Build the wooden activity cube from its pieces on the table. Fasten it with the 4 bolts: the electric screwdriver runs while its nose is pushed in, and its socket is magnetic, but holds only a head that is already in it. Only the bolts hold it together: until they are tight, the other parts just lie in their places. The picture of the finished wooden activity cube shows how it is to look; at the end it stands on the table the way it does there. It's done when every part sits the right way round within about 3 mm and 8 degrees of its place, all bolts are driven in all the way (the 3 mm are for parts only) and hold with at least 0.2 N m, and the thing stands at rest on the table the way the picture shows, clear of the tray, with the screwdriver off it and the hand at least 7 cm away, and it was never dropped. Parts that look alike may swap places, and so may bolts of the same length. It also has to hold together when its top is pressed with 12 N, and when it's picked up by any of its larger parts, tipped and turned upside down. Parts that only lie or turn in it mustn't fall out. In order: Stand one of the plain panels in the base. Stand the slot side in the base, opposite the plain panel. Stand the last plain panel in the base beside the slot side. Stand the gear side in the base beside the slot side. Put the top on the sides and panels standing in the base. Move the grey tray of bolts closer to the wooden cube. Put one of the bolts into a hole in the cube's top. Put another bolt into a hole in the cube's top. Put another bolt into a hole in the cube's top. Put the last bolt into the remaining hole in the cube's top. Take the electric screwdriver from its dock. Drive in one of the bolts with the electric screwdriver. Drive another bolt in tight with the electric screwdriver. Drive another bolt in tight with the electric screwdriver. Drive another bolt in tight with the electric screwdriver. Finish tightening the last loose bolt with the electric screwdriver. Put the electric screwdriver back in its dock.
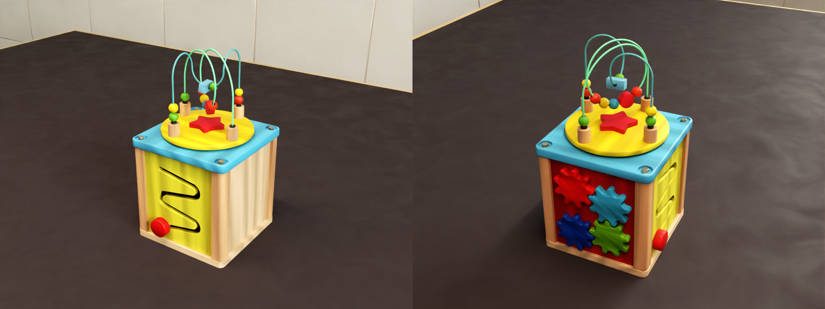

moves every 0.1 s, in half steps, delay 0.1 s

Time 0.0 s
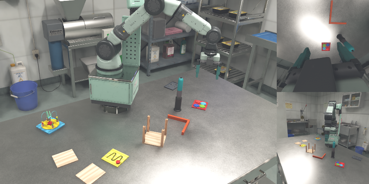C529 R597652578501600500402501521094e524560595

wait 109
R491488495
R478470490502502499500
R458460479504506498500
R437464467506510499500
R420476457508512499500
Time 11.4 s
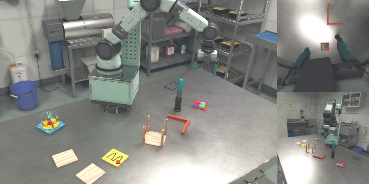C529 R591646575501600501403501524094e519556595

R405488452508512499500
R403498453510512498500
R407500453510512498500
R409502453508512499500
R405506454508510499500
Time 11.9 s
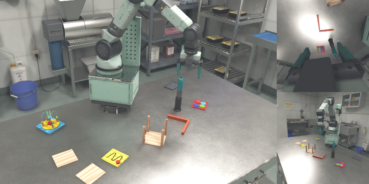C529 R567644563504599509406501534094e503547591

R404508457507510497500
R408508460507512497500
R407510458507512497500
R412514458508512499500
R408518455508512499500
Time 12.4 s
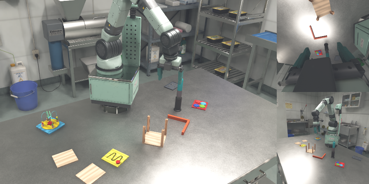C529 R542646552509598515410501544094e489542589

R408522455507512497500
R411524456507512497500
R414522455507512497500e468504466
R416522454507510497500
R415522452507510495500
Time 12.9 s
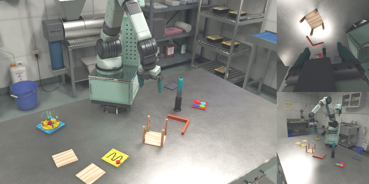C529 R519652540514597521415500553094e481542582

R411526452507512495500
R413528455507512497500
R411528456507512497500
R410528454507510495500
R410528454505512496500
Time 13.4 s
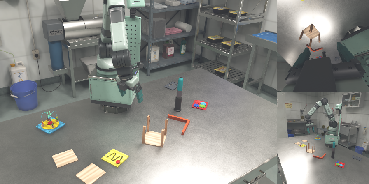C529 R495659528520595525421500562094e474545571

R412528460507512495500
R414530459507512495500
R415532457505510496500
R416532454505510496500
R414534455507512495500
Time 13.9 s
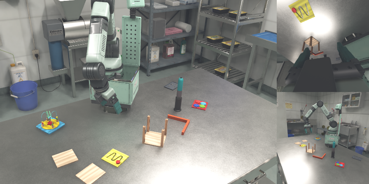C529 R472667517527592528428500569094e464553558

R413538455507512495500
R411542456504510494500
R413544457504510494500
R417546460505512496500
R419548459505512496500
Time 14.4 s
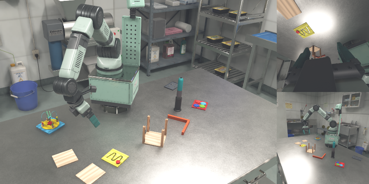C529 R450677506535589530435500576094e450567545

R419548459504510494500
R418552458504510494500
R422556458504510494500
R425566459504510494500
R432572464502508495500
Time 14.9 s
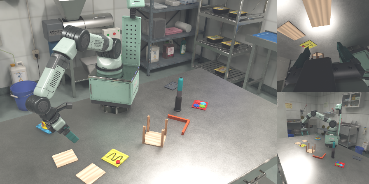C529 R428691495543585530443500582094e435589535

R443578470503508497500
R453582473503508497500
R469574479
R484558488
R493536494
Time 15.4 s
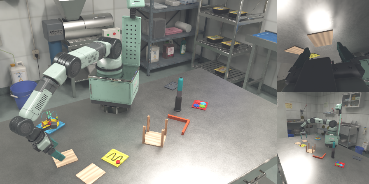C529 R416710488547583530447500585094e424618531

R499516498
hold
R502500499500502500500
hold
hold
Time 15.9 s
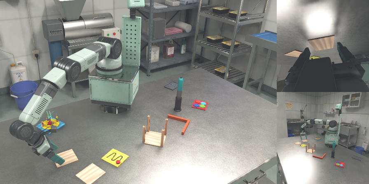C529 R415714488547583529448500585094e423624531

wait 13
R497504499
R494506496500498500500
R493508494
R493510494
R494510496
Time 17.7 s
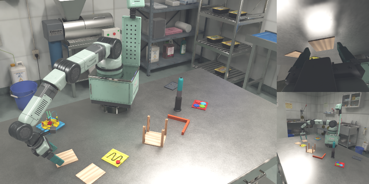C529 R414715487547583530447500585094e423627531

R497512497
R499510498
R499508498
R500508500
R500510500
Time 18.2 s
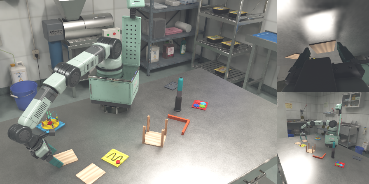C529 R414717486547583530447500585094e422631532

R499508498
hold
R500504500
R499504503
R498506501
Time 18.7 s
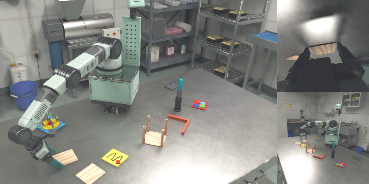C529 R414719486547583530447500585094e422634532

R500500500
hold
hold
hold
hold
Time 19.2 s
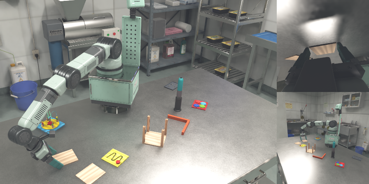C529 R414719486547583530447500585094e422634532

hold
R500500500500500500460
R498500501500500500460
R498500501500500500460
R500500500500500500460
R500500500500500500490
R500500500500500500490
R500500500500500500490
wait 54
R500496500
R503472503
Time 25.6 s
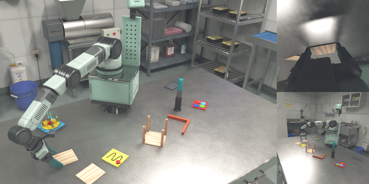C529 R413719486547583530447500585087e422634532

R506442504498500501500
R511414504497502503500
R518402507498504505500
R525398511497506508500
R529400516495506509500
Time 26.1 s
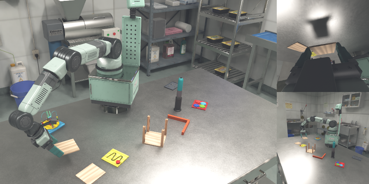C529 R417701488545585527449500586087e424612532

R537404519494508511500
R545412522495512513500
R555418526494514516500
R564426531493514518500
R568432536494516520500
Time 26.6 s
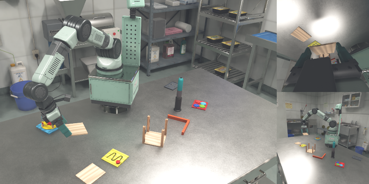C529 R428677493537591517458500591087e437579540

R568438540494518520500
R571442543493518523500
R576448543493518525500
R579454541494518527500
R582460538496520526500
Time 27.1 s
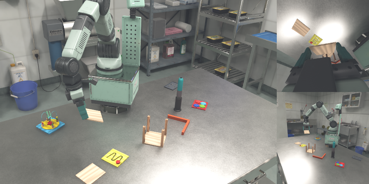C529 R447662504519598506474499596087e457554557

R587466538497522528500
R583474540497522528500
R587476543498522529500
R585478543500522529500
R590486546500522530500
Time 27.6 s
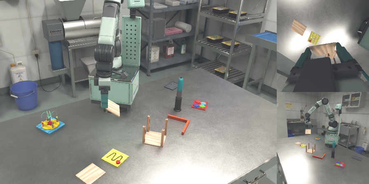C529 R470654514494600501493498600087e475544575

R589498548502522530500
R591506554502524530500
R590514554502524530500
R589524553503522527500
R587538549507522525500
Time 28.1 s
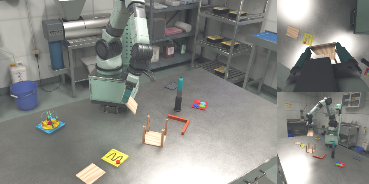C529 R493655528469595507514498599087e493545583

R574550539505518522500
R560562532505514517500
R535558520502508510500
R513548510502504504500
R503528503
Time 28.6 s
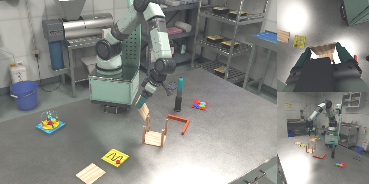C529 R508669536456588515527497596087e513557580

R500510500500502500500
hold
R500500500500500500500
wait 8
R500502500
R502506499498498501500
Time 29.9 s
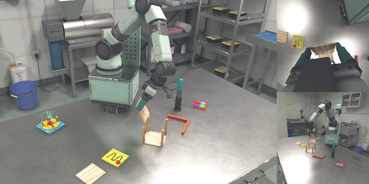C529 R508671536456588515528497596087e515559578

R502510499
R500510500498498501500
R498510501498498501500
R500508500
R502508499
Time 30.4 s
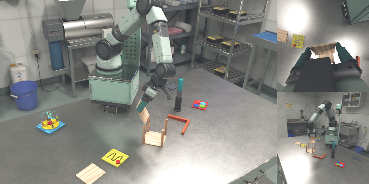C529 R508673536455588513526499597087e516560578

R502508499
R500506500
R500504500
R498504501
R498506501
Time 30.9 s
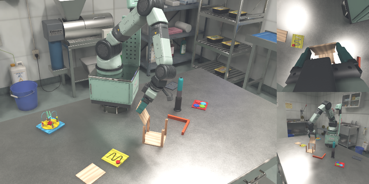C529 R509675536455588513526499597087e517561578

hold
R500504500
R500500500
hold
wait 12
R498500501498500496500
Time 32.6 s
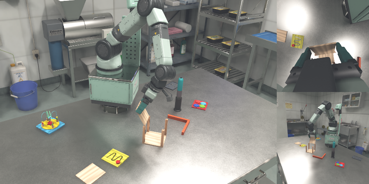C529 R508676536455588513526499597087e517562578

R496502500
R496502500498502496500
R497502499498502496500
R499502498497502499500
hold
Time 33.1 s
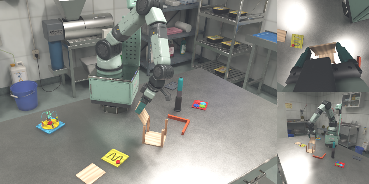C529 R508676536458590513527499596087e516560578

R500502500496502502500
hold
R497502499
R495502498498498501500
R495500498499498503500
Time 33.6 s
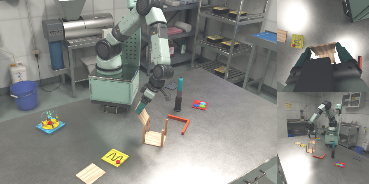C529 R507676536457590512528500596087e516561578

R499498498501498506500
R505498498503498512500
R508496499504498518500
R510496498505498522500
R512496497504498524500
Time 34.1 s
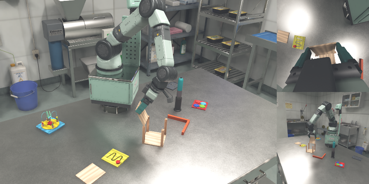C529 R508675535449585513525501597087e519563578

R514498498505498526500
R514498498505500526500
R514500498505502522500
R513500499504502520500
R511502500504502520500
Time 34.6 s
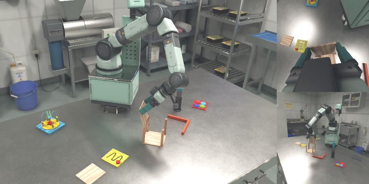C529 R512675535432572517525501597087e528573577

R513504499504502520500
R514504498504502520500
R514506498505500517500
R514506496505500515500
R510506498506500513500
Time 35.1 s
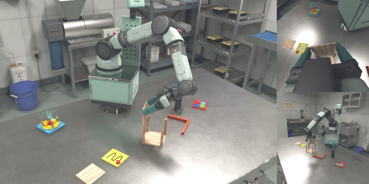C529 R516675534421558520526502597087e535584576

hold
R502502499
hold
hold
hold
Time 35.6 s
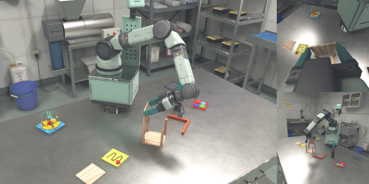C529 R517676534419554522526501597087e537589574

hold
R500504500500500500509
R502514499
R504522498499502498500
R504524498500502496500
R501524497498502490500
R503520497495500478500
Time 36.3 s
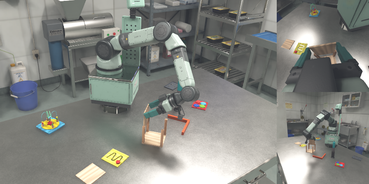C529 R517680534420555522527501596087e537591573

R504518498490500467500
R504518498489500461500
R502518499489500461509
R504516500490500463500
R504516498490500463500
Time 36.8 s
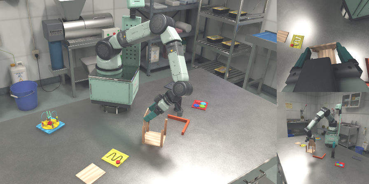C529 R518685533438576517527500596088e532581574

R504516498490500463500
R502516499490502463500
R502516499489502461500
R502516499489500461500
R502516499488500464500
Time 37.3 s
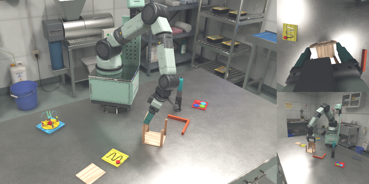C529 R519689533467594509528500596088e521569573

R502516499490500463500
R500516500490500463500
R500512500491500469500
R500510500495500483500
R502508499499500494514
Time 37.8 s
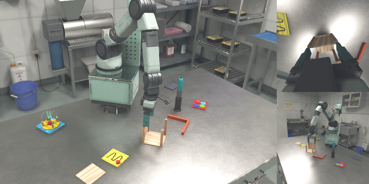C529 R519693533496600501528501596088e506561566

R500506500
hold
hold
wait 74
R500498500
R495480493499502498500
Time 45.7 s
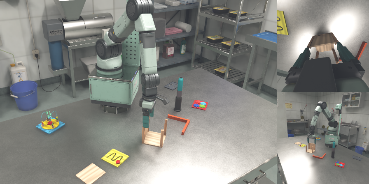C529 R519694533501600500528500596094e504562564

R485460487497504493500
R464454472495508483500
R445462459493512475500
R437480456490512472500
R439496457491512474500
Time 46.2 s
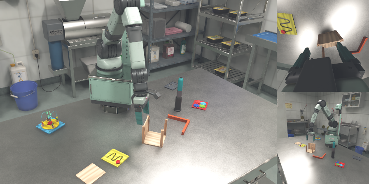C529 R510686526514599495534500594094e490555563

R443506460491512475500
R443510460490512476500
R440512459490512476500
R439520457489512474500
R433532447485514472500
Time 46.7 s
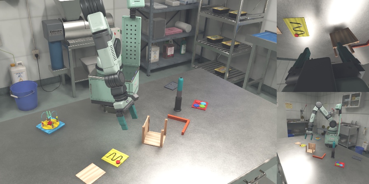C529 R495688515534593483544500590094e453559552

R430542441484514470500
R428554442483514472500
R434564448485514476500
R445574459487512480500
R458576470490508483500
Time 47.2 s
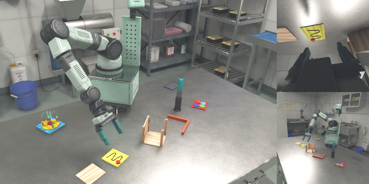C529 R477701501551579466554501584094e409588550

R478566484493504490500
R488550492
R497528497
hold
hold
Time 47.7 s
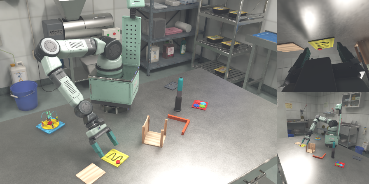C529 R473714498555574462556501583094e396610553

hold
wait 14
R499502498
R499506498
R499508498
R499506498
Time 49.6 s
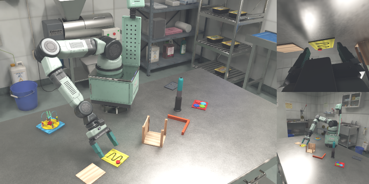C529 R473715498555574462556500583094e396611553

R502506499
R502508499
R500508500
R498508501500498500500
R498508501
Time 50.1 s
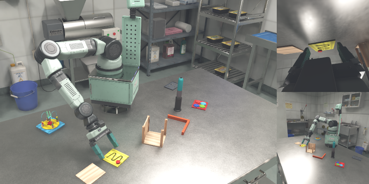C529 R473716498555574462556500583094e396613552

R500508500
R500506500
R500506500
R502504499
R502504499
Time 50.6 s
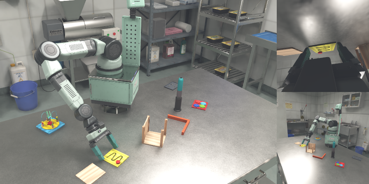C529 R473718498555574463556500583094e396614552

R500504500
R500500500
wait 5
R500500500500500500460
R500500500500500500460
R500500500500500500460
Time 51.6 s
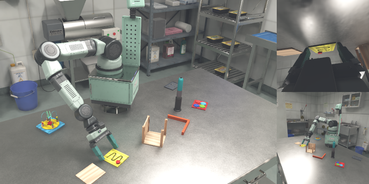C529 R473719498555574463556500583094e396615552

R500500500500500500490
R500500500500500500490
R500500500500500500490
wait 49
R500482500501500502500
R502458499502500504500
R507434501507500512500
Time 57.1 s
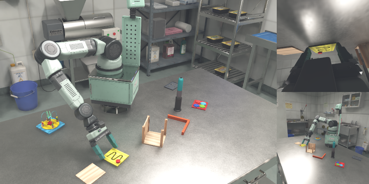C529 R473716498555575463556501583087e396613552

R513422505516500521500
R519428505521500528500
R523440503523500532500
R524454500521500532500
R524460500522500534500
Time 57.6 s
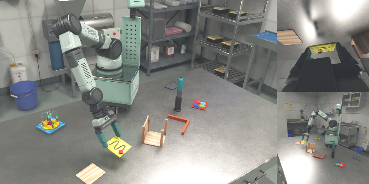C529 R477699499537590475556500583087e424579545

R525468502522500534500e693440507
R525470502522500534500
R521478504522502534500
R523482503522500534500
R523486503522500534500
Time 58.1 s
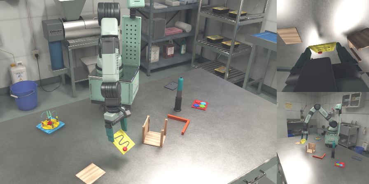C529 R484691499509599494557500582087e471564547

R521488504522500534500
R523488503522500536500
R523492503522500534500
R523496503522500534500
R520498506523500533500
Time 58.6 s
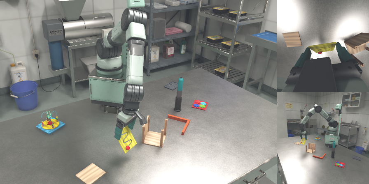C529 R490688500479597514557501583087e498572549

R522502506523500533500
R521504504521500532500
R523510503521500532500
R522512501523500532500
R524522500523500532500
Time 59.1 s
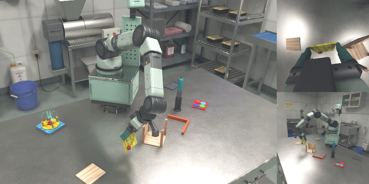C529 R496689501452582532557501582087e512589546

R522530499520500531500
R518540501515500524500
R512544501510500513500
R505534502505500507500
hold
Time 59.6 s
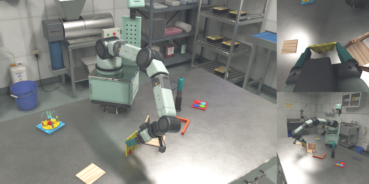C529 R500697501437566542556501583087e518614542

R500502500
hold
hold
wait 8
R499502498502500499500
R500506500
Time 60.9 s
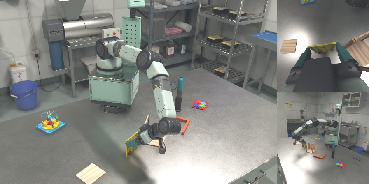C529 R500699501437565543556501583087e518616541

R498508501
R500506500
R500506500
R500506500
R498506501
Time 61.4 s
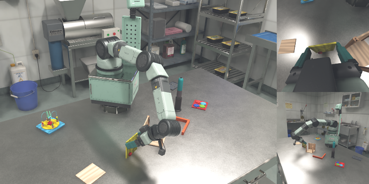C529 R500701501437565543556500583087e517618541

R500500500
hold
hold
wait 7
R498502501500500500504
R500506500
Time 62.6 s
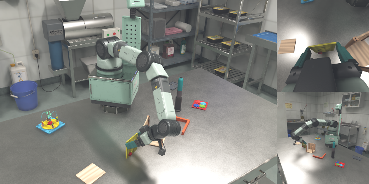C529 R500701501437565543556500583087e517618541

R500508500498500496500
R502508499489500485500
R504506500482500473500
R504504500477500468504
R503502501480500469500
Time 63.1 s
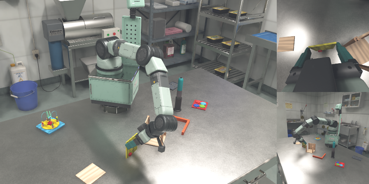C529 R500701501445575537556500583088e517610542

R502502499481500471500
R504500498480500469500
R502500499480500469500
R502498499480500469500
R502498499481500471500
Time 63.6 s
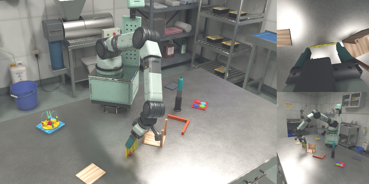C529 R501701501468592522556500583088e512591545

R502498499480500469500
R502498499480500469500
R500498500480500469500
R500498500480500469500
R500498500483500472500
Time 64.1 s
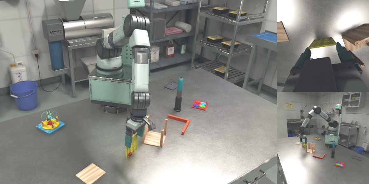C529 R501700500493600504556501583088e501577547

R500498500492500486500
hold
hold
hold
hold
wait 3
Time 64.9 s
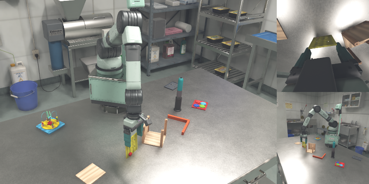C529 R501699500502600498556500583087e493573546

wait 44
R500498500500500500490
R502478499
R507452501
R512426503502498504500
R518408507504496505500
R529402511506494508500
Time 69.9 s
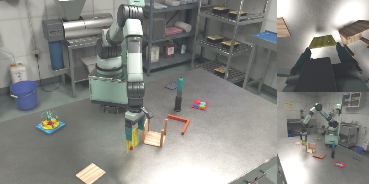C529 R503688501501600499555501584087e494567551

R540406517509492511500
R555416526511488515500
R567424532512486517500
R578436538513486520500e539498533
R582452542514486522500
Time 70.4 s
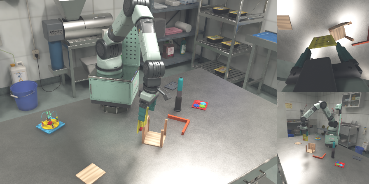C529 R516665507489599507547499588087e501559564

R585466543512484523500
R584480542513482525500
R586498541513482525500
R585514539511482526500
R574538533508486523500
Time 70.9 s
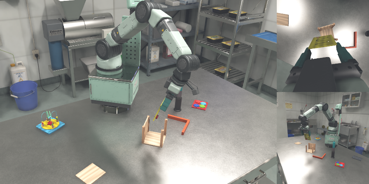C529 R539659518466593515533497594087e515566569

R559558529506488519500
R539562518505492511500
R521550508
R510530502
R504510500500500500500
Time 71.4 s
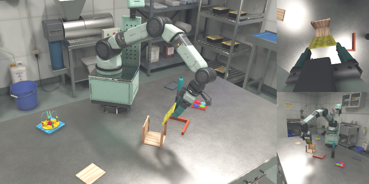C529 R550672523454587515526497596087e529582568

hold
hold
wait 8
R500502500
R501506502498500501500
R501510502
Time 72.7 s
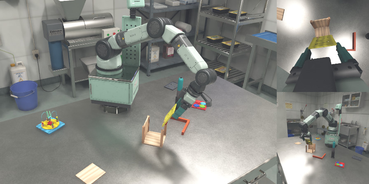C529 R551673523454587515526497596087e529583567

R501510502498500501500
R500508500
R502508499
R502508499
R500508500
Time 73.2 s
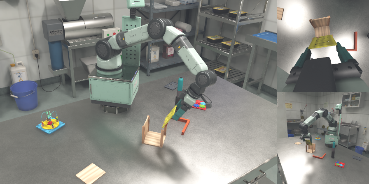C529 R551675523454587514526498596087e530585568

R501506502
R499506503
R501506502
R501506502
R501506502
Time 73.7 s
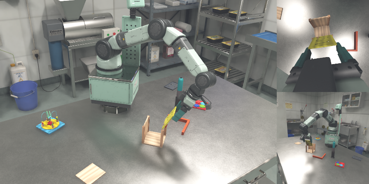C529 R551677524454587514526498596087e530585567

R500506500
R500500500
hold
hold
hold
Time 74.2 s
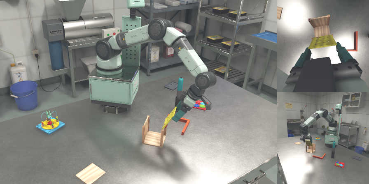C529 R551677524454587514526498596087e531586567

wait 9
R500500500498500501500
R501500497499500503500
R503502497500500504500
R503502497500498504500
R501502497500498504500
R501502497499498503500
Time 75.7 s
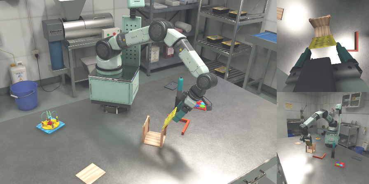C529 R552678523451586514526499597087e532588567

hold
R500502500498498501500
R499502498
hold
R501502497497500499500
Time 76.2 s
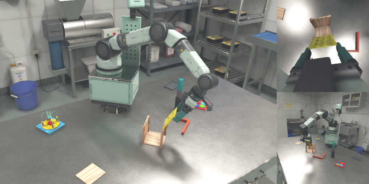C529 R552678523450586513525500597087e532588568

R501502497497502499500
R500500496496502495500
R497496497495502489500
R496492500493502484500
R492492501493502479500
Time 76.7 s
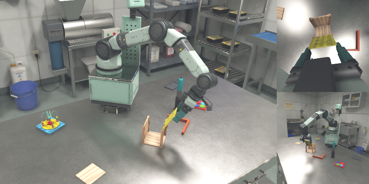C529 R552678523453588513527500596087e531586568

R491492504492502477500
R489492505493500475500
R488492507494500476500
R488492507493500479500
R490494507494498481500
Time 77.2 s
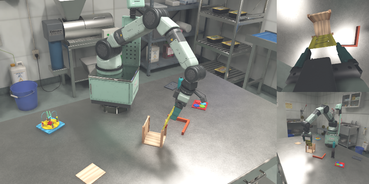C529 R549676524473596507528501596087e523572571

R489496505496498482500
R487496506496498482500
R485498506496498480500
R485498506496500482500
R485498505497500484500
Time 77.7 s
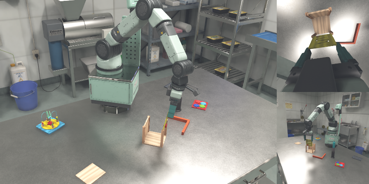C529 R546674525490599501526502597087e514562573

R486500504496500486500
R490500502499500492500
hold
hold
R500500500
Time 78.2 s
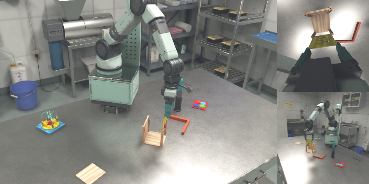C529 R543674526500600499526501596087e509558573

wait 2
R500502500501500502509
R498512501
R496524500
R496528500501500502500
R497528497501498502500
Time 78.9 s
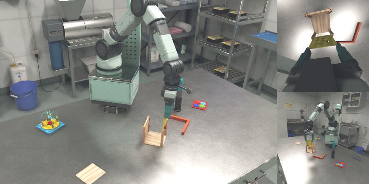C529 R543677526499600499526501597088e510559572

R497532499
R498536501
R498538501499500498500
R498542501
R500542500499500498500
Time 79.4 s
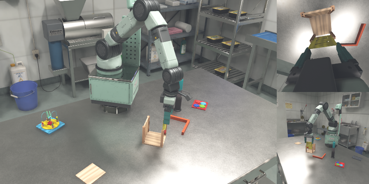C529 R542685526499600500526500597088e513564568

R501540497
R501530497
R499520498499500498514
hold
hold
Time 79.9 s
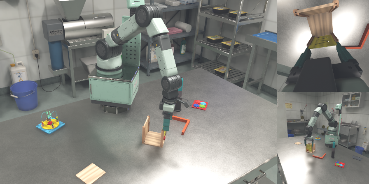C529 R543694526500600500526500597088e515569565

hold
hold
hold
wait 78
R498490496500496500500
R492470492500488500500
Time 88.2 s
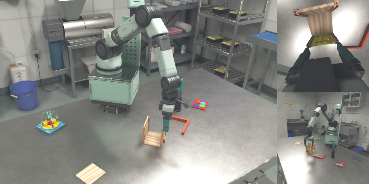C529 R542694526500600499525501597094e515569564

R486458489500478500500
R479460487500468500500
R474468485500462500500
R474476485500460500500
R476482484501462502500
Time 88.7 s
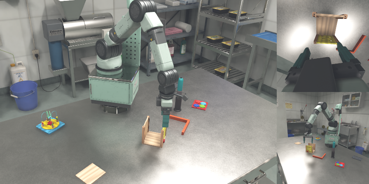C529 R538686523501600499504501600094e508563565

R473484483501460502500
R474486485500460500500
R474488485500460500500
R476490484500460500500
R476492484500460500500
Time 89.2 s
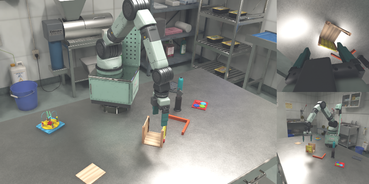C529 R531681518500600499464501593094e500561562

R476494484500462500500e468498481
R476496484500462500500
R475496483500460500500
R476498484500460500500
R477498482500460500500
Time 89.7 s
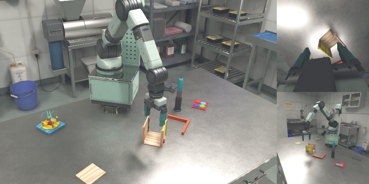C529 R524680514500600499433501574094e492560558

R478498484500460500500
R475498483500462500500
R473502483500462500500
R473502483500460500500
R473502483500460500500
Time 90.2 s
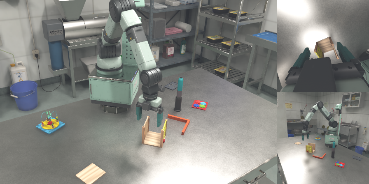C529 R518680510500600499411501546094e485560554

R473502483500460500500
R473504483501462502500
R474502485500462500500
R473502483500460500500
R474502485500460500500
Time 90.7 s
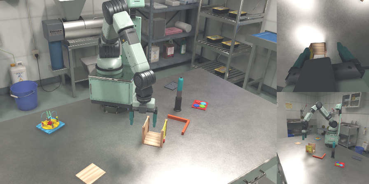C529 R511680506500600499401500514094e478562550

R474502485500462500500
R474502485500462500500
R476504484500460500500
R474506485500460500500
R475506483500462500500
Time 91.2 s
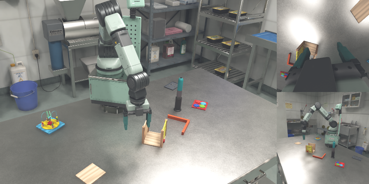C529 R504681502500600499402500478094e470563547

R474508481501460502500
R475508483501460502500
R473508483503460501500e467518484
R475508483503462501500
R475510483503462501500
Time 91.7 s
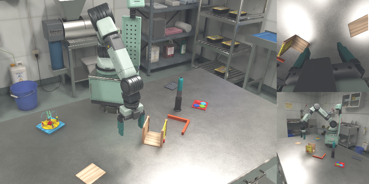C529 R497683498499600500417500444094e463567544

R474510485503460503500
R474510485502460504500
R471508484502462504500
R471508484502462505500
R471508484503460507500
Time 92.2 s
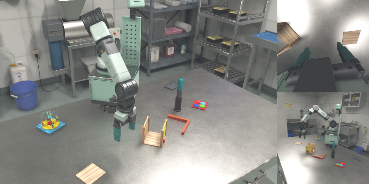C529 R490685493497600502442500419094e457571540

R472510486503460507500
R471510484502462505500
R471512484502462505500
R470514482501460508500
R470514482502460510500
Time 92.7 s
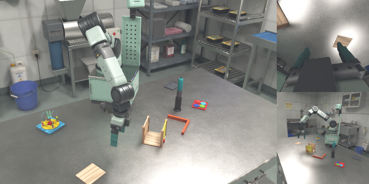C529 R482688489489599502478500403094e453576538

R472514482500462511500
R472514482500462509500
R472514482498462510500e490514493
R470514482499462512500
R472518482499462512500
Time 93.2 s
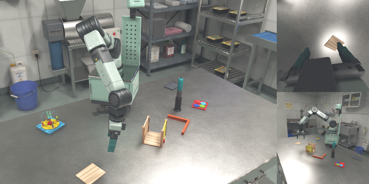C529 R475692484480598497513499401094e452579536

R474520481498462510500
R474520481496462511500
R475522483494462511500
R478524484494462511500
R475528483494462511500
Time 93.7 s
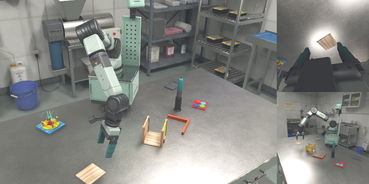C529 R468698479473595485547500412094e452582534

R474530481491462510500
R474538481491462510500
R477544482491464509500
R483548486492472508500
R488548492493482505500
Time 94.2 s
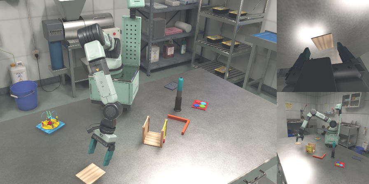C529 R461707475472591470573500432094e453586532

R494536496495490502500
R497516499
hold
hold
R500500500
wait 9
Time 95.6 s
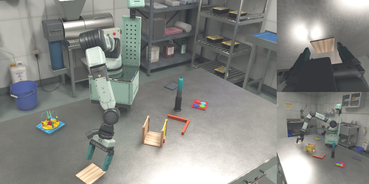C529 R460713474473590466577499436094e455590530

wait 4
R500502500
R499506498e492508497
R498510496
R498510496
R499510498
R497510499
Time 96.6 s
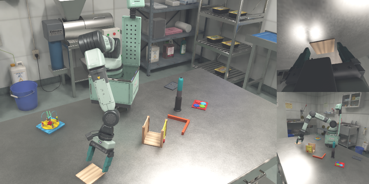C529 R460715473473590466577499436094e454592529

R497510499
R499508498
R500508500
R500508500
R500510500
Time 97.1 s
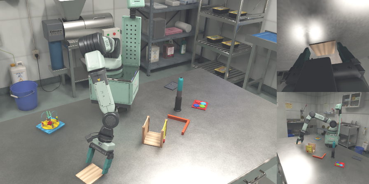C529 R460718473473590466577499436094e454594528

R501508502
R501506502
R501506502
hold
R500504500
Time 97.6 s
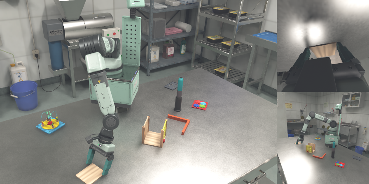C529 R460719473473590466577499436094e454596528

R500500500
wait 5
R500500500500498500460
R500500500500498500460
R500500500500500500460
R500500500500500500490
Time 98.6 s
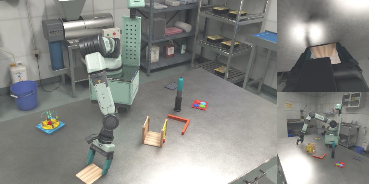C529 R460719473473590466578499437087e454596528

R500500500500500500490
R500500500500500500490
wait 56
R500492500
R503470503502500499500
R510446509504498498500
R521424517507494495500
R531414526510488493500
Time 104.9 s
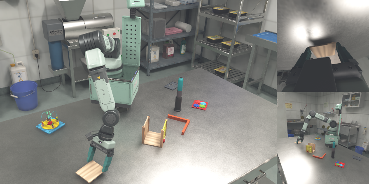C529 R461714474474590466578499437087e454591530

R539416535513486490500
R547420543515484489500
R550422550519482487500e463446540
R555426556520482487500
R560432561522482486500
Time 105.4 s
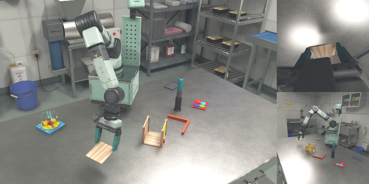C529 R471692484485595474585499448087e449573540

R564440566525480487500
R567446569527480486500
R567452573527482488500
R570456574529484487500
R571458576529484487500
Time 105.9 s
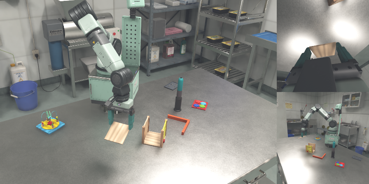C529 R486678499498600491592498461087e443566548

R571464578530486489500e494510492
R569468577531488491500
R570470579531492491500
R574470583531494491500
R575472585533496490500
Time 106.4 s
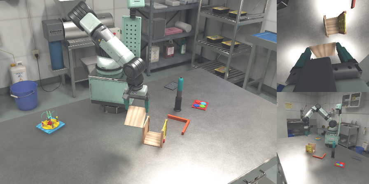C529 R506667521508598520596498473087e442567546

R574478583533500490500
R574490579533502490500
R572504575531500491500
R565522568527500492500
R553536555523502492500
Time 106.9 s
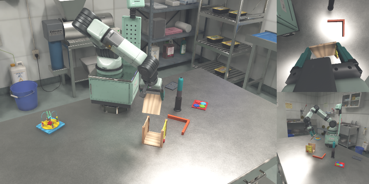C529 R526663542516587546596497473087e448574540

R531544535515502495500
R516540517
R504522505
hold
hold
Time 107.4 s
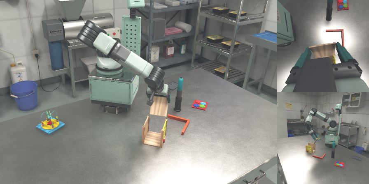C529 R533672551519581556596497472087e453584533

hold
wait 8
R500504500
R501506497
R501508497
R499508498501500502500
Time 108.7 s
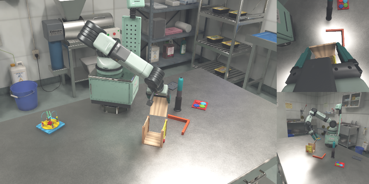C529 R533672550519581556596497472087e453584533

R498508501
R498506501
R500508500
R499508498
R499506498
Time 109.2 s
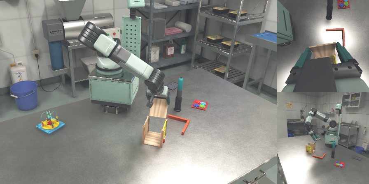C529 R533675550518581556596498472087e454585532

R500504500
R502504499
R500506500
R500506500
R500500500
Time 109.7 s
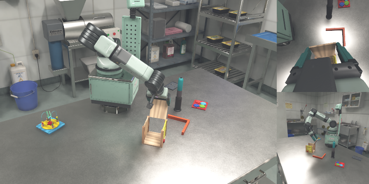C529 R533676550518581556596498472087e454586532

hold
hold
hold
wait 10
R498500501498500501500
R499500503496500502500
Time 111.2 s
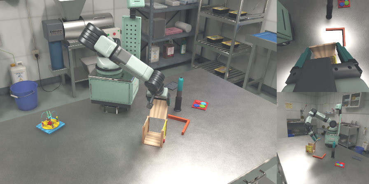C529 R533676550518581556596498472087e454586532

R500500504495502502500
hold
R498500501498502501500
R500502500501502502500
R500502500
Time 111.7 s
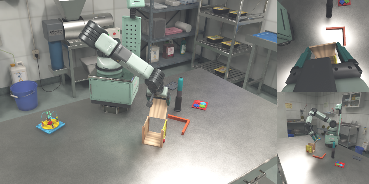C529 R533676551518583553596498471087e455584533

R500502500501500502500
hold
R499500503501498502500
R500500504
R500500504504498500500
R498498501512498497500
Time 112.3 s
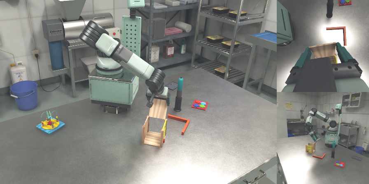C529 R533676551516583554596499472087e456584533

R498496495517498495500
R498496490522498495500
R497494488524498494500
R498494486525500493500
R497494484525500493500
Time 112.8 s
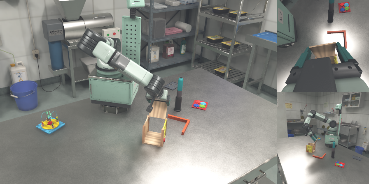C529 R533675549518573566596500474087e453593529

R498498486523500497500
R498500486520502496500
R499500487520502496500
R498500486520502496500
R496502486520502496500
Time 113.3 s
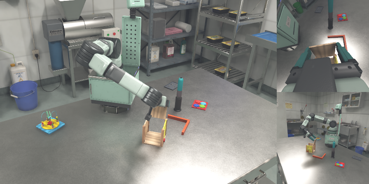C529 R532674545522557579596501473087e451605526

R494504485517502495500
R494504485517502495500
R494504487515500494500
hold
hold
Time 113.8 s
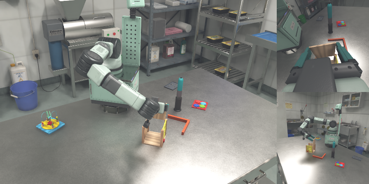C529 R531675542525543587596500472087e450615524

R500500500
hold
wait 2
R500504500500500500509
R500512500
R500520500498502501500
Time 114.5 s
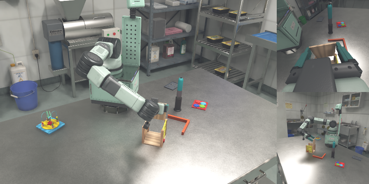C529 R530676542525542587596500472087e450615524

R500524500
R499526498493500503500
R498522496481500506500
R498518496467500510500
R498516496464500512500
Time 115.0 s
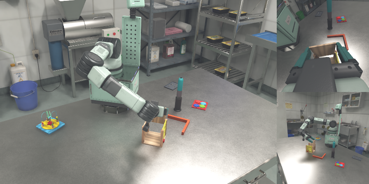C529 R530681541525548584596500471088e451615524

R498516496462500512500
R499514498463500510500
R499514498463500510500
R499516498463500510500
R498516496464500512500
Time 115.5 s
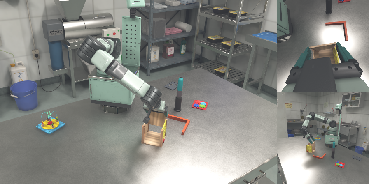C529 R530685540519575563596500471088e453599527

R498516496464500512500
R498514496461500511500
R499512498463500510500
R499512498464500512500
R499512498464500512500
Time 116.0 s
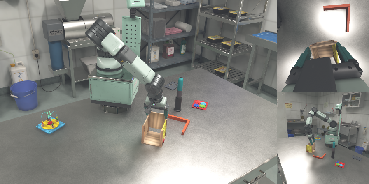C529 R530690540510594531596500471088e463582534

R499512498462500512500
R499512498464500512500
R499512498467500510500
R499512498480500504500
R499510498494500501514
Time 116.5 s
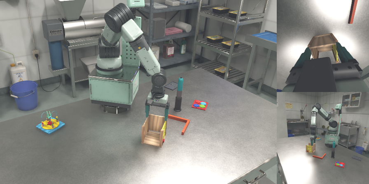C529 R530693539501600501596500471088e482568546

hold
hold
hold
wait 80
R504486500
R510462502498500501500
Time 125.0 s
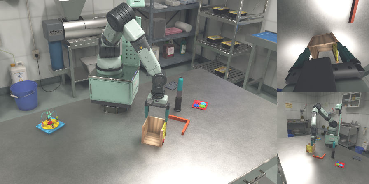C529 R530694539501600500596499471094e484567547

R527440506496502502500
R547428512495502502500
R568430520493502503500
R580446528491502504500
R582464538488504503500
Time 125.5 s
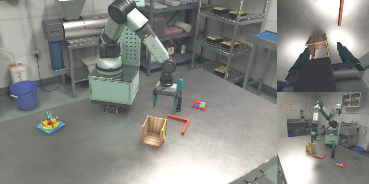C529 R541678542499600495595500469094e485560554

R586472545488504503500
R582482551489502505500
R581490556489502505500
R581496560488504503500
R582500562490504502500
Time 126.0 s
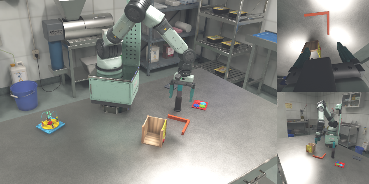C529 R563672555495599485594500467094e502561563

R577502566490502502500
R578504573488502503500
R573510577489502505500
R572516584491504504500
R566520585490504502500
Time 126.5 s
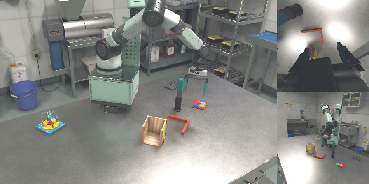C529 R583674574491597476593500464094e522568575

R559522583490502502500
R554524583491502504500
R551528587491502504500
R548534588492502501500
R542538584492502501500
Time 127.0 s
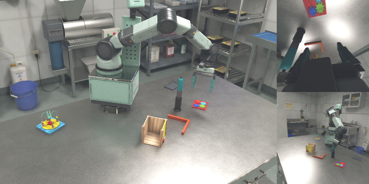C529 R598680597487594469592500462094e539581591

R538544582493502503500
R534552583493502503500
R528560577492502501500
R522570574492502501500
R517578563
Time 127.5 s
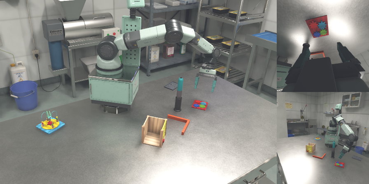C529 R607694618484591462591500459094e550599609

R515580548496500502500
R509574531e508584529
R505566515
R501542502
hold
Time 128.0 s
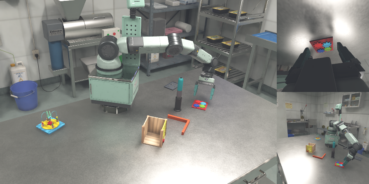C529 R610713627482590460591500459094e554621621

R502502499
hold
hold
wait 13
R497502499
R495506498
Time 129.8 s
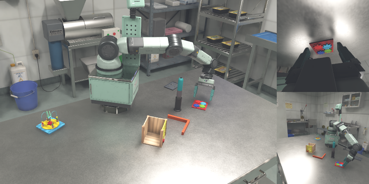C529 R610714627483590460591499459094e554623621

R496508495500498500500
R497510497
R497510497500498500500
R497512497500498500500
R497510497500498500500
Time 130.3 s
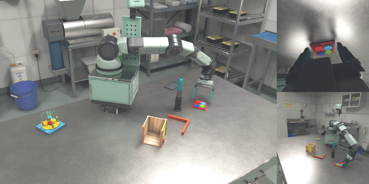C529 R609716626483590460592500460094e554623620

R497510499
R500508500
R500508500
R500506500
R500506500
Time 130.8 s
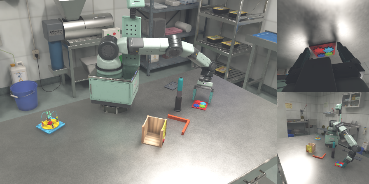C529 R609718626484590460592500461094e554624620

R500506500
R500506500
R500506500
R499506498
R500500500
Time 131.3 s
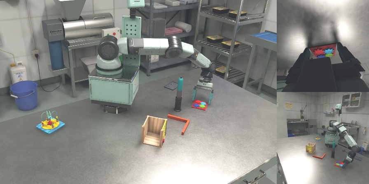C529 R609719626483590460592500461094e554625621

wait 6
R499498498
R500496500500500500460
R500498500500500500460
R500500500500500500460
R500500500500500500460
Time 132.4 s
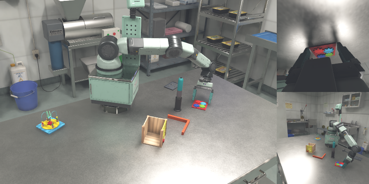C529 R609719626484590460592500461088e554625620

R500500500500500500490
R500500500500500500490
R500500500500500500490
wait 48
R500494500
R497470499502500499500
R496444495505500498500
R497420488515500494500
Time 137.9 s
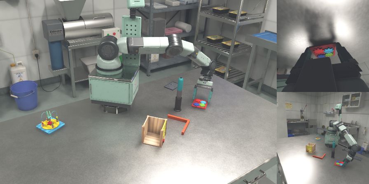C529 R608715626484591461592499461087e554622619

R498412481524500490500
R500420476532500488500
R502438471536500486500
R508452464537500486500
R511466465537500486500
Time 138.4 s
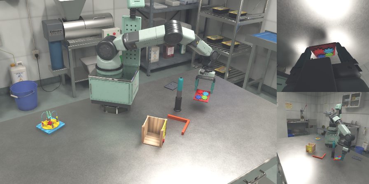C529 R608696620495599485592499461087e549598601

R514472463537500486500
R515476465536500486500
R516480467535500485500
R514484468537500484500
R511486467537502486500
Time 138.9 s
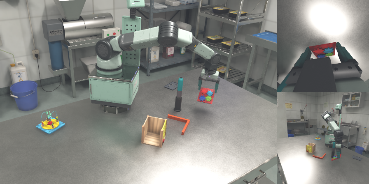C529 R612689611508598517592499461087e540594577

R510488467537502486500
R507490471537500484500
R500492471537500484500e455560417
R494496472537500486500
R489500474537502486500
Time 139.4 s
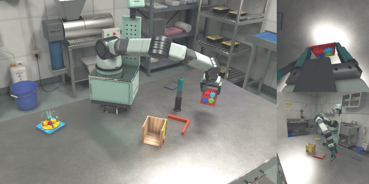C529 R613686602521585548592499460087e530604555

R481504476537502484500
R471506480537502484500
R461512486537500484500
R455518492537500484500
R447530495536502486500
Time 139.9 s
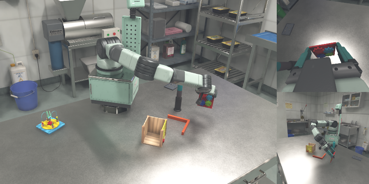C529 R606688597532562572591499459087e514623538

R446538497532502488500
R461540500522500490500
R478536501511500495500
R492524501504500498500
hold
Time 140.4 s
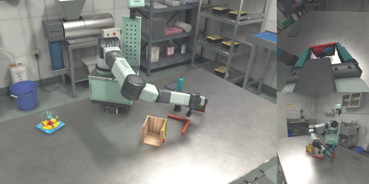C529 R596697597538543582591500458087e499646532

hold
hold
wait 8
R499502498
R499506498
R499506498
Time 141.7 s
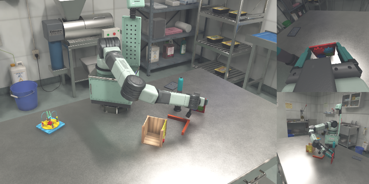C529 R596698597538543582591500458087e499647532

R500506500
R500506500
R500506500
R500506500
R500506500
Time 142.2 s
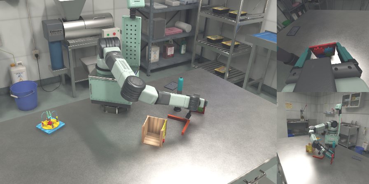C529 R596700597538543582591500458087e499648533

R500506500
R500500500
hold
hold
hold
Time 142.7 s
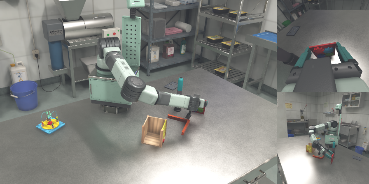C529 R596700597538543582591500458087e499648533

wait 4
R500502500498500501504
R500506500
R500508500493500503500
R500508500480500509500
R497510499469500514500
R496508495463500516500
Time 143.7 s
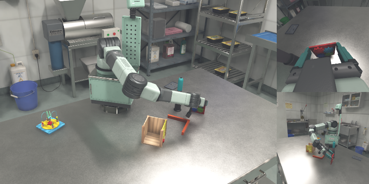C529 R597700597536551578591500458087e501644532

R495508493463500516500
R497508493464500518500
R498506495464498518500
R498504495462498517500
R498504495463500516500
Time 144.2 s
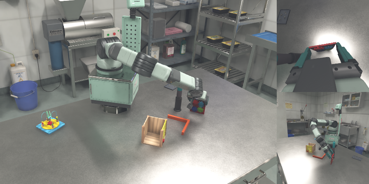C529 R596700596527576559591500458087e511618537

R498504495463500516500
R498504496463500516500
R498504496463500516500
R498504496463500516500
R498504495463500516500
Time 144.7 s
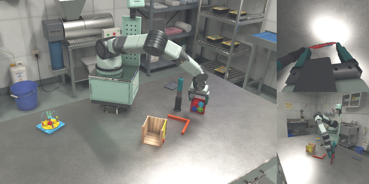C529 R596699595516593533591500458087e524597552

R498504495463500516500
R498502495463500516500
R498502496463500516500
R498502496462500517500
R498502495463500516500
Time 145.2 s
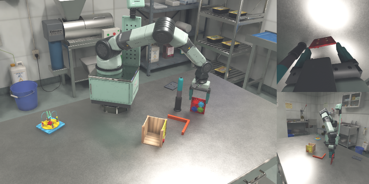C529 R596699595502600503591499458087e534587572

R498502495463500516500
R498502496469500514500
hold
hold
hold
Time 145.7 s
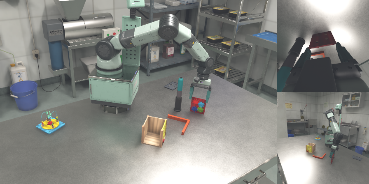C529 R596698595492598481591499458087e541587587

hold
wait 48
R498496496498500501490
R496474491
R491448484500498500500
R479430472502496499500
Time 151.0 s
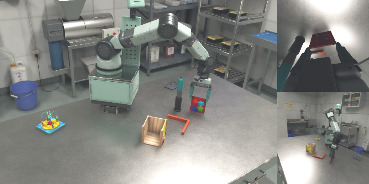C529 R595694593492598480591499458087e541586587

R466426458504496500500
R454428446504496500500
R447438440504496498500
R445446439504496498500
R440450433504494500500
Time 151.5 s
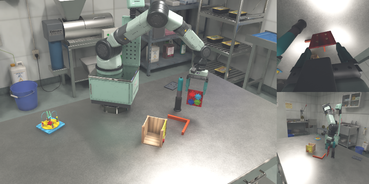C529 R584677581494598483592499462087e527570579

R438456429504494500500
R436460425505494498500
R439468426505496498500e428470462
R439472422504496500500
R438474424504496500500
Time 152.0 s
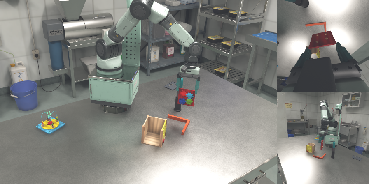C529 R568666562496599487594499466087e507559570

R436474425505496498500
R435478426505496498500
R435482428508498499500
R434486424510498498500
R434490424513498494500
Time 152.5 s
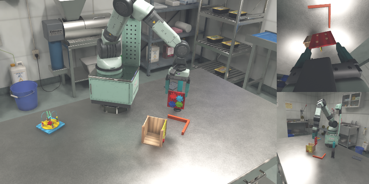C529 R551660542498600492595500469087e490554564

R436492425515498494500
R436494423519500494500
R434502424521500493500
R435512426522500490500
R435520426524500490500
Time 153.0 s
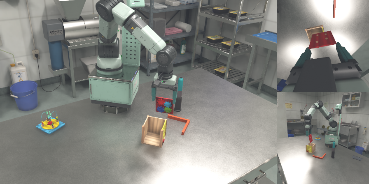C529 R534659523504600508595498470087e472558553

R440528428526502491500
R450538437523502492500
R460544450518500492500
R476544471511500495500
R489534490505500498500
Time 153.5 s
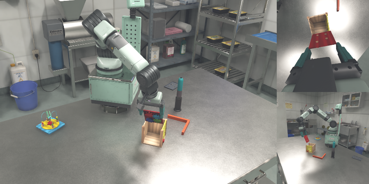C529 R520669507512595528595496469087e459574539

R497518499
hold
R500500500
hold
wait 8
R500502500501500502500
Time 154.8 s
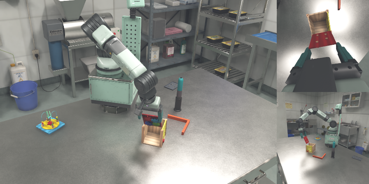C529 R519672506513595529595496469087e458578536

R499506498
R499508498501500502500
R502508499
R500508500501502502500
R500508500
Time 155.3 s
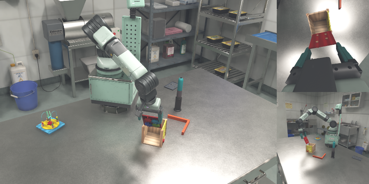C529 R520674506512595529595498469087e459579536

R499508498500500500500
R500508500
R500506500
R500504500
R500504500
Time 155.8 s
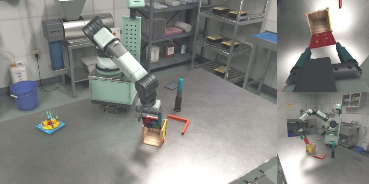C529 R519676506511595530595498469087e459580535

R500504500
R500504500
R500500500
hold
hold
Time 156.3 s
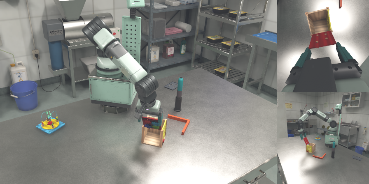C529 R519676506512595530595498469087e459580535

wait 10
R499500498
R498502496504500498500
R498502496506498499500
R498502496
R499502498503498501500
R500502500
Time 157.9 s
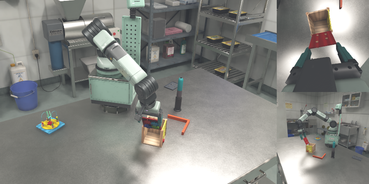C529 R519676505512594532595499470087e459582534

R500502500501498502500
R501502502
hold
R500500500501500502500
R497500499
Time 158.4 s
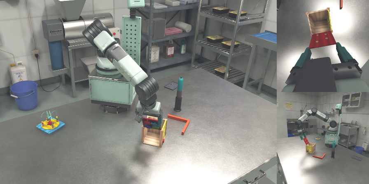C529 R519677505511594533595499470087e459583533

R497500497499502503500
R497498499493504503500
R499494503487502506500
R501492506481500506500
R502492510477500508500
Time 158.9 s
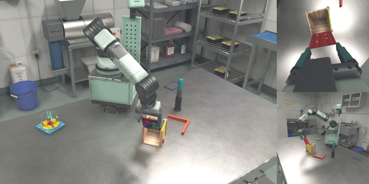C529 R519676505509595529595500468087e460580535

R503492512475500509500
R504492514475500509500
R506492515477500508500
R508492514480498509500
R508492514480498509500
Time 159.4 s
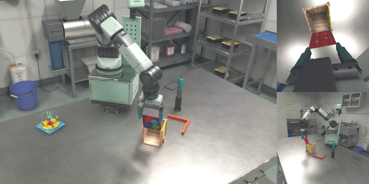C529 R520674508504599511595500468087e465568543

R506494515481498506500
R505496515481498506500
R505498515481498506500
R505500515482498504500
R502502514484500503500
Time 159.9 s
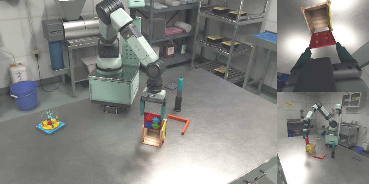C529 R522673512497600491595500469087e473560551

R501500513490500502500
R501500508496500502500
hold
hold
R500500500
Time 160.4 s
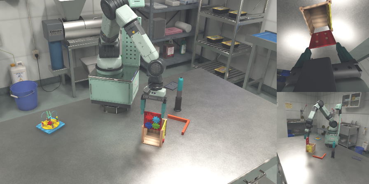C529 R522673515495598483595499470087e477557555

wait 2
R500504500500500500509
R499516503502500499500
R500524504
R500526504504498498500
R499528503
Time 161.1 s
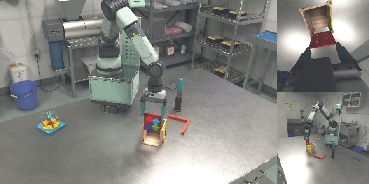C529 R522676515496599484595499470087e477558554

R498534501
R498540501
R501542502
R501542502501500502500
R501544502
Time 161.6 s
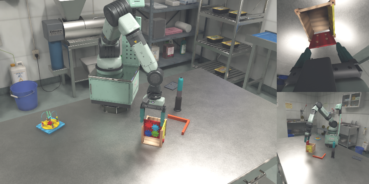C529 R522686515496599484595499470088e481563550

R498540501
R498528501
R497516499500500500514
R500506500
hold
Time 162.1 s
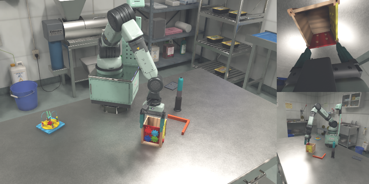C529 R522694515496599485595499470088e485568547

hold
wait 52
R498496501
R490474502500504500500
R476452506500510500500
R450442515502522499500
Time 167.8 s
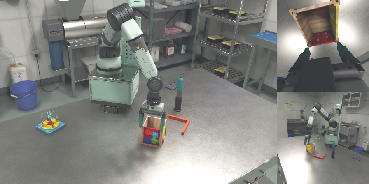C529 R521691516496599485595499469094e484566548

R425444524503534501500
R413454525503538501500
R413464525504540498500
R414472523504540498500
R413476521504540498500
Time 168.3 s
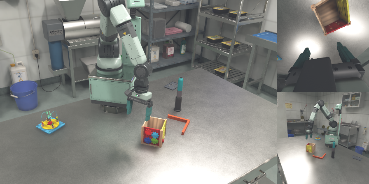C529 R503679521493599488583499444094e472554558

R414482523502540499500
R416488524502540499500
R419492525504540498500
R417492526503540497500
R417494526501540497500
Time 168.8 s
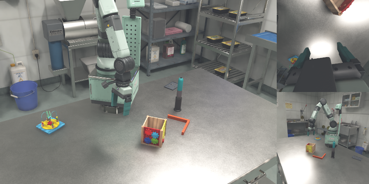C529 R481674527491599493557500418094e461547567

R416496522502540499500
R410496520502540499500
R410496520501540497500
R417496519501538497500
R419498520501538497500
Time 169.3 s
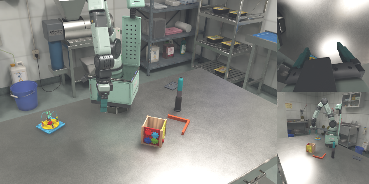C529 R458673533492600497523499403094e452544574

R418502523501540497500
R415506525501540497500
R416508524499540498500
R416510524499540498500
R417510526499540498500
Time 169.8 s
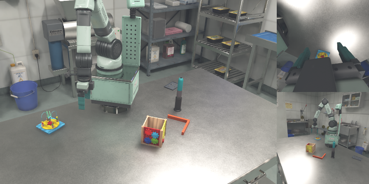C529 R436674539494600500487499401094e443544578

R418510527499540498500
R419510525499538498500
R418512523499538498500
R416516522499540498500
R415520520499540498500
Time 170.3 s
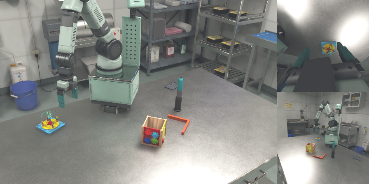C529 R414677546497600501453499412094e432546581

R414528518499540498500
R414536518499540498500
R423546519497536499500
R431552517497534499500
R453550512498524501500
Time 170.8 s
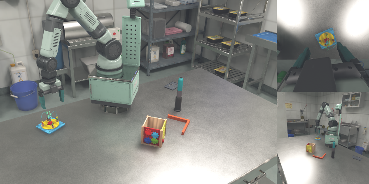C529 R394683551500600501427500432094e416554581

R475542507500512500500
R492524501
hold
R499500498
hold
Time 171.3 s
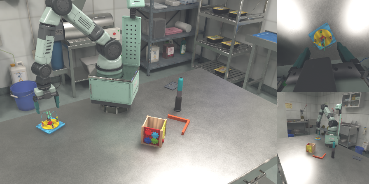C529 R386693553500600500418500443094e409561578

R500500500
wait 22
R500504500
R503514501498498501500
R503526501
R501536502
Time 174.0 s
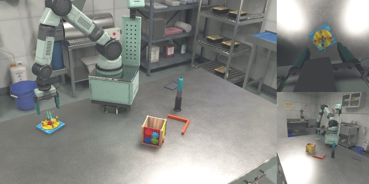C529 R386695553500600499419499442094e408561578

R499542498
R500544500
R501538502501500502500
R501530502
R500518500
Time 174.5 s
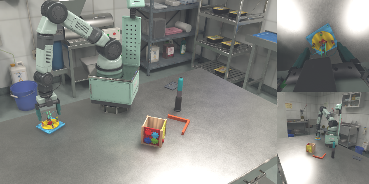C529 R386705553499600499419499442094e404569572

hold
R500500500
R500500500500500500460
R500500500500500500460
R500500500500500500460
R500500500500500500460
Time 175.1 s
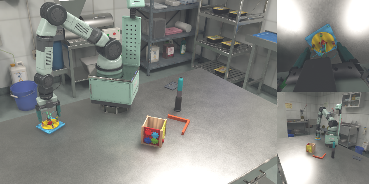C529 R386707553499600499419499442084e403571571

R501500502500500500490
R501500502500500500490
R500500500500500500490
hold
hold
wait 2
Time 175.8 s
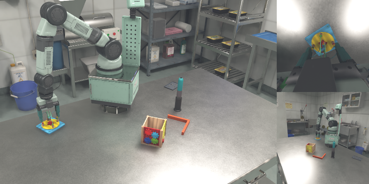C529 R386707553499600499419499442081e403571571

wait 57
R504488500
R510462498500502500500
R522438495500506500500
R542420490500512500500
R562418488499516498500
R577424486501520497500
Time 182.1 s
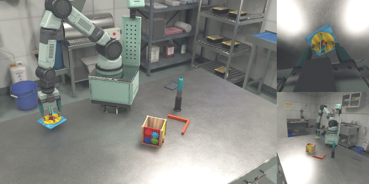C529 R391696552499600499416499446081e411561574

R586434486502522499500
R590442486500524500500
R596450484500526500500
R600456480500526500500
R603462476500526500500
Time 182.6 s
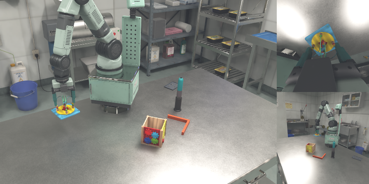C529 R413679548499600499407499464081e433547578

R602466475499526498500
R602470475499526498500
R604472478501528497500
R605474480499528498500
R605476480500526500500
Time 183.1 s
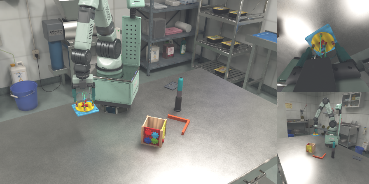C529 R440670542499600499401499488081e453541581

R604476478500526500500
R605478476500528500500
R605480476499528498500
R604486478499528498500
R608490477499528498500
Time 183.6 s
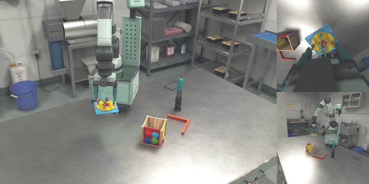C529 R468664536499600499401499512081e465539584

R608496477500528500500
R606498477500528500500
R606500477499528498500
R606504477499528498500
R605512480499528498500
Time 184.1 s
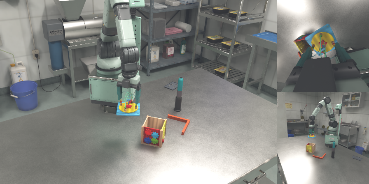C529 R496663530499600499407500538081e477542579

R599522482500526500500
R590534482500524500500
R571542486499520498500
R543546490499512498500
R519538494499506498500
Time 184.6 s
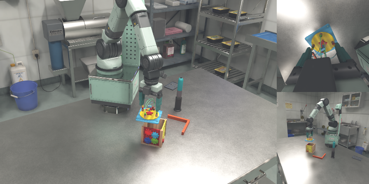C529 R521670525500600500418500557081e492550571

hold
R500504500
hold
hold
hold
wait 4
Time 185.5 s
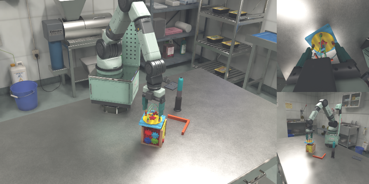C529 R523675525500600499420501560081e495553568

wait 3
R502502504
R507510512
R513516520
R516518526
R513516520
R506514513
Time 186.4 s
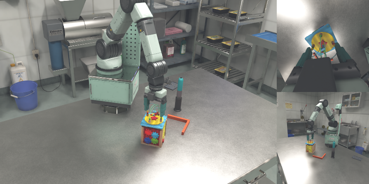C529 R526678529500600499420501560081e497554569

R501510506
hold
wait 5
R500500500
R502504499
R502506499
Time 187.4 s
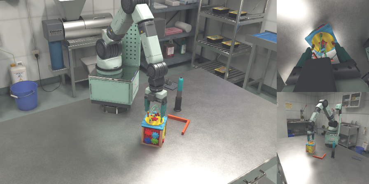C529 R526680530500600499420501560081e498555569

R500506500
R500504500
hold
R502502499
R500502500
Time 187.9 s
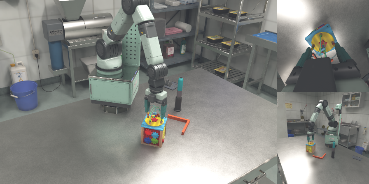C529 R526682530500600499420501560081e499556568

R500504500
R500498500
hold
hold
R500500500
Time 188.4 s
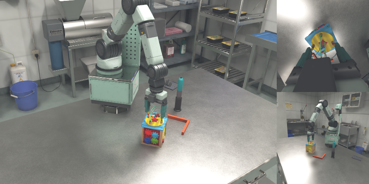C529 R526681530500600499420501560081e499556568

R500500500
hold
R500500500498500501514
hold
hold
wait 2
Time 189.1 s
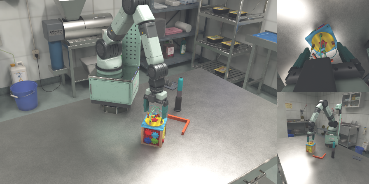C529 R526682530500600498420501560094e500555568

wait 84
R500496500
R501476502
R501452502
R501432506500498500500
R504422509500494500476
R516430512502480499500
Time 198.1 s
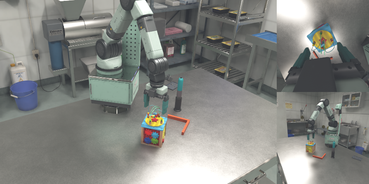C529 R526673530500600498419501559094e496551573

R529444516502468499500
R534456522501462502500
R534464527501460502500
R531476526500460500500
R532482523500460500500
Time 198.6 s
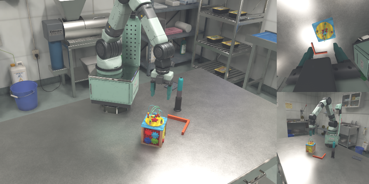C529 R533658535500600499407500536070e492545581

R533486525500460500500
R530488524500462500500
R529490526500462500500
R530490528502462499500
R530492528502460499500
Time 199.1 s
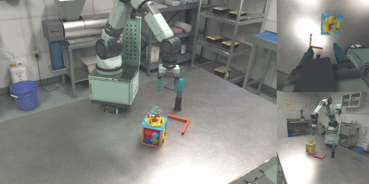C529 R541654542500600499400500500070e492545583

R530492528500460500500
R528492529500460500500
R526492530500462500500
R526492530500460500500
R528492529500460500500
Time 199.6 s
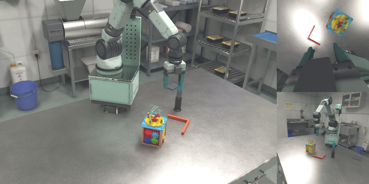C529 R548652549501600499405500468070e493545584

R526494530500462500500
R524496531500462500500
R525498533500460500500
R523498533500460500500
R522496536500462500500
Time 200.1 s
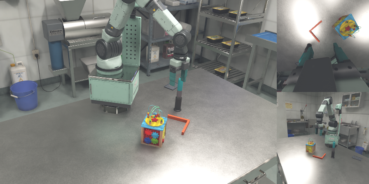C529 R556651558501600499425500434070e495545585

R522496536500462500500
R522498536501460502500
R522498534501460502500
R522498534500462500500
R523500538500462500500
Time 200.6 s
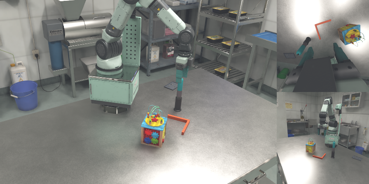C529 R562650567500600499453499412070e497546586

R521502539500462500500
R520502539502460499500
R517502538502462499500
R515500539500462500500
R516500541500460500500
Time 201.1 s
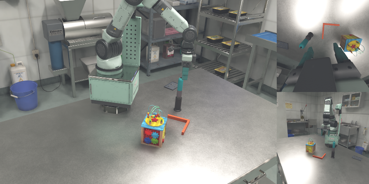C529 R567650577500600500487500401070e500547586

R516502541500460500500
R516504541500460500500
R513504540500462500500
R513504540500462500500
R514504537500462500500
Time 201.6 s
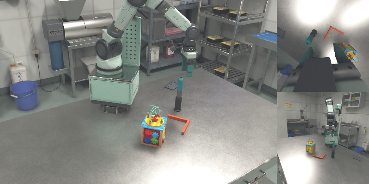C529 R571651586500600500520500402070e503548587

R508504523500476500500
R503502507
hold
hold
hold
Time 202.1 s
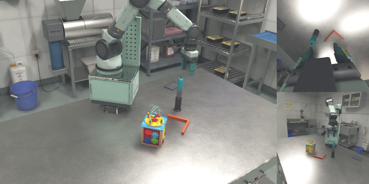C529 R573652593500600499540499408070e505549587

hold
R500500504500498500500
R505500517500484500500
R510502533500468500500
R511504541500462500500
R508506542500462500500
R507506541500462500500
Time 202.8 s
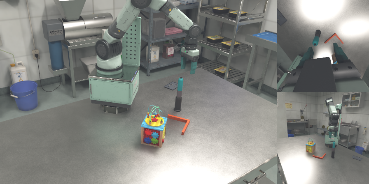C529 R575652598500600499556499417070e506550587

R509506544500460500500
R508504542502460499500
R505504541502460499500
R505506541500460500500
R506506543500460500500
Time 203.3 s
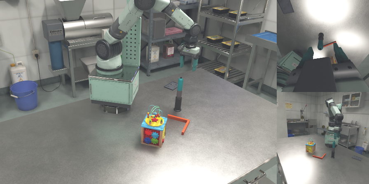C529 R577653609501600500582499442070e510552588

R504508544500460500500
R502510543500462500500
R500512544500460500500
R497510543500460500500
R497510543498462501500
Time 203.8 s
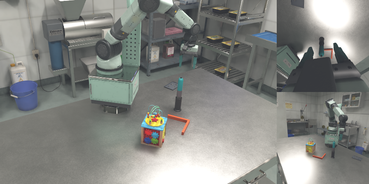C529 R578656621501600500597499475070e515555589

R498510545497462499500
R498510545499460498500
R500512544500460500500
R499514542498462501500
R499516542497462499500
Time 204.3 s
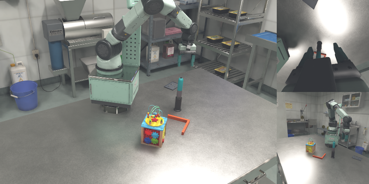C529 R577658632501600499599499511070e520558592

R496516541497460499500
R493516543499460498500
R493516543500460500500
R493516543497462499500
R493514543497462499500
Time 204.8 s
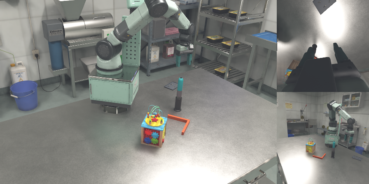C529 R576662643502600498591499542070e525562595

R491514543499462498500
R493518543499460498500
R491522543499460498500
R488522542498462496500
R488522542498462496500
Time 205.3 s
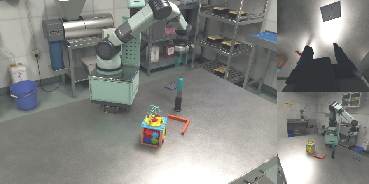C529 R574667655505600497567499574070e531566600

R487526545497460497500
R484528544499460498500
R482530543499462498500
R482532543498462496500
R479536542498460496500
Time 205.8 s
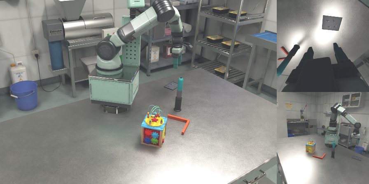C529 R570674667508600497537499593070e535570607

R478542538500460496500
R478552540500462496500
R480562544500462496500
R483574540500464496500
R487580534500468496500e531556535
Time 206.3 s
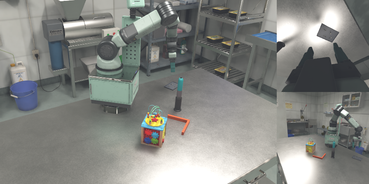C529 R565687678512599500502500600070e541578615

R492572521501480497500e529558520
R497558512502490499500
R500530504
R500510500
hold
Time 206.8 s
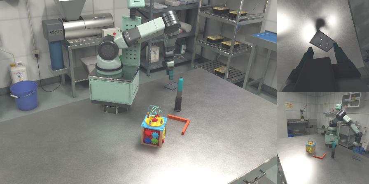C529 R562703683514599503486499599070e547590621

hold
hold
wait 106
R503496501500496500524
R503486501499488503500
R506484499499480503500
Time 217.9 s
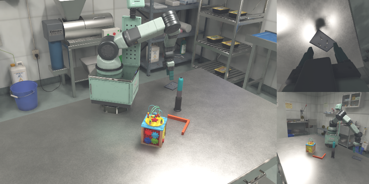C529 R563702683514599503483499599070e547590621

R509494500498472505500
R510504502499466507500
R508510503499464507500
R510514502496466506500
R510518502496464506500
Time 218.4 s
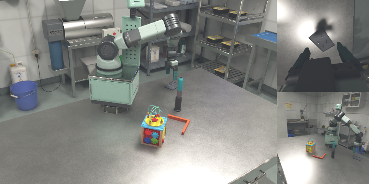C529 R565702683508600504457499590094e548593617

R511522504496464506500
R512526503496464506500
R512530503495466504500
R512538501497468503500
R509540500497474503500
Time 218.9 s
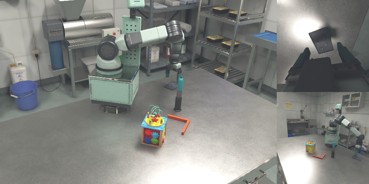C529 R568708684502600502431500573094e551602618

R506542499496482502500
R503532501498490501500
R500516500
hold
hold
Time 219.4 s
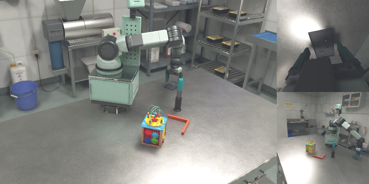C529 R569716684500600500423500564094e553609620

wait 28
R500502500e502506495
R501504502
R501506502
R501508502
R500510500
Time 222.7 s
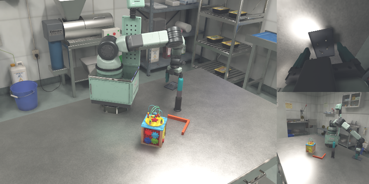C529 R569717684500600500423500564094e553610619

R498508501
R498508501
R498508501
R500508500
R500508500
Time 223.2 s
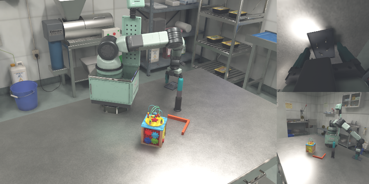C529 R569719684500600500423500564094e553612620

R500508500
R500508500
R500506500
R499504498
R499504498
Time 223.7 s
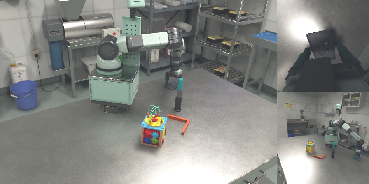C529 R569721684500600500423500564094e553613621

R499504498
R500500500
hold
R500500500
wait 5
R500500500500500500460
R500500500500500500460
R500500500500500500460
R500500500500500500460
R502500499500500500490
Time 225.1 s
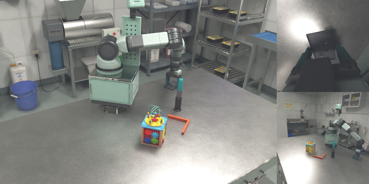C529 R569721684500600500423500564078e553613620

R502500499500500500490
R500500500500500500490
hold
hold
hold
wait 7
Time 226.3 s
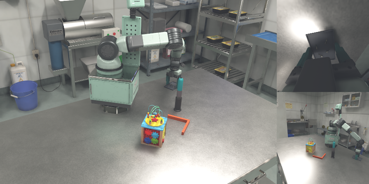C529 R569721684500600500423500564078e553613620

hold
hold
hold
hold
hold
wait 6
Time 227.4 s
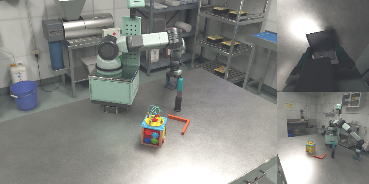C529 R569721684500600500423500564078e553613621

hold
hold
hold
hold
hold
hold
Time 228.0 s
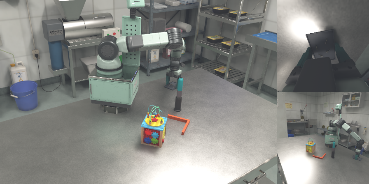C529 R569721684500600500423500564078e553613620

hold
hold
hold
hold
hold
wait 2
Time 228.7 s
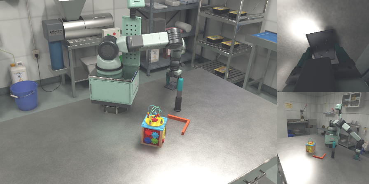C529 R569721684500600500423500564078e553613620

hold
hold
hold
hold
hold
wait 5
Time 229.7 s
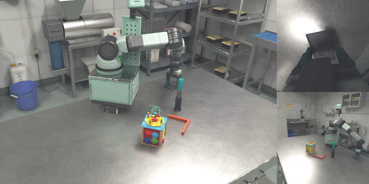C529 R569721684500600500423500564078e553613620

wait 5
R499498498
R499496498
R499492498
R499490498
R500488500
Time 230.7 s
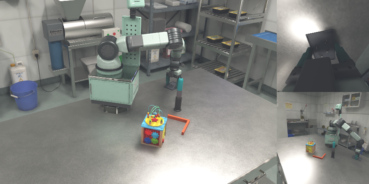C529 R569721684500600500423500564078e553613620

R501488502
R501488502
R501484502
R501484502
hold
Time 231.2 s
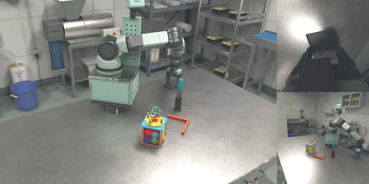C529 R569719684500600500423500564078e553612620

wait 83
R501492497
R508488492500502500500
R515484485500504500500
R522482475500508500500
R527480466500510500500
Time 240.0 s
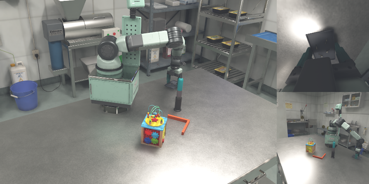C529 R570717682500600500424500565078e553610618

R536478453500512500500
R543476444500516500500
R551474432500520500500
R553472426500522500500
R557478420499524498500
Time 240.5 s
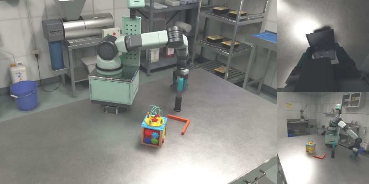C529 R580713669500600500433500575078e552607608

R554484419499528498500
R552488414500530500500
R546488412500530500500
R543490409500530500500e488506444
R539492406500532500500
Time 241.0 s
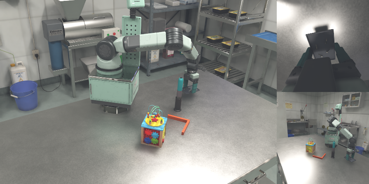C529 R593710647500600500454500589078e550606595

R535494406500532500500
R532494403499532498500
R526494405499534498500
R523494404500534500500
R519496404500534500500
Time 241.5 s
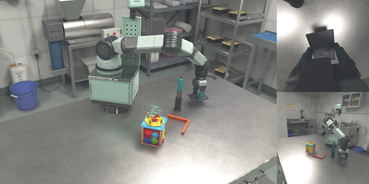C529 R602709625501600500479500598078e546607581

R514496402500536500500
R510492404500536500500
R508490400500536500500
R502494401500536500500
R497496399498538501500
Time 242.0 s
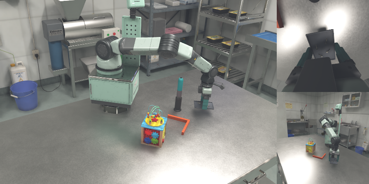C529 R606709597501600501514499599078e541607570

R493494405500536500500
R491492410499534498500
R487494407499536498500
R485494411500536500500e472506462
R480496410500536500500
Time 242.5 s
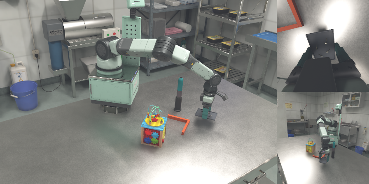C529 R604709571501600500546499589078e534607560

R478498411500536500500
R476496412498536501500
R474496411498536501500
R468492413500536500500
R462490410500536500500
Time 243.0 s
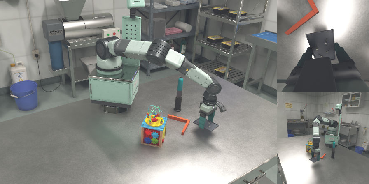C529 R598709550501600499571500571078e527609551

R459492413500536500500
R458498414500536500500
R454498420500536500500
R450496421500536500500
R446494421500538500500
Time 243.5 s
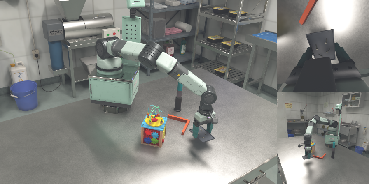C529 R587709525501600500591500541078e518609543

R443496420500536500500
R439494422498536501500
R434494424498536501500
R431490432500536500500
R425492435500536500500
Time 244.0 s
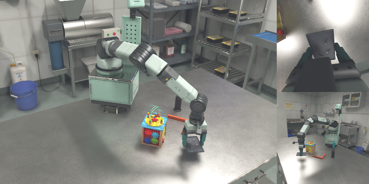C529 R573709507500600499599500511078e508609536

R426494441500534500500
R423496444500534500500
R415494446500536500500
R414494453500536500500
R408494460500534500500e438486484
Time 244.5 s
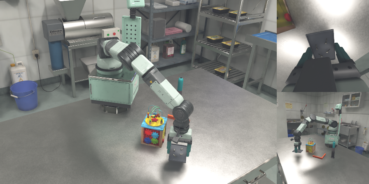C529 R551709489501600499597499476078e495606531

R407492467500534500500
R403488479500532500500
R397490491501532502500
R398494501501532502500
R401498509500530500500
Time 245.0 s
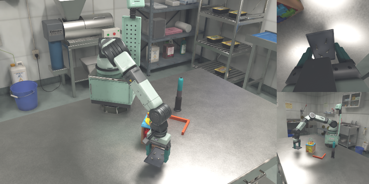C529 R525708482500600499585499448078e479600528

R402502515500528500500
R404506520500526500500
R409510522501524502500
R412514524501522502500
R420518522500518500500
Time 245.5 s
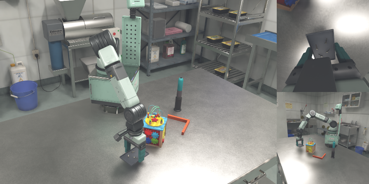C529 R500711487500600499569499428078e465592529

R431520522500514500500
R443518519500512500500
R454514514500510500500
R467508510500506500500
R477506508501504502500
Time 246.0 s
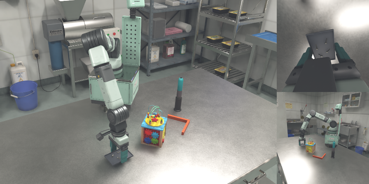C529 R483717492500600499559499419078e457590530

hold
R498496501
hold
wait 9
R500498500
R500502500499500498500
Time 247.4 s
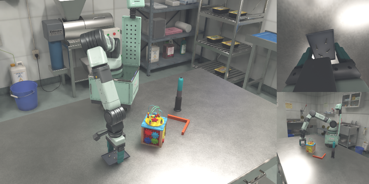C529 R480718493500600499558500418078e456591530

R500504500
R500504500
R500502500
R499502498
R497500499
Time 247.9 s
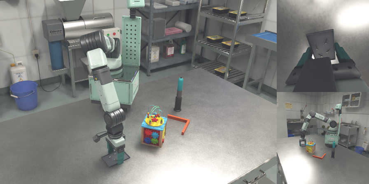C529 R480721493500600499558499418078e456592529

R497500499
R498502501
R498510501500500500516
hold
R497500503
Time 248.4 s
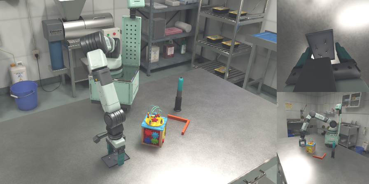C529 R480721492500600499557499418090e456593529

hold
hold
hold
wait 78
R500498500
R500486500500502500500
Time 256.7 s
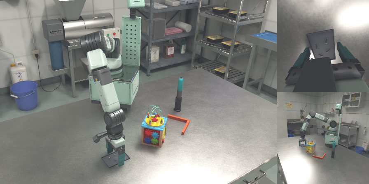C529 R480721493500600499557499418094e456593529

R498472501499508503462
R497470499498518505500
R497482499496528506500
R496490500495536509500
R496494502496538511500
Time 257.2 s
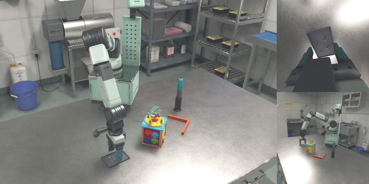C529 R479716492497600498547499412065e459588531

R497494499496538511500
R496494502498538510500
R496494502499538512500
R496496502499536512500
R498498501499538512500
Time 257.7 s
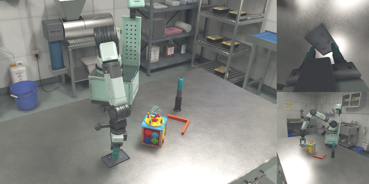C529 R478714493487599498514500401056e470585532

R495498504500538511500
R495496504500538511500
R495498504503538512500
R495498502503538512500
R497496503502536510500
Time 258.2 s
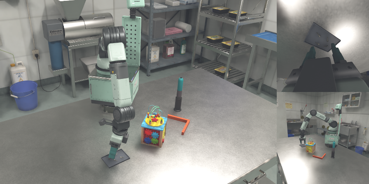C529 R477713494478597504479500402056e478587532

R497496503504536509500
R498498505504538509500
R498498505507538510500
R498496505507538510500
R498498505506538508500
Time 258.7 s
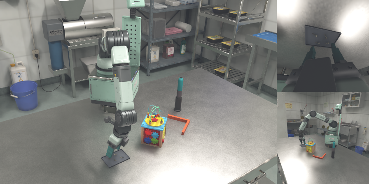C529 R476713495473595515450499413056e481591531

R498498505506538508500
R498498505508536508500
R498498505510536507500
R500498504510538507500
R502498505510538507500
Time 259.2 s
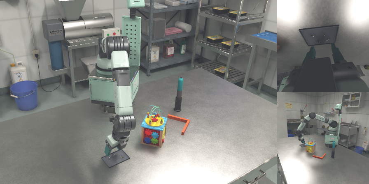C529 R476712496474591532422500438056e481597529

R503500507509538505500
R501500506509538505500
R501498506511538504500
R502498505510538502500
R502498504510538502500
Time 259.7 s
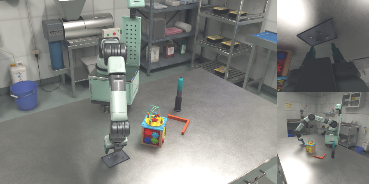C529 R476712498484586548405500469056e478603527

R503498503512538501500
R503498503512538501500
R504500505511538500500
R504498505511538500500
R503498503510538498500
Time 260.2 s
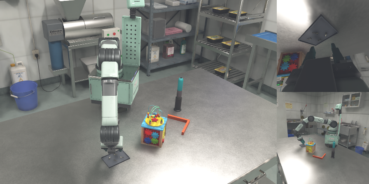C529 R477711499501581558400500503056e472608524

R505498502510538498500
R503500503512536497500
R505500502511538495500
R504500500511538495500
R504500500509538496500
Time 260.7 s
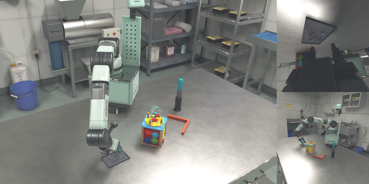C529 R478711500524575562407500536056e464612523

R506500499508538494500
R505500498508538494500
R505500498508538492500
R505502498508536492500
R505502496508534492500
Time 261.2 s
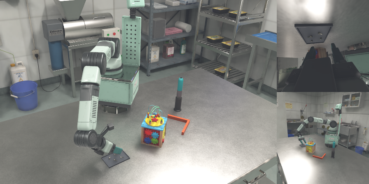C529 R480711499546569556423500563056e455612524

R505504496506528493500
R503506497503520497500
R500504500501510497500
R500502500
hold
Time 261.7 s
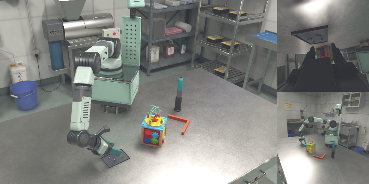C529 R481712499562564545441500581056e449613524

hold
hold
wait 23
R500502500500502500460
R500506500500502500460
R500508500500502500460
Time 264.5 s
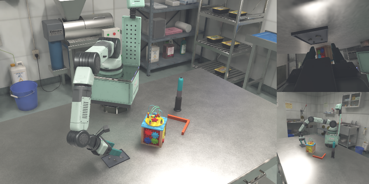C529 R481712499563563545442500581050e448613524

R498508501500502500469
R498510501
R498510501500502500500
R500510500
R500508500
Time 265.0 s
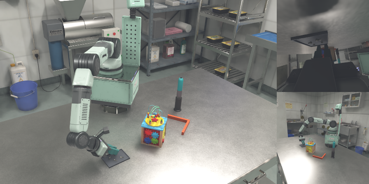C529 R480715499564563544443500582012e448614524

R501508502
R500508500
R502508499
R502508499
R503506501
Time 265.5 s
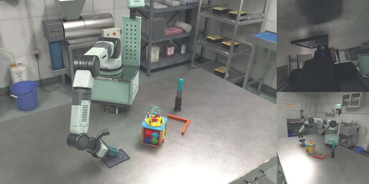C529 R481717499564563544443500582012e448616524

R500506500
R500504500
R500500500
hold
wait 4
R498500501500500500488
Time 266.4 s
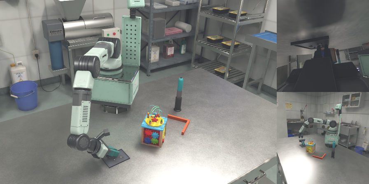C529 R481717499564563544443500582012e448617524

hold
hold
hold
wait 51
R500482500
R499454498501502502500
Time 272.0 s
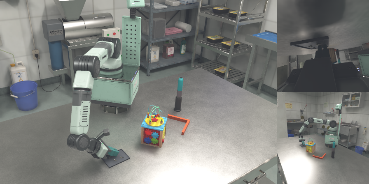C529 R481717499564563544443500582006e448617524

R503426497499504503500
R511412500498504505500
R520404500496506506500
R527400501493510510500
R535406500491516515500
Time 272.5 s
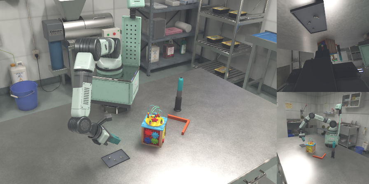C529 R483697499563567539447500585006e449598528

R543410498491520519500
R552420494490522522500
R561434489489524525500
R568446485490524526500
R568454485490524526500
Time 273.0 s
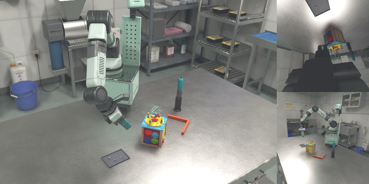C529 R496676497555581521464500593006e461571540

R567460488491526528500
R559468489492526527500
R560474493493526529500
R561482499495526528500
R559488505497526528500
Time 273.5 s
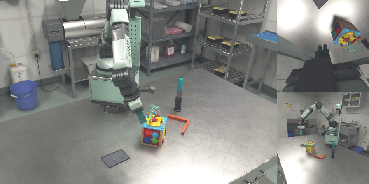C529 R513667494535594504487500599006e480560552

R552494510498526529500
R547502518500526529500
R548510529500526529500
R544520544502526530500
R542532560505526531500
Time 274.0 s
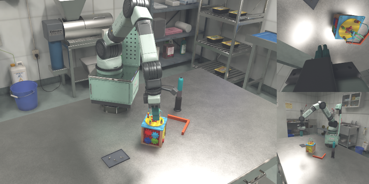C529 R527667499510599498511501599006e500560562

R534546568505524526500
R526556569505520522500
R516556556503514516500
R506550534502508510500
R502532514502504504500
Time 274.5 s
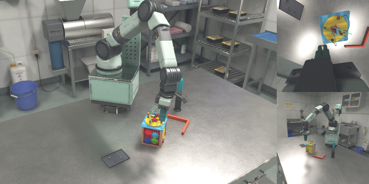C529 R534679515490600501528501596006e518567571

R502514504
hold
hold
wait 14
R502502499
R502508499
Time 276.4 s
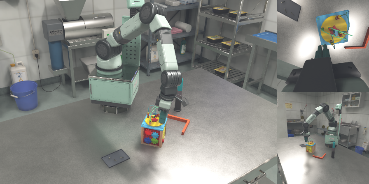C529 R534682516490599502529501596006e520569571

R504512498
R505512498
R507510497
R505510498
R504510498
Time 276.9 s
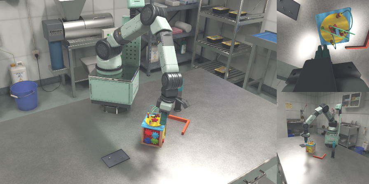C529 R535685515490599502529501596006e521571570

R502510499
R504508498
R504508498
R502510499
R500510500
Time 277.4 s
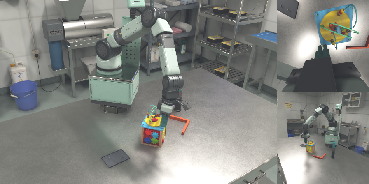C529 R536687515490599502529501596006e522573569

R500508500
R500508500
R500508500
R500506500
R500504500
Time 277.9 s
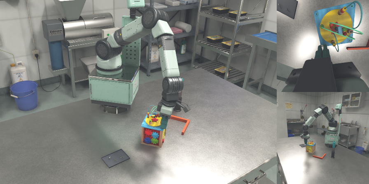C529 R536690515490599502529501596006e523574568

R502504499
R502504499
R500504500
R498504501
hold
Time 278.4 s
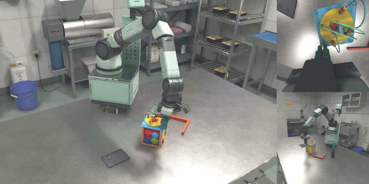C529 R536691515490599502529501596006e523575568

R500500500
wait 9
R498500501501500502500
R498502501502500505500
R500502500505500515500
R502502499507500525500
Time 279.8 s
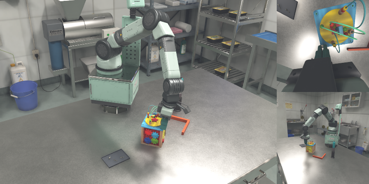C529 R536691515487599503529500596006e524576568

R502502499509500531500
R500504500510500533500
R502504499509500531500
R502504499508500529500
R502506499506500524500
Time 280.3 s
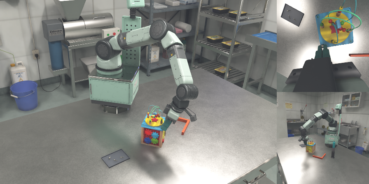C529 R536692514461591511529500596006e533588568

R500506500505500515500
R500504500501500508500
hold
hold
hold
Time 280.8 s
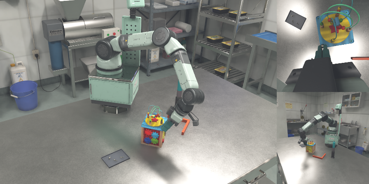C529 R537693515452586514529501596006e536596567

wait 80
R500500500500500500515
R500500500500500500505
hold
hold
hold
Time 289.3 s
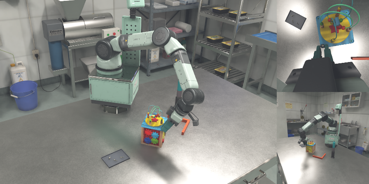C529 R537693515452587514529501596011e536596567

hold
R500498500
R504484498
R507466495502500499540
R503446488499500492540
R492436477495500485540
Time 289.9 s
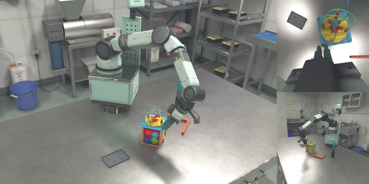C529 R538688514452587514529500596011e535595568

R477438467492500473540
R463450462490500467527
R455464458488500464500
R455476458489500461500
R453486462489500461500
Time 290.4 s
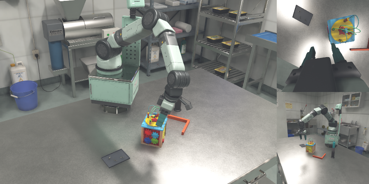C529 R529675505478597506529501596056e523576567

R452492466488500462500
R449498468488500464500
R444502468489500461500
R443508470489500461500
R440514472489500461500
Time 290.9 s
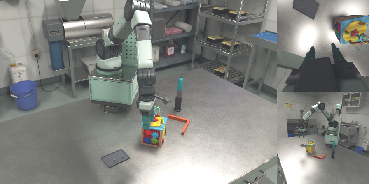C529 R516674496512599496529500596056e501563560

R439520476490498463500
R439524481488500462500
R441528485488500462500
R441532485489500461500
R439540485489498461500
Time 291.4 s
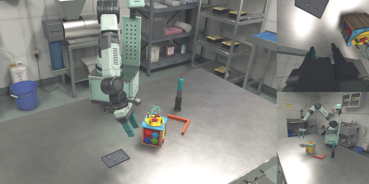C529 R502679491541590487529501596056e470562548

R436550489489500461500
R438562493488500464500
R438574494490500467500
R452586495492498473500
R468592492494500481500
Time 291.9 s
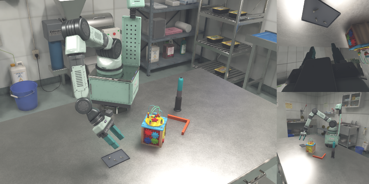C529 R484696488569569479529500596056e436581539

R484580494496500491500
R490560498498500496500
R496534500
R498514501
hold
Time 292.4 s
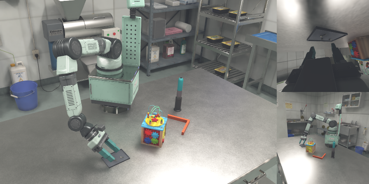C529 R481712487574563478528500596056e425601534

hold
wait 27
R500502500500500500460
R502508499500500500460
R502512499500500500460
R501510502500500500471
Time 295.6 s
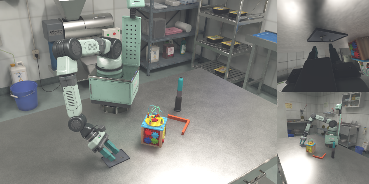C529 R481713487574564478528500596034e425602534

R499510503
R500510500
R502510499
R502510499
R500510500
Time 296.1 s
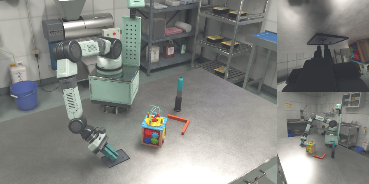C529 R481715487574564478528500596012e425604533

R502508499
R502506499
R502504499
R500504500
R500504500
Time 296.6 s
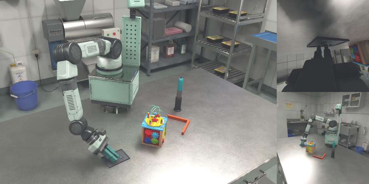C529 R481717487574564478528500596012e425606533

R500504500
R500500500
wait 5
R500500500500500500488
hold
hold
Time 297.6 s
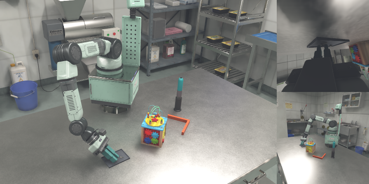C529 R481717487574564478528500596007e425606533

hold
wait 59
R501490502
R502464504
R505434507501498502500
R513410514502498504500
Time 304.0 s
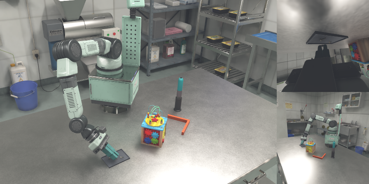C529 R482714488574564478528500596006e425604533

R523398523502496505500
R534400529503496507500
R543408533505494511500
R548416540504494514500
R555424546503492516500
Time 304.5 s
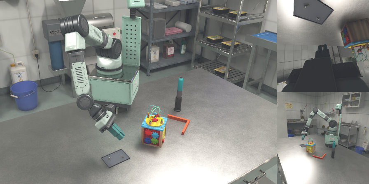C529 R490688495570570482525500597006e434578541

R561432550504492518500
R566440552504492520500
R570448554505492522500
R575452561506490524500
R571460563504490524500
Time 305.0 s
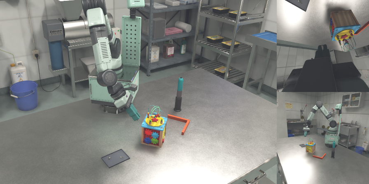C529 R507671508557581489518501598006e454557554

R572464564503488527500
R574472564504488529500
R581476565505488531500
R583484564503488531500
R580492563502488534500
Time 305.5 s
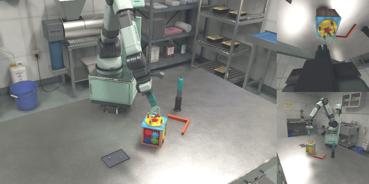C529 R527663525536593497508500600006e478546571

R570502561501488537500
R559514555499486538500
R541528539499486538500
R523544523500486535500
R506566508498488531500
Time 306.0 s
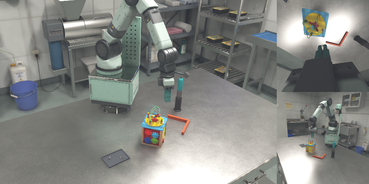C529 R542666538504600500495501600006e501549582

R498578501497492523500
R496568500498496514500
R497546499
hold
R501506502
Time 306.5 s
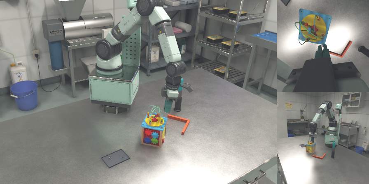C529 R542682538489599498490501599006e516560580

hold
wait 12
R500504500
R502510499
R503514501
R503512501
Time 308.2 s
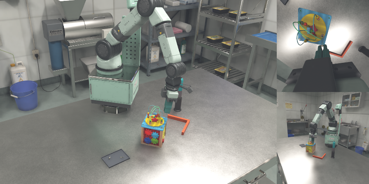C529 R542683538489599498490501599006e517561579

R504510500500498500500
R504510500
R503512501
R503512501
R503510501
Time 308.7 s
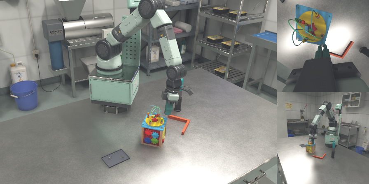C529 R543686538489599498489501599006e519563578

R503510501
R503510501
R500508500
R500508500
R499508498
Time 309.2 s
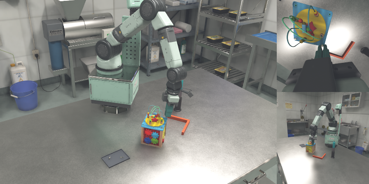C529 R543689538489599498489501599006e520565577

R501506497
R499504498
R500504500
R500506500
hold
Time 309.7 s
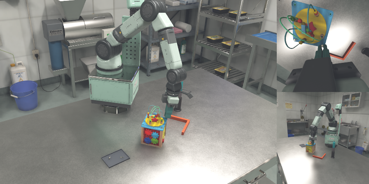C529 R543691538489599498489501599006e521566577

R500504500
R500500500
hold
hold
hold
hold
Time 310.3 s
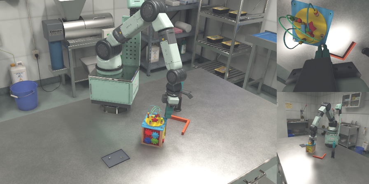C529 R543691538489599498489501599006e521566577

hold
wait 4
R499500498501500502500
R499500498501500506500
R500502500498500516500
R501504502496500526500
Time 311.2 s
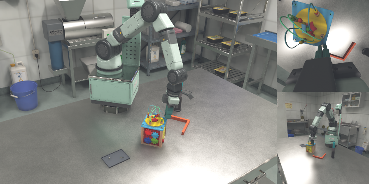C529 R543691538486599498489500599006e522566577

R503506501496500530500
R502506499495500533500
R502504499495500533500
R502504499496500530500
R502504499498500525500
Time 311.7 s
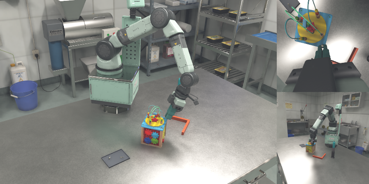C529 R544692538459591495489501599006e534576583

R502504499498500516500
R500502500500500509500
R500502500
hold
hold
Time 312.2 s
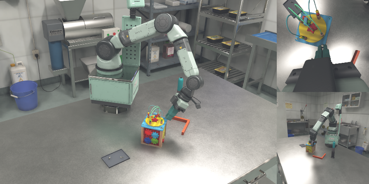C529 R544693538450586494489500599006e538583585

hold
hold
hold
hold
hold
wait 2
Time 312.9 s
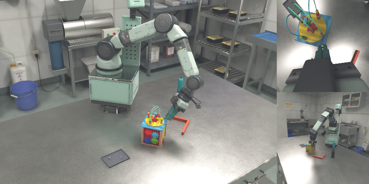C529 R544693538450586494489500599006e538583585

hold
hold
hold
hold
hold
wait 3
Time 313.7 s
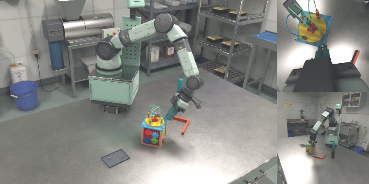C529 R544693538450586494489500599006e538583585

hold
hold
hold
hold
hold
hold
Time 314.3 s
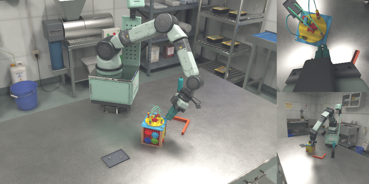C529 R544693538450586494489500599006e538583585

hold
hold
hold
hold
hold
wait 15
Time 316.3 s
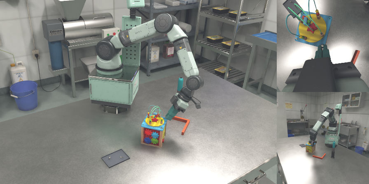C529 R544693538450586494489500599006e538583585

hold
hold
hold
hold
hold
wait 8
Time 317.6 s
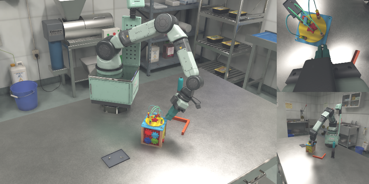C529 R544693538450586494489500599006e538583585

hold
hold
hold
hold
hold
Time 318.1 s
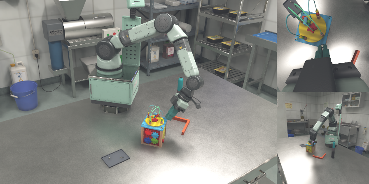C529 R544693538450586494489500599006e538583585

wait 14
R500500500500500500515
R500500500500500500505
hold
hold
hold
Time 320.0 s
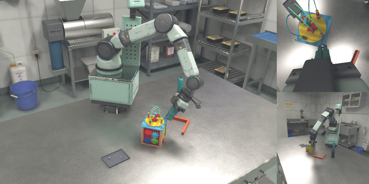C529 R544693538450586494489500599006e538583585

hold
hold
R503486501
R504468500500500500540
R505444498499498498540
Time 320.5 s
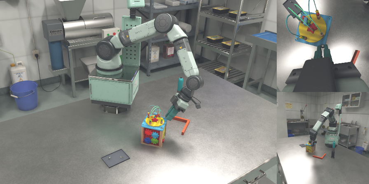C529 R544692538450586494489500599011e538582585

R504424494500496496540
R494412485501488488532
R476412476505482481500
R461422467507478475500
R458442464507476475500
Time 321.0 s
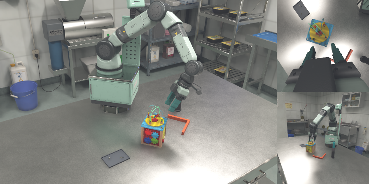C529 R543675536455589492483501599056e528567588

R456458460508474473500
R454466459509474472500
R453474462510474474500
R450476461512474473500
R449482464513474475500
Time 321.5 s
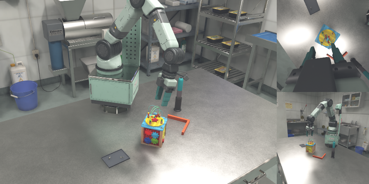C529 R531661525483598492459501591056e506552582

R447488464516474476500
R451494467516474478500
R452496466518474477500
R453502468518472477500
R451508467520472476500
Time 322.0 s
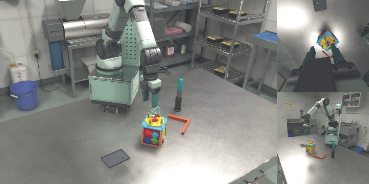C529 R518658516505600504439500579056e489549572

R449514468521474478500
R442518467522474480500
R440522468522474481500
R440526468523474483500
R438534468523474483500
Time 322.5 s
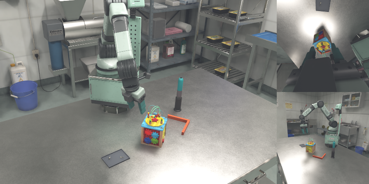C529 R503662507521594526422500562056e476557555

R436540469524474485500
R436550469525474487500
R437562467526474489500
R442572469524476490500
R444582472522478490500
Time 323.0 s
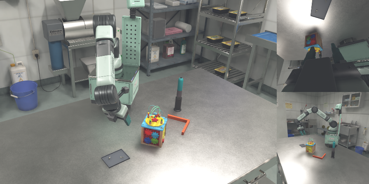C529 R486673499523583551409500542056e466578536

R453590477519482494500
R460598478515484495500
R473598483512488497500
R483600490508492499500
R494586496504496500500
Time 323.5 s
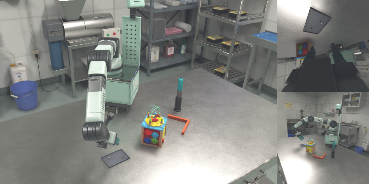C529 R475694493519572566404500527056e462613523

R497570499502498499500
R499544498
hold
R499502498
R500500500
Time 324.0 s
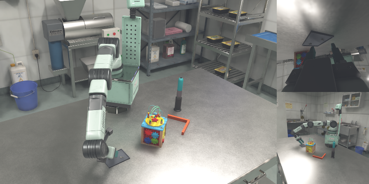C529 R474712492518570569403500525056e462631522

hold
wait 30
R500500500500500500460
R498504501500498500460
R498508501500496500460
R498512501500496500465
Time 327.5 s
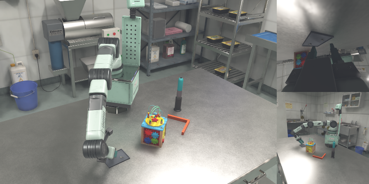C529 R474712492517570569403500524047e462631522

R500510500
R500510500500496500500
R500510500
R501510502
R500506500
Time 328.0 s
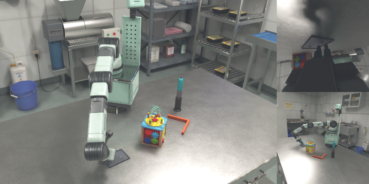C529 R473715493515570570402500521012e463635523

R500508500
R500508500
R500508500
R500506500
R499504498
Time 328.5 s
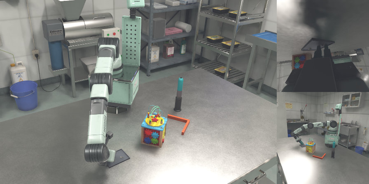C529 R473717492515570570402500521012e463637523

R499504498
R498504501
R500500500
R500500500
hold
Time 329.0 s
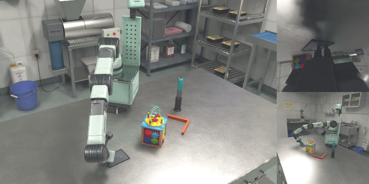C529 R473718492515570570402500521012e463639523

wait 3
R501500502500500500488
hold
hold
R500500500
hold
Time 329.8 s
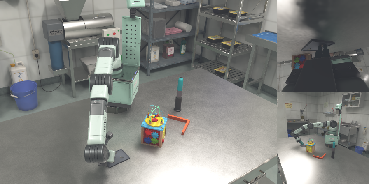C529 R473718493515570570402500521006e463638523

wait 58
R501486502498498501500
R502462505496494502500
R509440511492488501500
R517426519486478502500
R522424521481470502500
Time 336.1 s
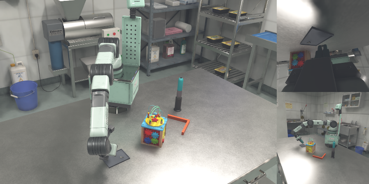C529 R474709494510573568401500515006e464625522

R523434518479468503500
R523446518478468501500
R524454520478468499500
R525460522479468496500
R525462522479466496500
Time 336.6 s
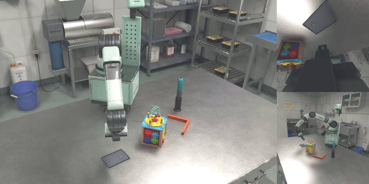C529 R481694500492585552401499486006e473594529

R525464522480466494500
R525466522480468494500
R528470523479468492500
R529474522481468491500
R531476521482468488500
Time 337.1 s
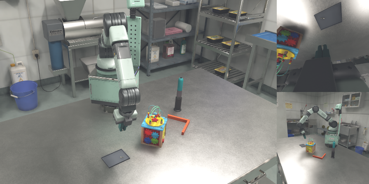C529 R488685506485594531410500457006e478574540

R530478519482468488500
R530480519482468488500
R533482520484468488500
R536482523485466485500
R535484520484468483500
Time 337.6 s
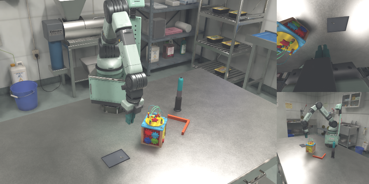C529 R496680511489599511427499432006e479561551

R533486520486468482500
R532488523487468481500
R535492524487468481500
R535494524489468481500
R535500524489468481500
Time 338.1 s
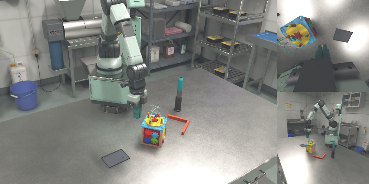C529 R504677516502600498447499415006e475554559

R533508525492470482500
R527520521495474483500
R519530513497482488500
R510528507497490493500
R504514505
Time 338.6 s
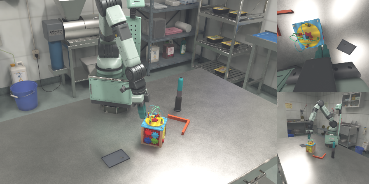C529 R512681522519598494470500405006e470554557

hold
hold
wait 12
R498504501
R498508501
R496510502
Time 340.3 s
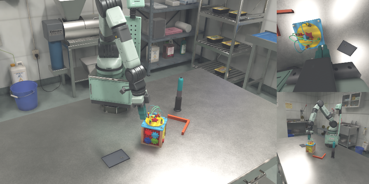C529 R512682522519598493471499404006e470555556

R496510500
R496510502
R496510502500502500500
R496512502
R496512502
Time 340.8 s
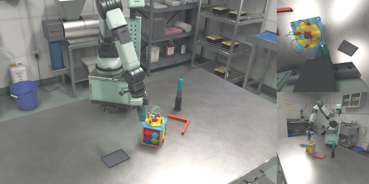C529 R511685522519598493470499405006e471557554

R499512503
R498510501
R498510501
R498510501
R500510500
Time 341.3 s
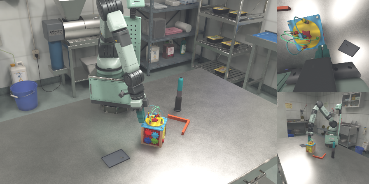C529 R511688523519598493470499405006e472558553

R500508500
R500506500
R500504500
R500504500
R499504498
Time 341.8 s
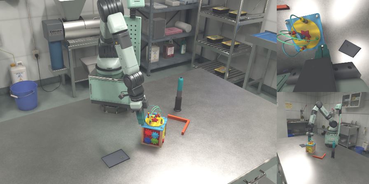C529 R511690523519598493470499405006e472560551

R499504498
R499504498
R500500500
hold
hold
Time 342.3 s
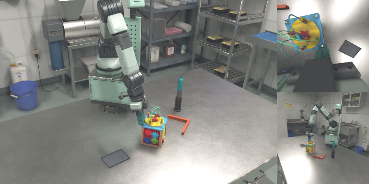C529 R511691522519598493470499405006e472560551

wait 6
R498500501
hold
R500500500500500496500
R501502502498500490500
R501504502494500481500
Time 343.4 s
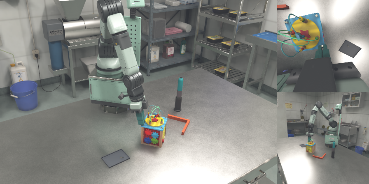C529 R510691522520598493470499405006e471560551

R499502503492500473500
R498502501491500469500
R498502501490500467500
R496504502491500469500
R496504502492500473500
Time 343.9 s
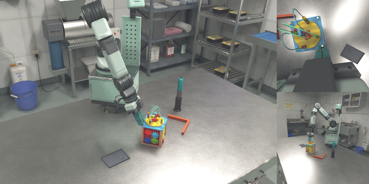C529 R510691523542590486470499405006e453565546

R498504501494500481500
R500502500496500486500
hold
hold
hold
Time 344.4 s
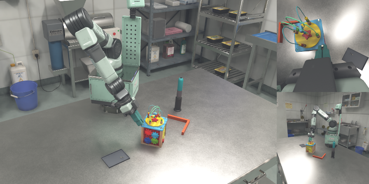C529 R510692523556581482470500405006e438573543

hold
hold
hold
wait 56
R500500500500500500514
R500500500500500500505
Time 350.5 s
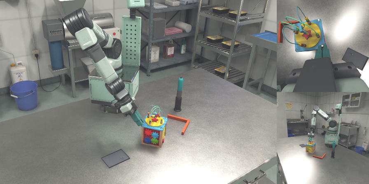C529 R510692523556581482470500405006e439573543

hold
hold
R498498501
R494484501
R489470500501504502540
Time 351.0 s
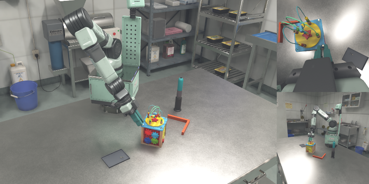C529 R510692523556581482470500405011e438573543

R483466497503514507540
R483472492506524513540
R484482488507528516537
R482490484508532518500
R482496484510534517500
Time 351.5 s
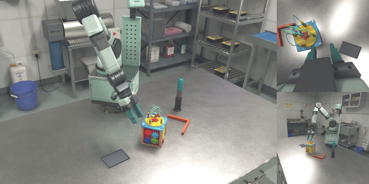C529 R505685521544587477454500411055e446561551

R484498483509534516500
R485498485511532515500
R483498486512532517500
R483500486514534516500
R485502487515534513500
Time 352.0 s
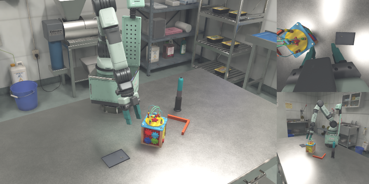C529 R501684517524594476429500429056e465554556

R485504487515534513500
R485506487516534512500
R486506489516532511500
R486506489517534510500
R486506489517534510500
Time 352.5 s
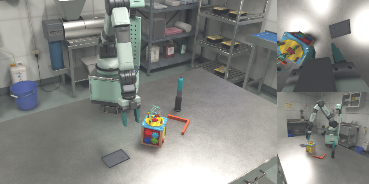C529 R497685514508599485411500454056e479555558

R488506488519534509500
R489508490518532507500
R489508490519532505500
R490508491519532503500
R490508491519534503500
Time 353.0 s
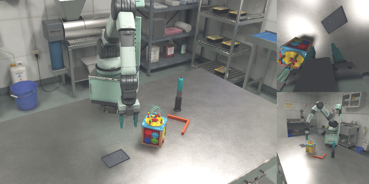C529 R494687511500600502401500484056e486560555

R491508491519532503500
R491510491520532500500
R493510490519534498500
R494510492519534498500
R493510490520534496500
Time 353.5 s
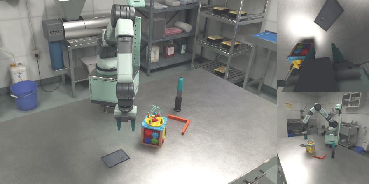C529 R492690509503598519401500514056e486567548

R493510490519532494500
R493510490519532494500
R496510491517532495500
R495510489516534493500
R496512486517534490500
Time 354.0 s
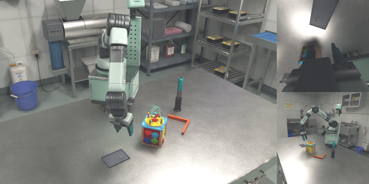C529 R490692506516593533410500543056e481575540

R498514486517532488500
R498514486517534488500
R498514486514534487500
R498514486514532487500
R498516486513532485500
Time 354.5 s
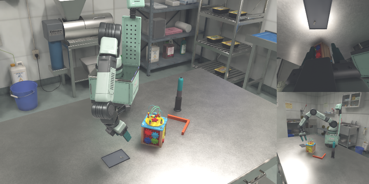C529 R489696503536585538427500568056e473583534

R498520486513534485500
R499522483512534484500
R497522479511534484500e464538483
R497522479510532483500
R496526480508534483500
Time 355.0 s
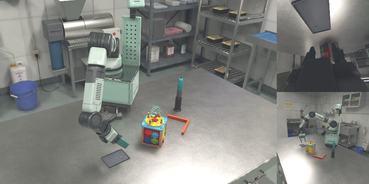C529 R489701498558574533451500587056e463592529

R496532482508532483500
R497538484506528484500
R497542488503522488500
R499536494501514493500
R501522497
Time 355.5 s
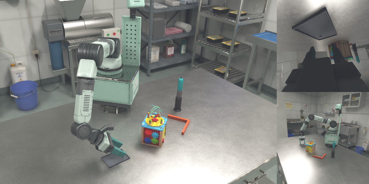C529 R488710494574564521474500596056e452603526

hold
hold
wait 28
R500502500500500500460
R500506500500500500460
R499508498500498500460
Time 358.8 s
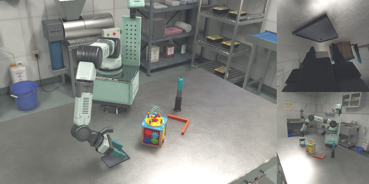C529 R488712494575564520475500597056e451606525

R499508498
R500508500500498500470
R501508502
R502508499
R501510497
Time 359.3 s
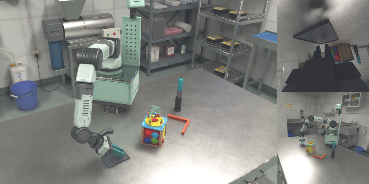C529 R488714494574563521473500596016e451608525

R501510497
R500508500
R500508500
R498508501
R498506501
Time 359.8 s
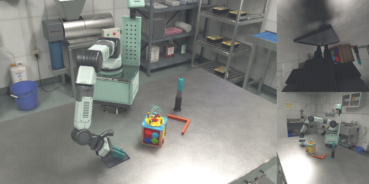C529 R488717493574563521473500596012e451610524

R500504500
R500504500
R500504500
R500500500
hold
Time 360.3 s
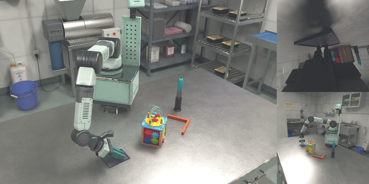C529 R488717493574563521473500596012e451611524

hold
hold
hold
hold
R500500500500500500488
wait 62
R500488500
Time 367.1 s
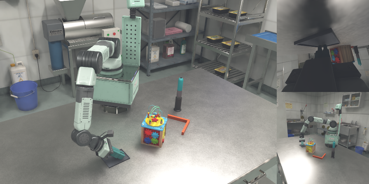C529 R488717493574563521473500596006e451611524

R500464500
R497434499498498501500
R497410499498494505500
R498398501497490508500
R497392503497486512500
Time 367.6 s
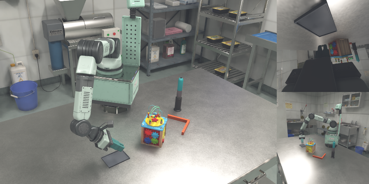C529 R488702493572566522471500596006e452600527

R500396509496482515500
R507404516492478521500
R517416529491474524500
R526428545489472525500
R533440560486472524500
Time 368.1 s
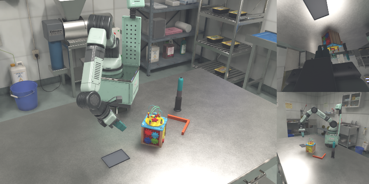C529 R490677498555578529454500589006e462576537

R540452572484472524500
R545462578484472522500
R549470581484472522500
R550476583483472521500
R551484587482472519500
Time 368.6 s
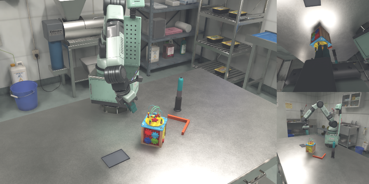C529 R500667515533591527435501576006e476556556

R548492584482474519500
R552496582479472518500
R548502573477472517500
R543508564476474515500
R536516552476474515500
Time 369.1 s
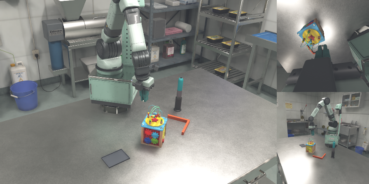C529 R514665538509599513417501555006e485545576

R527524536477472512500
R515536520477474512500
R505552507476476510500
R501560497481480506500
R498556496488488503500
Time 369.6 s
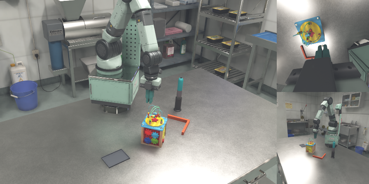C529 R519675545498600493406501534006e496546584

R497540499495494502500
R500518500
hold
R500500500
hold
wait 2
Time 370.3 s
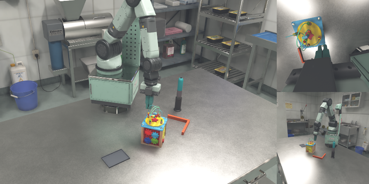C529 R519682545497599489405501530006e503550582

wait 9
R501504502
R500510504
R500512504
R500512504
R500512504500502500500
R500512504
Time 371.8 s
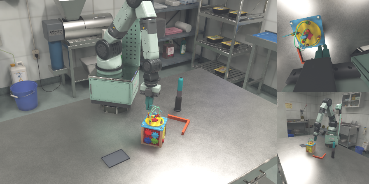C529 R519684545497599489405501530006e504551581

R502512504
R502512504
R501512502
R501512502
R501510502
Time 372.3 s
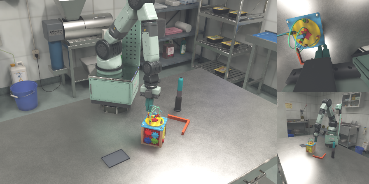C529 R520687546497599489405501531006e506553580

R503508501
R500508500
R500508500
R498506501
R500504500
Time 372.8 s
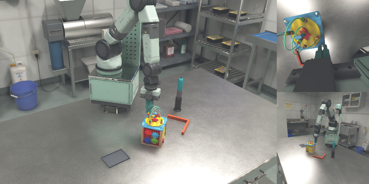C529 R520689546497599489405501531006e508555578

R500504500
R502504499
R500504500
hold
R500500500
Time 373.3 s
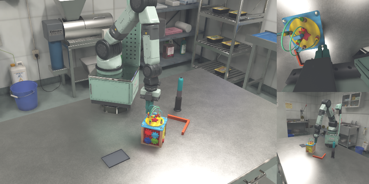C529 R520690547497599489405500531006e509555578

hold
hold
hold
hold
hold
hold
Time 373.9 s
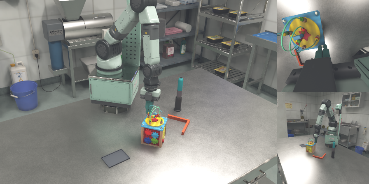C529 R520690547497599489405501531006e509555578

hold
hold
R502502499
R501502497498500501500
R502504499494500501500
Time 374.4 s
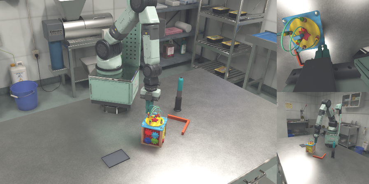C529 R520690547497599489405500531006e509555578

R500506500485500505500
R499506503475500509500
R501506502469500509500
R502504504467500510500
R500504504470500511500
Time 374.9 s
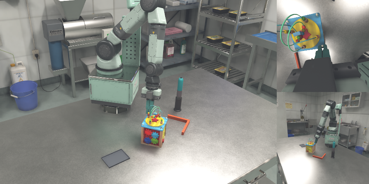C529 R520691547491595471405501531006e521559591

R499504503472500510500
R498502501477500508500
R500502500483500505500
R500502500490500502500
hold
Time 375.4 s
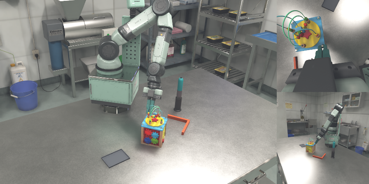C529 R520692547485587452405501531006e535570614

hold
hold
hold
hold
hold
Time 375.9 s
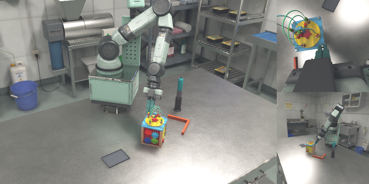C529 R520692547485586452405501531006e536571616

hold
hold
hold
hold
hold
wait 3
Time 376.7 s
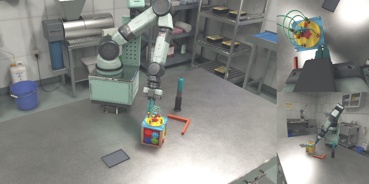C529 R520692547485586452405501531006e536571616

hold
hold
hold
hold
hold
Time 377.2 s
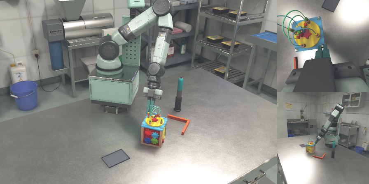C529 R520692547485586452405501531006e536571616

hold
hold
hold
hold
hold
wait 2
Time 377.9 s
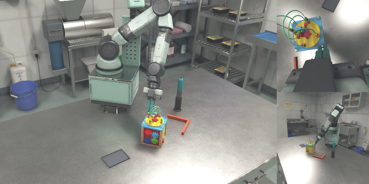C529 R520692547485586452405501531006e536571616

hold
hold
hold
hold
hold
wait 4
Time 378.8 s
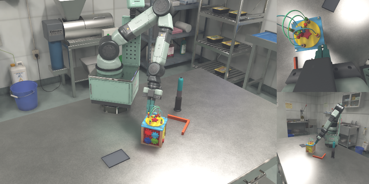C529 R520692547485586452405501531006e536571616

hold
hold
hold
hold
hold
hold
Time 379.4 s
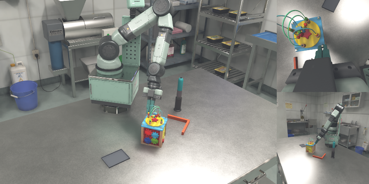C529 R520692547485586452405501531006e536571616

hold
hold
hold
hold
hold
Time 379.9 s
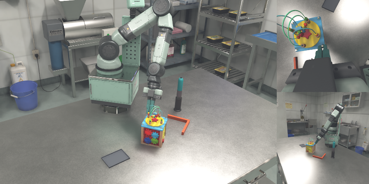C529 R520692547485586452405501531006e536571616

hold
hold
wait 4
R500500500500500500514
R500500500500500500505
hold
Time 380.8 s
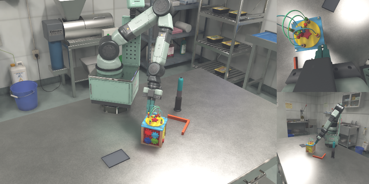C529 R520692547485586452405501531006e536571616

hold
hold
hold
hold
hold
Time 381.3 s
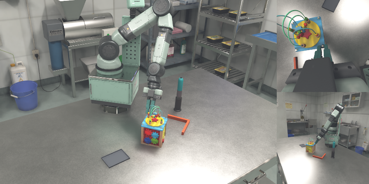C529 R520692547485586452405501531011e536571616

hold
Re498496495
hold
Re496494491
hold
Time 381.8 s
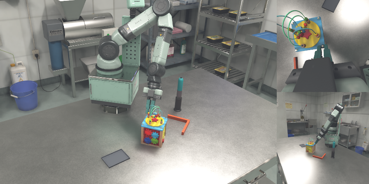C529 R520692547485586451405501531011e536571615

Re496494491
Re495494489
Re494492487
Re494492485
Re492490482
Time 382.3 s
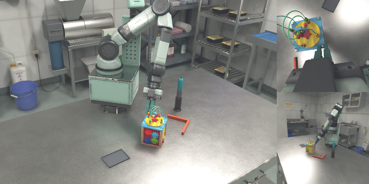C529 R520692547485586451405501531011e535569613

Re490488476
Re486484469
Re480482459
Re475480448
Re469478439
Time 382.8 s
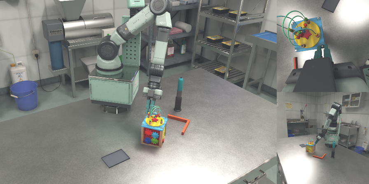C529 R520692547485586451405501531011e532566606

R502486504e464472457
R504470509
R503472507e466470491
Re469482465
Re470490448
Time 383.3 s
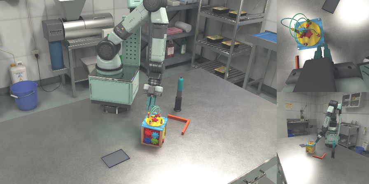C529 R520688548485586451405501531011e523559598

Re472494447
Re470496448
Re470498448
Re469500446
Re470502448
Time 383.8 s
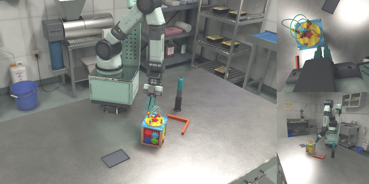C529 R520688548485586451405501531011e515557584

Re470506448
Re468508447
Re468510447
R500500500e467514445
R503488503504494498540e462500462
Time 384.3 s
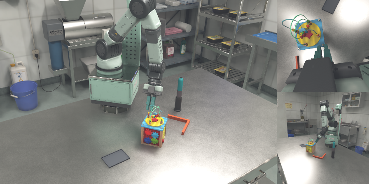C529 R520688548485586451405501531011e507559570

R507466512510484498540
R513452520514476498540
R517454523516468497540
R518462525518466496531
R519468524519466498500
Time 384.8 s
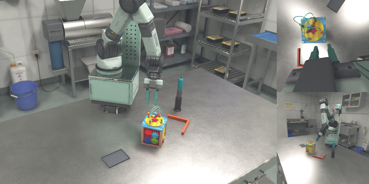C529 R523680552493590457401500516040e495551571

R519474524520466500500
R520476526521464502500
R520478526519464503500
R520480526517462503500
R519482524517462503500
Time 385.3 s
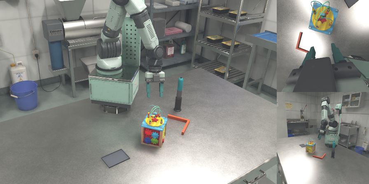C529 R528672558504596473401499484056e485545577

R518480525517462503500
R518480525516462506500
R517482523512462508500
R519484522512462508500
R519482524511462506500
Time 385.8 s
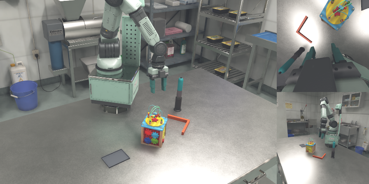C529 R532667565506599489412499452056e477546572

R519482524510462507500
R520484526508460508500
R520486526507462506500
R521486528505462507500
R523486527502460505500
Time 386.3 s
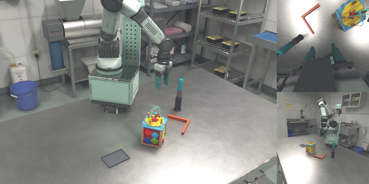C529 R537663571502600498432500427056e476550564

R526486528501460502500e514520476
R527484532500460500500
R529482535500462500500
R536482541500462500500
R541484548500460500500
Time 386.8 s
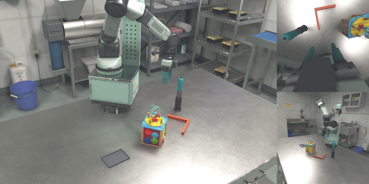C529 R544659580500600499466499406056e480554559

R550486554500466500500
R561492565500480500500
R567504573500490500500
R565524572
R554536557
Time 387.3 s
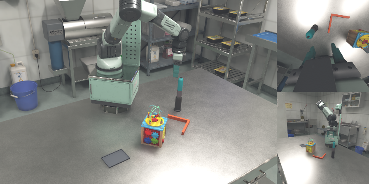C529 R559656595499600499489499401056e496559560

R533542536e555524515
R515534515
R506518504
hold
R500500500
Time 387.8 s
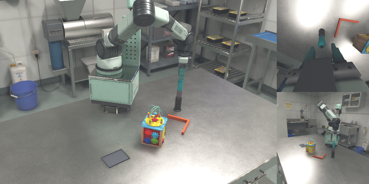C529 R567664603499600499490499401056e509565563

hold
hold
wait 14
R500504500
R503518503
R505534507502500499488
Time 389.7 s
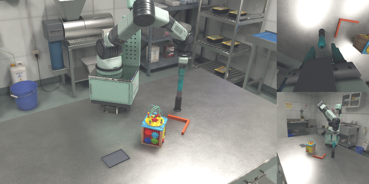C529 R567665603500600499490499401056e509565563

R505550507
R502564504
R499570503
R496562502500500500496
R497546499
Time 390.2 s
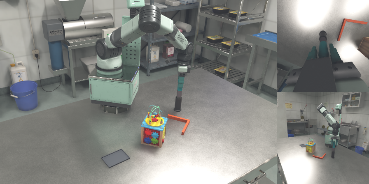C529 R568680605500600500490500401040e516572562

R501526497
R502514499
R502510499
R500508500
R500506500
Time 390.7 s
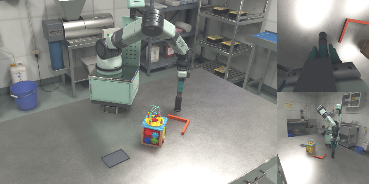C529 R568686604500600500490500401040e520576562

R500506500500500500460
hold
hold
hold
hold
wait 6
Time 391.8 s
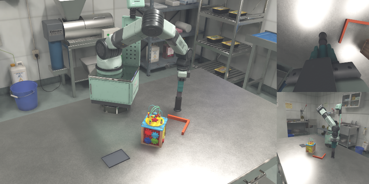C529 R568686604500600500490500401030e520576562

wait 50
R498502501
R499496503
R501484502
R501468502e488480507
R502454499
R501442497
R501432497
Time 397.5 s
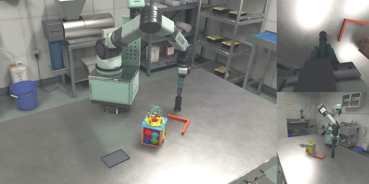C529 R568679604500600500490500401030e517573563

R502426499
R502428499
R502436499
R500448500
R501462502
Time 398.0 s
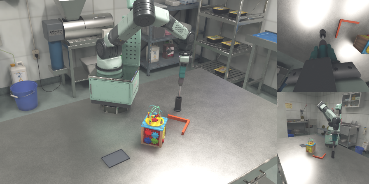C529 R568663604500600500490500401030e509565563

R501476502
hold
hold
hold
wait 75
R498484496500504500500
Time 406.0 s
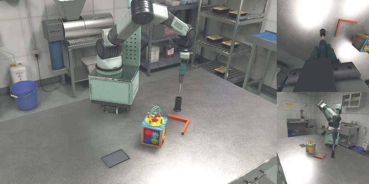C529 R568658604500600500490500401030e507563564

R495462489499512498500
R493452475497522497500
R492456462496530495500e455462518
R489464455495536493500
R487474455493538494500
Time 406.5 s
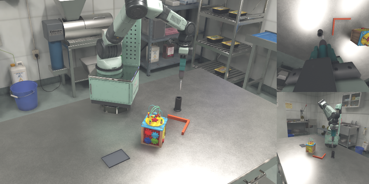C529 R567650600502600498475499403030e500557566

R488480457494538496500
R490484457494538496500
R490486457494538496500
R489488455492538497500
R486490454492538497500
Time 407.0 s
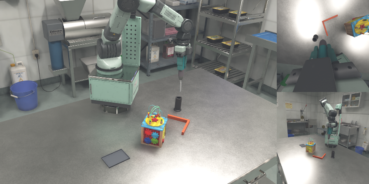C529 R563644587505599490440495420030e491550570

R485492452492538497500
R484494454492540497500
R486496458493538499500
R486496458493538499500
R487498455493540499500
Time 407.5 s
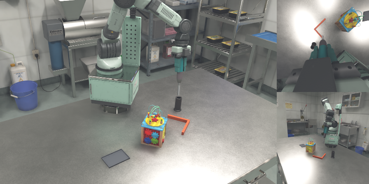C529 R560643575502598483416492446030e487547575

R488500457491538500500e504494514
R489502459492536501500
R485504456492538501500
R482508455492540501500
R485510456492538501500
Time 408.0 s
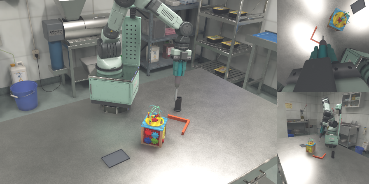C529 R556644564494597476403489479030e488546576

R487512455492538501500
R487514455493540503500
R486516458493538503500
R485524456493538503500
R485532461495534502500
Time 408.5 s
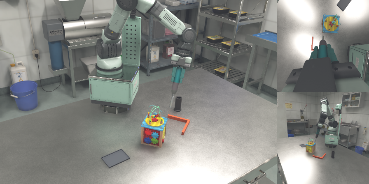C529 R552648553484595474402487512030e492549573

R488538468495528504500
R493538479497518503500
R495528489498510501500
hold
R500500500
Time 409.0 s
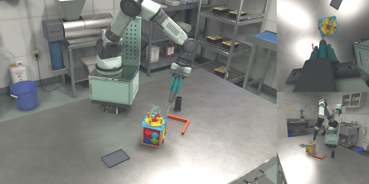C529 R549657546476594475407486534030e497555567

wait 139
R500500500
R502502499
R502506499
R502506499
R502506499
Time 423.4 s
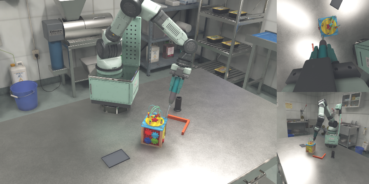C529 R550657546476594475407486534030e498555567

R500504500
R500502500
R500498500
hold
hold
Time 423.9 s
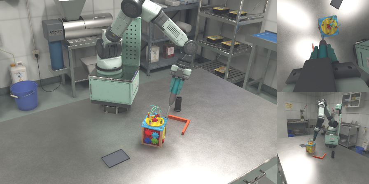C529 R550659545476594475407485534030e498556566

hold
hold
hold
hold
hold
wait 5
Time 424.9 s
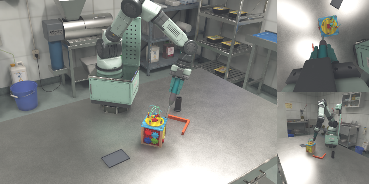C529 R550659545476594475407486534030e498556567

hold
R497498499
R496498495
R495498493
R492498492503500497500
R485496487509500490500
R481496482515498485500
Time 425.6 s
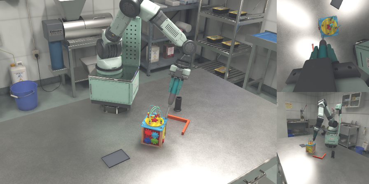C529 R548658544478595477407487533030e496555566

R480494478519498483500
R480494478518500481500
R480496480518500481500
R484498483515500485500
R488500488514500487500
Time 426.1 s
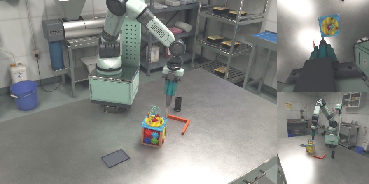C529 R543657539494600492405497531030e483553562

R491500491509500491500
hold
hold
hold
hold
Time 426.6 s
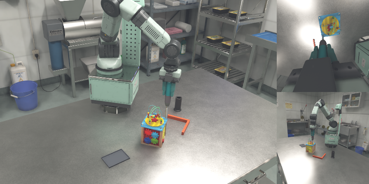C529 R542657537499600498405500531030e477554559

hold
hold
hold
hold
hold
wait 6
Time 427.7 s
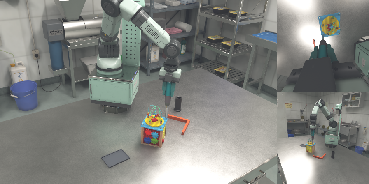C529 R542657537499600498405500531030e477554559

hold
hold
hold
hold
hold
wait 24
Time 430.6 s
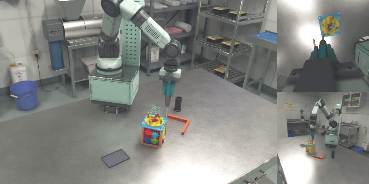C529 R542657537499600498405500531030e477554559

hold
hold
hold
hold
hold
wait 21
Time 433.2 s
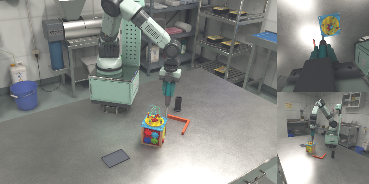C529 R542657537499600498405500531030e477554559

hold
hold
hold
hold
hold
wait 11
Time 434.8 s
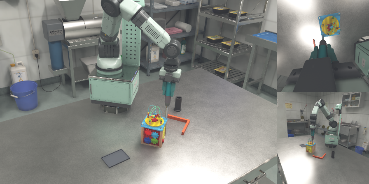C529 R542657537499600498405500531030e477554559

hold
hold
hold
hold
hold
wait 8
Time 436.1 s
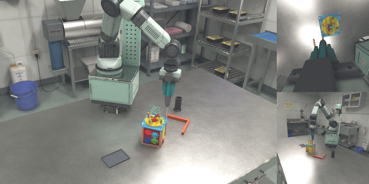C529 R542657537499600498405500531030e477554559

hold
hold
hold
hold
hold
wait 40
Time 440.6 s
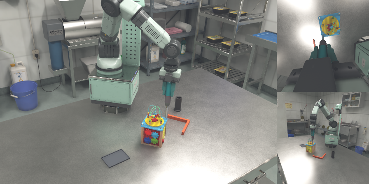C529 R542657537499600498405500531030e477554559

hold
hold
hold
hold
hold
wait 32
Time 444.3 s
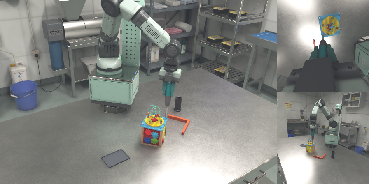C529 R542657537499600498405500531030e477554559

hold
hold
hold
hold
hold
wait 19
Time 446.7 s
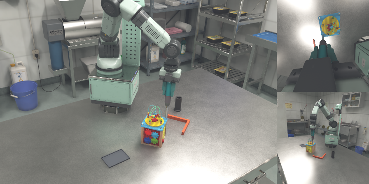C529 R542657537499600498405500531030e477554559

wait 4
R500498500
R498498501
R498496501
R500494500
hold
hold
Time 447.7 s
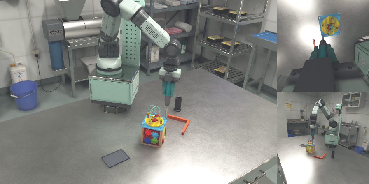C529 R541657537499600498405500531030e477554559

R501498502
R502498504
R502498505
R502498505502500499500
hold
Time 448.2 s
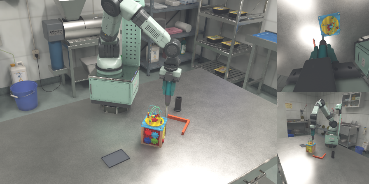C529 R542657538499600497405500531030e477553560

hold
hold
R499498498
hold
R497500499
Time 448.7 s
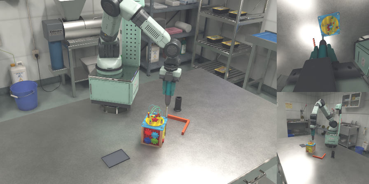C529 R542657538499600498405500531030e477554560

R497502499
R497502499
hold
hold
hold
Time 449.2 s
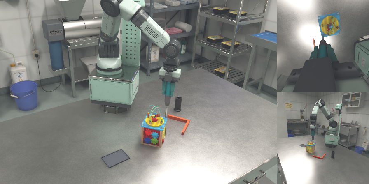C529 R541657538500600498405500531030e477554559

hold
hold
hold
hold
hold
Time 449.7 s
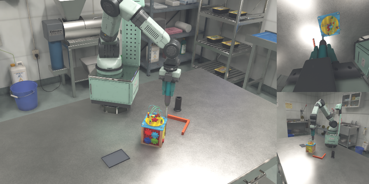C529 R541657538500600498405500531030e477554559

hold
hold
hold
hold
hold
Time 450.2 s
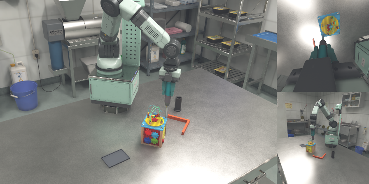C529 R541657538499600498405500531030e477554559

hold
hold
hold
hold
hold
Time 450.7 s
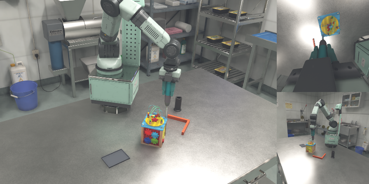C529 R541657538499600498405500531030e477554559

hold
hold
hold
hold
hold
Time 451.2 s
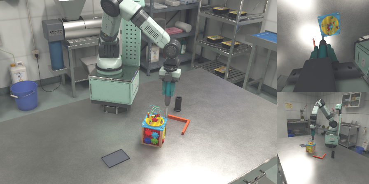C529 R541657538499600498405500531030e477554559

hold
hold
hold
hold
hold
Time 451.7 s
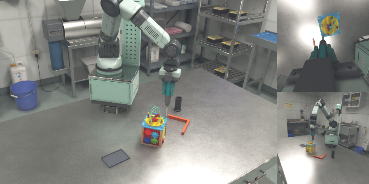C529 R541657538499600498405500531030e477554559

hold
hold
hold
hold
hold
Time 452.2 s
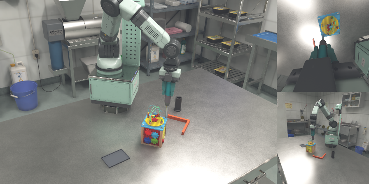C529 R541657538499600498405500531030e477554559

hold
hold
hold
hold
hold
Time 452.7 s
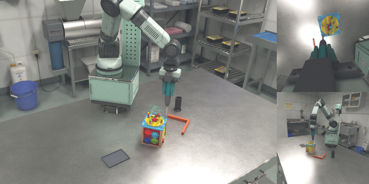C529 R541657538499600498405500531030e477554559

hold
hold
hold
hold
hold
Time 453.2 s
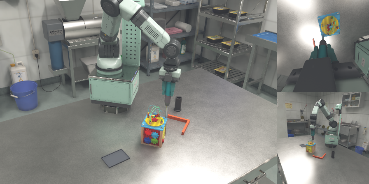C529 R541657538499600498405500531030e477554559

hold
hold
hold
hold
hold
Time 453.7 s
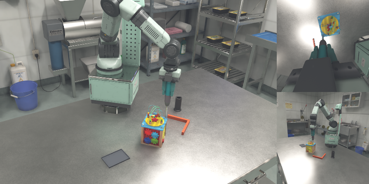C529 R541657538499600498405500531030e477554559

hold
hold
hold
hold
hold
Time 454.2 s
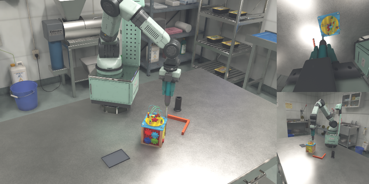C529 R541657538499600498405500531030e477554559

hold
hold
hold
hold
hold
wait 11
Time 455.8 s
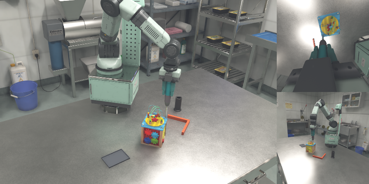C529 R541657538499600498405500531030e477554559

hold
hold
hold
hold
hold
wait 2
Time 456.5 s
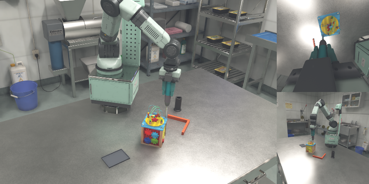C529 R541657538499600498405500531030e477554559

hold
hold
hold
hold
hold
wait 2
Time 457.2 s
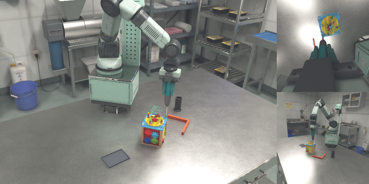C529 R541657538499600498405500531030e477554559

hold
hold
hold
hold
hold
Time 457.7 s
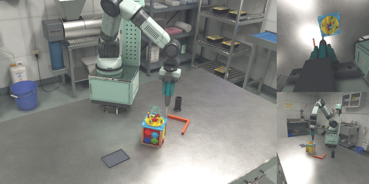C529 R541657538499600498405500531030e477554559

hold
hold
hold
hold
hold
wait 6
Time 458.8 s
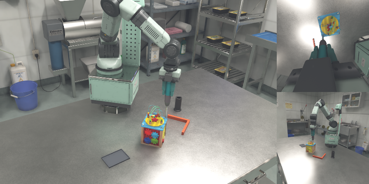C529 R541657538499600498405500531030e477554559

hold
hold
hold
hold
hold
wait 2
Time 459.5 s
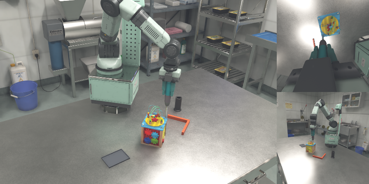C529 R541657538499600498405500531030e477554559

hold
hold
hold
hold
hold
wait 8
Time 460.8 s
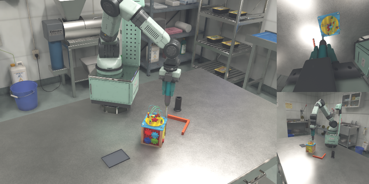C529 R541657538499600498405500531030e477554559

hold
hold
hold
hold
hold
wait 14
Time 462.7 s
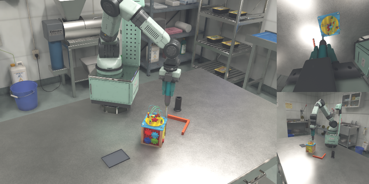C529 R541657538499600498405500531030e477554559

hold
hold
hold
hold
hold
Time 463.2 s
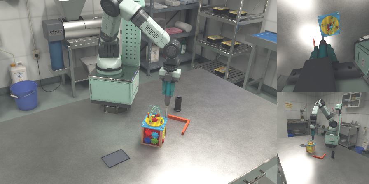C529 R541657538499600498405500531030e477554559

hold
R500504500
R500508500
R500510500
R500512500
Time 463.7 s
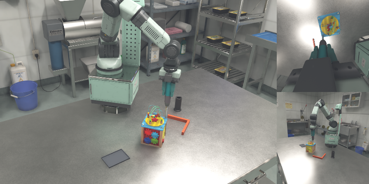C529 R541658538499600498405500531030e477554559

R500512500
hold
hold
hold
hold
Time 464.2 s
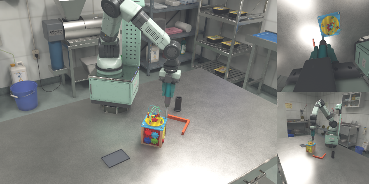C529 R542659538499600498405500531030e477554558

hold
hold
hold
hold
hold
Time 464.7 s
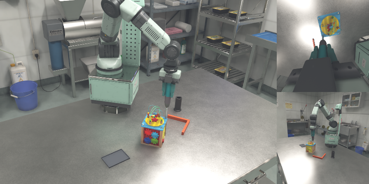C529 R542659538499600498405500531030e477554558

hold
hold
hold
hold
hold
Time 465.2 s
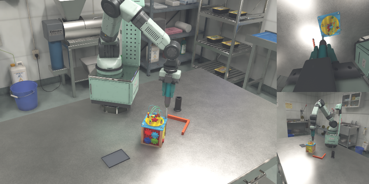C529 R542659538499600498405500531030e477554558

hold
hold
hold
hold
hold
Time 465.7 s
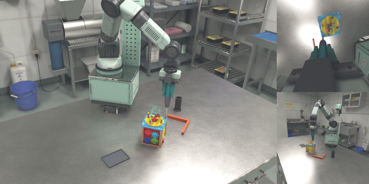C529 R542659538499600498405500531030e477554558

R503504501
R503500501
R503498501
R500498500
hold
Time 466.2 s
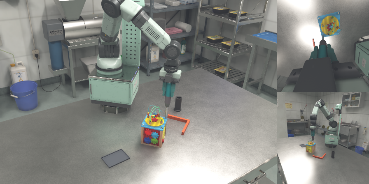C529 R542659538499600498405499531030e478554559

hold
hold
R503498501500500500500
hold
hold
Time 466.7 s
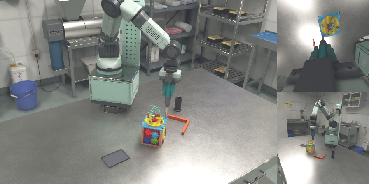C529 R542659538499600498405499531030e478554559

hold
hold
hold
hold
hold
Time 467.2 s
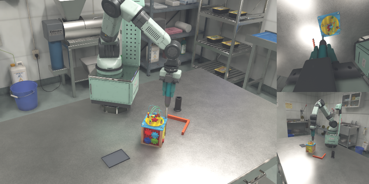C529 R542659538498600498405499531030e478554559

hold
hold
hold
hold
hold
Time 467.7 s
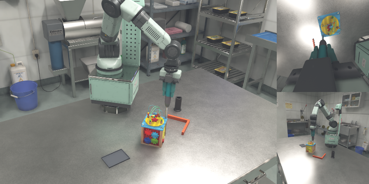C529 R542659538498600498405499531030e478554559

hold
hold
hold
hold
hold
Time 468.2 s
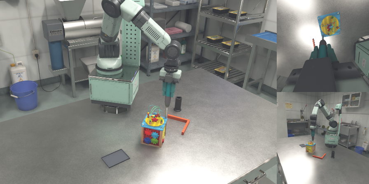C529 R542659538498600498405499531030e478554559

hold
hold
hold
hold
hold
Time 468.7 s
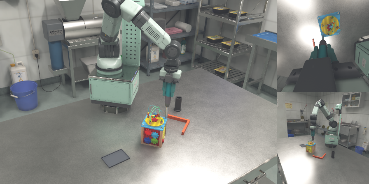C529 R542659538498600498405499531030e478554559

hold
hold
hold
hold
hold
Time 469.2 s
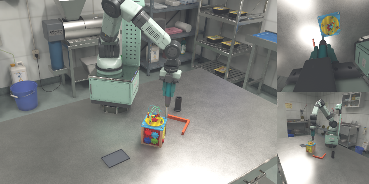C529 R542659538498600498405499531030e478554559

hold
hold
hold
hold
hold
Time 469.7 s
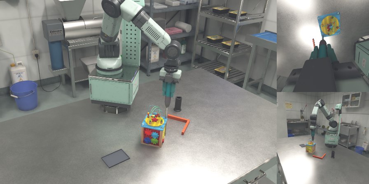C529 R542659538498600498405499531030e478554559

hold
hold
hold
hold
hold
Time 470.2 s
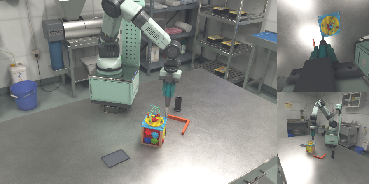C529 R542659538498600498405499531030e478554559

hold
hold
hold
hold
hold
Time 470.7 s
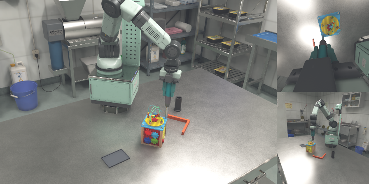C529 R542659538498600498405499531030e478554559

hold
hold
hold
hold
hold
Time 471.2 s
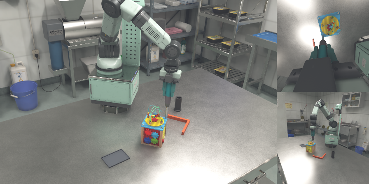C529 R542659538498600498405499531030e478554559

hold
hold
hold
hold
hold
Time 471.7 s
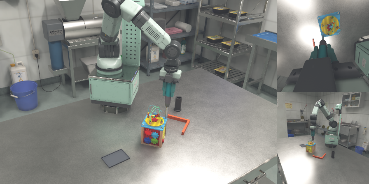C529 R542659538499600498405499531030e478554559

hold
hold
hold
hold
hold
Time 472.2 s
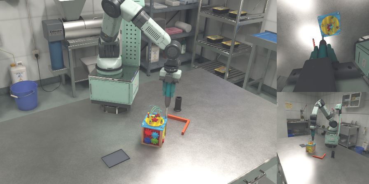C529 R542659538499600498405499531030e478554559

hold
hold
hold
hold
hold
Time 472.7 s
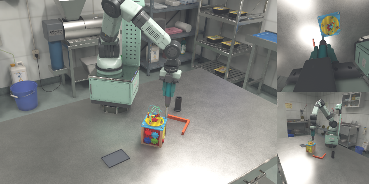C529 R542659538499600498405499531030e478554559

hold
hold
hold
hold
hold
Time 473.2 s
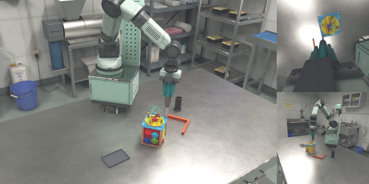C529 R542659538499600498405499531030e478554559

hold
hold
hold
hold
hold
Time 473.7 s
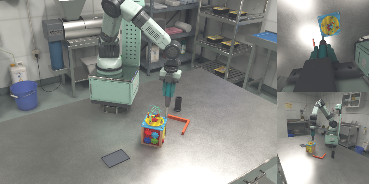C529 R542659538499600498405499531030e478554559

hold
hold
hold
hold
hold
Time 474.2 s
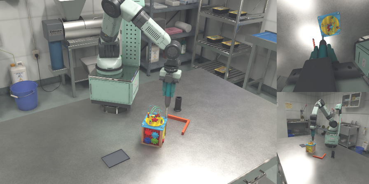C529 R542659538499600498405499531030e478554559

hold
hold
hold
hold
hold
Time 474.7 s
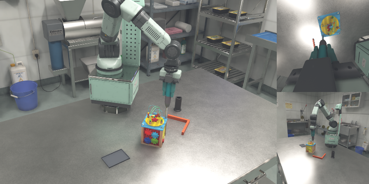C529 R542659538499600498405499531030e478554559

hold
hold
hold
hold
hold
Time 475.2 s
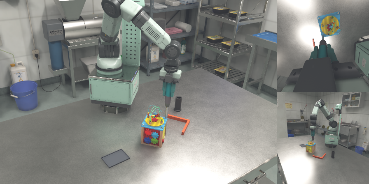C529 R542659538499600498405499531030e478554559

hold
hold
hold
hold
hold
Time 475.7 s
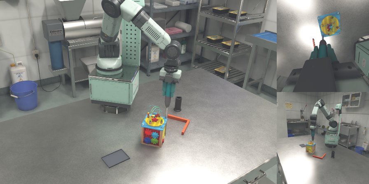C529 R542659538499600498405499531030e478554559

hold
hold
hold
hold
hold
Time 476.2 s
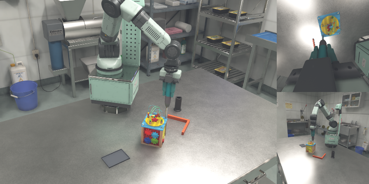C529 R542659538499600498405499531030e478554559

hold
hold
hold
hold
hold
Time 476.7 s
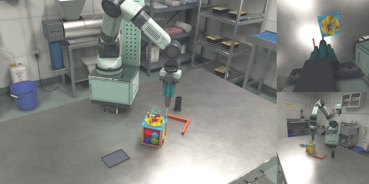C529 R542659538499600498405499531030e478554559

hold
hold
hold
hold
hold
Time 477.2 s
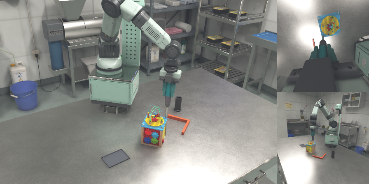C529 R542659538499600498405499531030e478554559

hold
hold
hold
hold
hold
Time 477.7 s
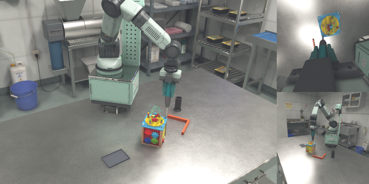C529 R542659538499600498405499531030e478554559

hold
hold
hold
hold
hold
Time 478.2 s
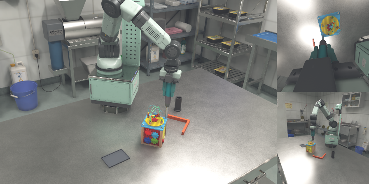C529 R542659538499600498405499531030e478554559

hold
hold
hold
hold
hold
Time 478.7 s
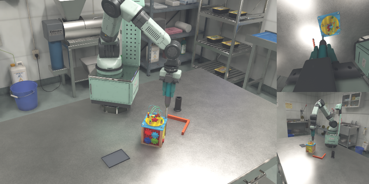C529 R542659538499600498405499531030e478554559

hold
R513502494504500509500
R530506489508500523500
R539508485510500533500
R542510486508500534500
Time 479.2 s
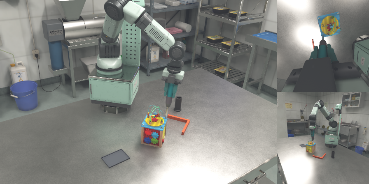C529 R545659537491600501405491531030e483558555

R538512488507500532500
R536516488509500535500
R536520488510500537500
R541522489510500537500
R531514491506498524500
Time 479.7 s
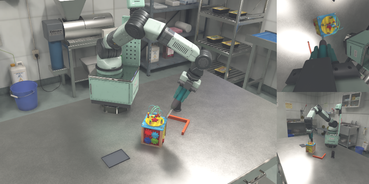C529 R555661534460591511414458529030e506578549

R515500495
R509476496
R514456492
R509434481495500498500
R499420468490500493500
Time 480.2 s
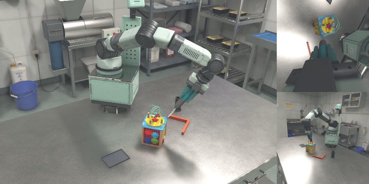C529 R560659532451586513418449527030e515586550

R475428452483498486500e457436510
R450462441479496483500
R442502447479496483500
R448534457483496486500
R465548476490496491500
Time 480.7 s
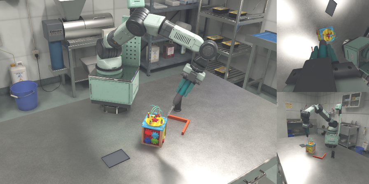C529 R552647520461592499412464532030e503572552

R482544488496498495500
R496526500
R498510501
hold
hold
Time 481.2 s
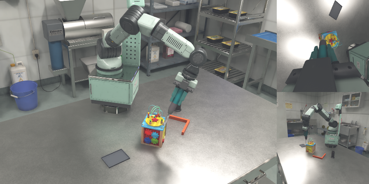C529 R547656517466594494410469532030e498571550

hold
hold
hold
hold
hold
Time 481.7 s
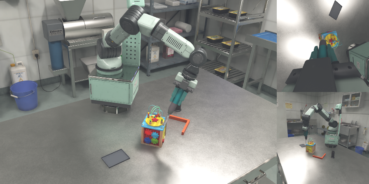C529 R547656517465594494410469532030e498571550

hold
hold
hold
hold
hold
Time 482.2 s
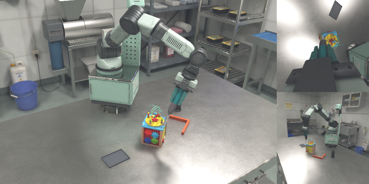C529 R547656517465594494410469532030e498571550

hold
hold
hold
hold
hold
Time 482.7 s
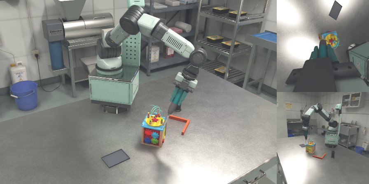C529 R547656517465594494410469532030e498571550

hold
hold
hold
hold
hold
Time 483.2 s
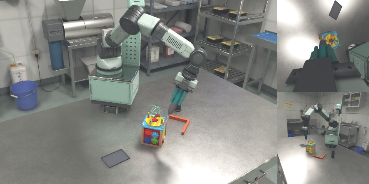C529 R547656517465594494410469532030e498571550

hold
hold
hold
hold
hold
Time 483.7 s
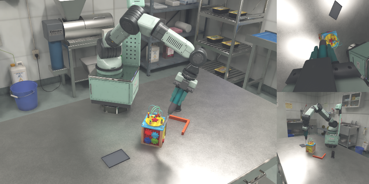C529 R547656517465594494410469532030e498571550

hold
hold
hold
hold
hold
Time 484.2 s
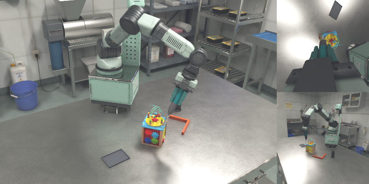C529 R547656517465594494410469532030e498571550

hold
hold
hold
hold
hold
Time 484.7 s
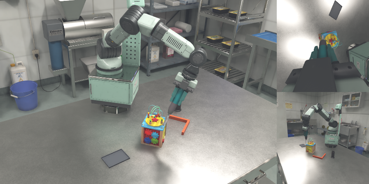C529 R547656517465594494410469532030e498571550

hold
hold
hold
hold
hold
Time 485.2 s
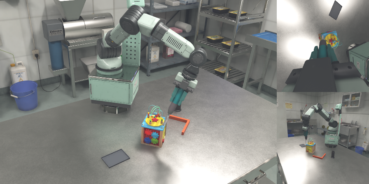C529 R547656517465594494410469532030e498571550

hold
hold
hold
hold
hold
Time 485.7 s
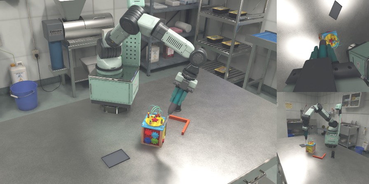C529 R547656517465594494410469532030e498571550

hold
hold
hold
hold
hold
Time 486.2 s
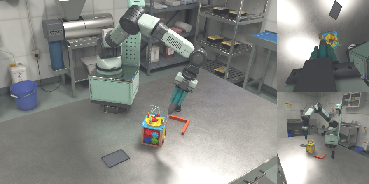C529 R547656517465594494410469532030e498571550

hold
hold
R500502500
R499506498
R499510498
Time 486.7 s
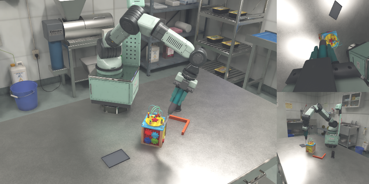C529 R547656517466594494410469532030e498571550

R500508500
R500506500
R500504500
R499504498
R500506500
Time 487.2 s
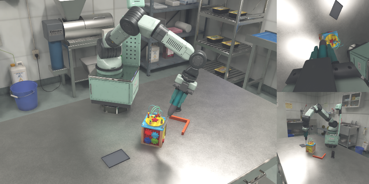C529 R547658517465594494410469532030e498572549

R498504501
R499504503
hold
R500498500
hold
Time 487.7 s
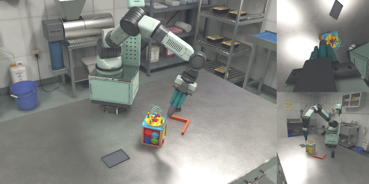C529 R547659517465594494411469532030e498572549

hold
hold
hold
hold
hold
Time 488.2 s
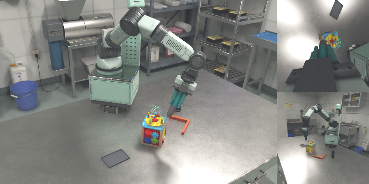C529 R547659517465594494410469532030e498572549

hold
hold
hold
hold
hold
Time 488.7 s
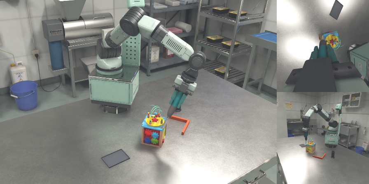C529 R547659517465594494410469532030e498572549

hold
hold
R498498501
R496498500
R496498500
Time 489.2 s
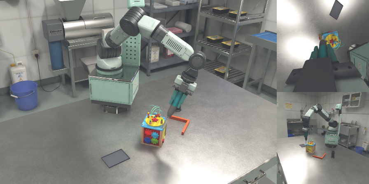C529 R547659517465594494410469532030e498572549

R496500500
R488498499499500494500
R477494497501502482500
R469492494504502474500
R469492494505500472500
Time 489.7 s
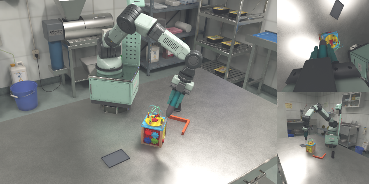C529 R544659516471596494409474532030e493569549

R470496496504500474500
R472498497502500475500
R475500498504500479500
R481504497503500483500
R488502499502500490500
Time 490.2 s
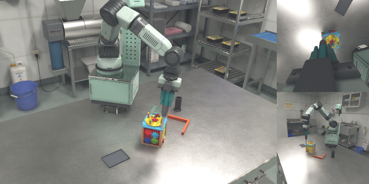C529 R536658516494600497405495532030e476562550

hold
hold
R500502500
R500502500500500500500
hold
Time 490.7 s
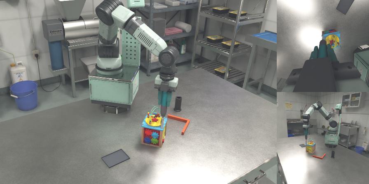C529 R535658515499600498405499532030e472561550

R500502500
hold
hold
hold
hold
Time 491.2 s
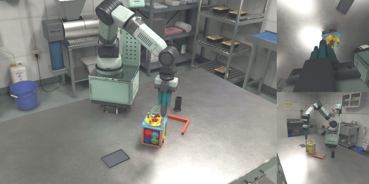C529 R535658515499600498405499532030e472561550

hold
hold
hold
hold
hold
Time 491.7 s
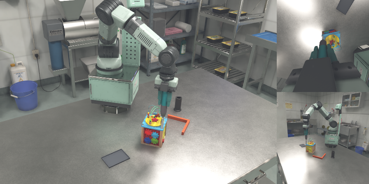C529 R535658515499600498405499532030e472561550

hold
hold
hold
hold
hold
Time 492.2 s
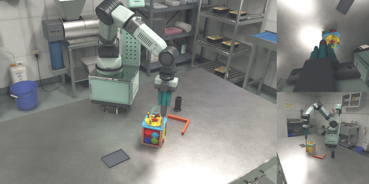C529 R535658515499600498405499532030e472561550

hold
hold
hold
hold
hold
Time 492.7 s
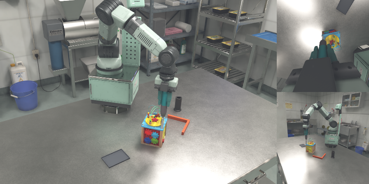C529 R535658515499600498405499532030e472561550

hold
hold
hold
hold
hold
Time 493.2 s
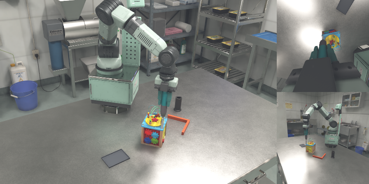C529 R535658515499600498405499532030e472561550

hold
hold
hold
hold
hold
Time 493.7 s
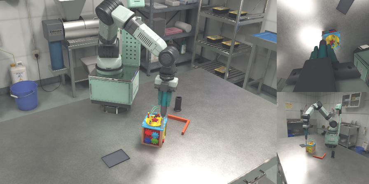C529 R535658515499600498405499532030e472561550

hold
hold
hold
hold
hold
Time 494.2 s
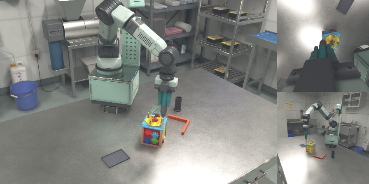C529 R535658515499600498405499532030e472561550

hold
hold
hold
hold
hold
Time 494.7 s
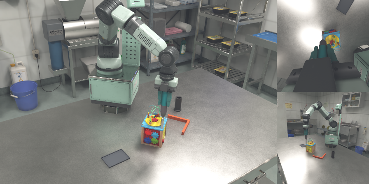C529 R535658515499600498405499532030e472561550

hold
hold
hold
hold
hold
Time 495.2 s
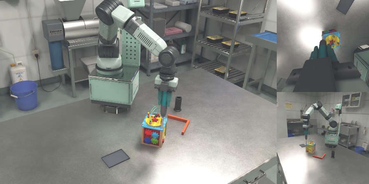C529 R535658515499600498405499532030e472561550

hold
hold
hold
hold
hold
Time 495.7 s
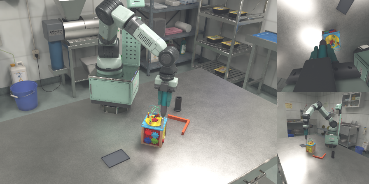C529 R535658515499600498405499532030e472561550

hold
hold
hold
hold
hold
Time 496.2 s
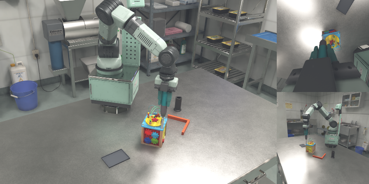C529 R535658515499600498405499532030e472561550

hold
hold
hold
hold
hold
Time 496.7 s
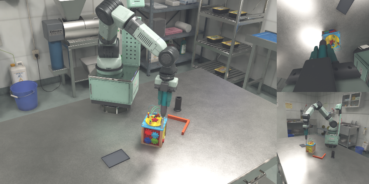C529 R535658515499600498405499532030e472561550

hold
hold
hold
hold
hold
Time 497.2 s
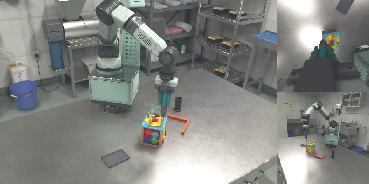C529 R535658515499600498405499532030e472561550

hold
hold
hold
hold
hold
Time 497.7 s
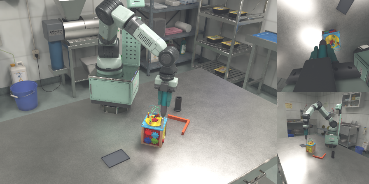C529 R535658515499600498405499532030e472561550

hold
hold
hold
hold
hold
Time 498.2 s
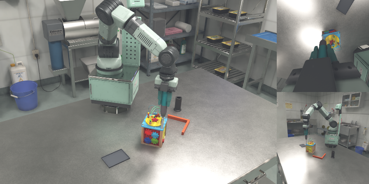C529 R535658515499600498405499532030e472561550

hold
hold
hold
hold
hold
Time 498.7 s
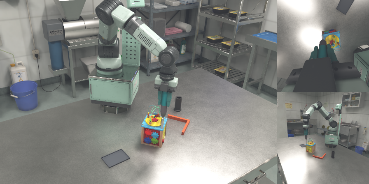C529 R535658515499600498405499532030e472561550

hold
hold
hold
hold
hold
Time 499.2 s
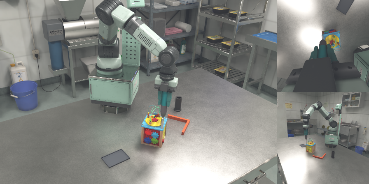C529 R535658515499600498405499532030e472561550

hold
hold
hold
hold
R500504500
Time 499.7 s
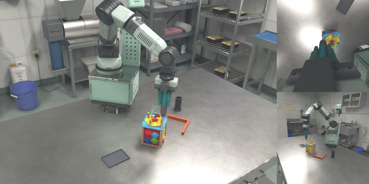C529 R535658515499600498405499532030e472561550

R499508498
R499512498
R500512500
R498510501
hold
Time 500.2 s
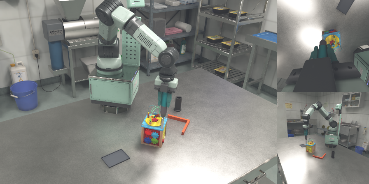C529 R535659515499600498405499532030e472561549

hold
hold
hold
hold
hold
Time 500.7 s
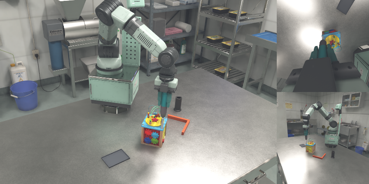C529 R535659515499600498405500532030e472561550

hold
hold
hold
hold
hold
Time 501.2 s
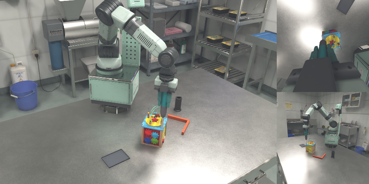C529 R535659515499600498405500532030e472561550

hold
hold
hold
hold
R499504498
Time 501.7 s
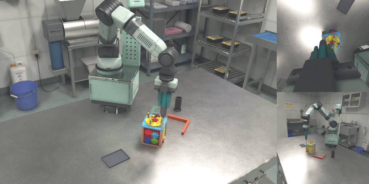C529 R535659515499600498405500532030e472561549

R499500498
R500498500
R500498500
hold
hold
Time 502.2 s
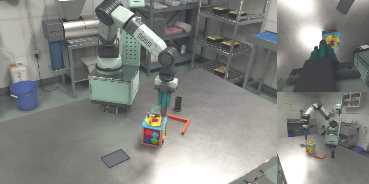C529 R535659515499600498405499532030e472561550

hold
hold
hold
hold
hold
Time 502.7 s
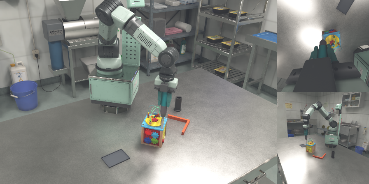C529 R535659515499600498405499532030e472561550

hold
hold
hold
hold
hold
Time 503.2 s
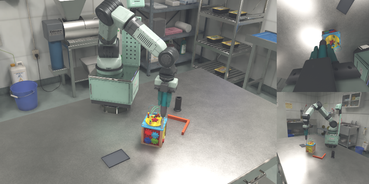C529 R535659515499600498405499532030e472561550

hold
hold
hold
hold
hold
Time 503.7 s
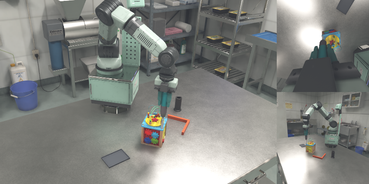C529 R535659515499600498405499532030e472561550

hold
R500502500
R500506500
R498510501
R498514501
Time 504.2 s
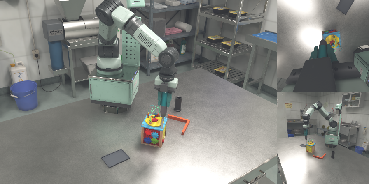C529 R535659515499600498405499532030e472561549

R498514501
R496512502
R495512504
hold
R495512504
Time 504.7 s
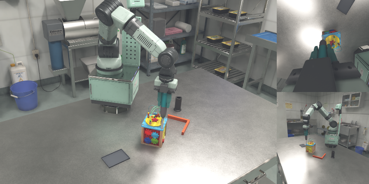C529 R535660515499600498405500532030e472561549

R495512502
R493512503
hold
R495512504
hold
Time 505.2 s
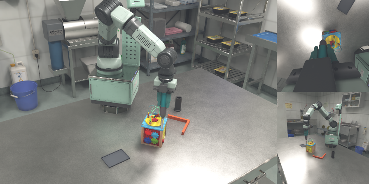C529 R534660516500600497405501531030e471561550

R495514502
hold
hold
hold
R493514505
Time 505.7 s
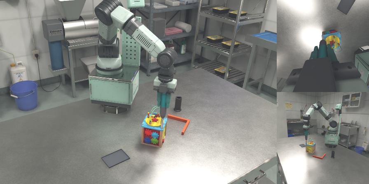C529 R534660516500600497405501531030e471561550

hold
R493516503
R495516502
hold
hold
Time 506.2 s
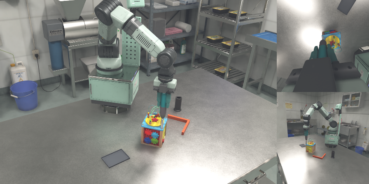C529 R534660516500600497405501531030e471561550

hold
hold
hold
hold
R495512502
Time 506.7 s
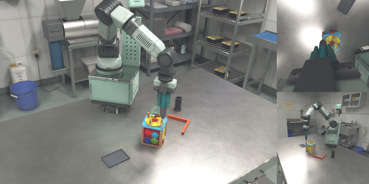C529 R534660516500600497405501531030e471561550

R498506501
R502502499
R503498497
R503498497
hold
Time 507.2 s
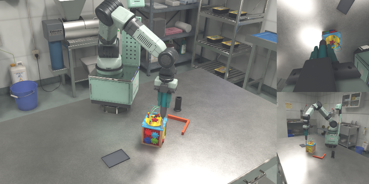C529 R535659515499600498405499532030e472562549

hold
R500504500
hold
hold
R500502500
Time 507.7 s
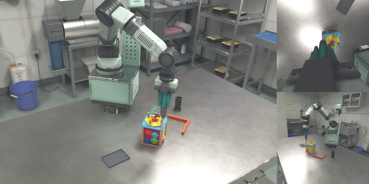C529 R535659515498600499405499532030e472562549

hold
hold
hold
hold
hold
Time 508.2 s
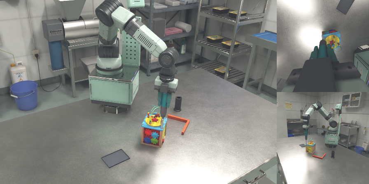C529 R535659515498600498405499532030e472562549

hold
hold
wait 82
R507502501498500505500
R523502503497500519500
R537504504496500530500
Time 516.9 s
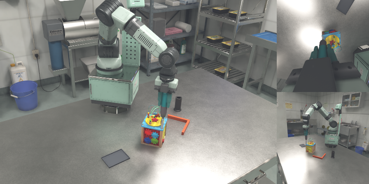C529 R535659515497600498405498532030e473562549

R542506506494500536500
R543510507494500536500
R546514506494500536500
R549516507495500537500
R547520508494498536500
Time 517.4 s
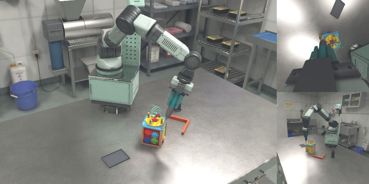C529 R546661516466594494410470533030e497572548

R538514507494498527500
R524504505
R512488503
R515468504
R515446500503500497500
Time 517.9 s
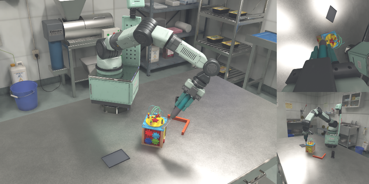C529 R553663518448585490418453534030e513583550

R508426492507502495500
R488424477511502491500e474472501
R466436458518502486500
R446454443520504485500
R439470435521504482500
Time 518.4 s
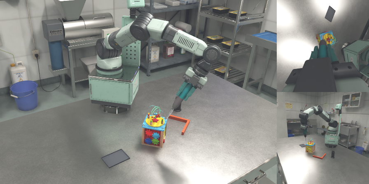C529 R552646513455589498415457531030e507578550

R431482438521504482500
R421498454522506481500
R417512484521506482500
R418524517517506484500
R427534539513504485500e413460506
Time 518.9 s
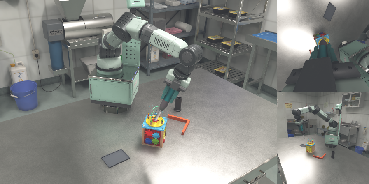C529 R533644501471594518410467528030e488576542

R440542548510504489500
R458544543508502492500
R477538528505502498500
R489530514
R498514505502500499500
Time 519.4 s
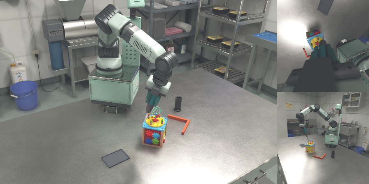C529 R520653511480594526408473527030e472569542

R500502500
hold
hold
hold
hold
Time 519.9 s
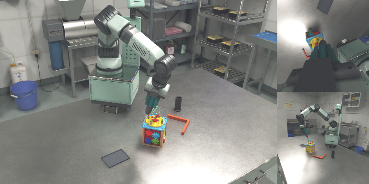C529 R519657512480594527408473528030e471570542

hold
hold
hold
hold
hold
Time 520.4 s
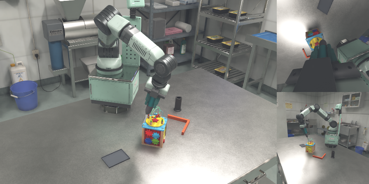C529 R519656512480594527408473528030e471570542

hold
hold
hold
hold
R499500498
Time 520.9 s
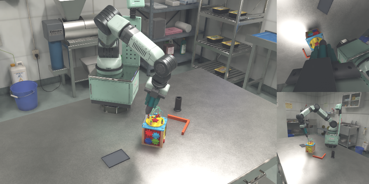C529 R519656512480594527408473528030e471570542

R500504496
R499506494
R502506495
R502506495
R501504497
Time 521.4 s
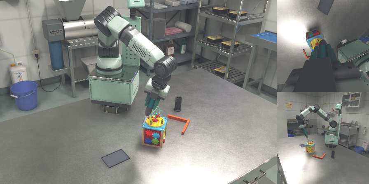C529 R519658511480594527408473528030e471571541

R500502500
R500502500
R500504500
R499506498
hold
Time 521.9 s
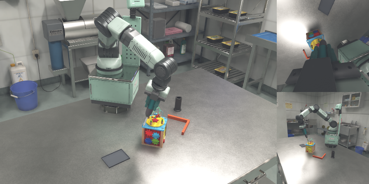C529 R519659511480594527408473528030e472572541

R500502500
R500498500
R500498500
hold
hold
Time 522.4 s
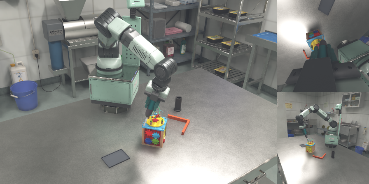C529 R519660510480594527408473527030e472572540

hold
hold
hold
hold
hold
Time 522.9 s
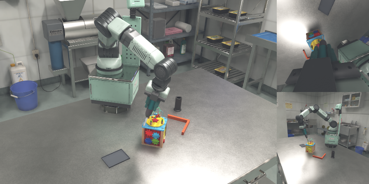C529 R519660510480594527408473528030e472572540

hold
hold
hold
hold
R499498503
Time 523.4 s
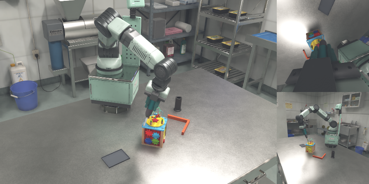C529 R519660510480594527408473528030e472572540

R498498505
R498498505
R497498503
R491494510494500496500
R487492519483500492500
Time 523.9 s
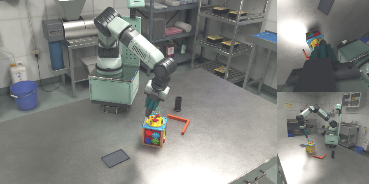C529 R519659511480594527408473528030e471571541

R483492525477500488500
R481492526478500486500
R482494523478500486500
R486496522481500487500
R488498518484500489500
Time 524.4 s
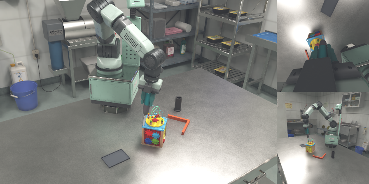C529 R515658517492599509406490531030e462558552

R490500513487500490500
R492500508491500495500
R497500503495500498500
hold
hold
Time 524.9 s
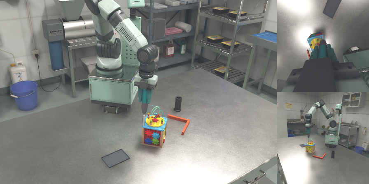C529 R513658521499600499405499532030e459552559

hold
hold
hold
hold
hold
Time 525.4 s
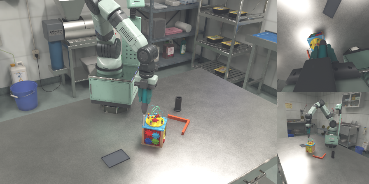C529 R513658521499600499405499532030e459552559

hold
hold
hold
hold
hold
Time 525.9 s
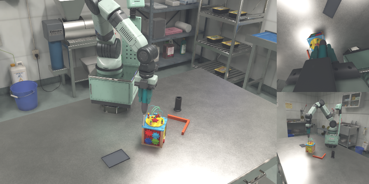C529 R513658521499600499405499532030e459552559

hold
hold
hold
hold
hold
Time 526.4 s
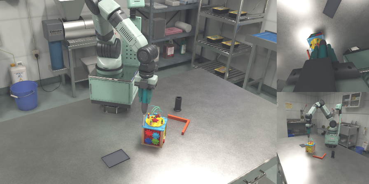C529 R513658521499600499405499532030e459552559

hold
hold
hold
hold
hold
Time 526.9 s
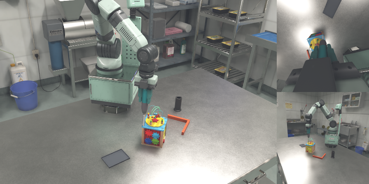C529 R513658521499600499405499532030e459552559

hold
hold
hold
hold
hold
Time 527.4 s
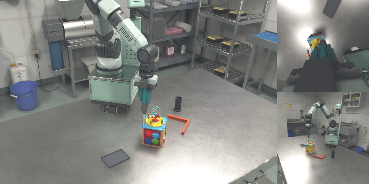C529 R513658521499600499405499532030e459552559

hold
hold
hold
hold
hold
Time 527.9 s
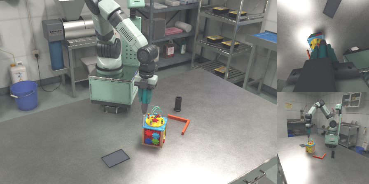C529 R513658521499600499405499532030e459552559

hold
hold
hold
hold
hold
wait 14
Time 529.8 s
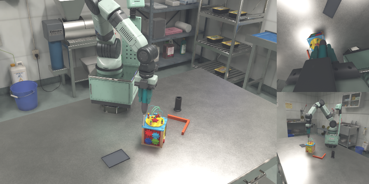C529 R513658521499600499405499532030e459552559

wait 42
R499502498
R499506498
R498510501
R498512501
R500512500
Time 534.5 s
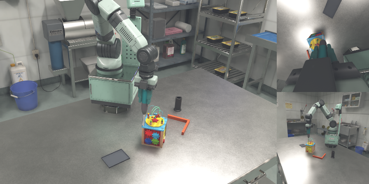C529 R513659521499600499405499532030e459553559

R500512500
R500512500
hold
hold
R500512500
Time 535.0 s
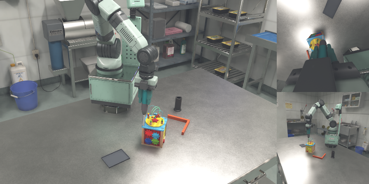C529 R513659521498600499405499532030e459553559

hold
R500512500
R498512501
hold
hold
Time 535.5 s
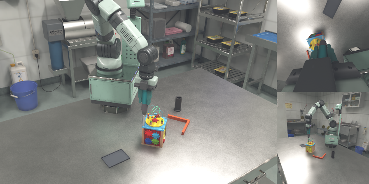C529 R513659521498600499405499532030e459553559

hold
R502512499
hold
R504512498
R504512500
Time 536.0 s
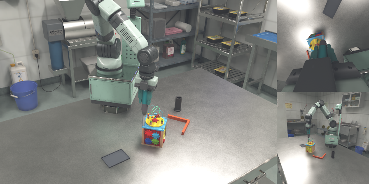C529 R513660520498600499405498532030e459553558

hold
R504512500
R504512500
R507512501
hold
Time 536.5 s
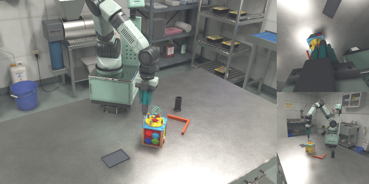C529 R513660520497600499405497532030e460553558

R505514502
hold
hold
R504514500
hold
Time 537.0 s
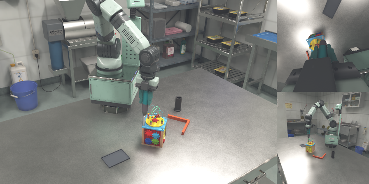C529 R513660521496600499405497532030e461553558

R504514500
hold
hold
hold
hold
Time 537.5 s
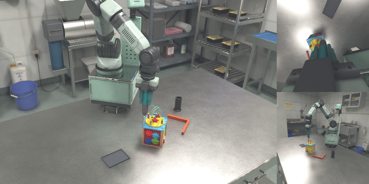C529 R513660520496600499405497532030e461554558

hold
hold
hold
hold
hold
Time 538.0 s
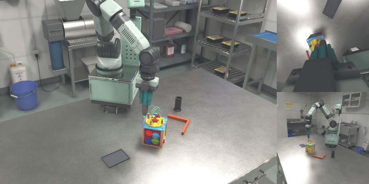C529 R513660520496600499405497531030e461554558

hold
R504510500
R502504499
R500498500
R498494501
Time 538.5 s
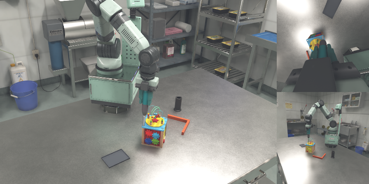C529 R513660520497600499405497532030e460554558

R496494502
hold
hold
hold
hold
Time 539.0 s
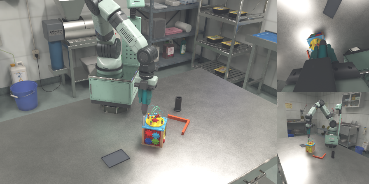C529 R513659521499600498405499532030e459553559

hold
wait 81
R491498500501500493500
R476500495504500479500
R464500492506500469500e410512500
R459502492507500466500e390528494
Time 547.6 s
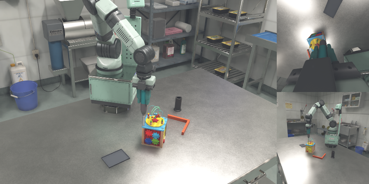C529 R510659520505600500405505532030e454553559

R459504492506500464500e378544491
R457508493508500464500e369562490
R459514492507500462500e363582491
R461520495507500462500e367600495
R465516496506500469500e389594501
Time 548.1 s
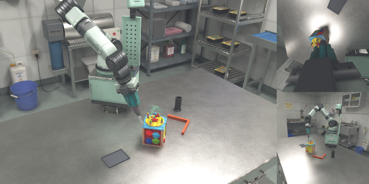C529 R500661518537593505411533532030e422566558

R479506498
R488488499502500499500e481516506
R482466499
R472442497499500503500
R470420496498498505500
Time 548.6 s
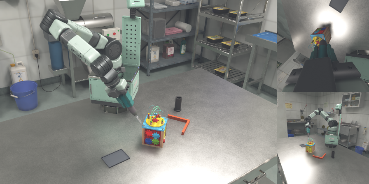C529 R494660517549587507417544534030e406578560

R473406499494498511500e494466542
R485402505489498520500
R508412514485498526500
R550438524486498528500
R581460530486498528500
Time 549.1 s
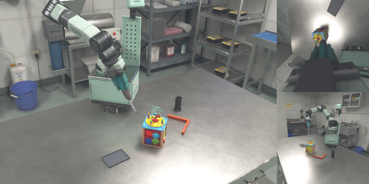C529 R489637518537593501411535530030e409565571

R598470529487500525500e615428504
R597478527487502521500
R596486530489502520500
R588496540487502521500
R579502559488502523500
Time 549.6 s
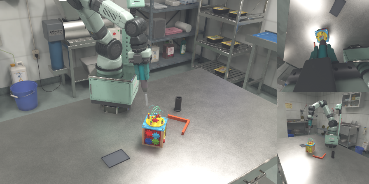C529 R510631525517598491406518527030e437549572

R558510577488502523500e596466539
R537514589488504523500
R519526592486504524500
R504546579487506525500
R499566557489506525500
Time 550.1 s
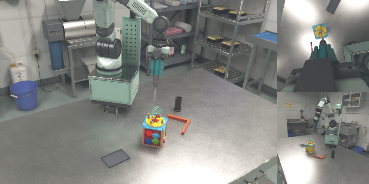C529 R526633543495598480404501529030e461540581

R500584530491506519500
R502588510493504514500
R501574502e552532453
R500546500
R500520500
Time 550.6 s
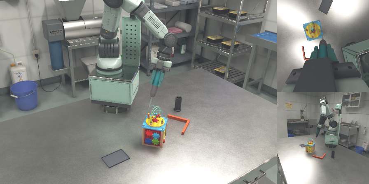C529 R526653553477593472407487533030e478547570

hold
hold
hold
hold
hold
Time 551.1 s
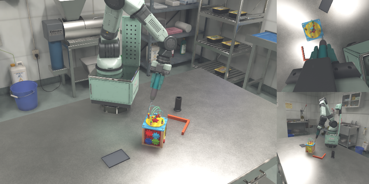C529 R526657553478593472407488533030e479548569

hold
hold
hold
hold
hold
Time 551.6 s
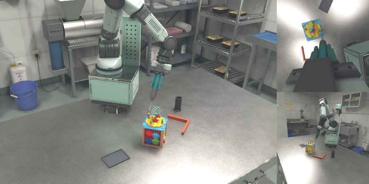C529 R526657553478593472407488533030e479548569

hold
hold
hold
hold
hold
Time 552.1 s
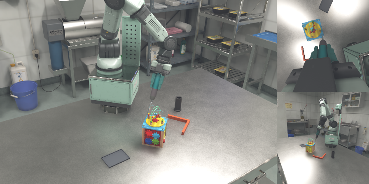C529 R526657553478593472407488533030e479548569

hold
hold
R499500498
R499504498
R499506498
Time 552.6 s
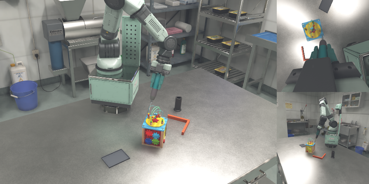C529 R526657553478593472407488533030e479548569

R500506500
R499504498
R499502498
R500502500
R500502500
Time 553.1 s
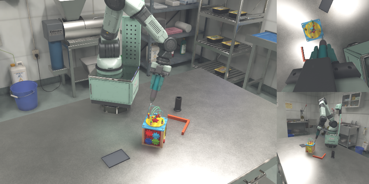C529 R526659552478593472407488533030e479548568

R500502500
R500502500
R500502500
R502502499
R500498500
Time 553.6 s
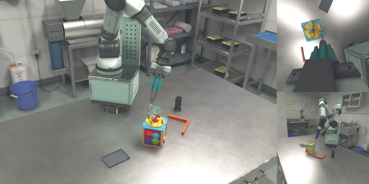C529 R526659552477593472407487533030e480549567

R500498500
hold
hold
hold
hold
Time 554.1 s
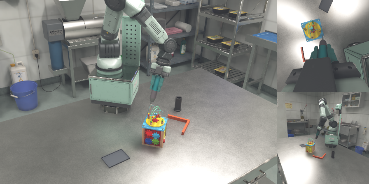C529 R526659552477593472407487533030e480549567

hold
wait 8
R499498498
R497498497
R496498495498500501500
R491496491503500497500
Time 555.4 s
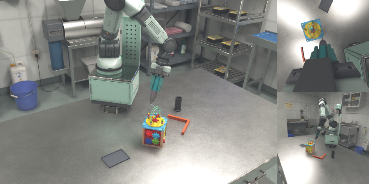C529 R526659552478594472406488533030e479549567

R486496482511500491500
R481494478518500486500
R481496476519500483500
R480498474519500483500
R481500476519500483500
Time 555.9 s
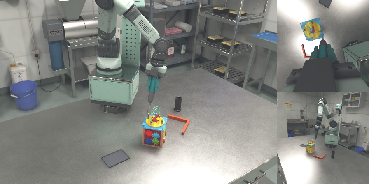C529 R522658547489598486405494532030e469548566

R484502479516500486500
R489504485512500488500
R493502490508500492500
R498502495
hold
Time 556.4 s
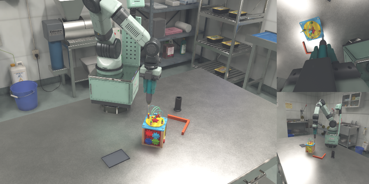C529 R519658543499600498405499532030e456551562

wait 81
R500506500
R501508502
R501510502
R500512500
R500514500
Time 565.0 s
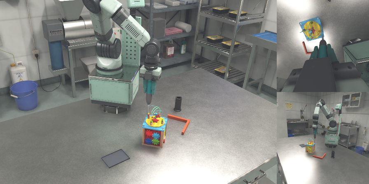C529 R519659544499600498405499532030e456551561

R501514502
hold
hold
R500514500
R499514498
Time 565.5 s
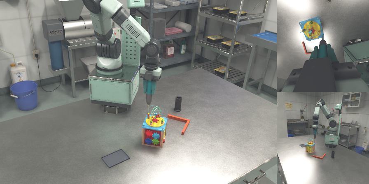C529 R519659544498600498405499532030e457551561

hold
R499514498
hold
hold
R500514500
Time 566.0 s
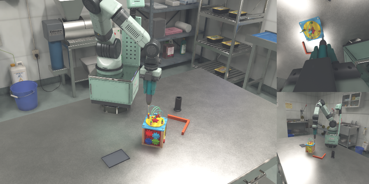C529 R519659543499600498405499532030e456552561

hold
R500514500
R500516500
hold
R499516498
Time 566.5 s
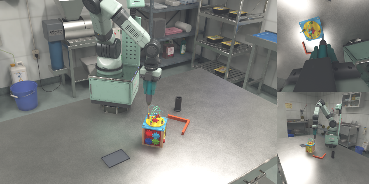C529 R519659543498600498405499532030e457552561

R501516497
hold
R504516498
R505514496
R505514496
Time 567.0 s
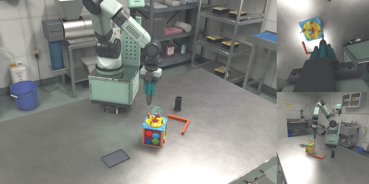C529 R519659543498600499405499532030e457552560

R505516496
hold
hold
hold
hold
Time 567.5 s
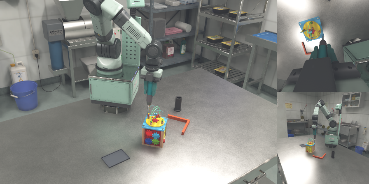C529 R519660543497600500405497532030e458553559

R504516498
hold
R505516496
hold
hold
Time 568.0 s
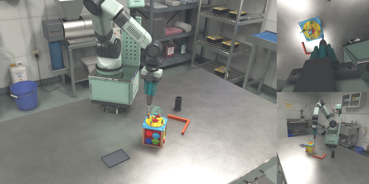C529 R520660543497600499405497532030e458553559

R503516497
hold
R505516496496500495500
hold
hold
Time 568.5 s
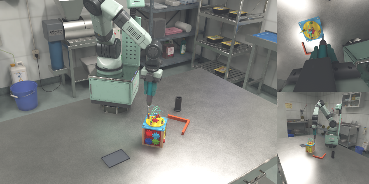C529 R519660543497600500405497531030e458553558

R504516498
hold
hold
hold
R501510497
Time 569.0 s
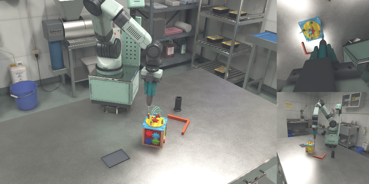C529 R520660543497600500405497531030e458553558

R498504501
R496500502
R496496502
R496498502
hold
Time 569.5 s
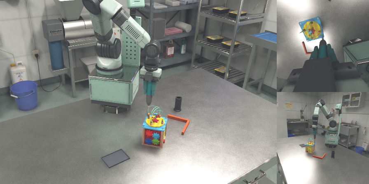C529 R519659543499600499405499532030e456552560

hold
hold
hold
hold
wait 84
R508502508492500508500
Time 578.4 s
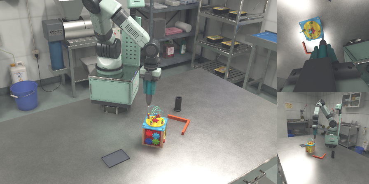C529 R519659543499600498405500532030e456551561

R520504520481500517500
R526506530475500522500
R528506534472500521500
R528510534470500522500
R528514534470500522500
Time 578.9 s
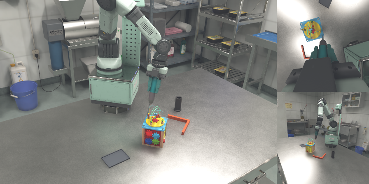C529 R524660549483596480406490533030e471549565

R526516530470498522500
R528518529472498521500
R523510523479500516500
R515498513
R509480509499498498500
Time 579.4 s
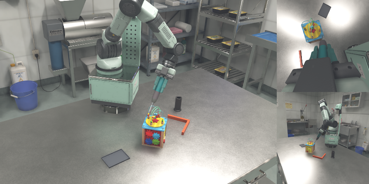C529 R531663557465584458409480536030e496555567

R510462513
R520438520499500498500
R525414522500500496500
R532404512503498492500
R540400497506496484500
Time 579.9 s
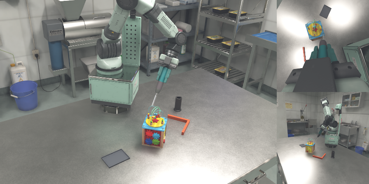C529 R535648561469586459408483535030e491549574

R541438475508496479500
R539490450508496473500
R530546443507496475500
R517580460505498482500
R507584477
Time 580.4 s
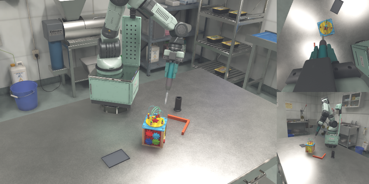C529 R544644551488592464405500532030e482545576

R507566490500500496500
R503542497
R503518501
hold
hold
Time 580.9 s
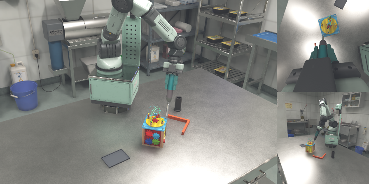C529 R545656549490593465405502532030e487551568

hold
hold
R500498500
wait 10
R499502498
R498506496
R497510499
R500508500
R500506500
R499506498
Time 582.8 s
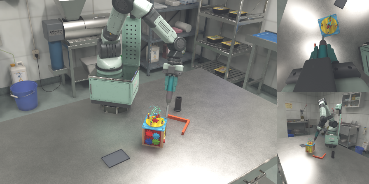C529 R545658549490593465405502532030e488552567

hold
R500504500
hold
R498504501
R499502503
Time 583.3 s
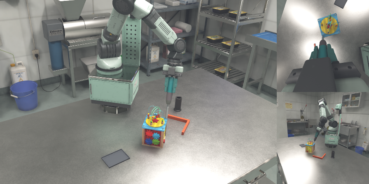C529 R545660549490593465405502532030e489552566

R501502502
R500496500
hold
hold
hold
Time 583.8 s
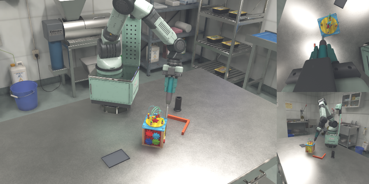C529 R545660549490593465405502532030e489552566

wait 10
R501498497
R500498496
R498500495
R494498487506500499500
R491494475515498495500
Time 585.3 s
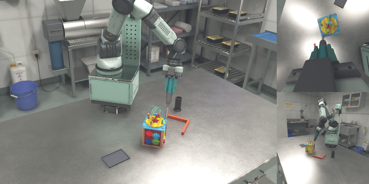C529 R545660548490593465405502532030e488552566

R490492467523500492500
R492494466524500494500
R493498470522500495500
R493500470522500495500
R493502475520500496500
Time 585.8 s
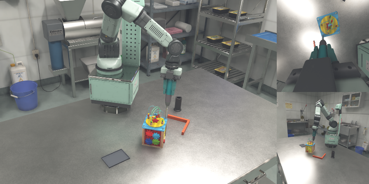C529 R543658541496599487405500532030e478555557

R495502478515500495500
R496504486510500498500
hold
R499502498500500500500
hold
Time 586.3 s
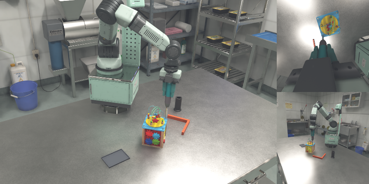C529 R542658537499600498405499532030e472560551

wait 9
R500500500
hold
R499504498
R499510498
R500512500
R498512501
hold
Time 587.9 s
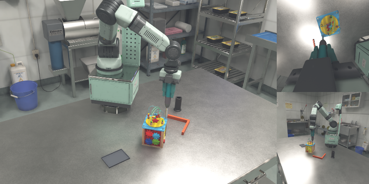C529 R542659537499600499405499532030e472560550

hold
R499502498
R500500500
R500500500
R500500500
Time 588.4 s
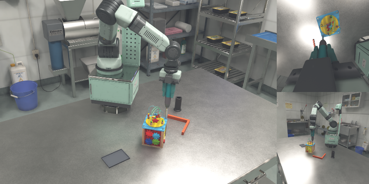C529 R542659537499600499405500532030e472560550

hold
hold
hold
hold
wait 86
R496506500
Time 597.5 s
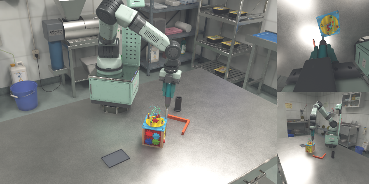C529 R542659537499600498405500532030e472560551

R494510501
R494512501
R494514501
R494514501
R491514500
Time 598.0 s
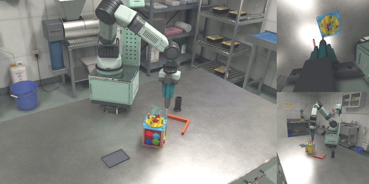C529 R541660537500600498405501531030e472560550

R493514499
hold
R494514501
hold
hold
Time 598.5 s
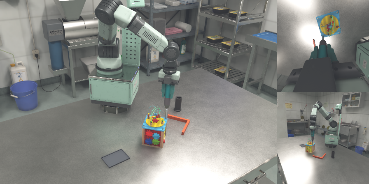C529 R541660537501600498405501531030e471560550

R494514501
hold
R494514501
R494516501
hold
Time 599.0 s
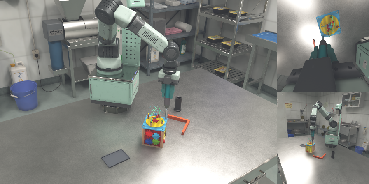C529 R541660537501600498405501531030e471560550

R492516501
hold
hold
hold
hold
R494514501
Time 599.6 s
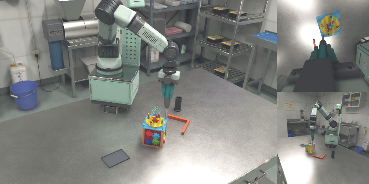C529 R541660537501600498405502531030e471560550

R496508500
R500502500
R502498499
R503498501
hold
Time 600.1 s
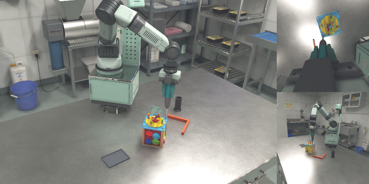C529 R541659537500600498405500532030e472560550

R500502500
hold
hold
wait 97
R504504505495500504500
R514504518486500513500
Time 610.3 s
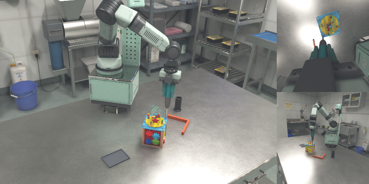C529 R542659537499600498405500532030e472560550

R522504530476500519500
R525506533472500521500
R525508533473500523500
R526512534471500524500
R526516534469500524500
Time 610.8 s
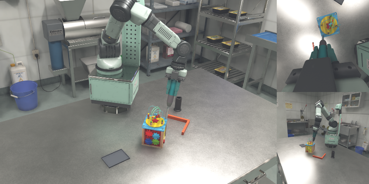C529 R547660544483596479406491533030e489559557

R528518534471500524500
R524514529476500519500
R514504518487498510500
R510488513
R514470518501496497500
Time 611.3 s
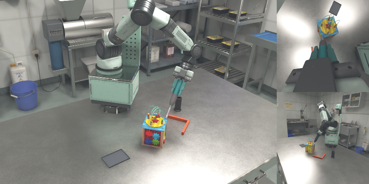C529 R553663551466584458408481536030e509564564

R518456527503488497500
R520456535505476498500
R518462540509468496500
R519472542511464495500
R516478541511462495500
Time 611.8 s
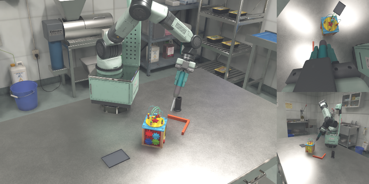C529 R557654558475587457404483520030e505558569

R515484539509462496500
R513488540510462498500
R511492539511462500500
R510494537513462499500
R512494536513462499500
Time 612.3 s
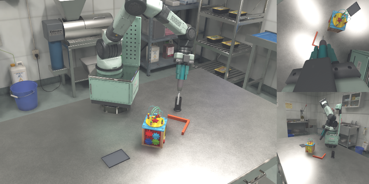C529 R561651568491591460402485488030e499554571

R511494535511462500500
R512494536511462500500
R510496537512462501500
R509498540512462503500
R508498538511464504500
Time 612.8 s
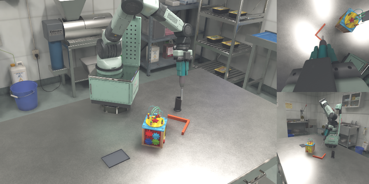C529 R564649578505595470414489450030e495553569

R508498538511464504500
R507502536511464504500
R508504538511462504500
R505504537511462506500
R505504535510462507500
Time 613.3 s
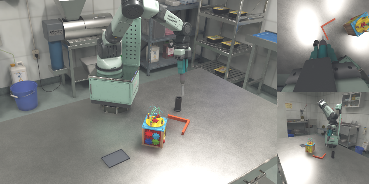C529 R566650588509598482436492423030e496557564

R505508535510462507500
R505512535510462507500
R505516535509462509500
R504520533509464509500
R506530533509464509500
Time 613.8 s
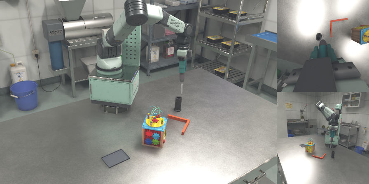C529 R567653597506600494467496406030e501564558

R504544529505470507500
R503554523502478505500
R502554514
R500552504
R498550501
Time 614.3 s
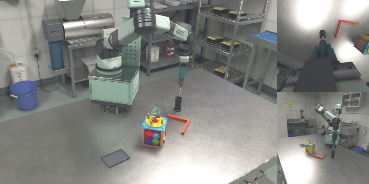C529 R569665604501600499490499401030e511574555

R500550500
R500550500
R499544498
R498532501
R500520500
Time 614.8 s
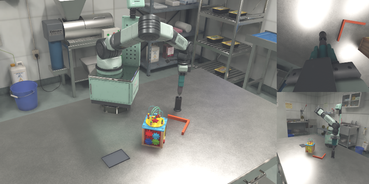C529 R568678604501600499489499401030e516581555

R500516500
R500512500
R501506502
hold
hold
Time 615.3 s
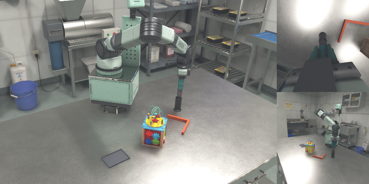C529 R568683604501600499489499401030e518583555

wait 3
R499500498
R499504498
R498506501
R498508501
R500510500
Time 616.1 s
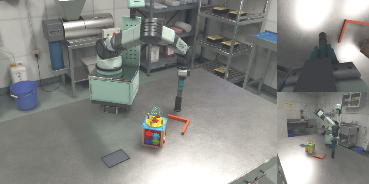C529 R568684604501600499489499401030e518584554

R499510498
R499508498
R499506498500500500500
R500498500
hold
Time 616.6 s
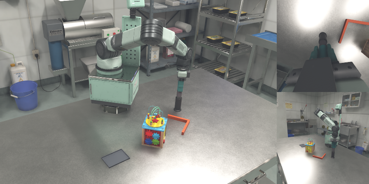C529 R568686604501600500489500401030e519585554

hold
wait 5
R499500498500500500526
hold
hold
hold
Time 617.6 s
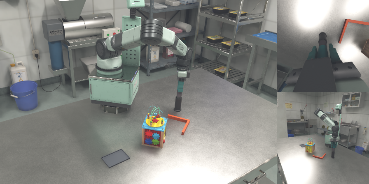C529 R568686604501600500489500401049e519585554

R502498499
R500488500
R500472500
R499454498
R499442498
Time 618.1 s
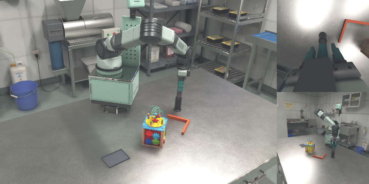C529 R568683604501600500489500401056e517583554

R500432500
R498432501
R499432503
R502436504
R502456504
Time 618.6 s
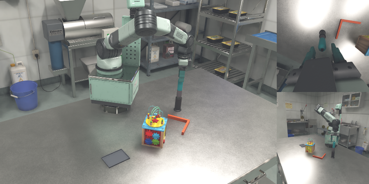C529 R568666604501600500489500401056e511574555

R501482502
hold
hold
hold
hold
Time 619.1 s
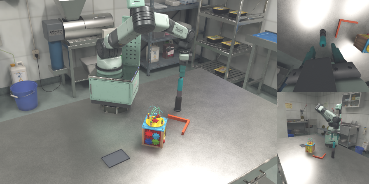C529 R568660605501600500489500401056e509572556

hold
hold
hold
hold
hold
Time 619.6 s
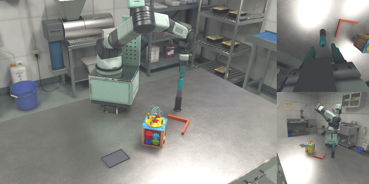C529 R568661605501600500489500401056e509572556

done
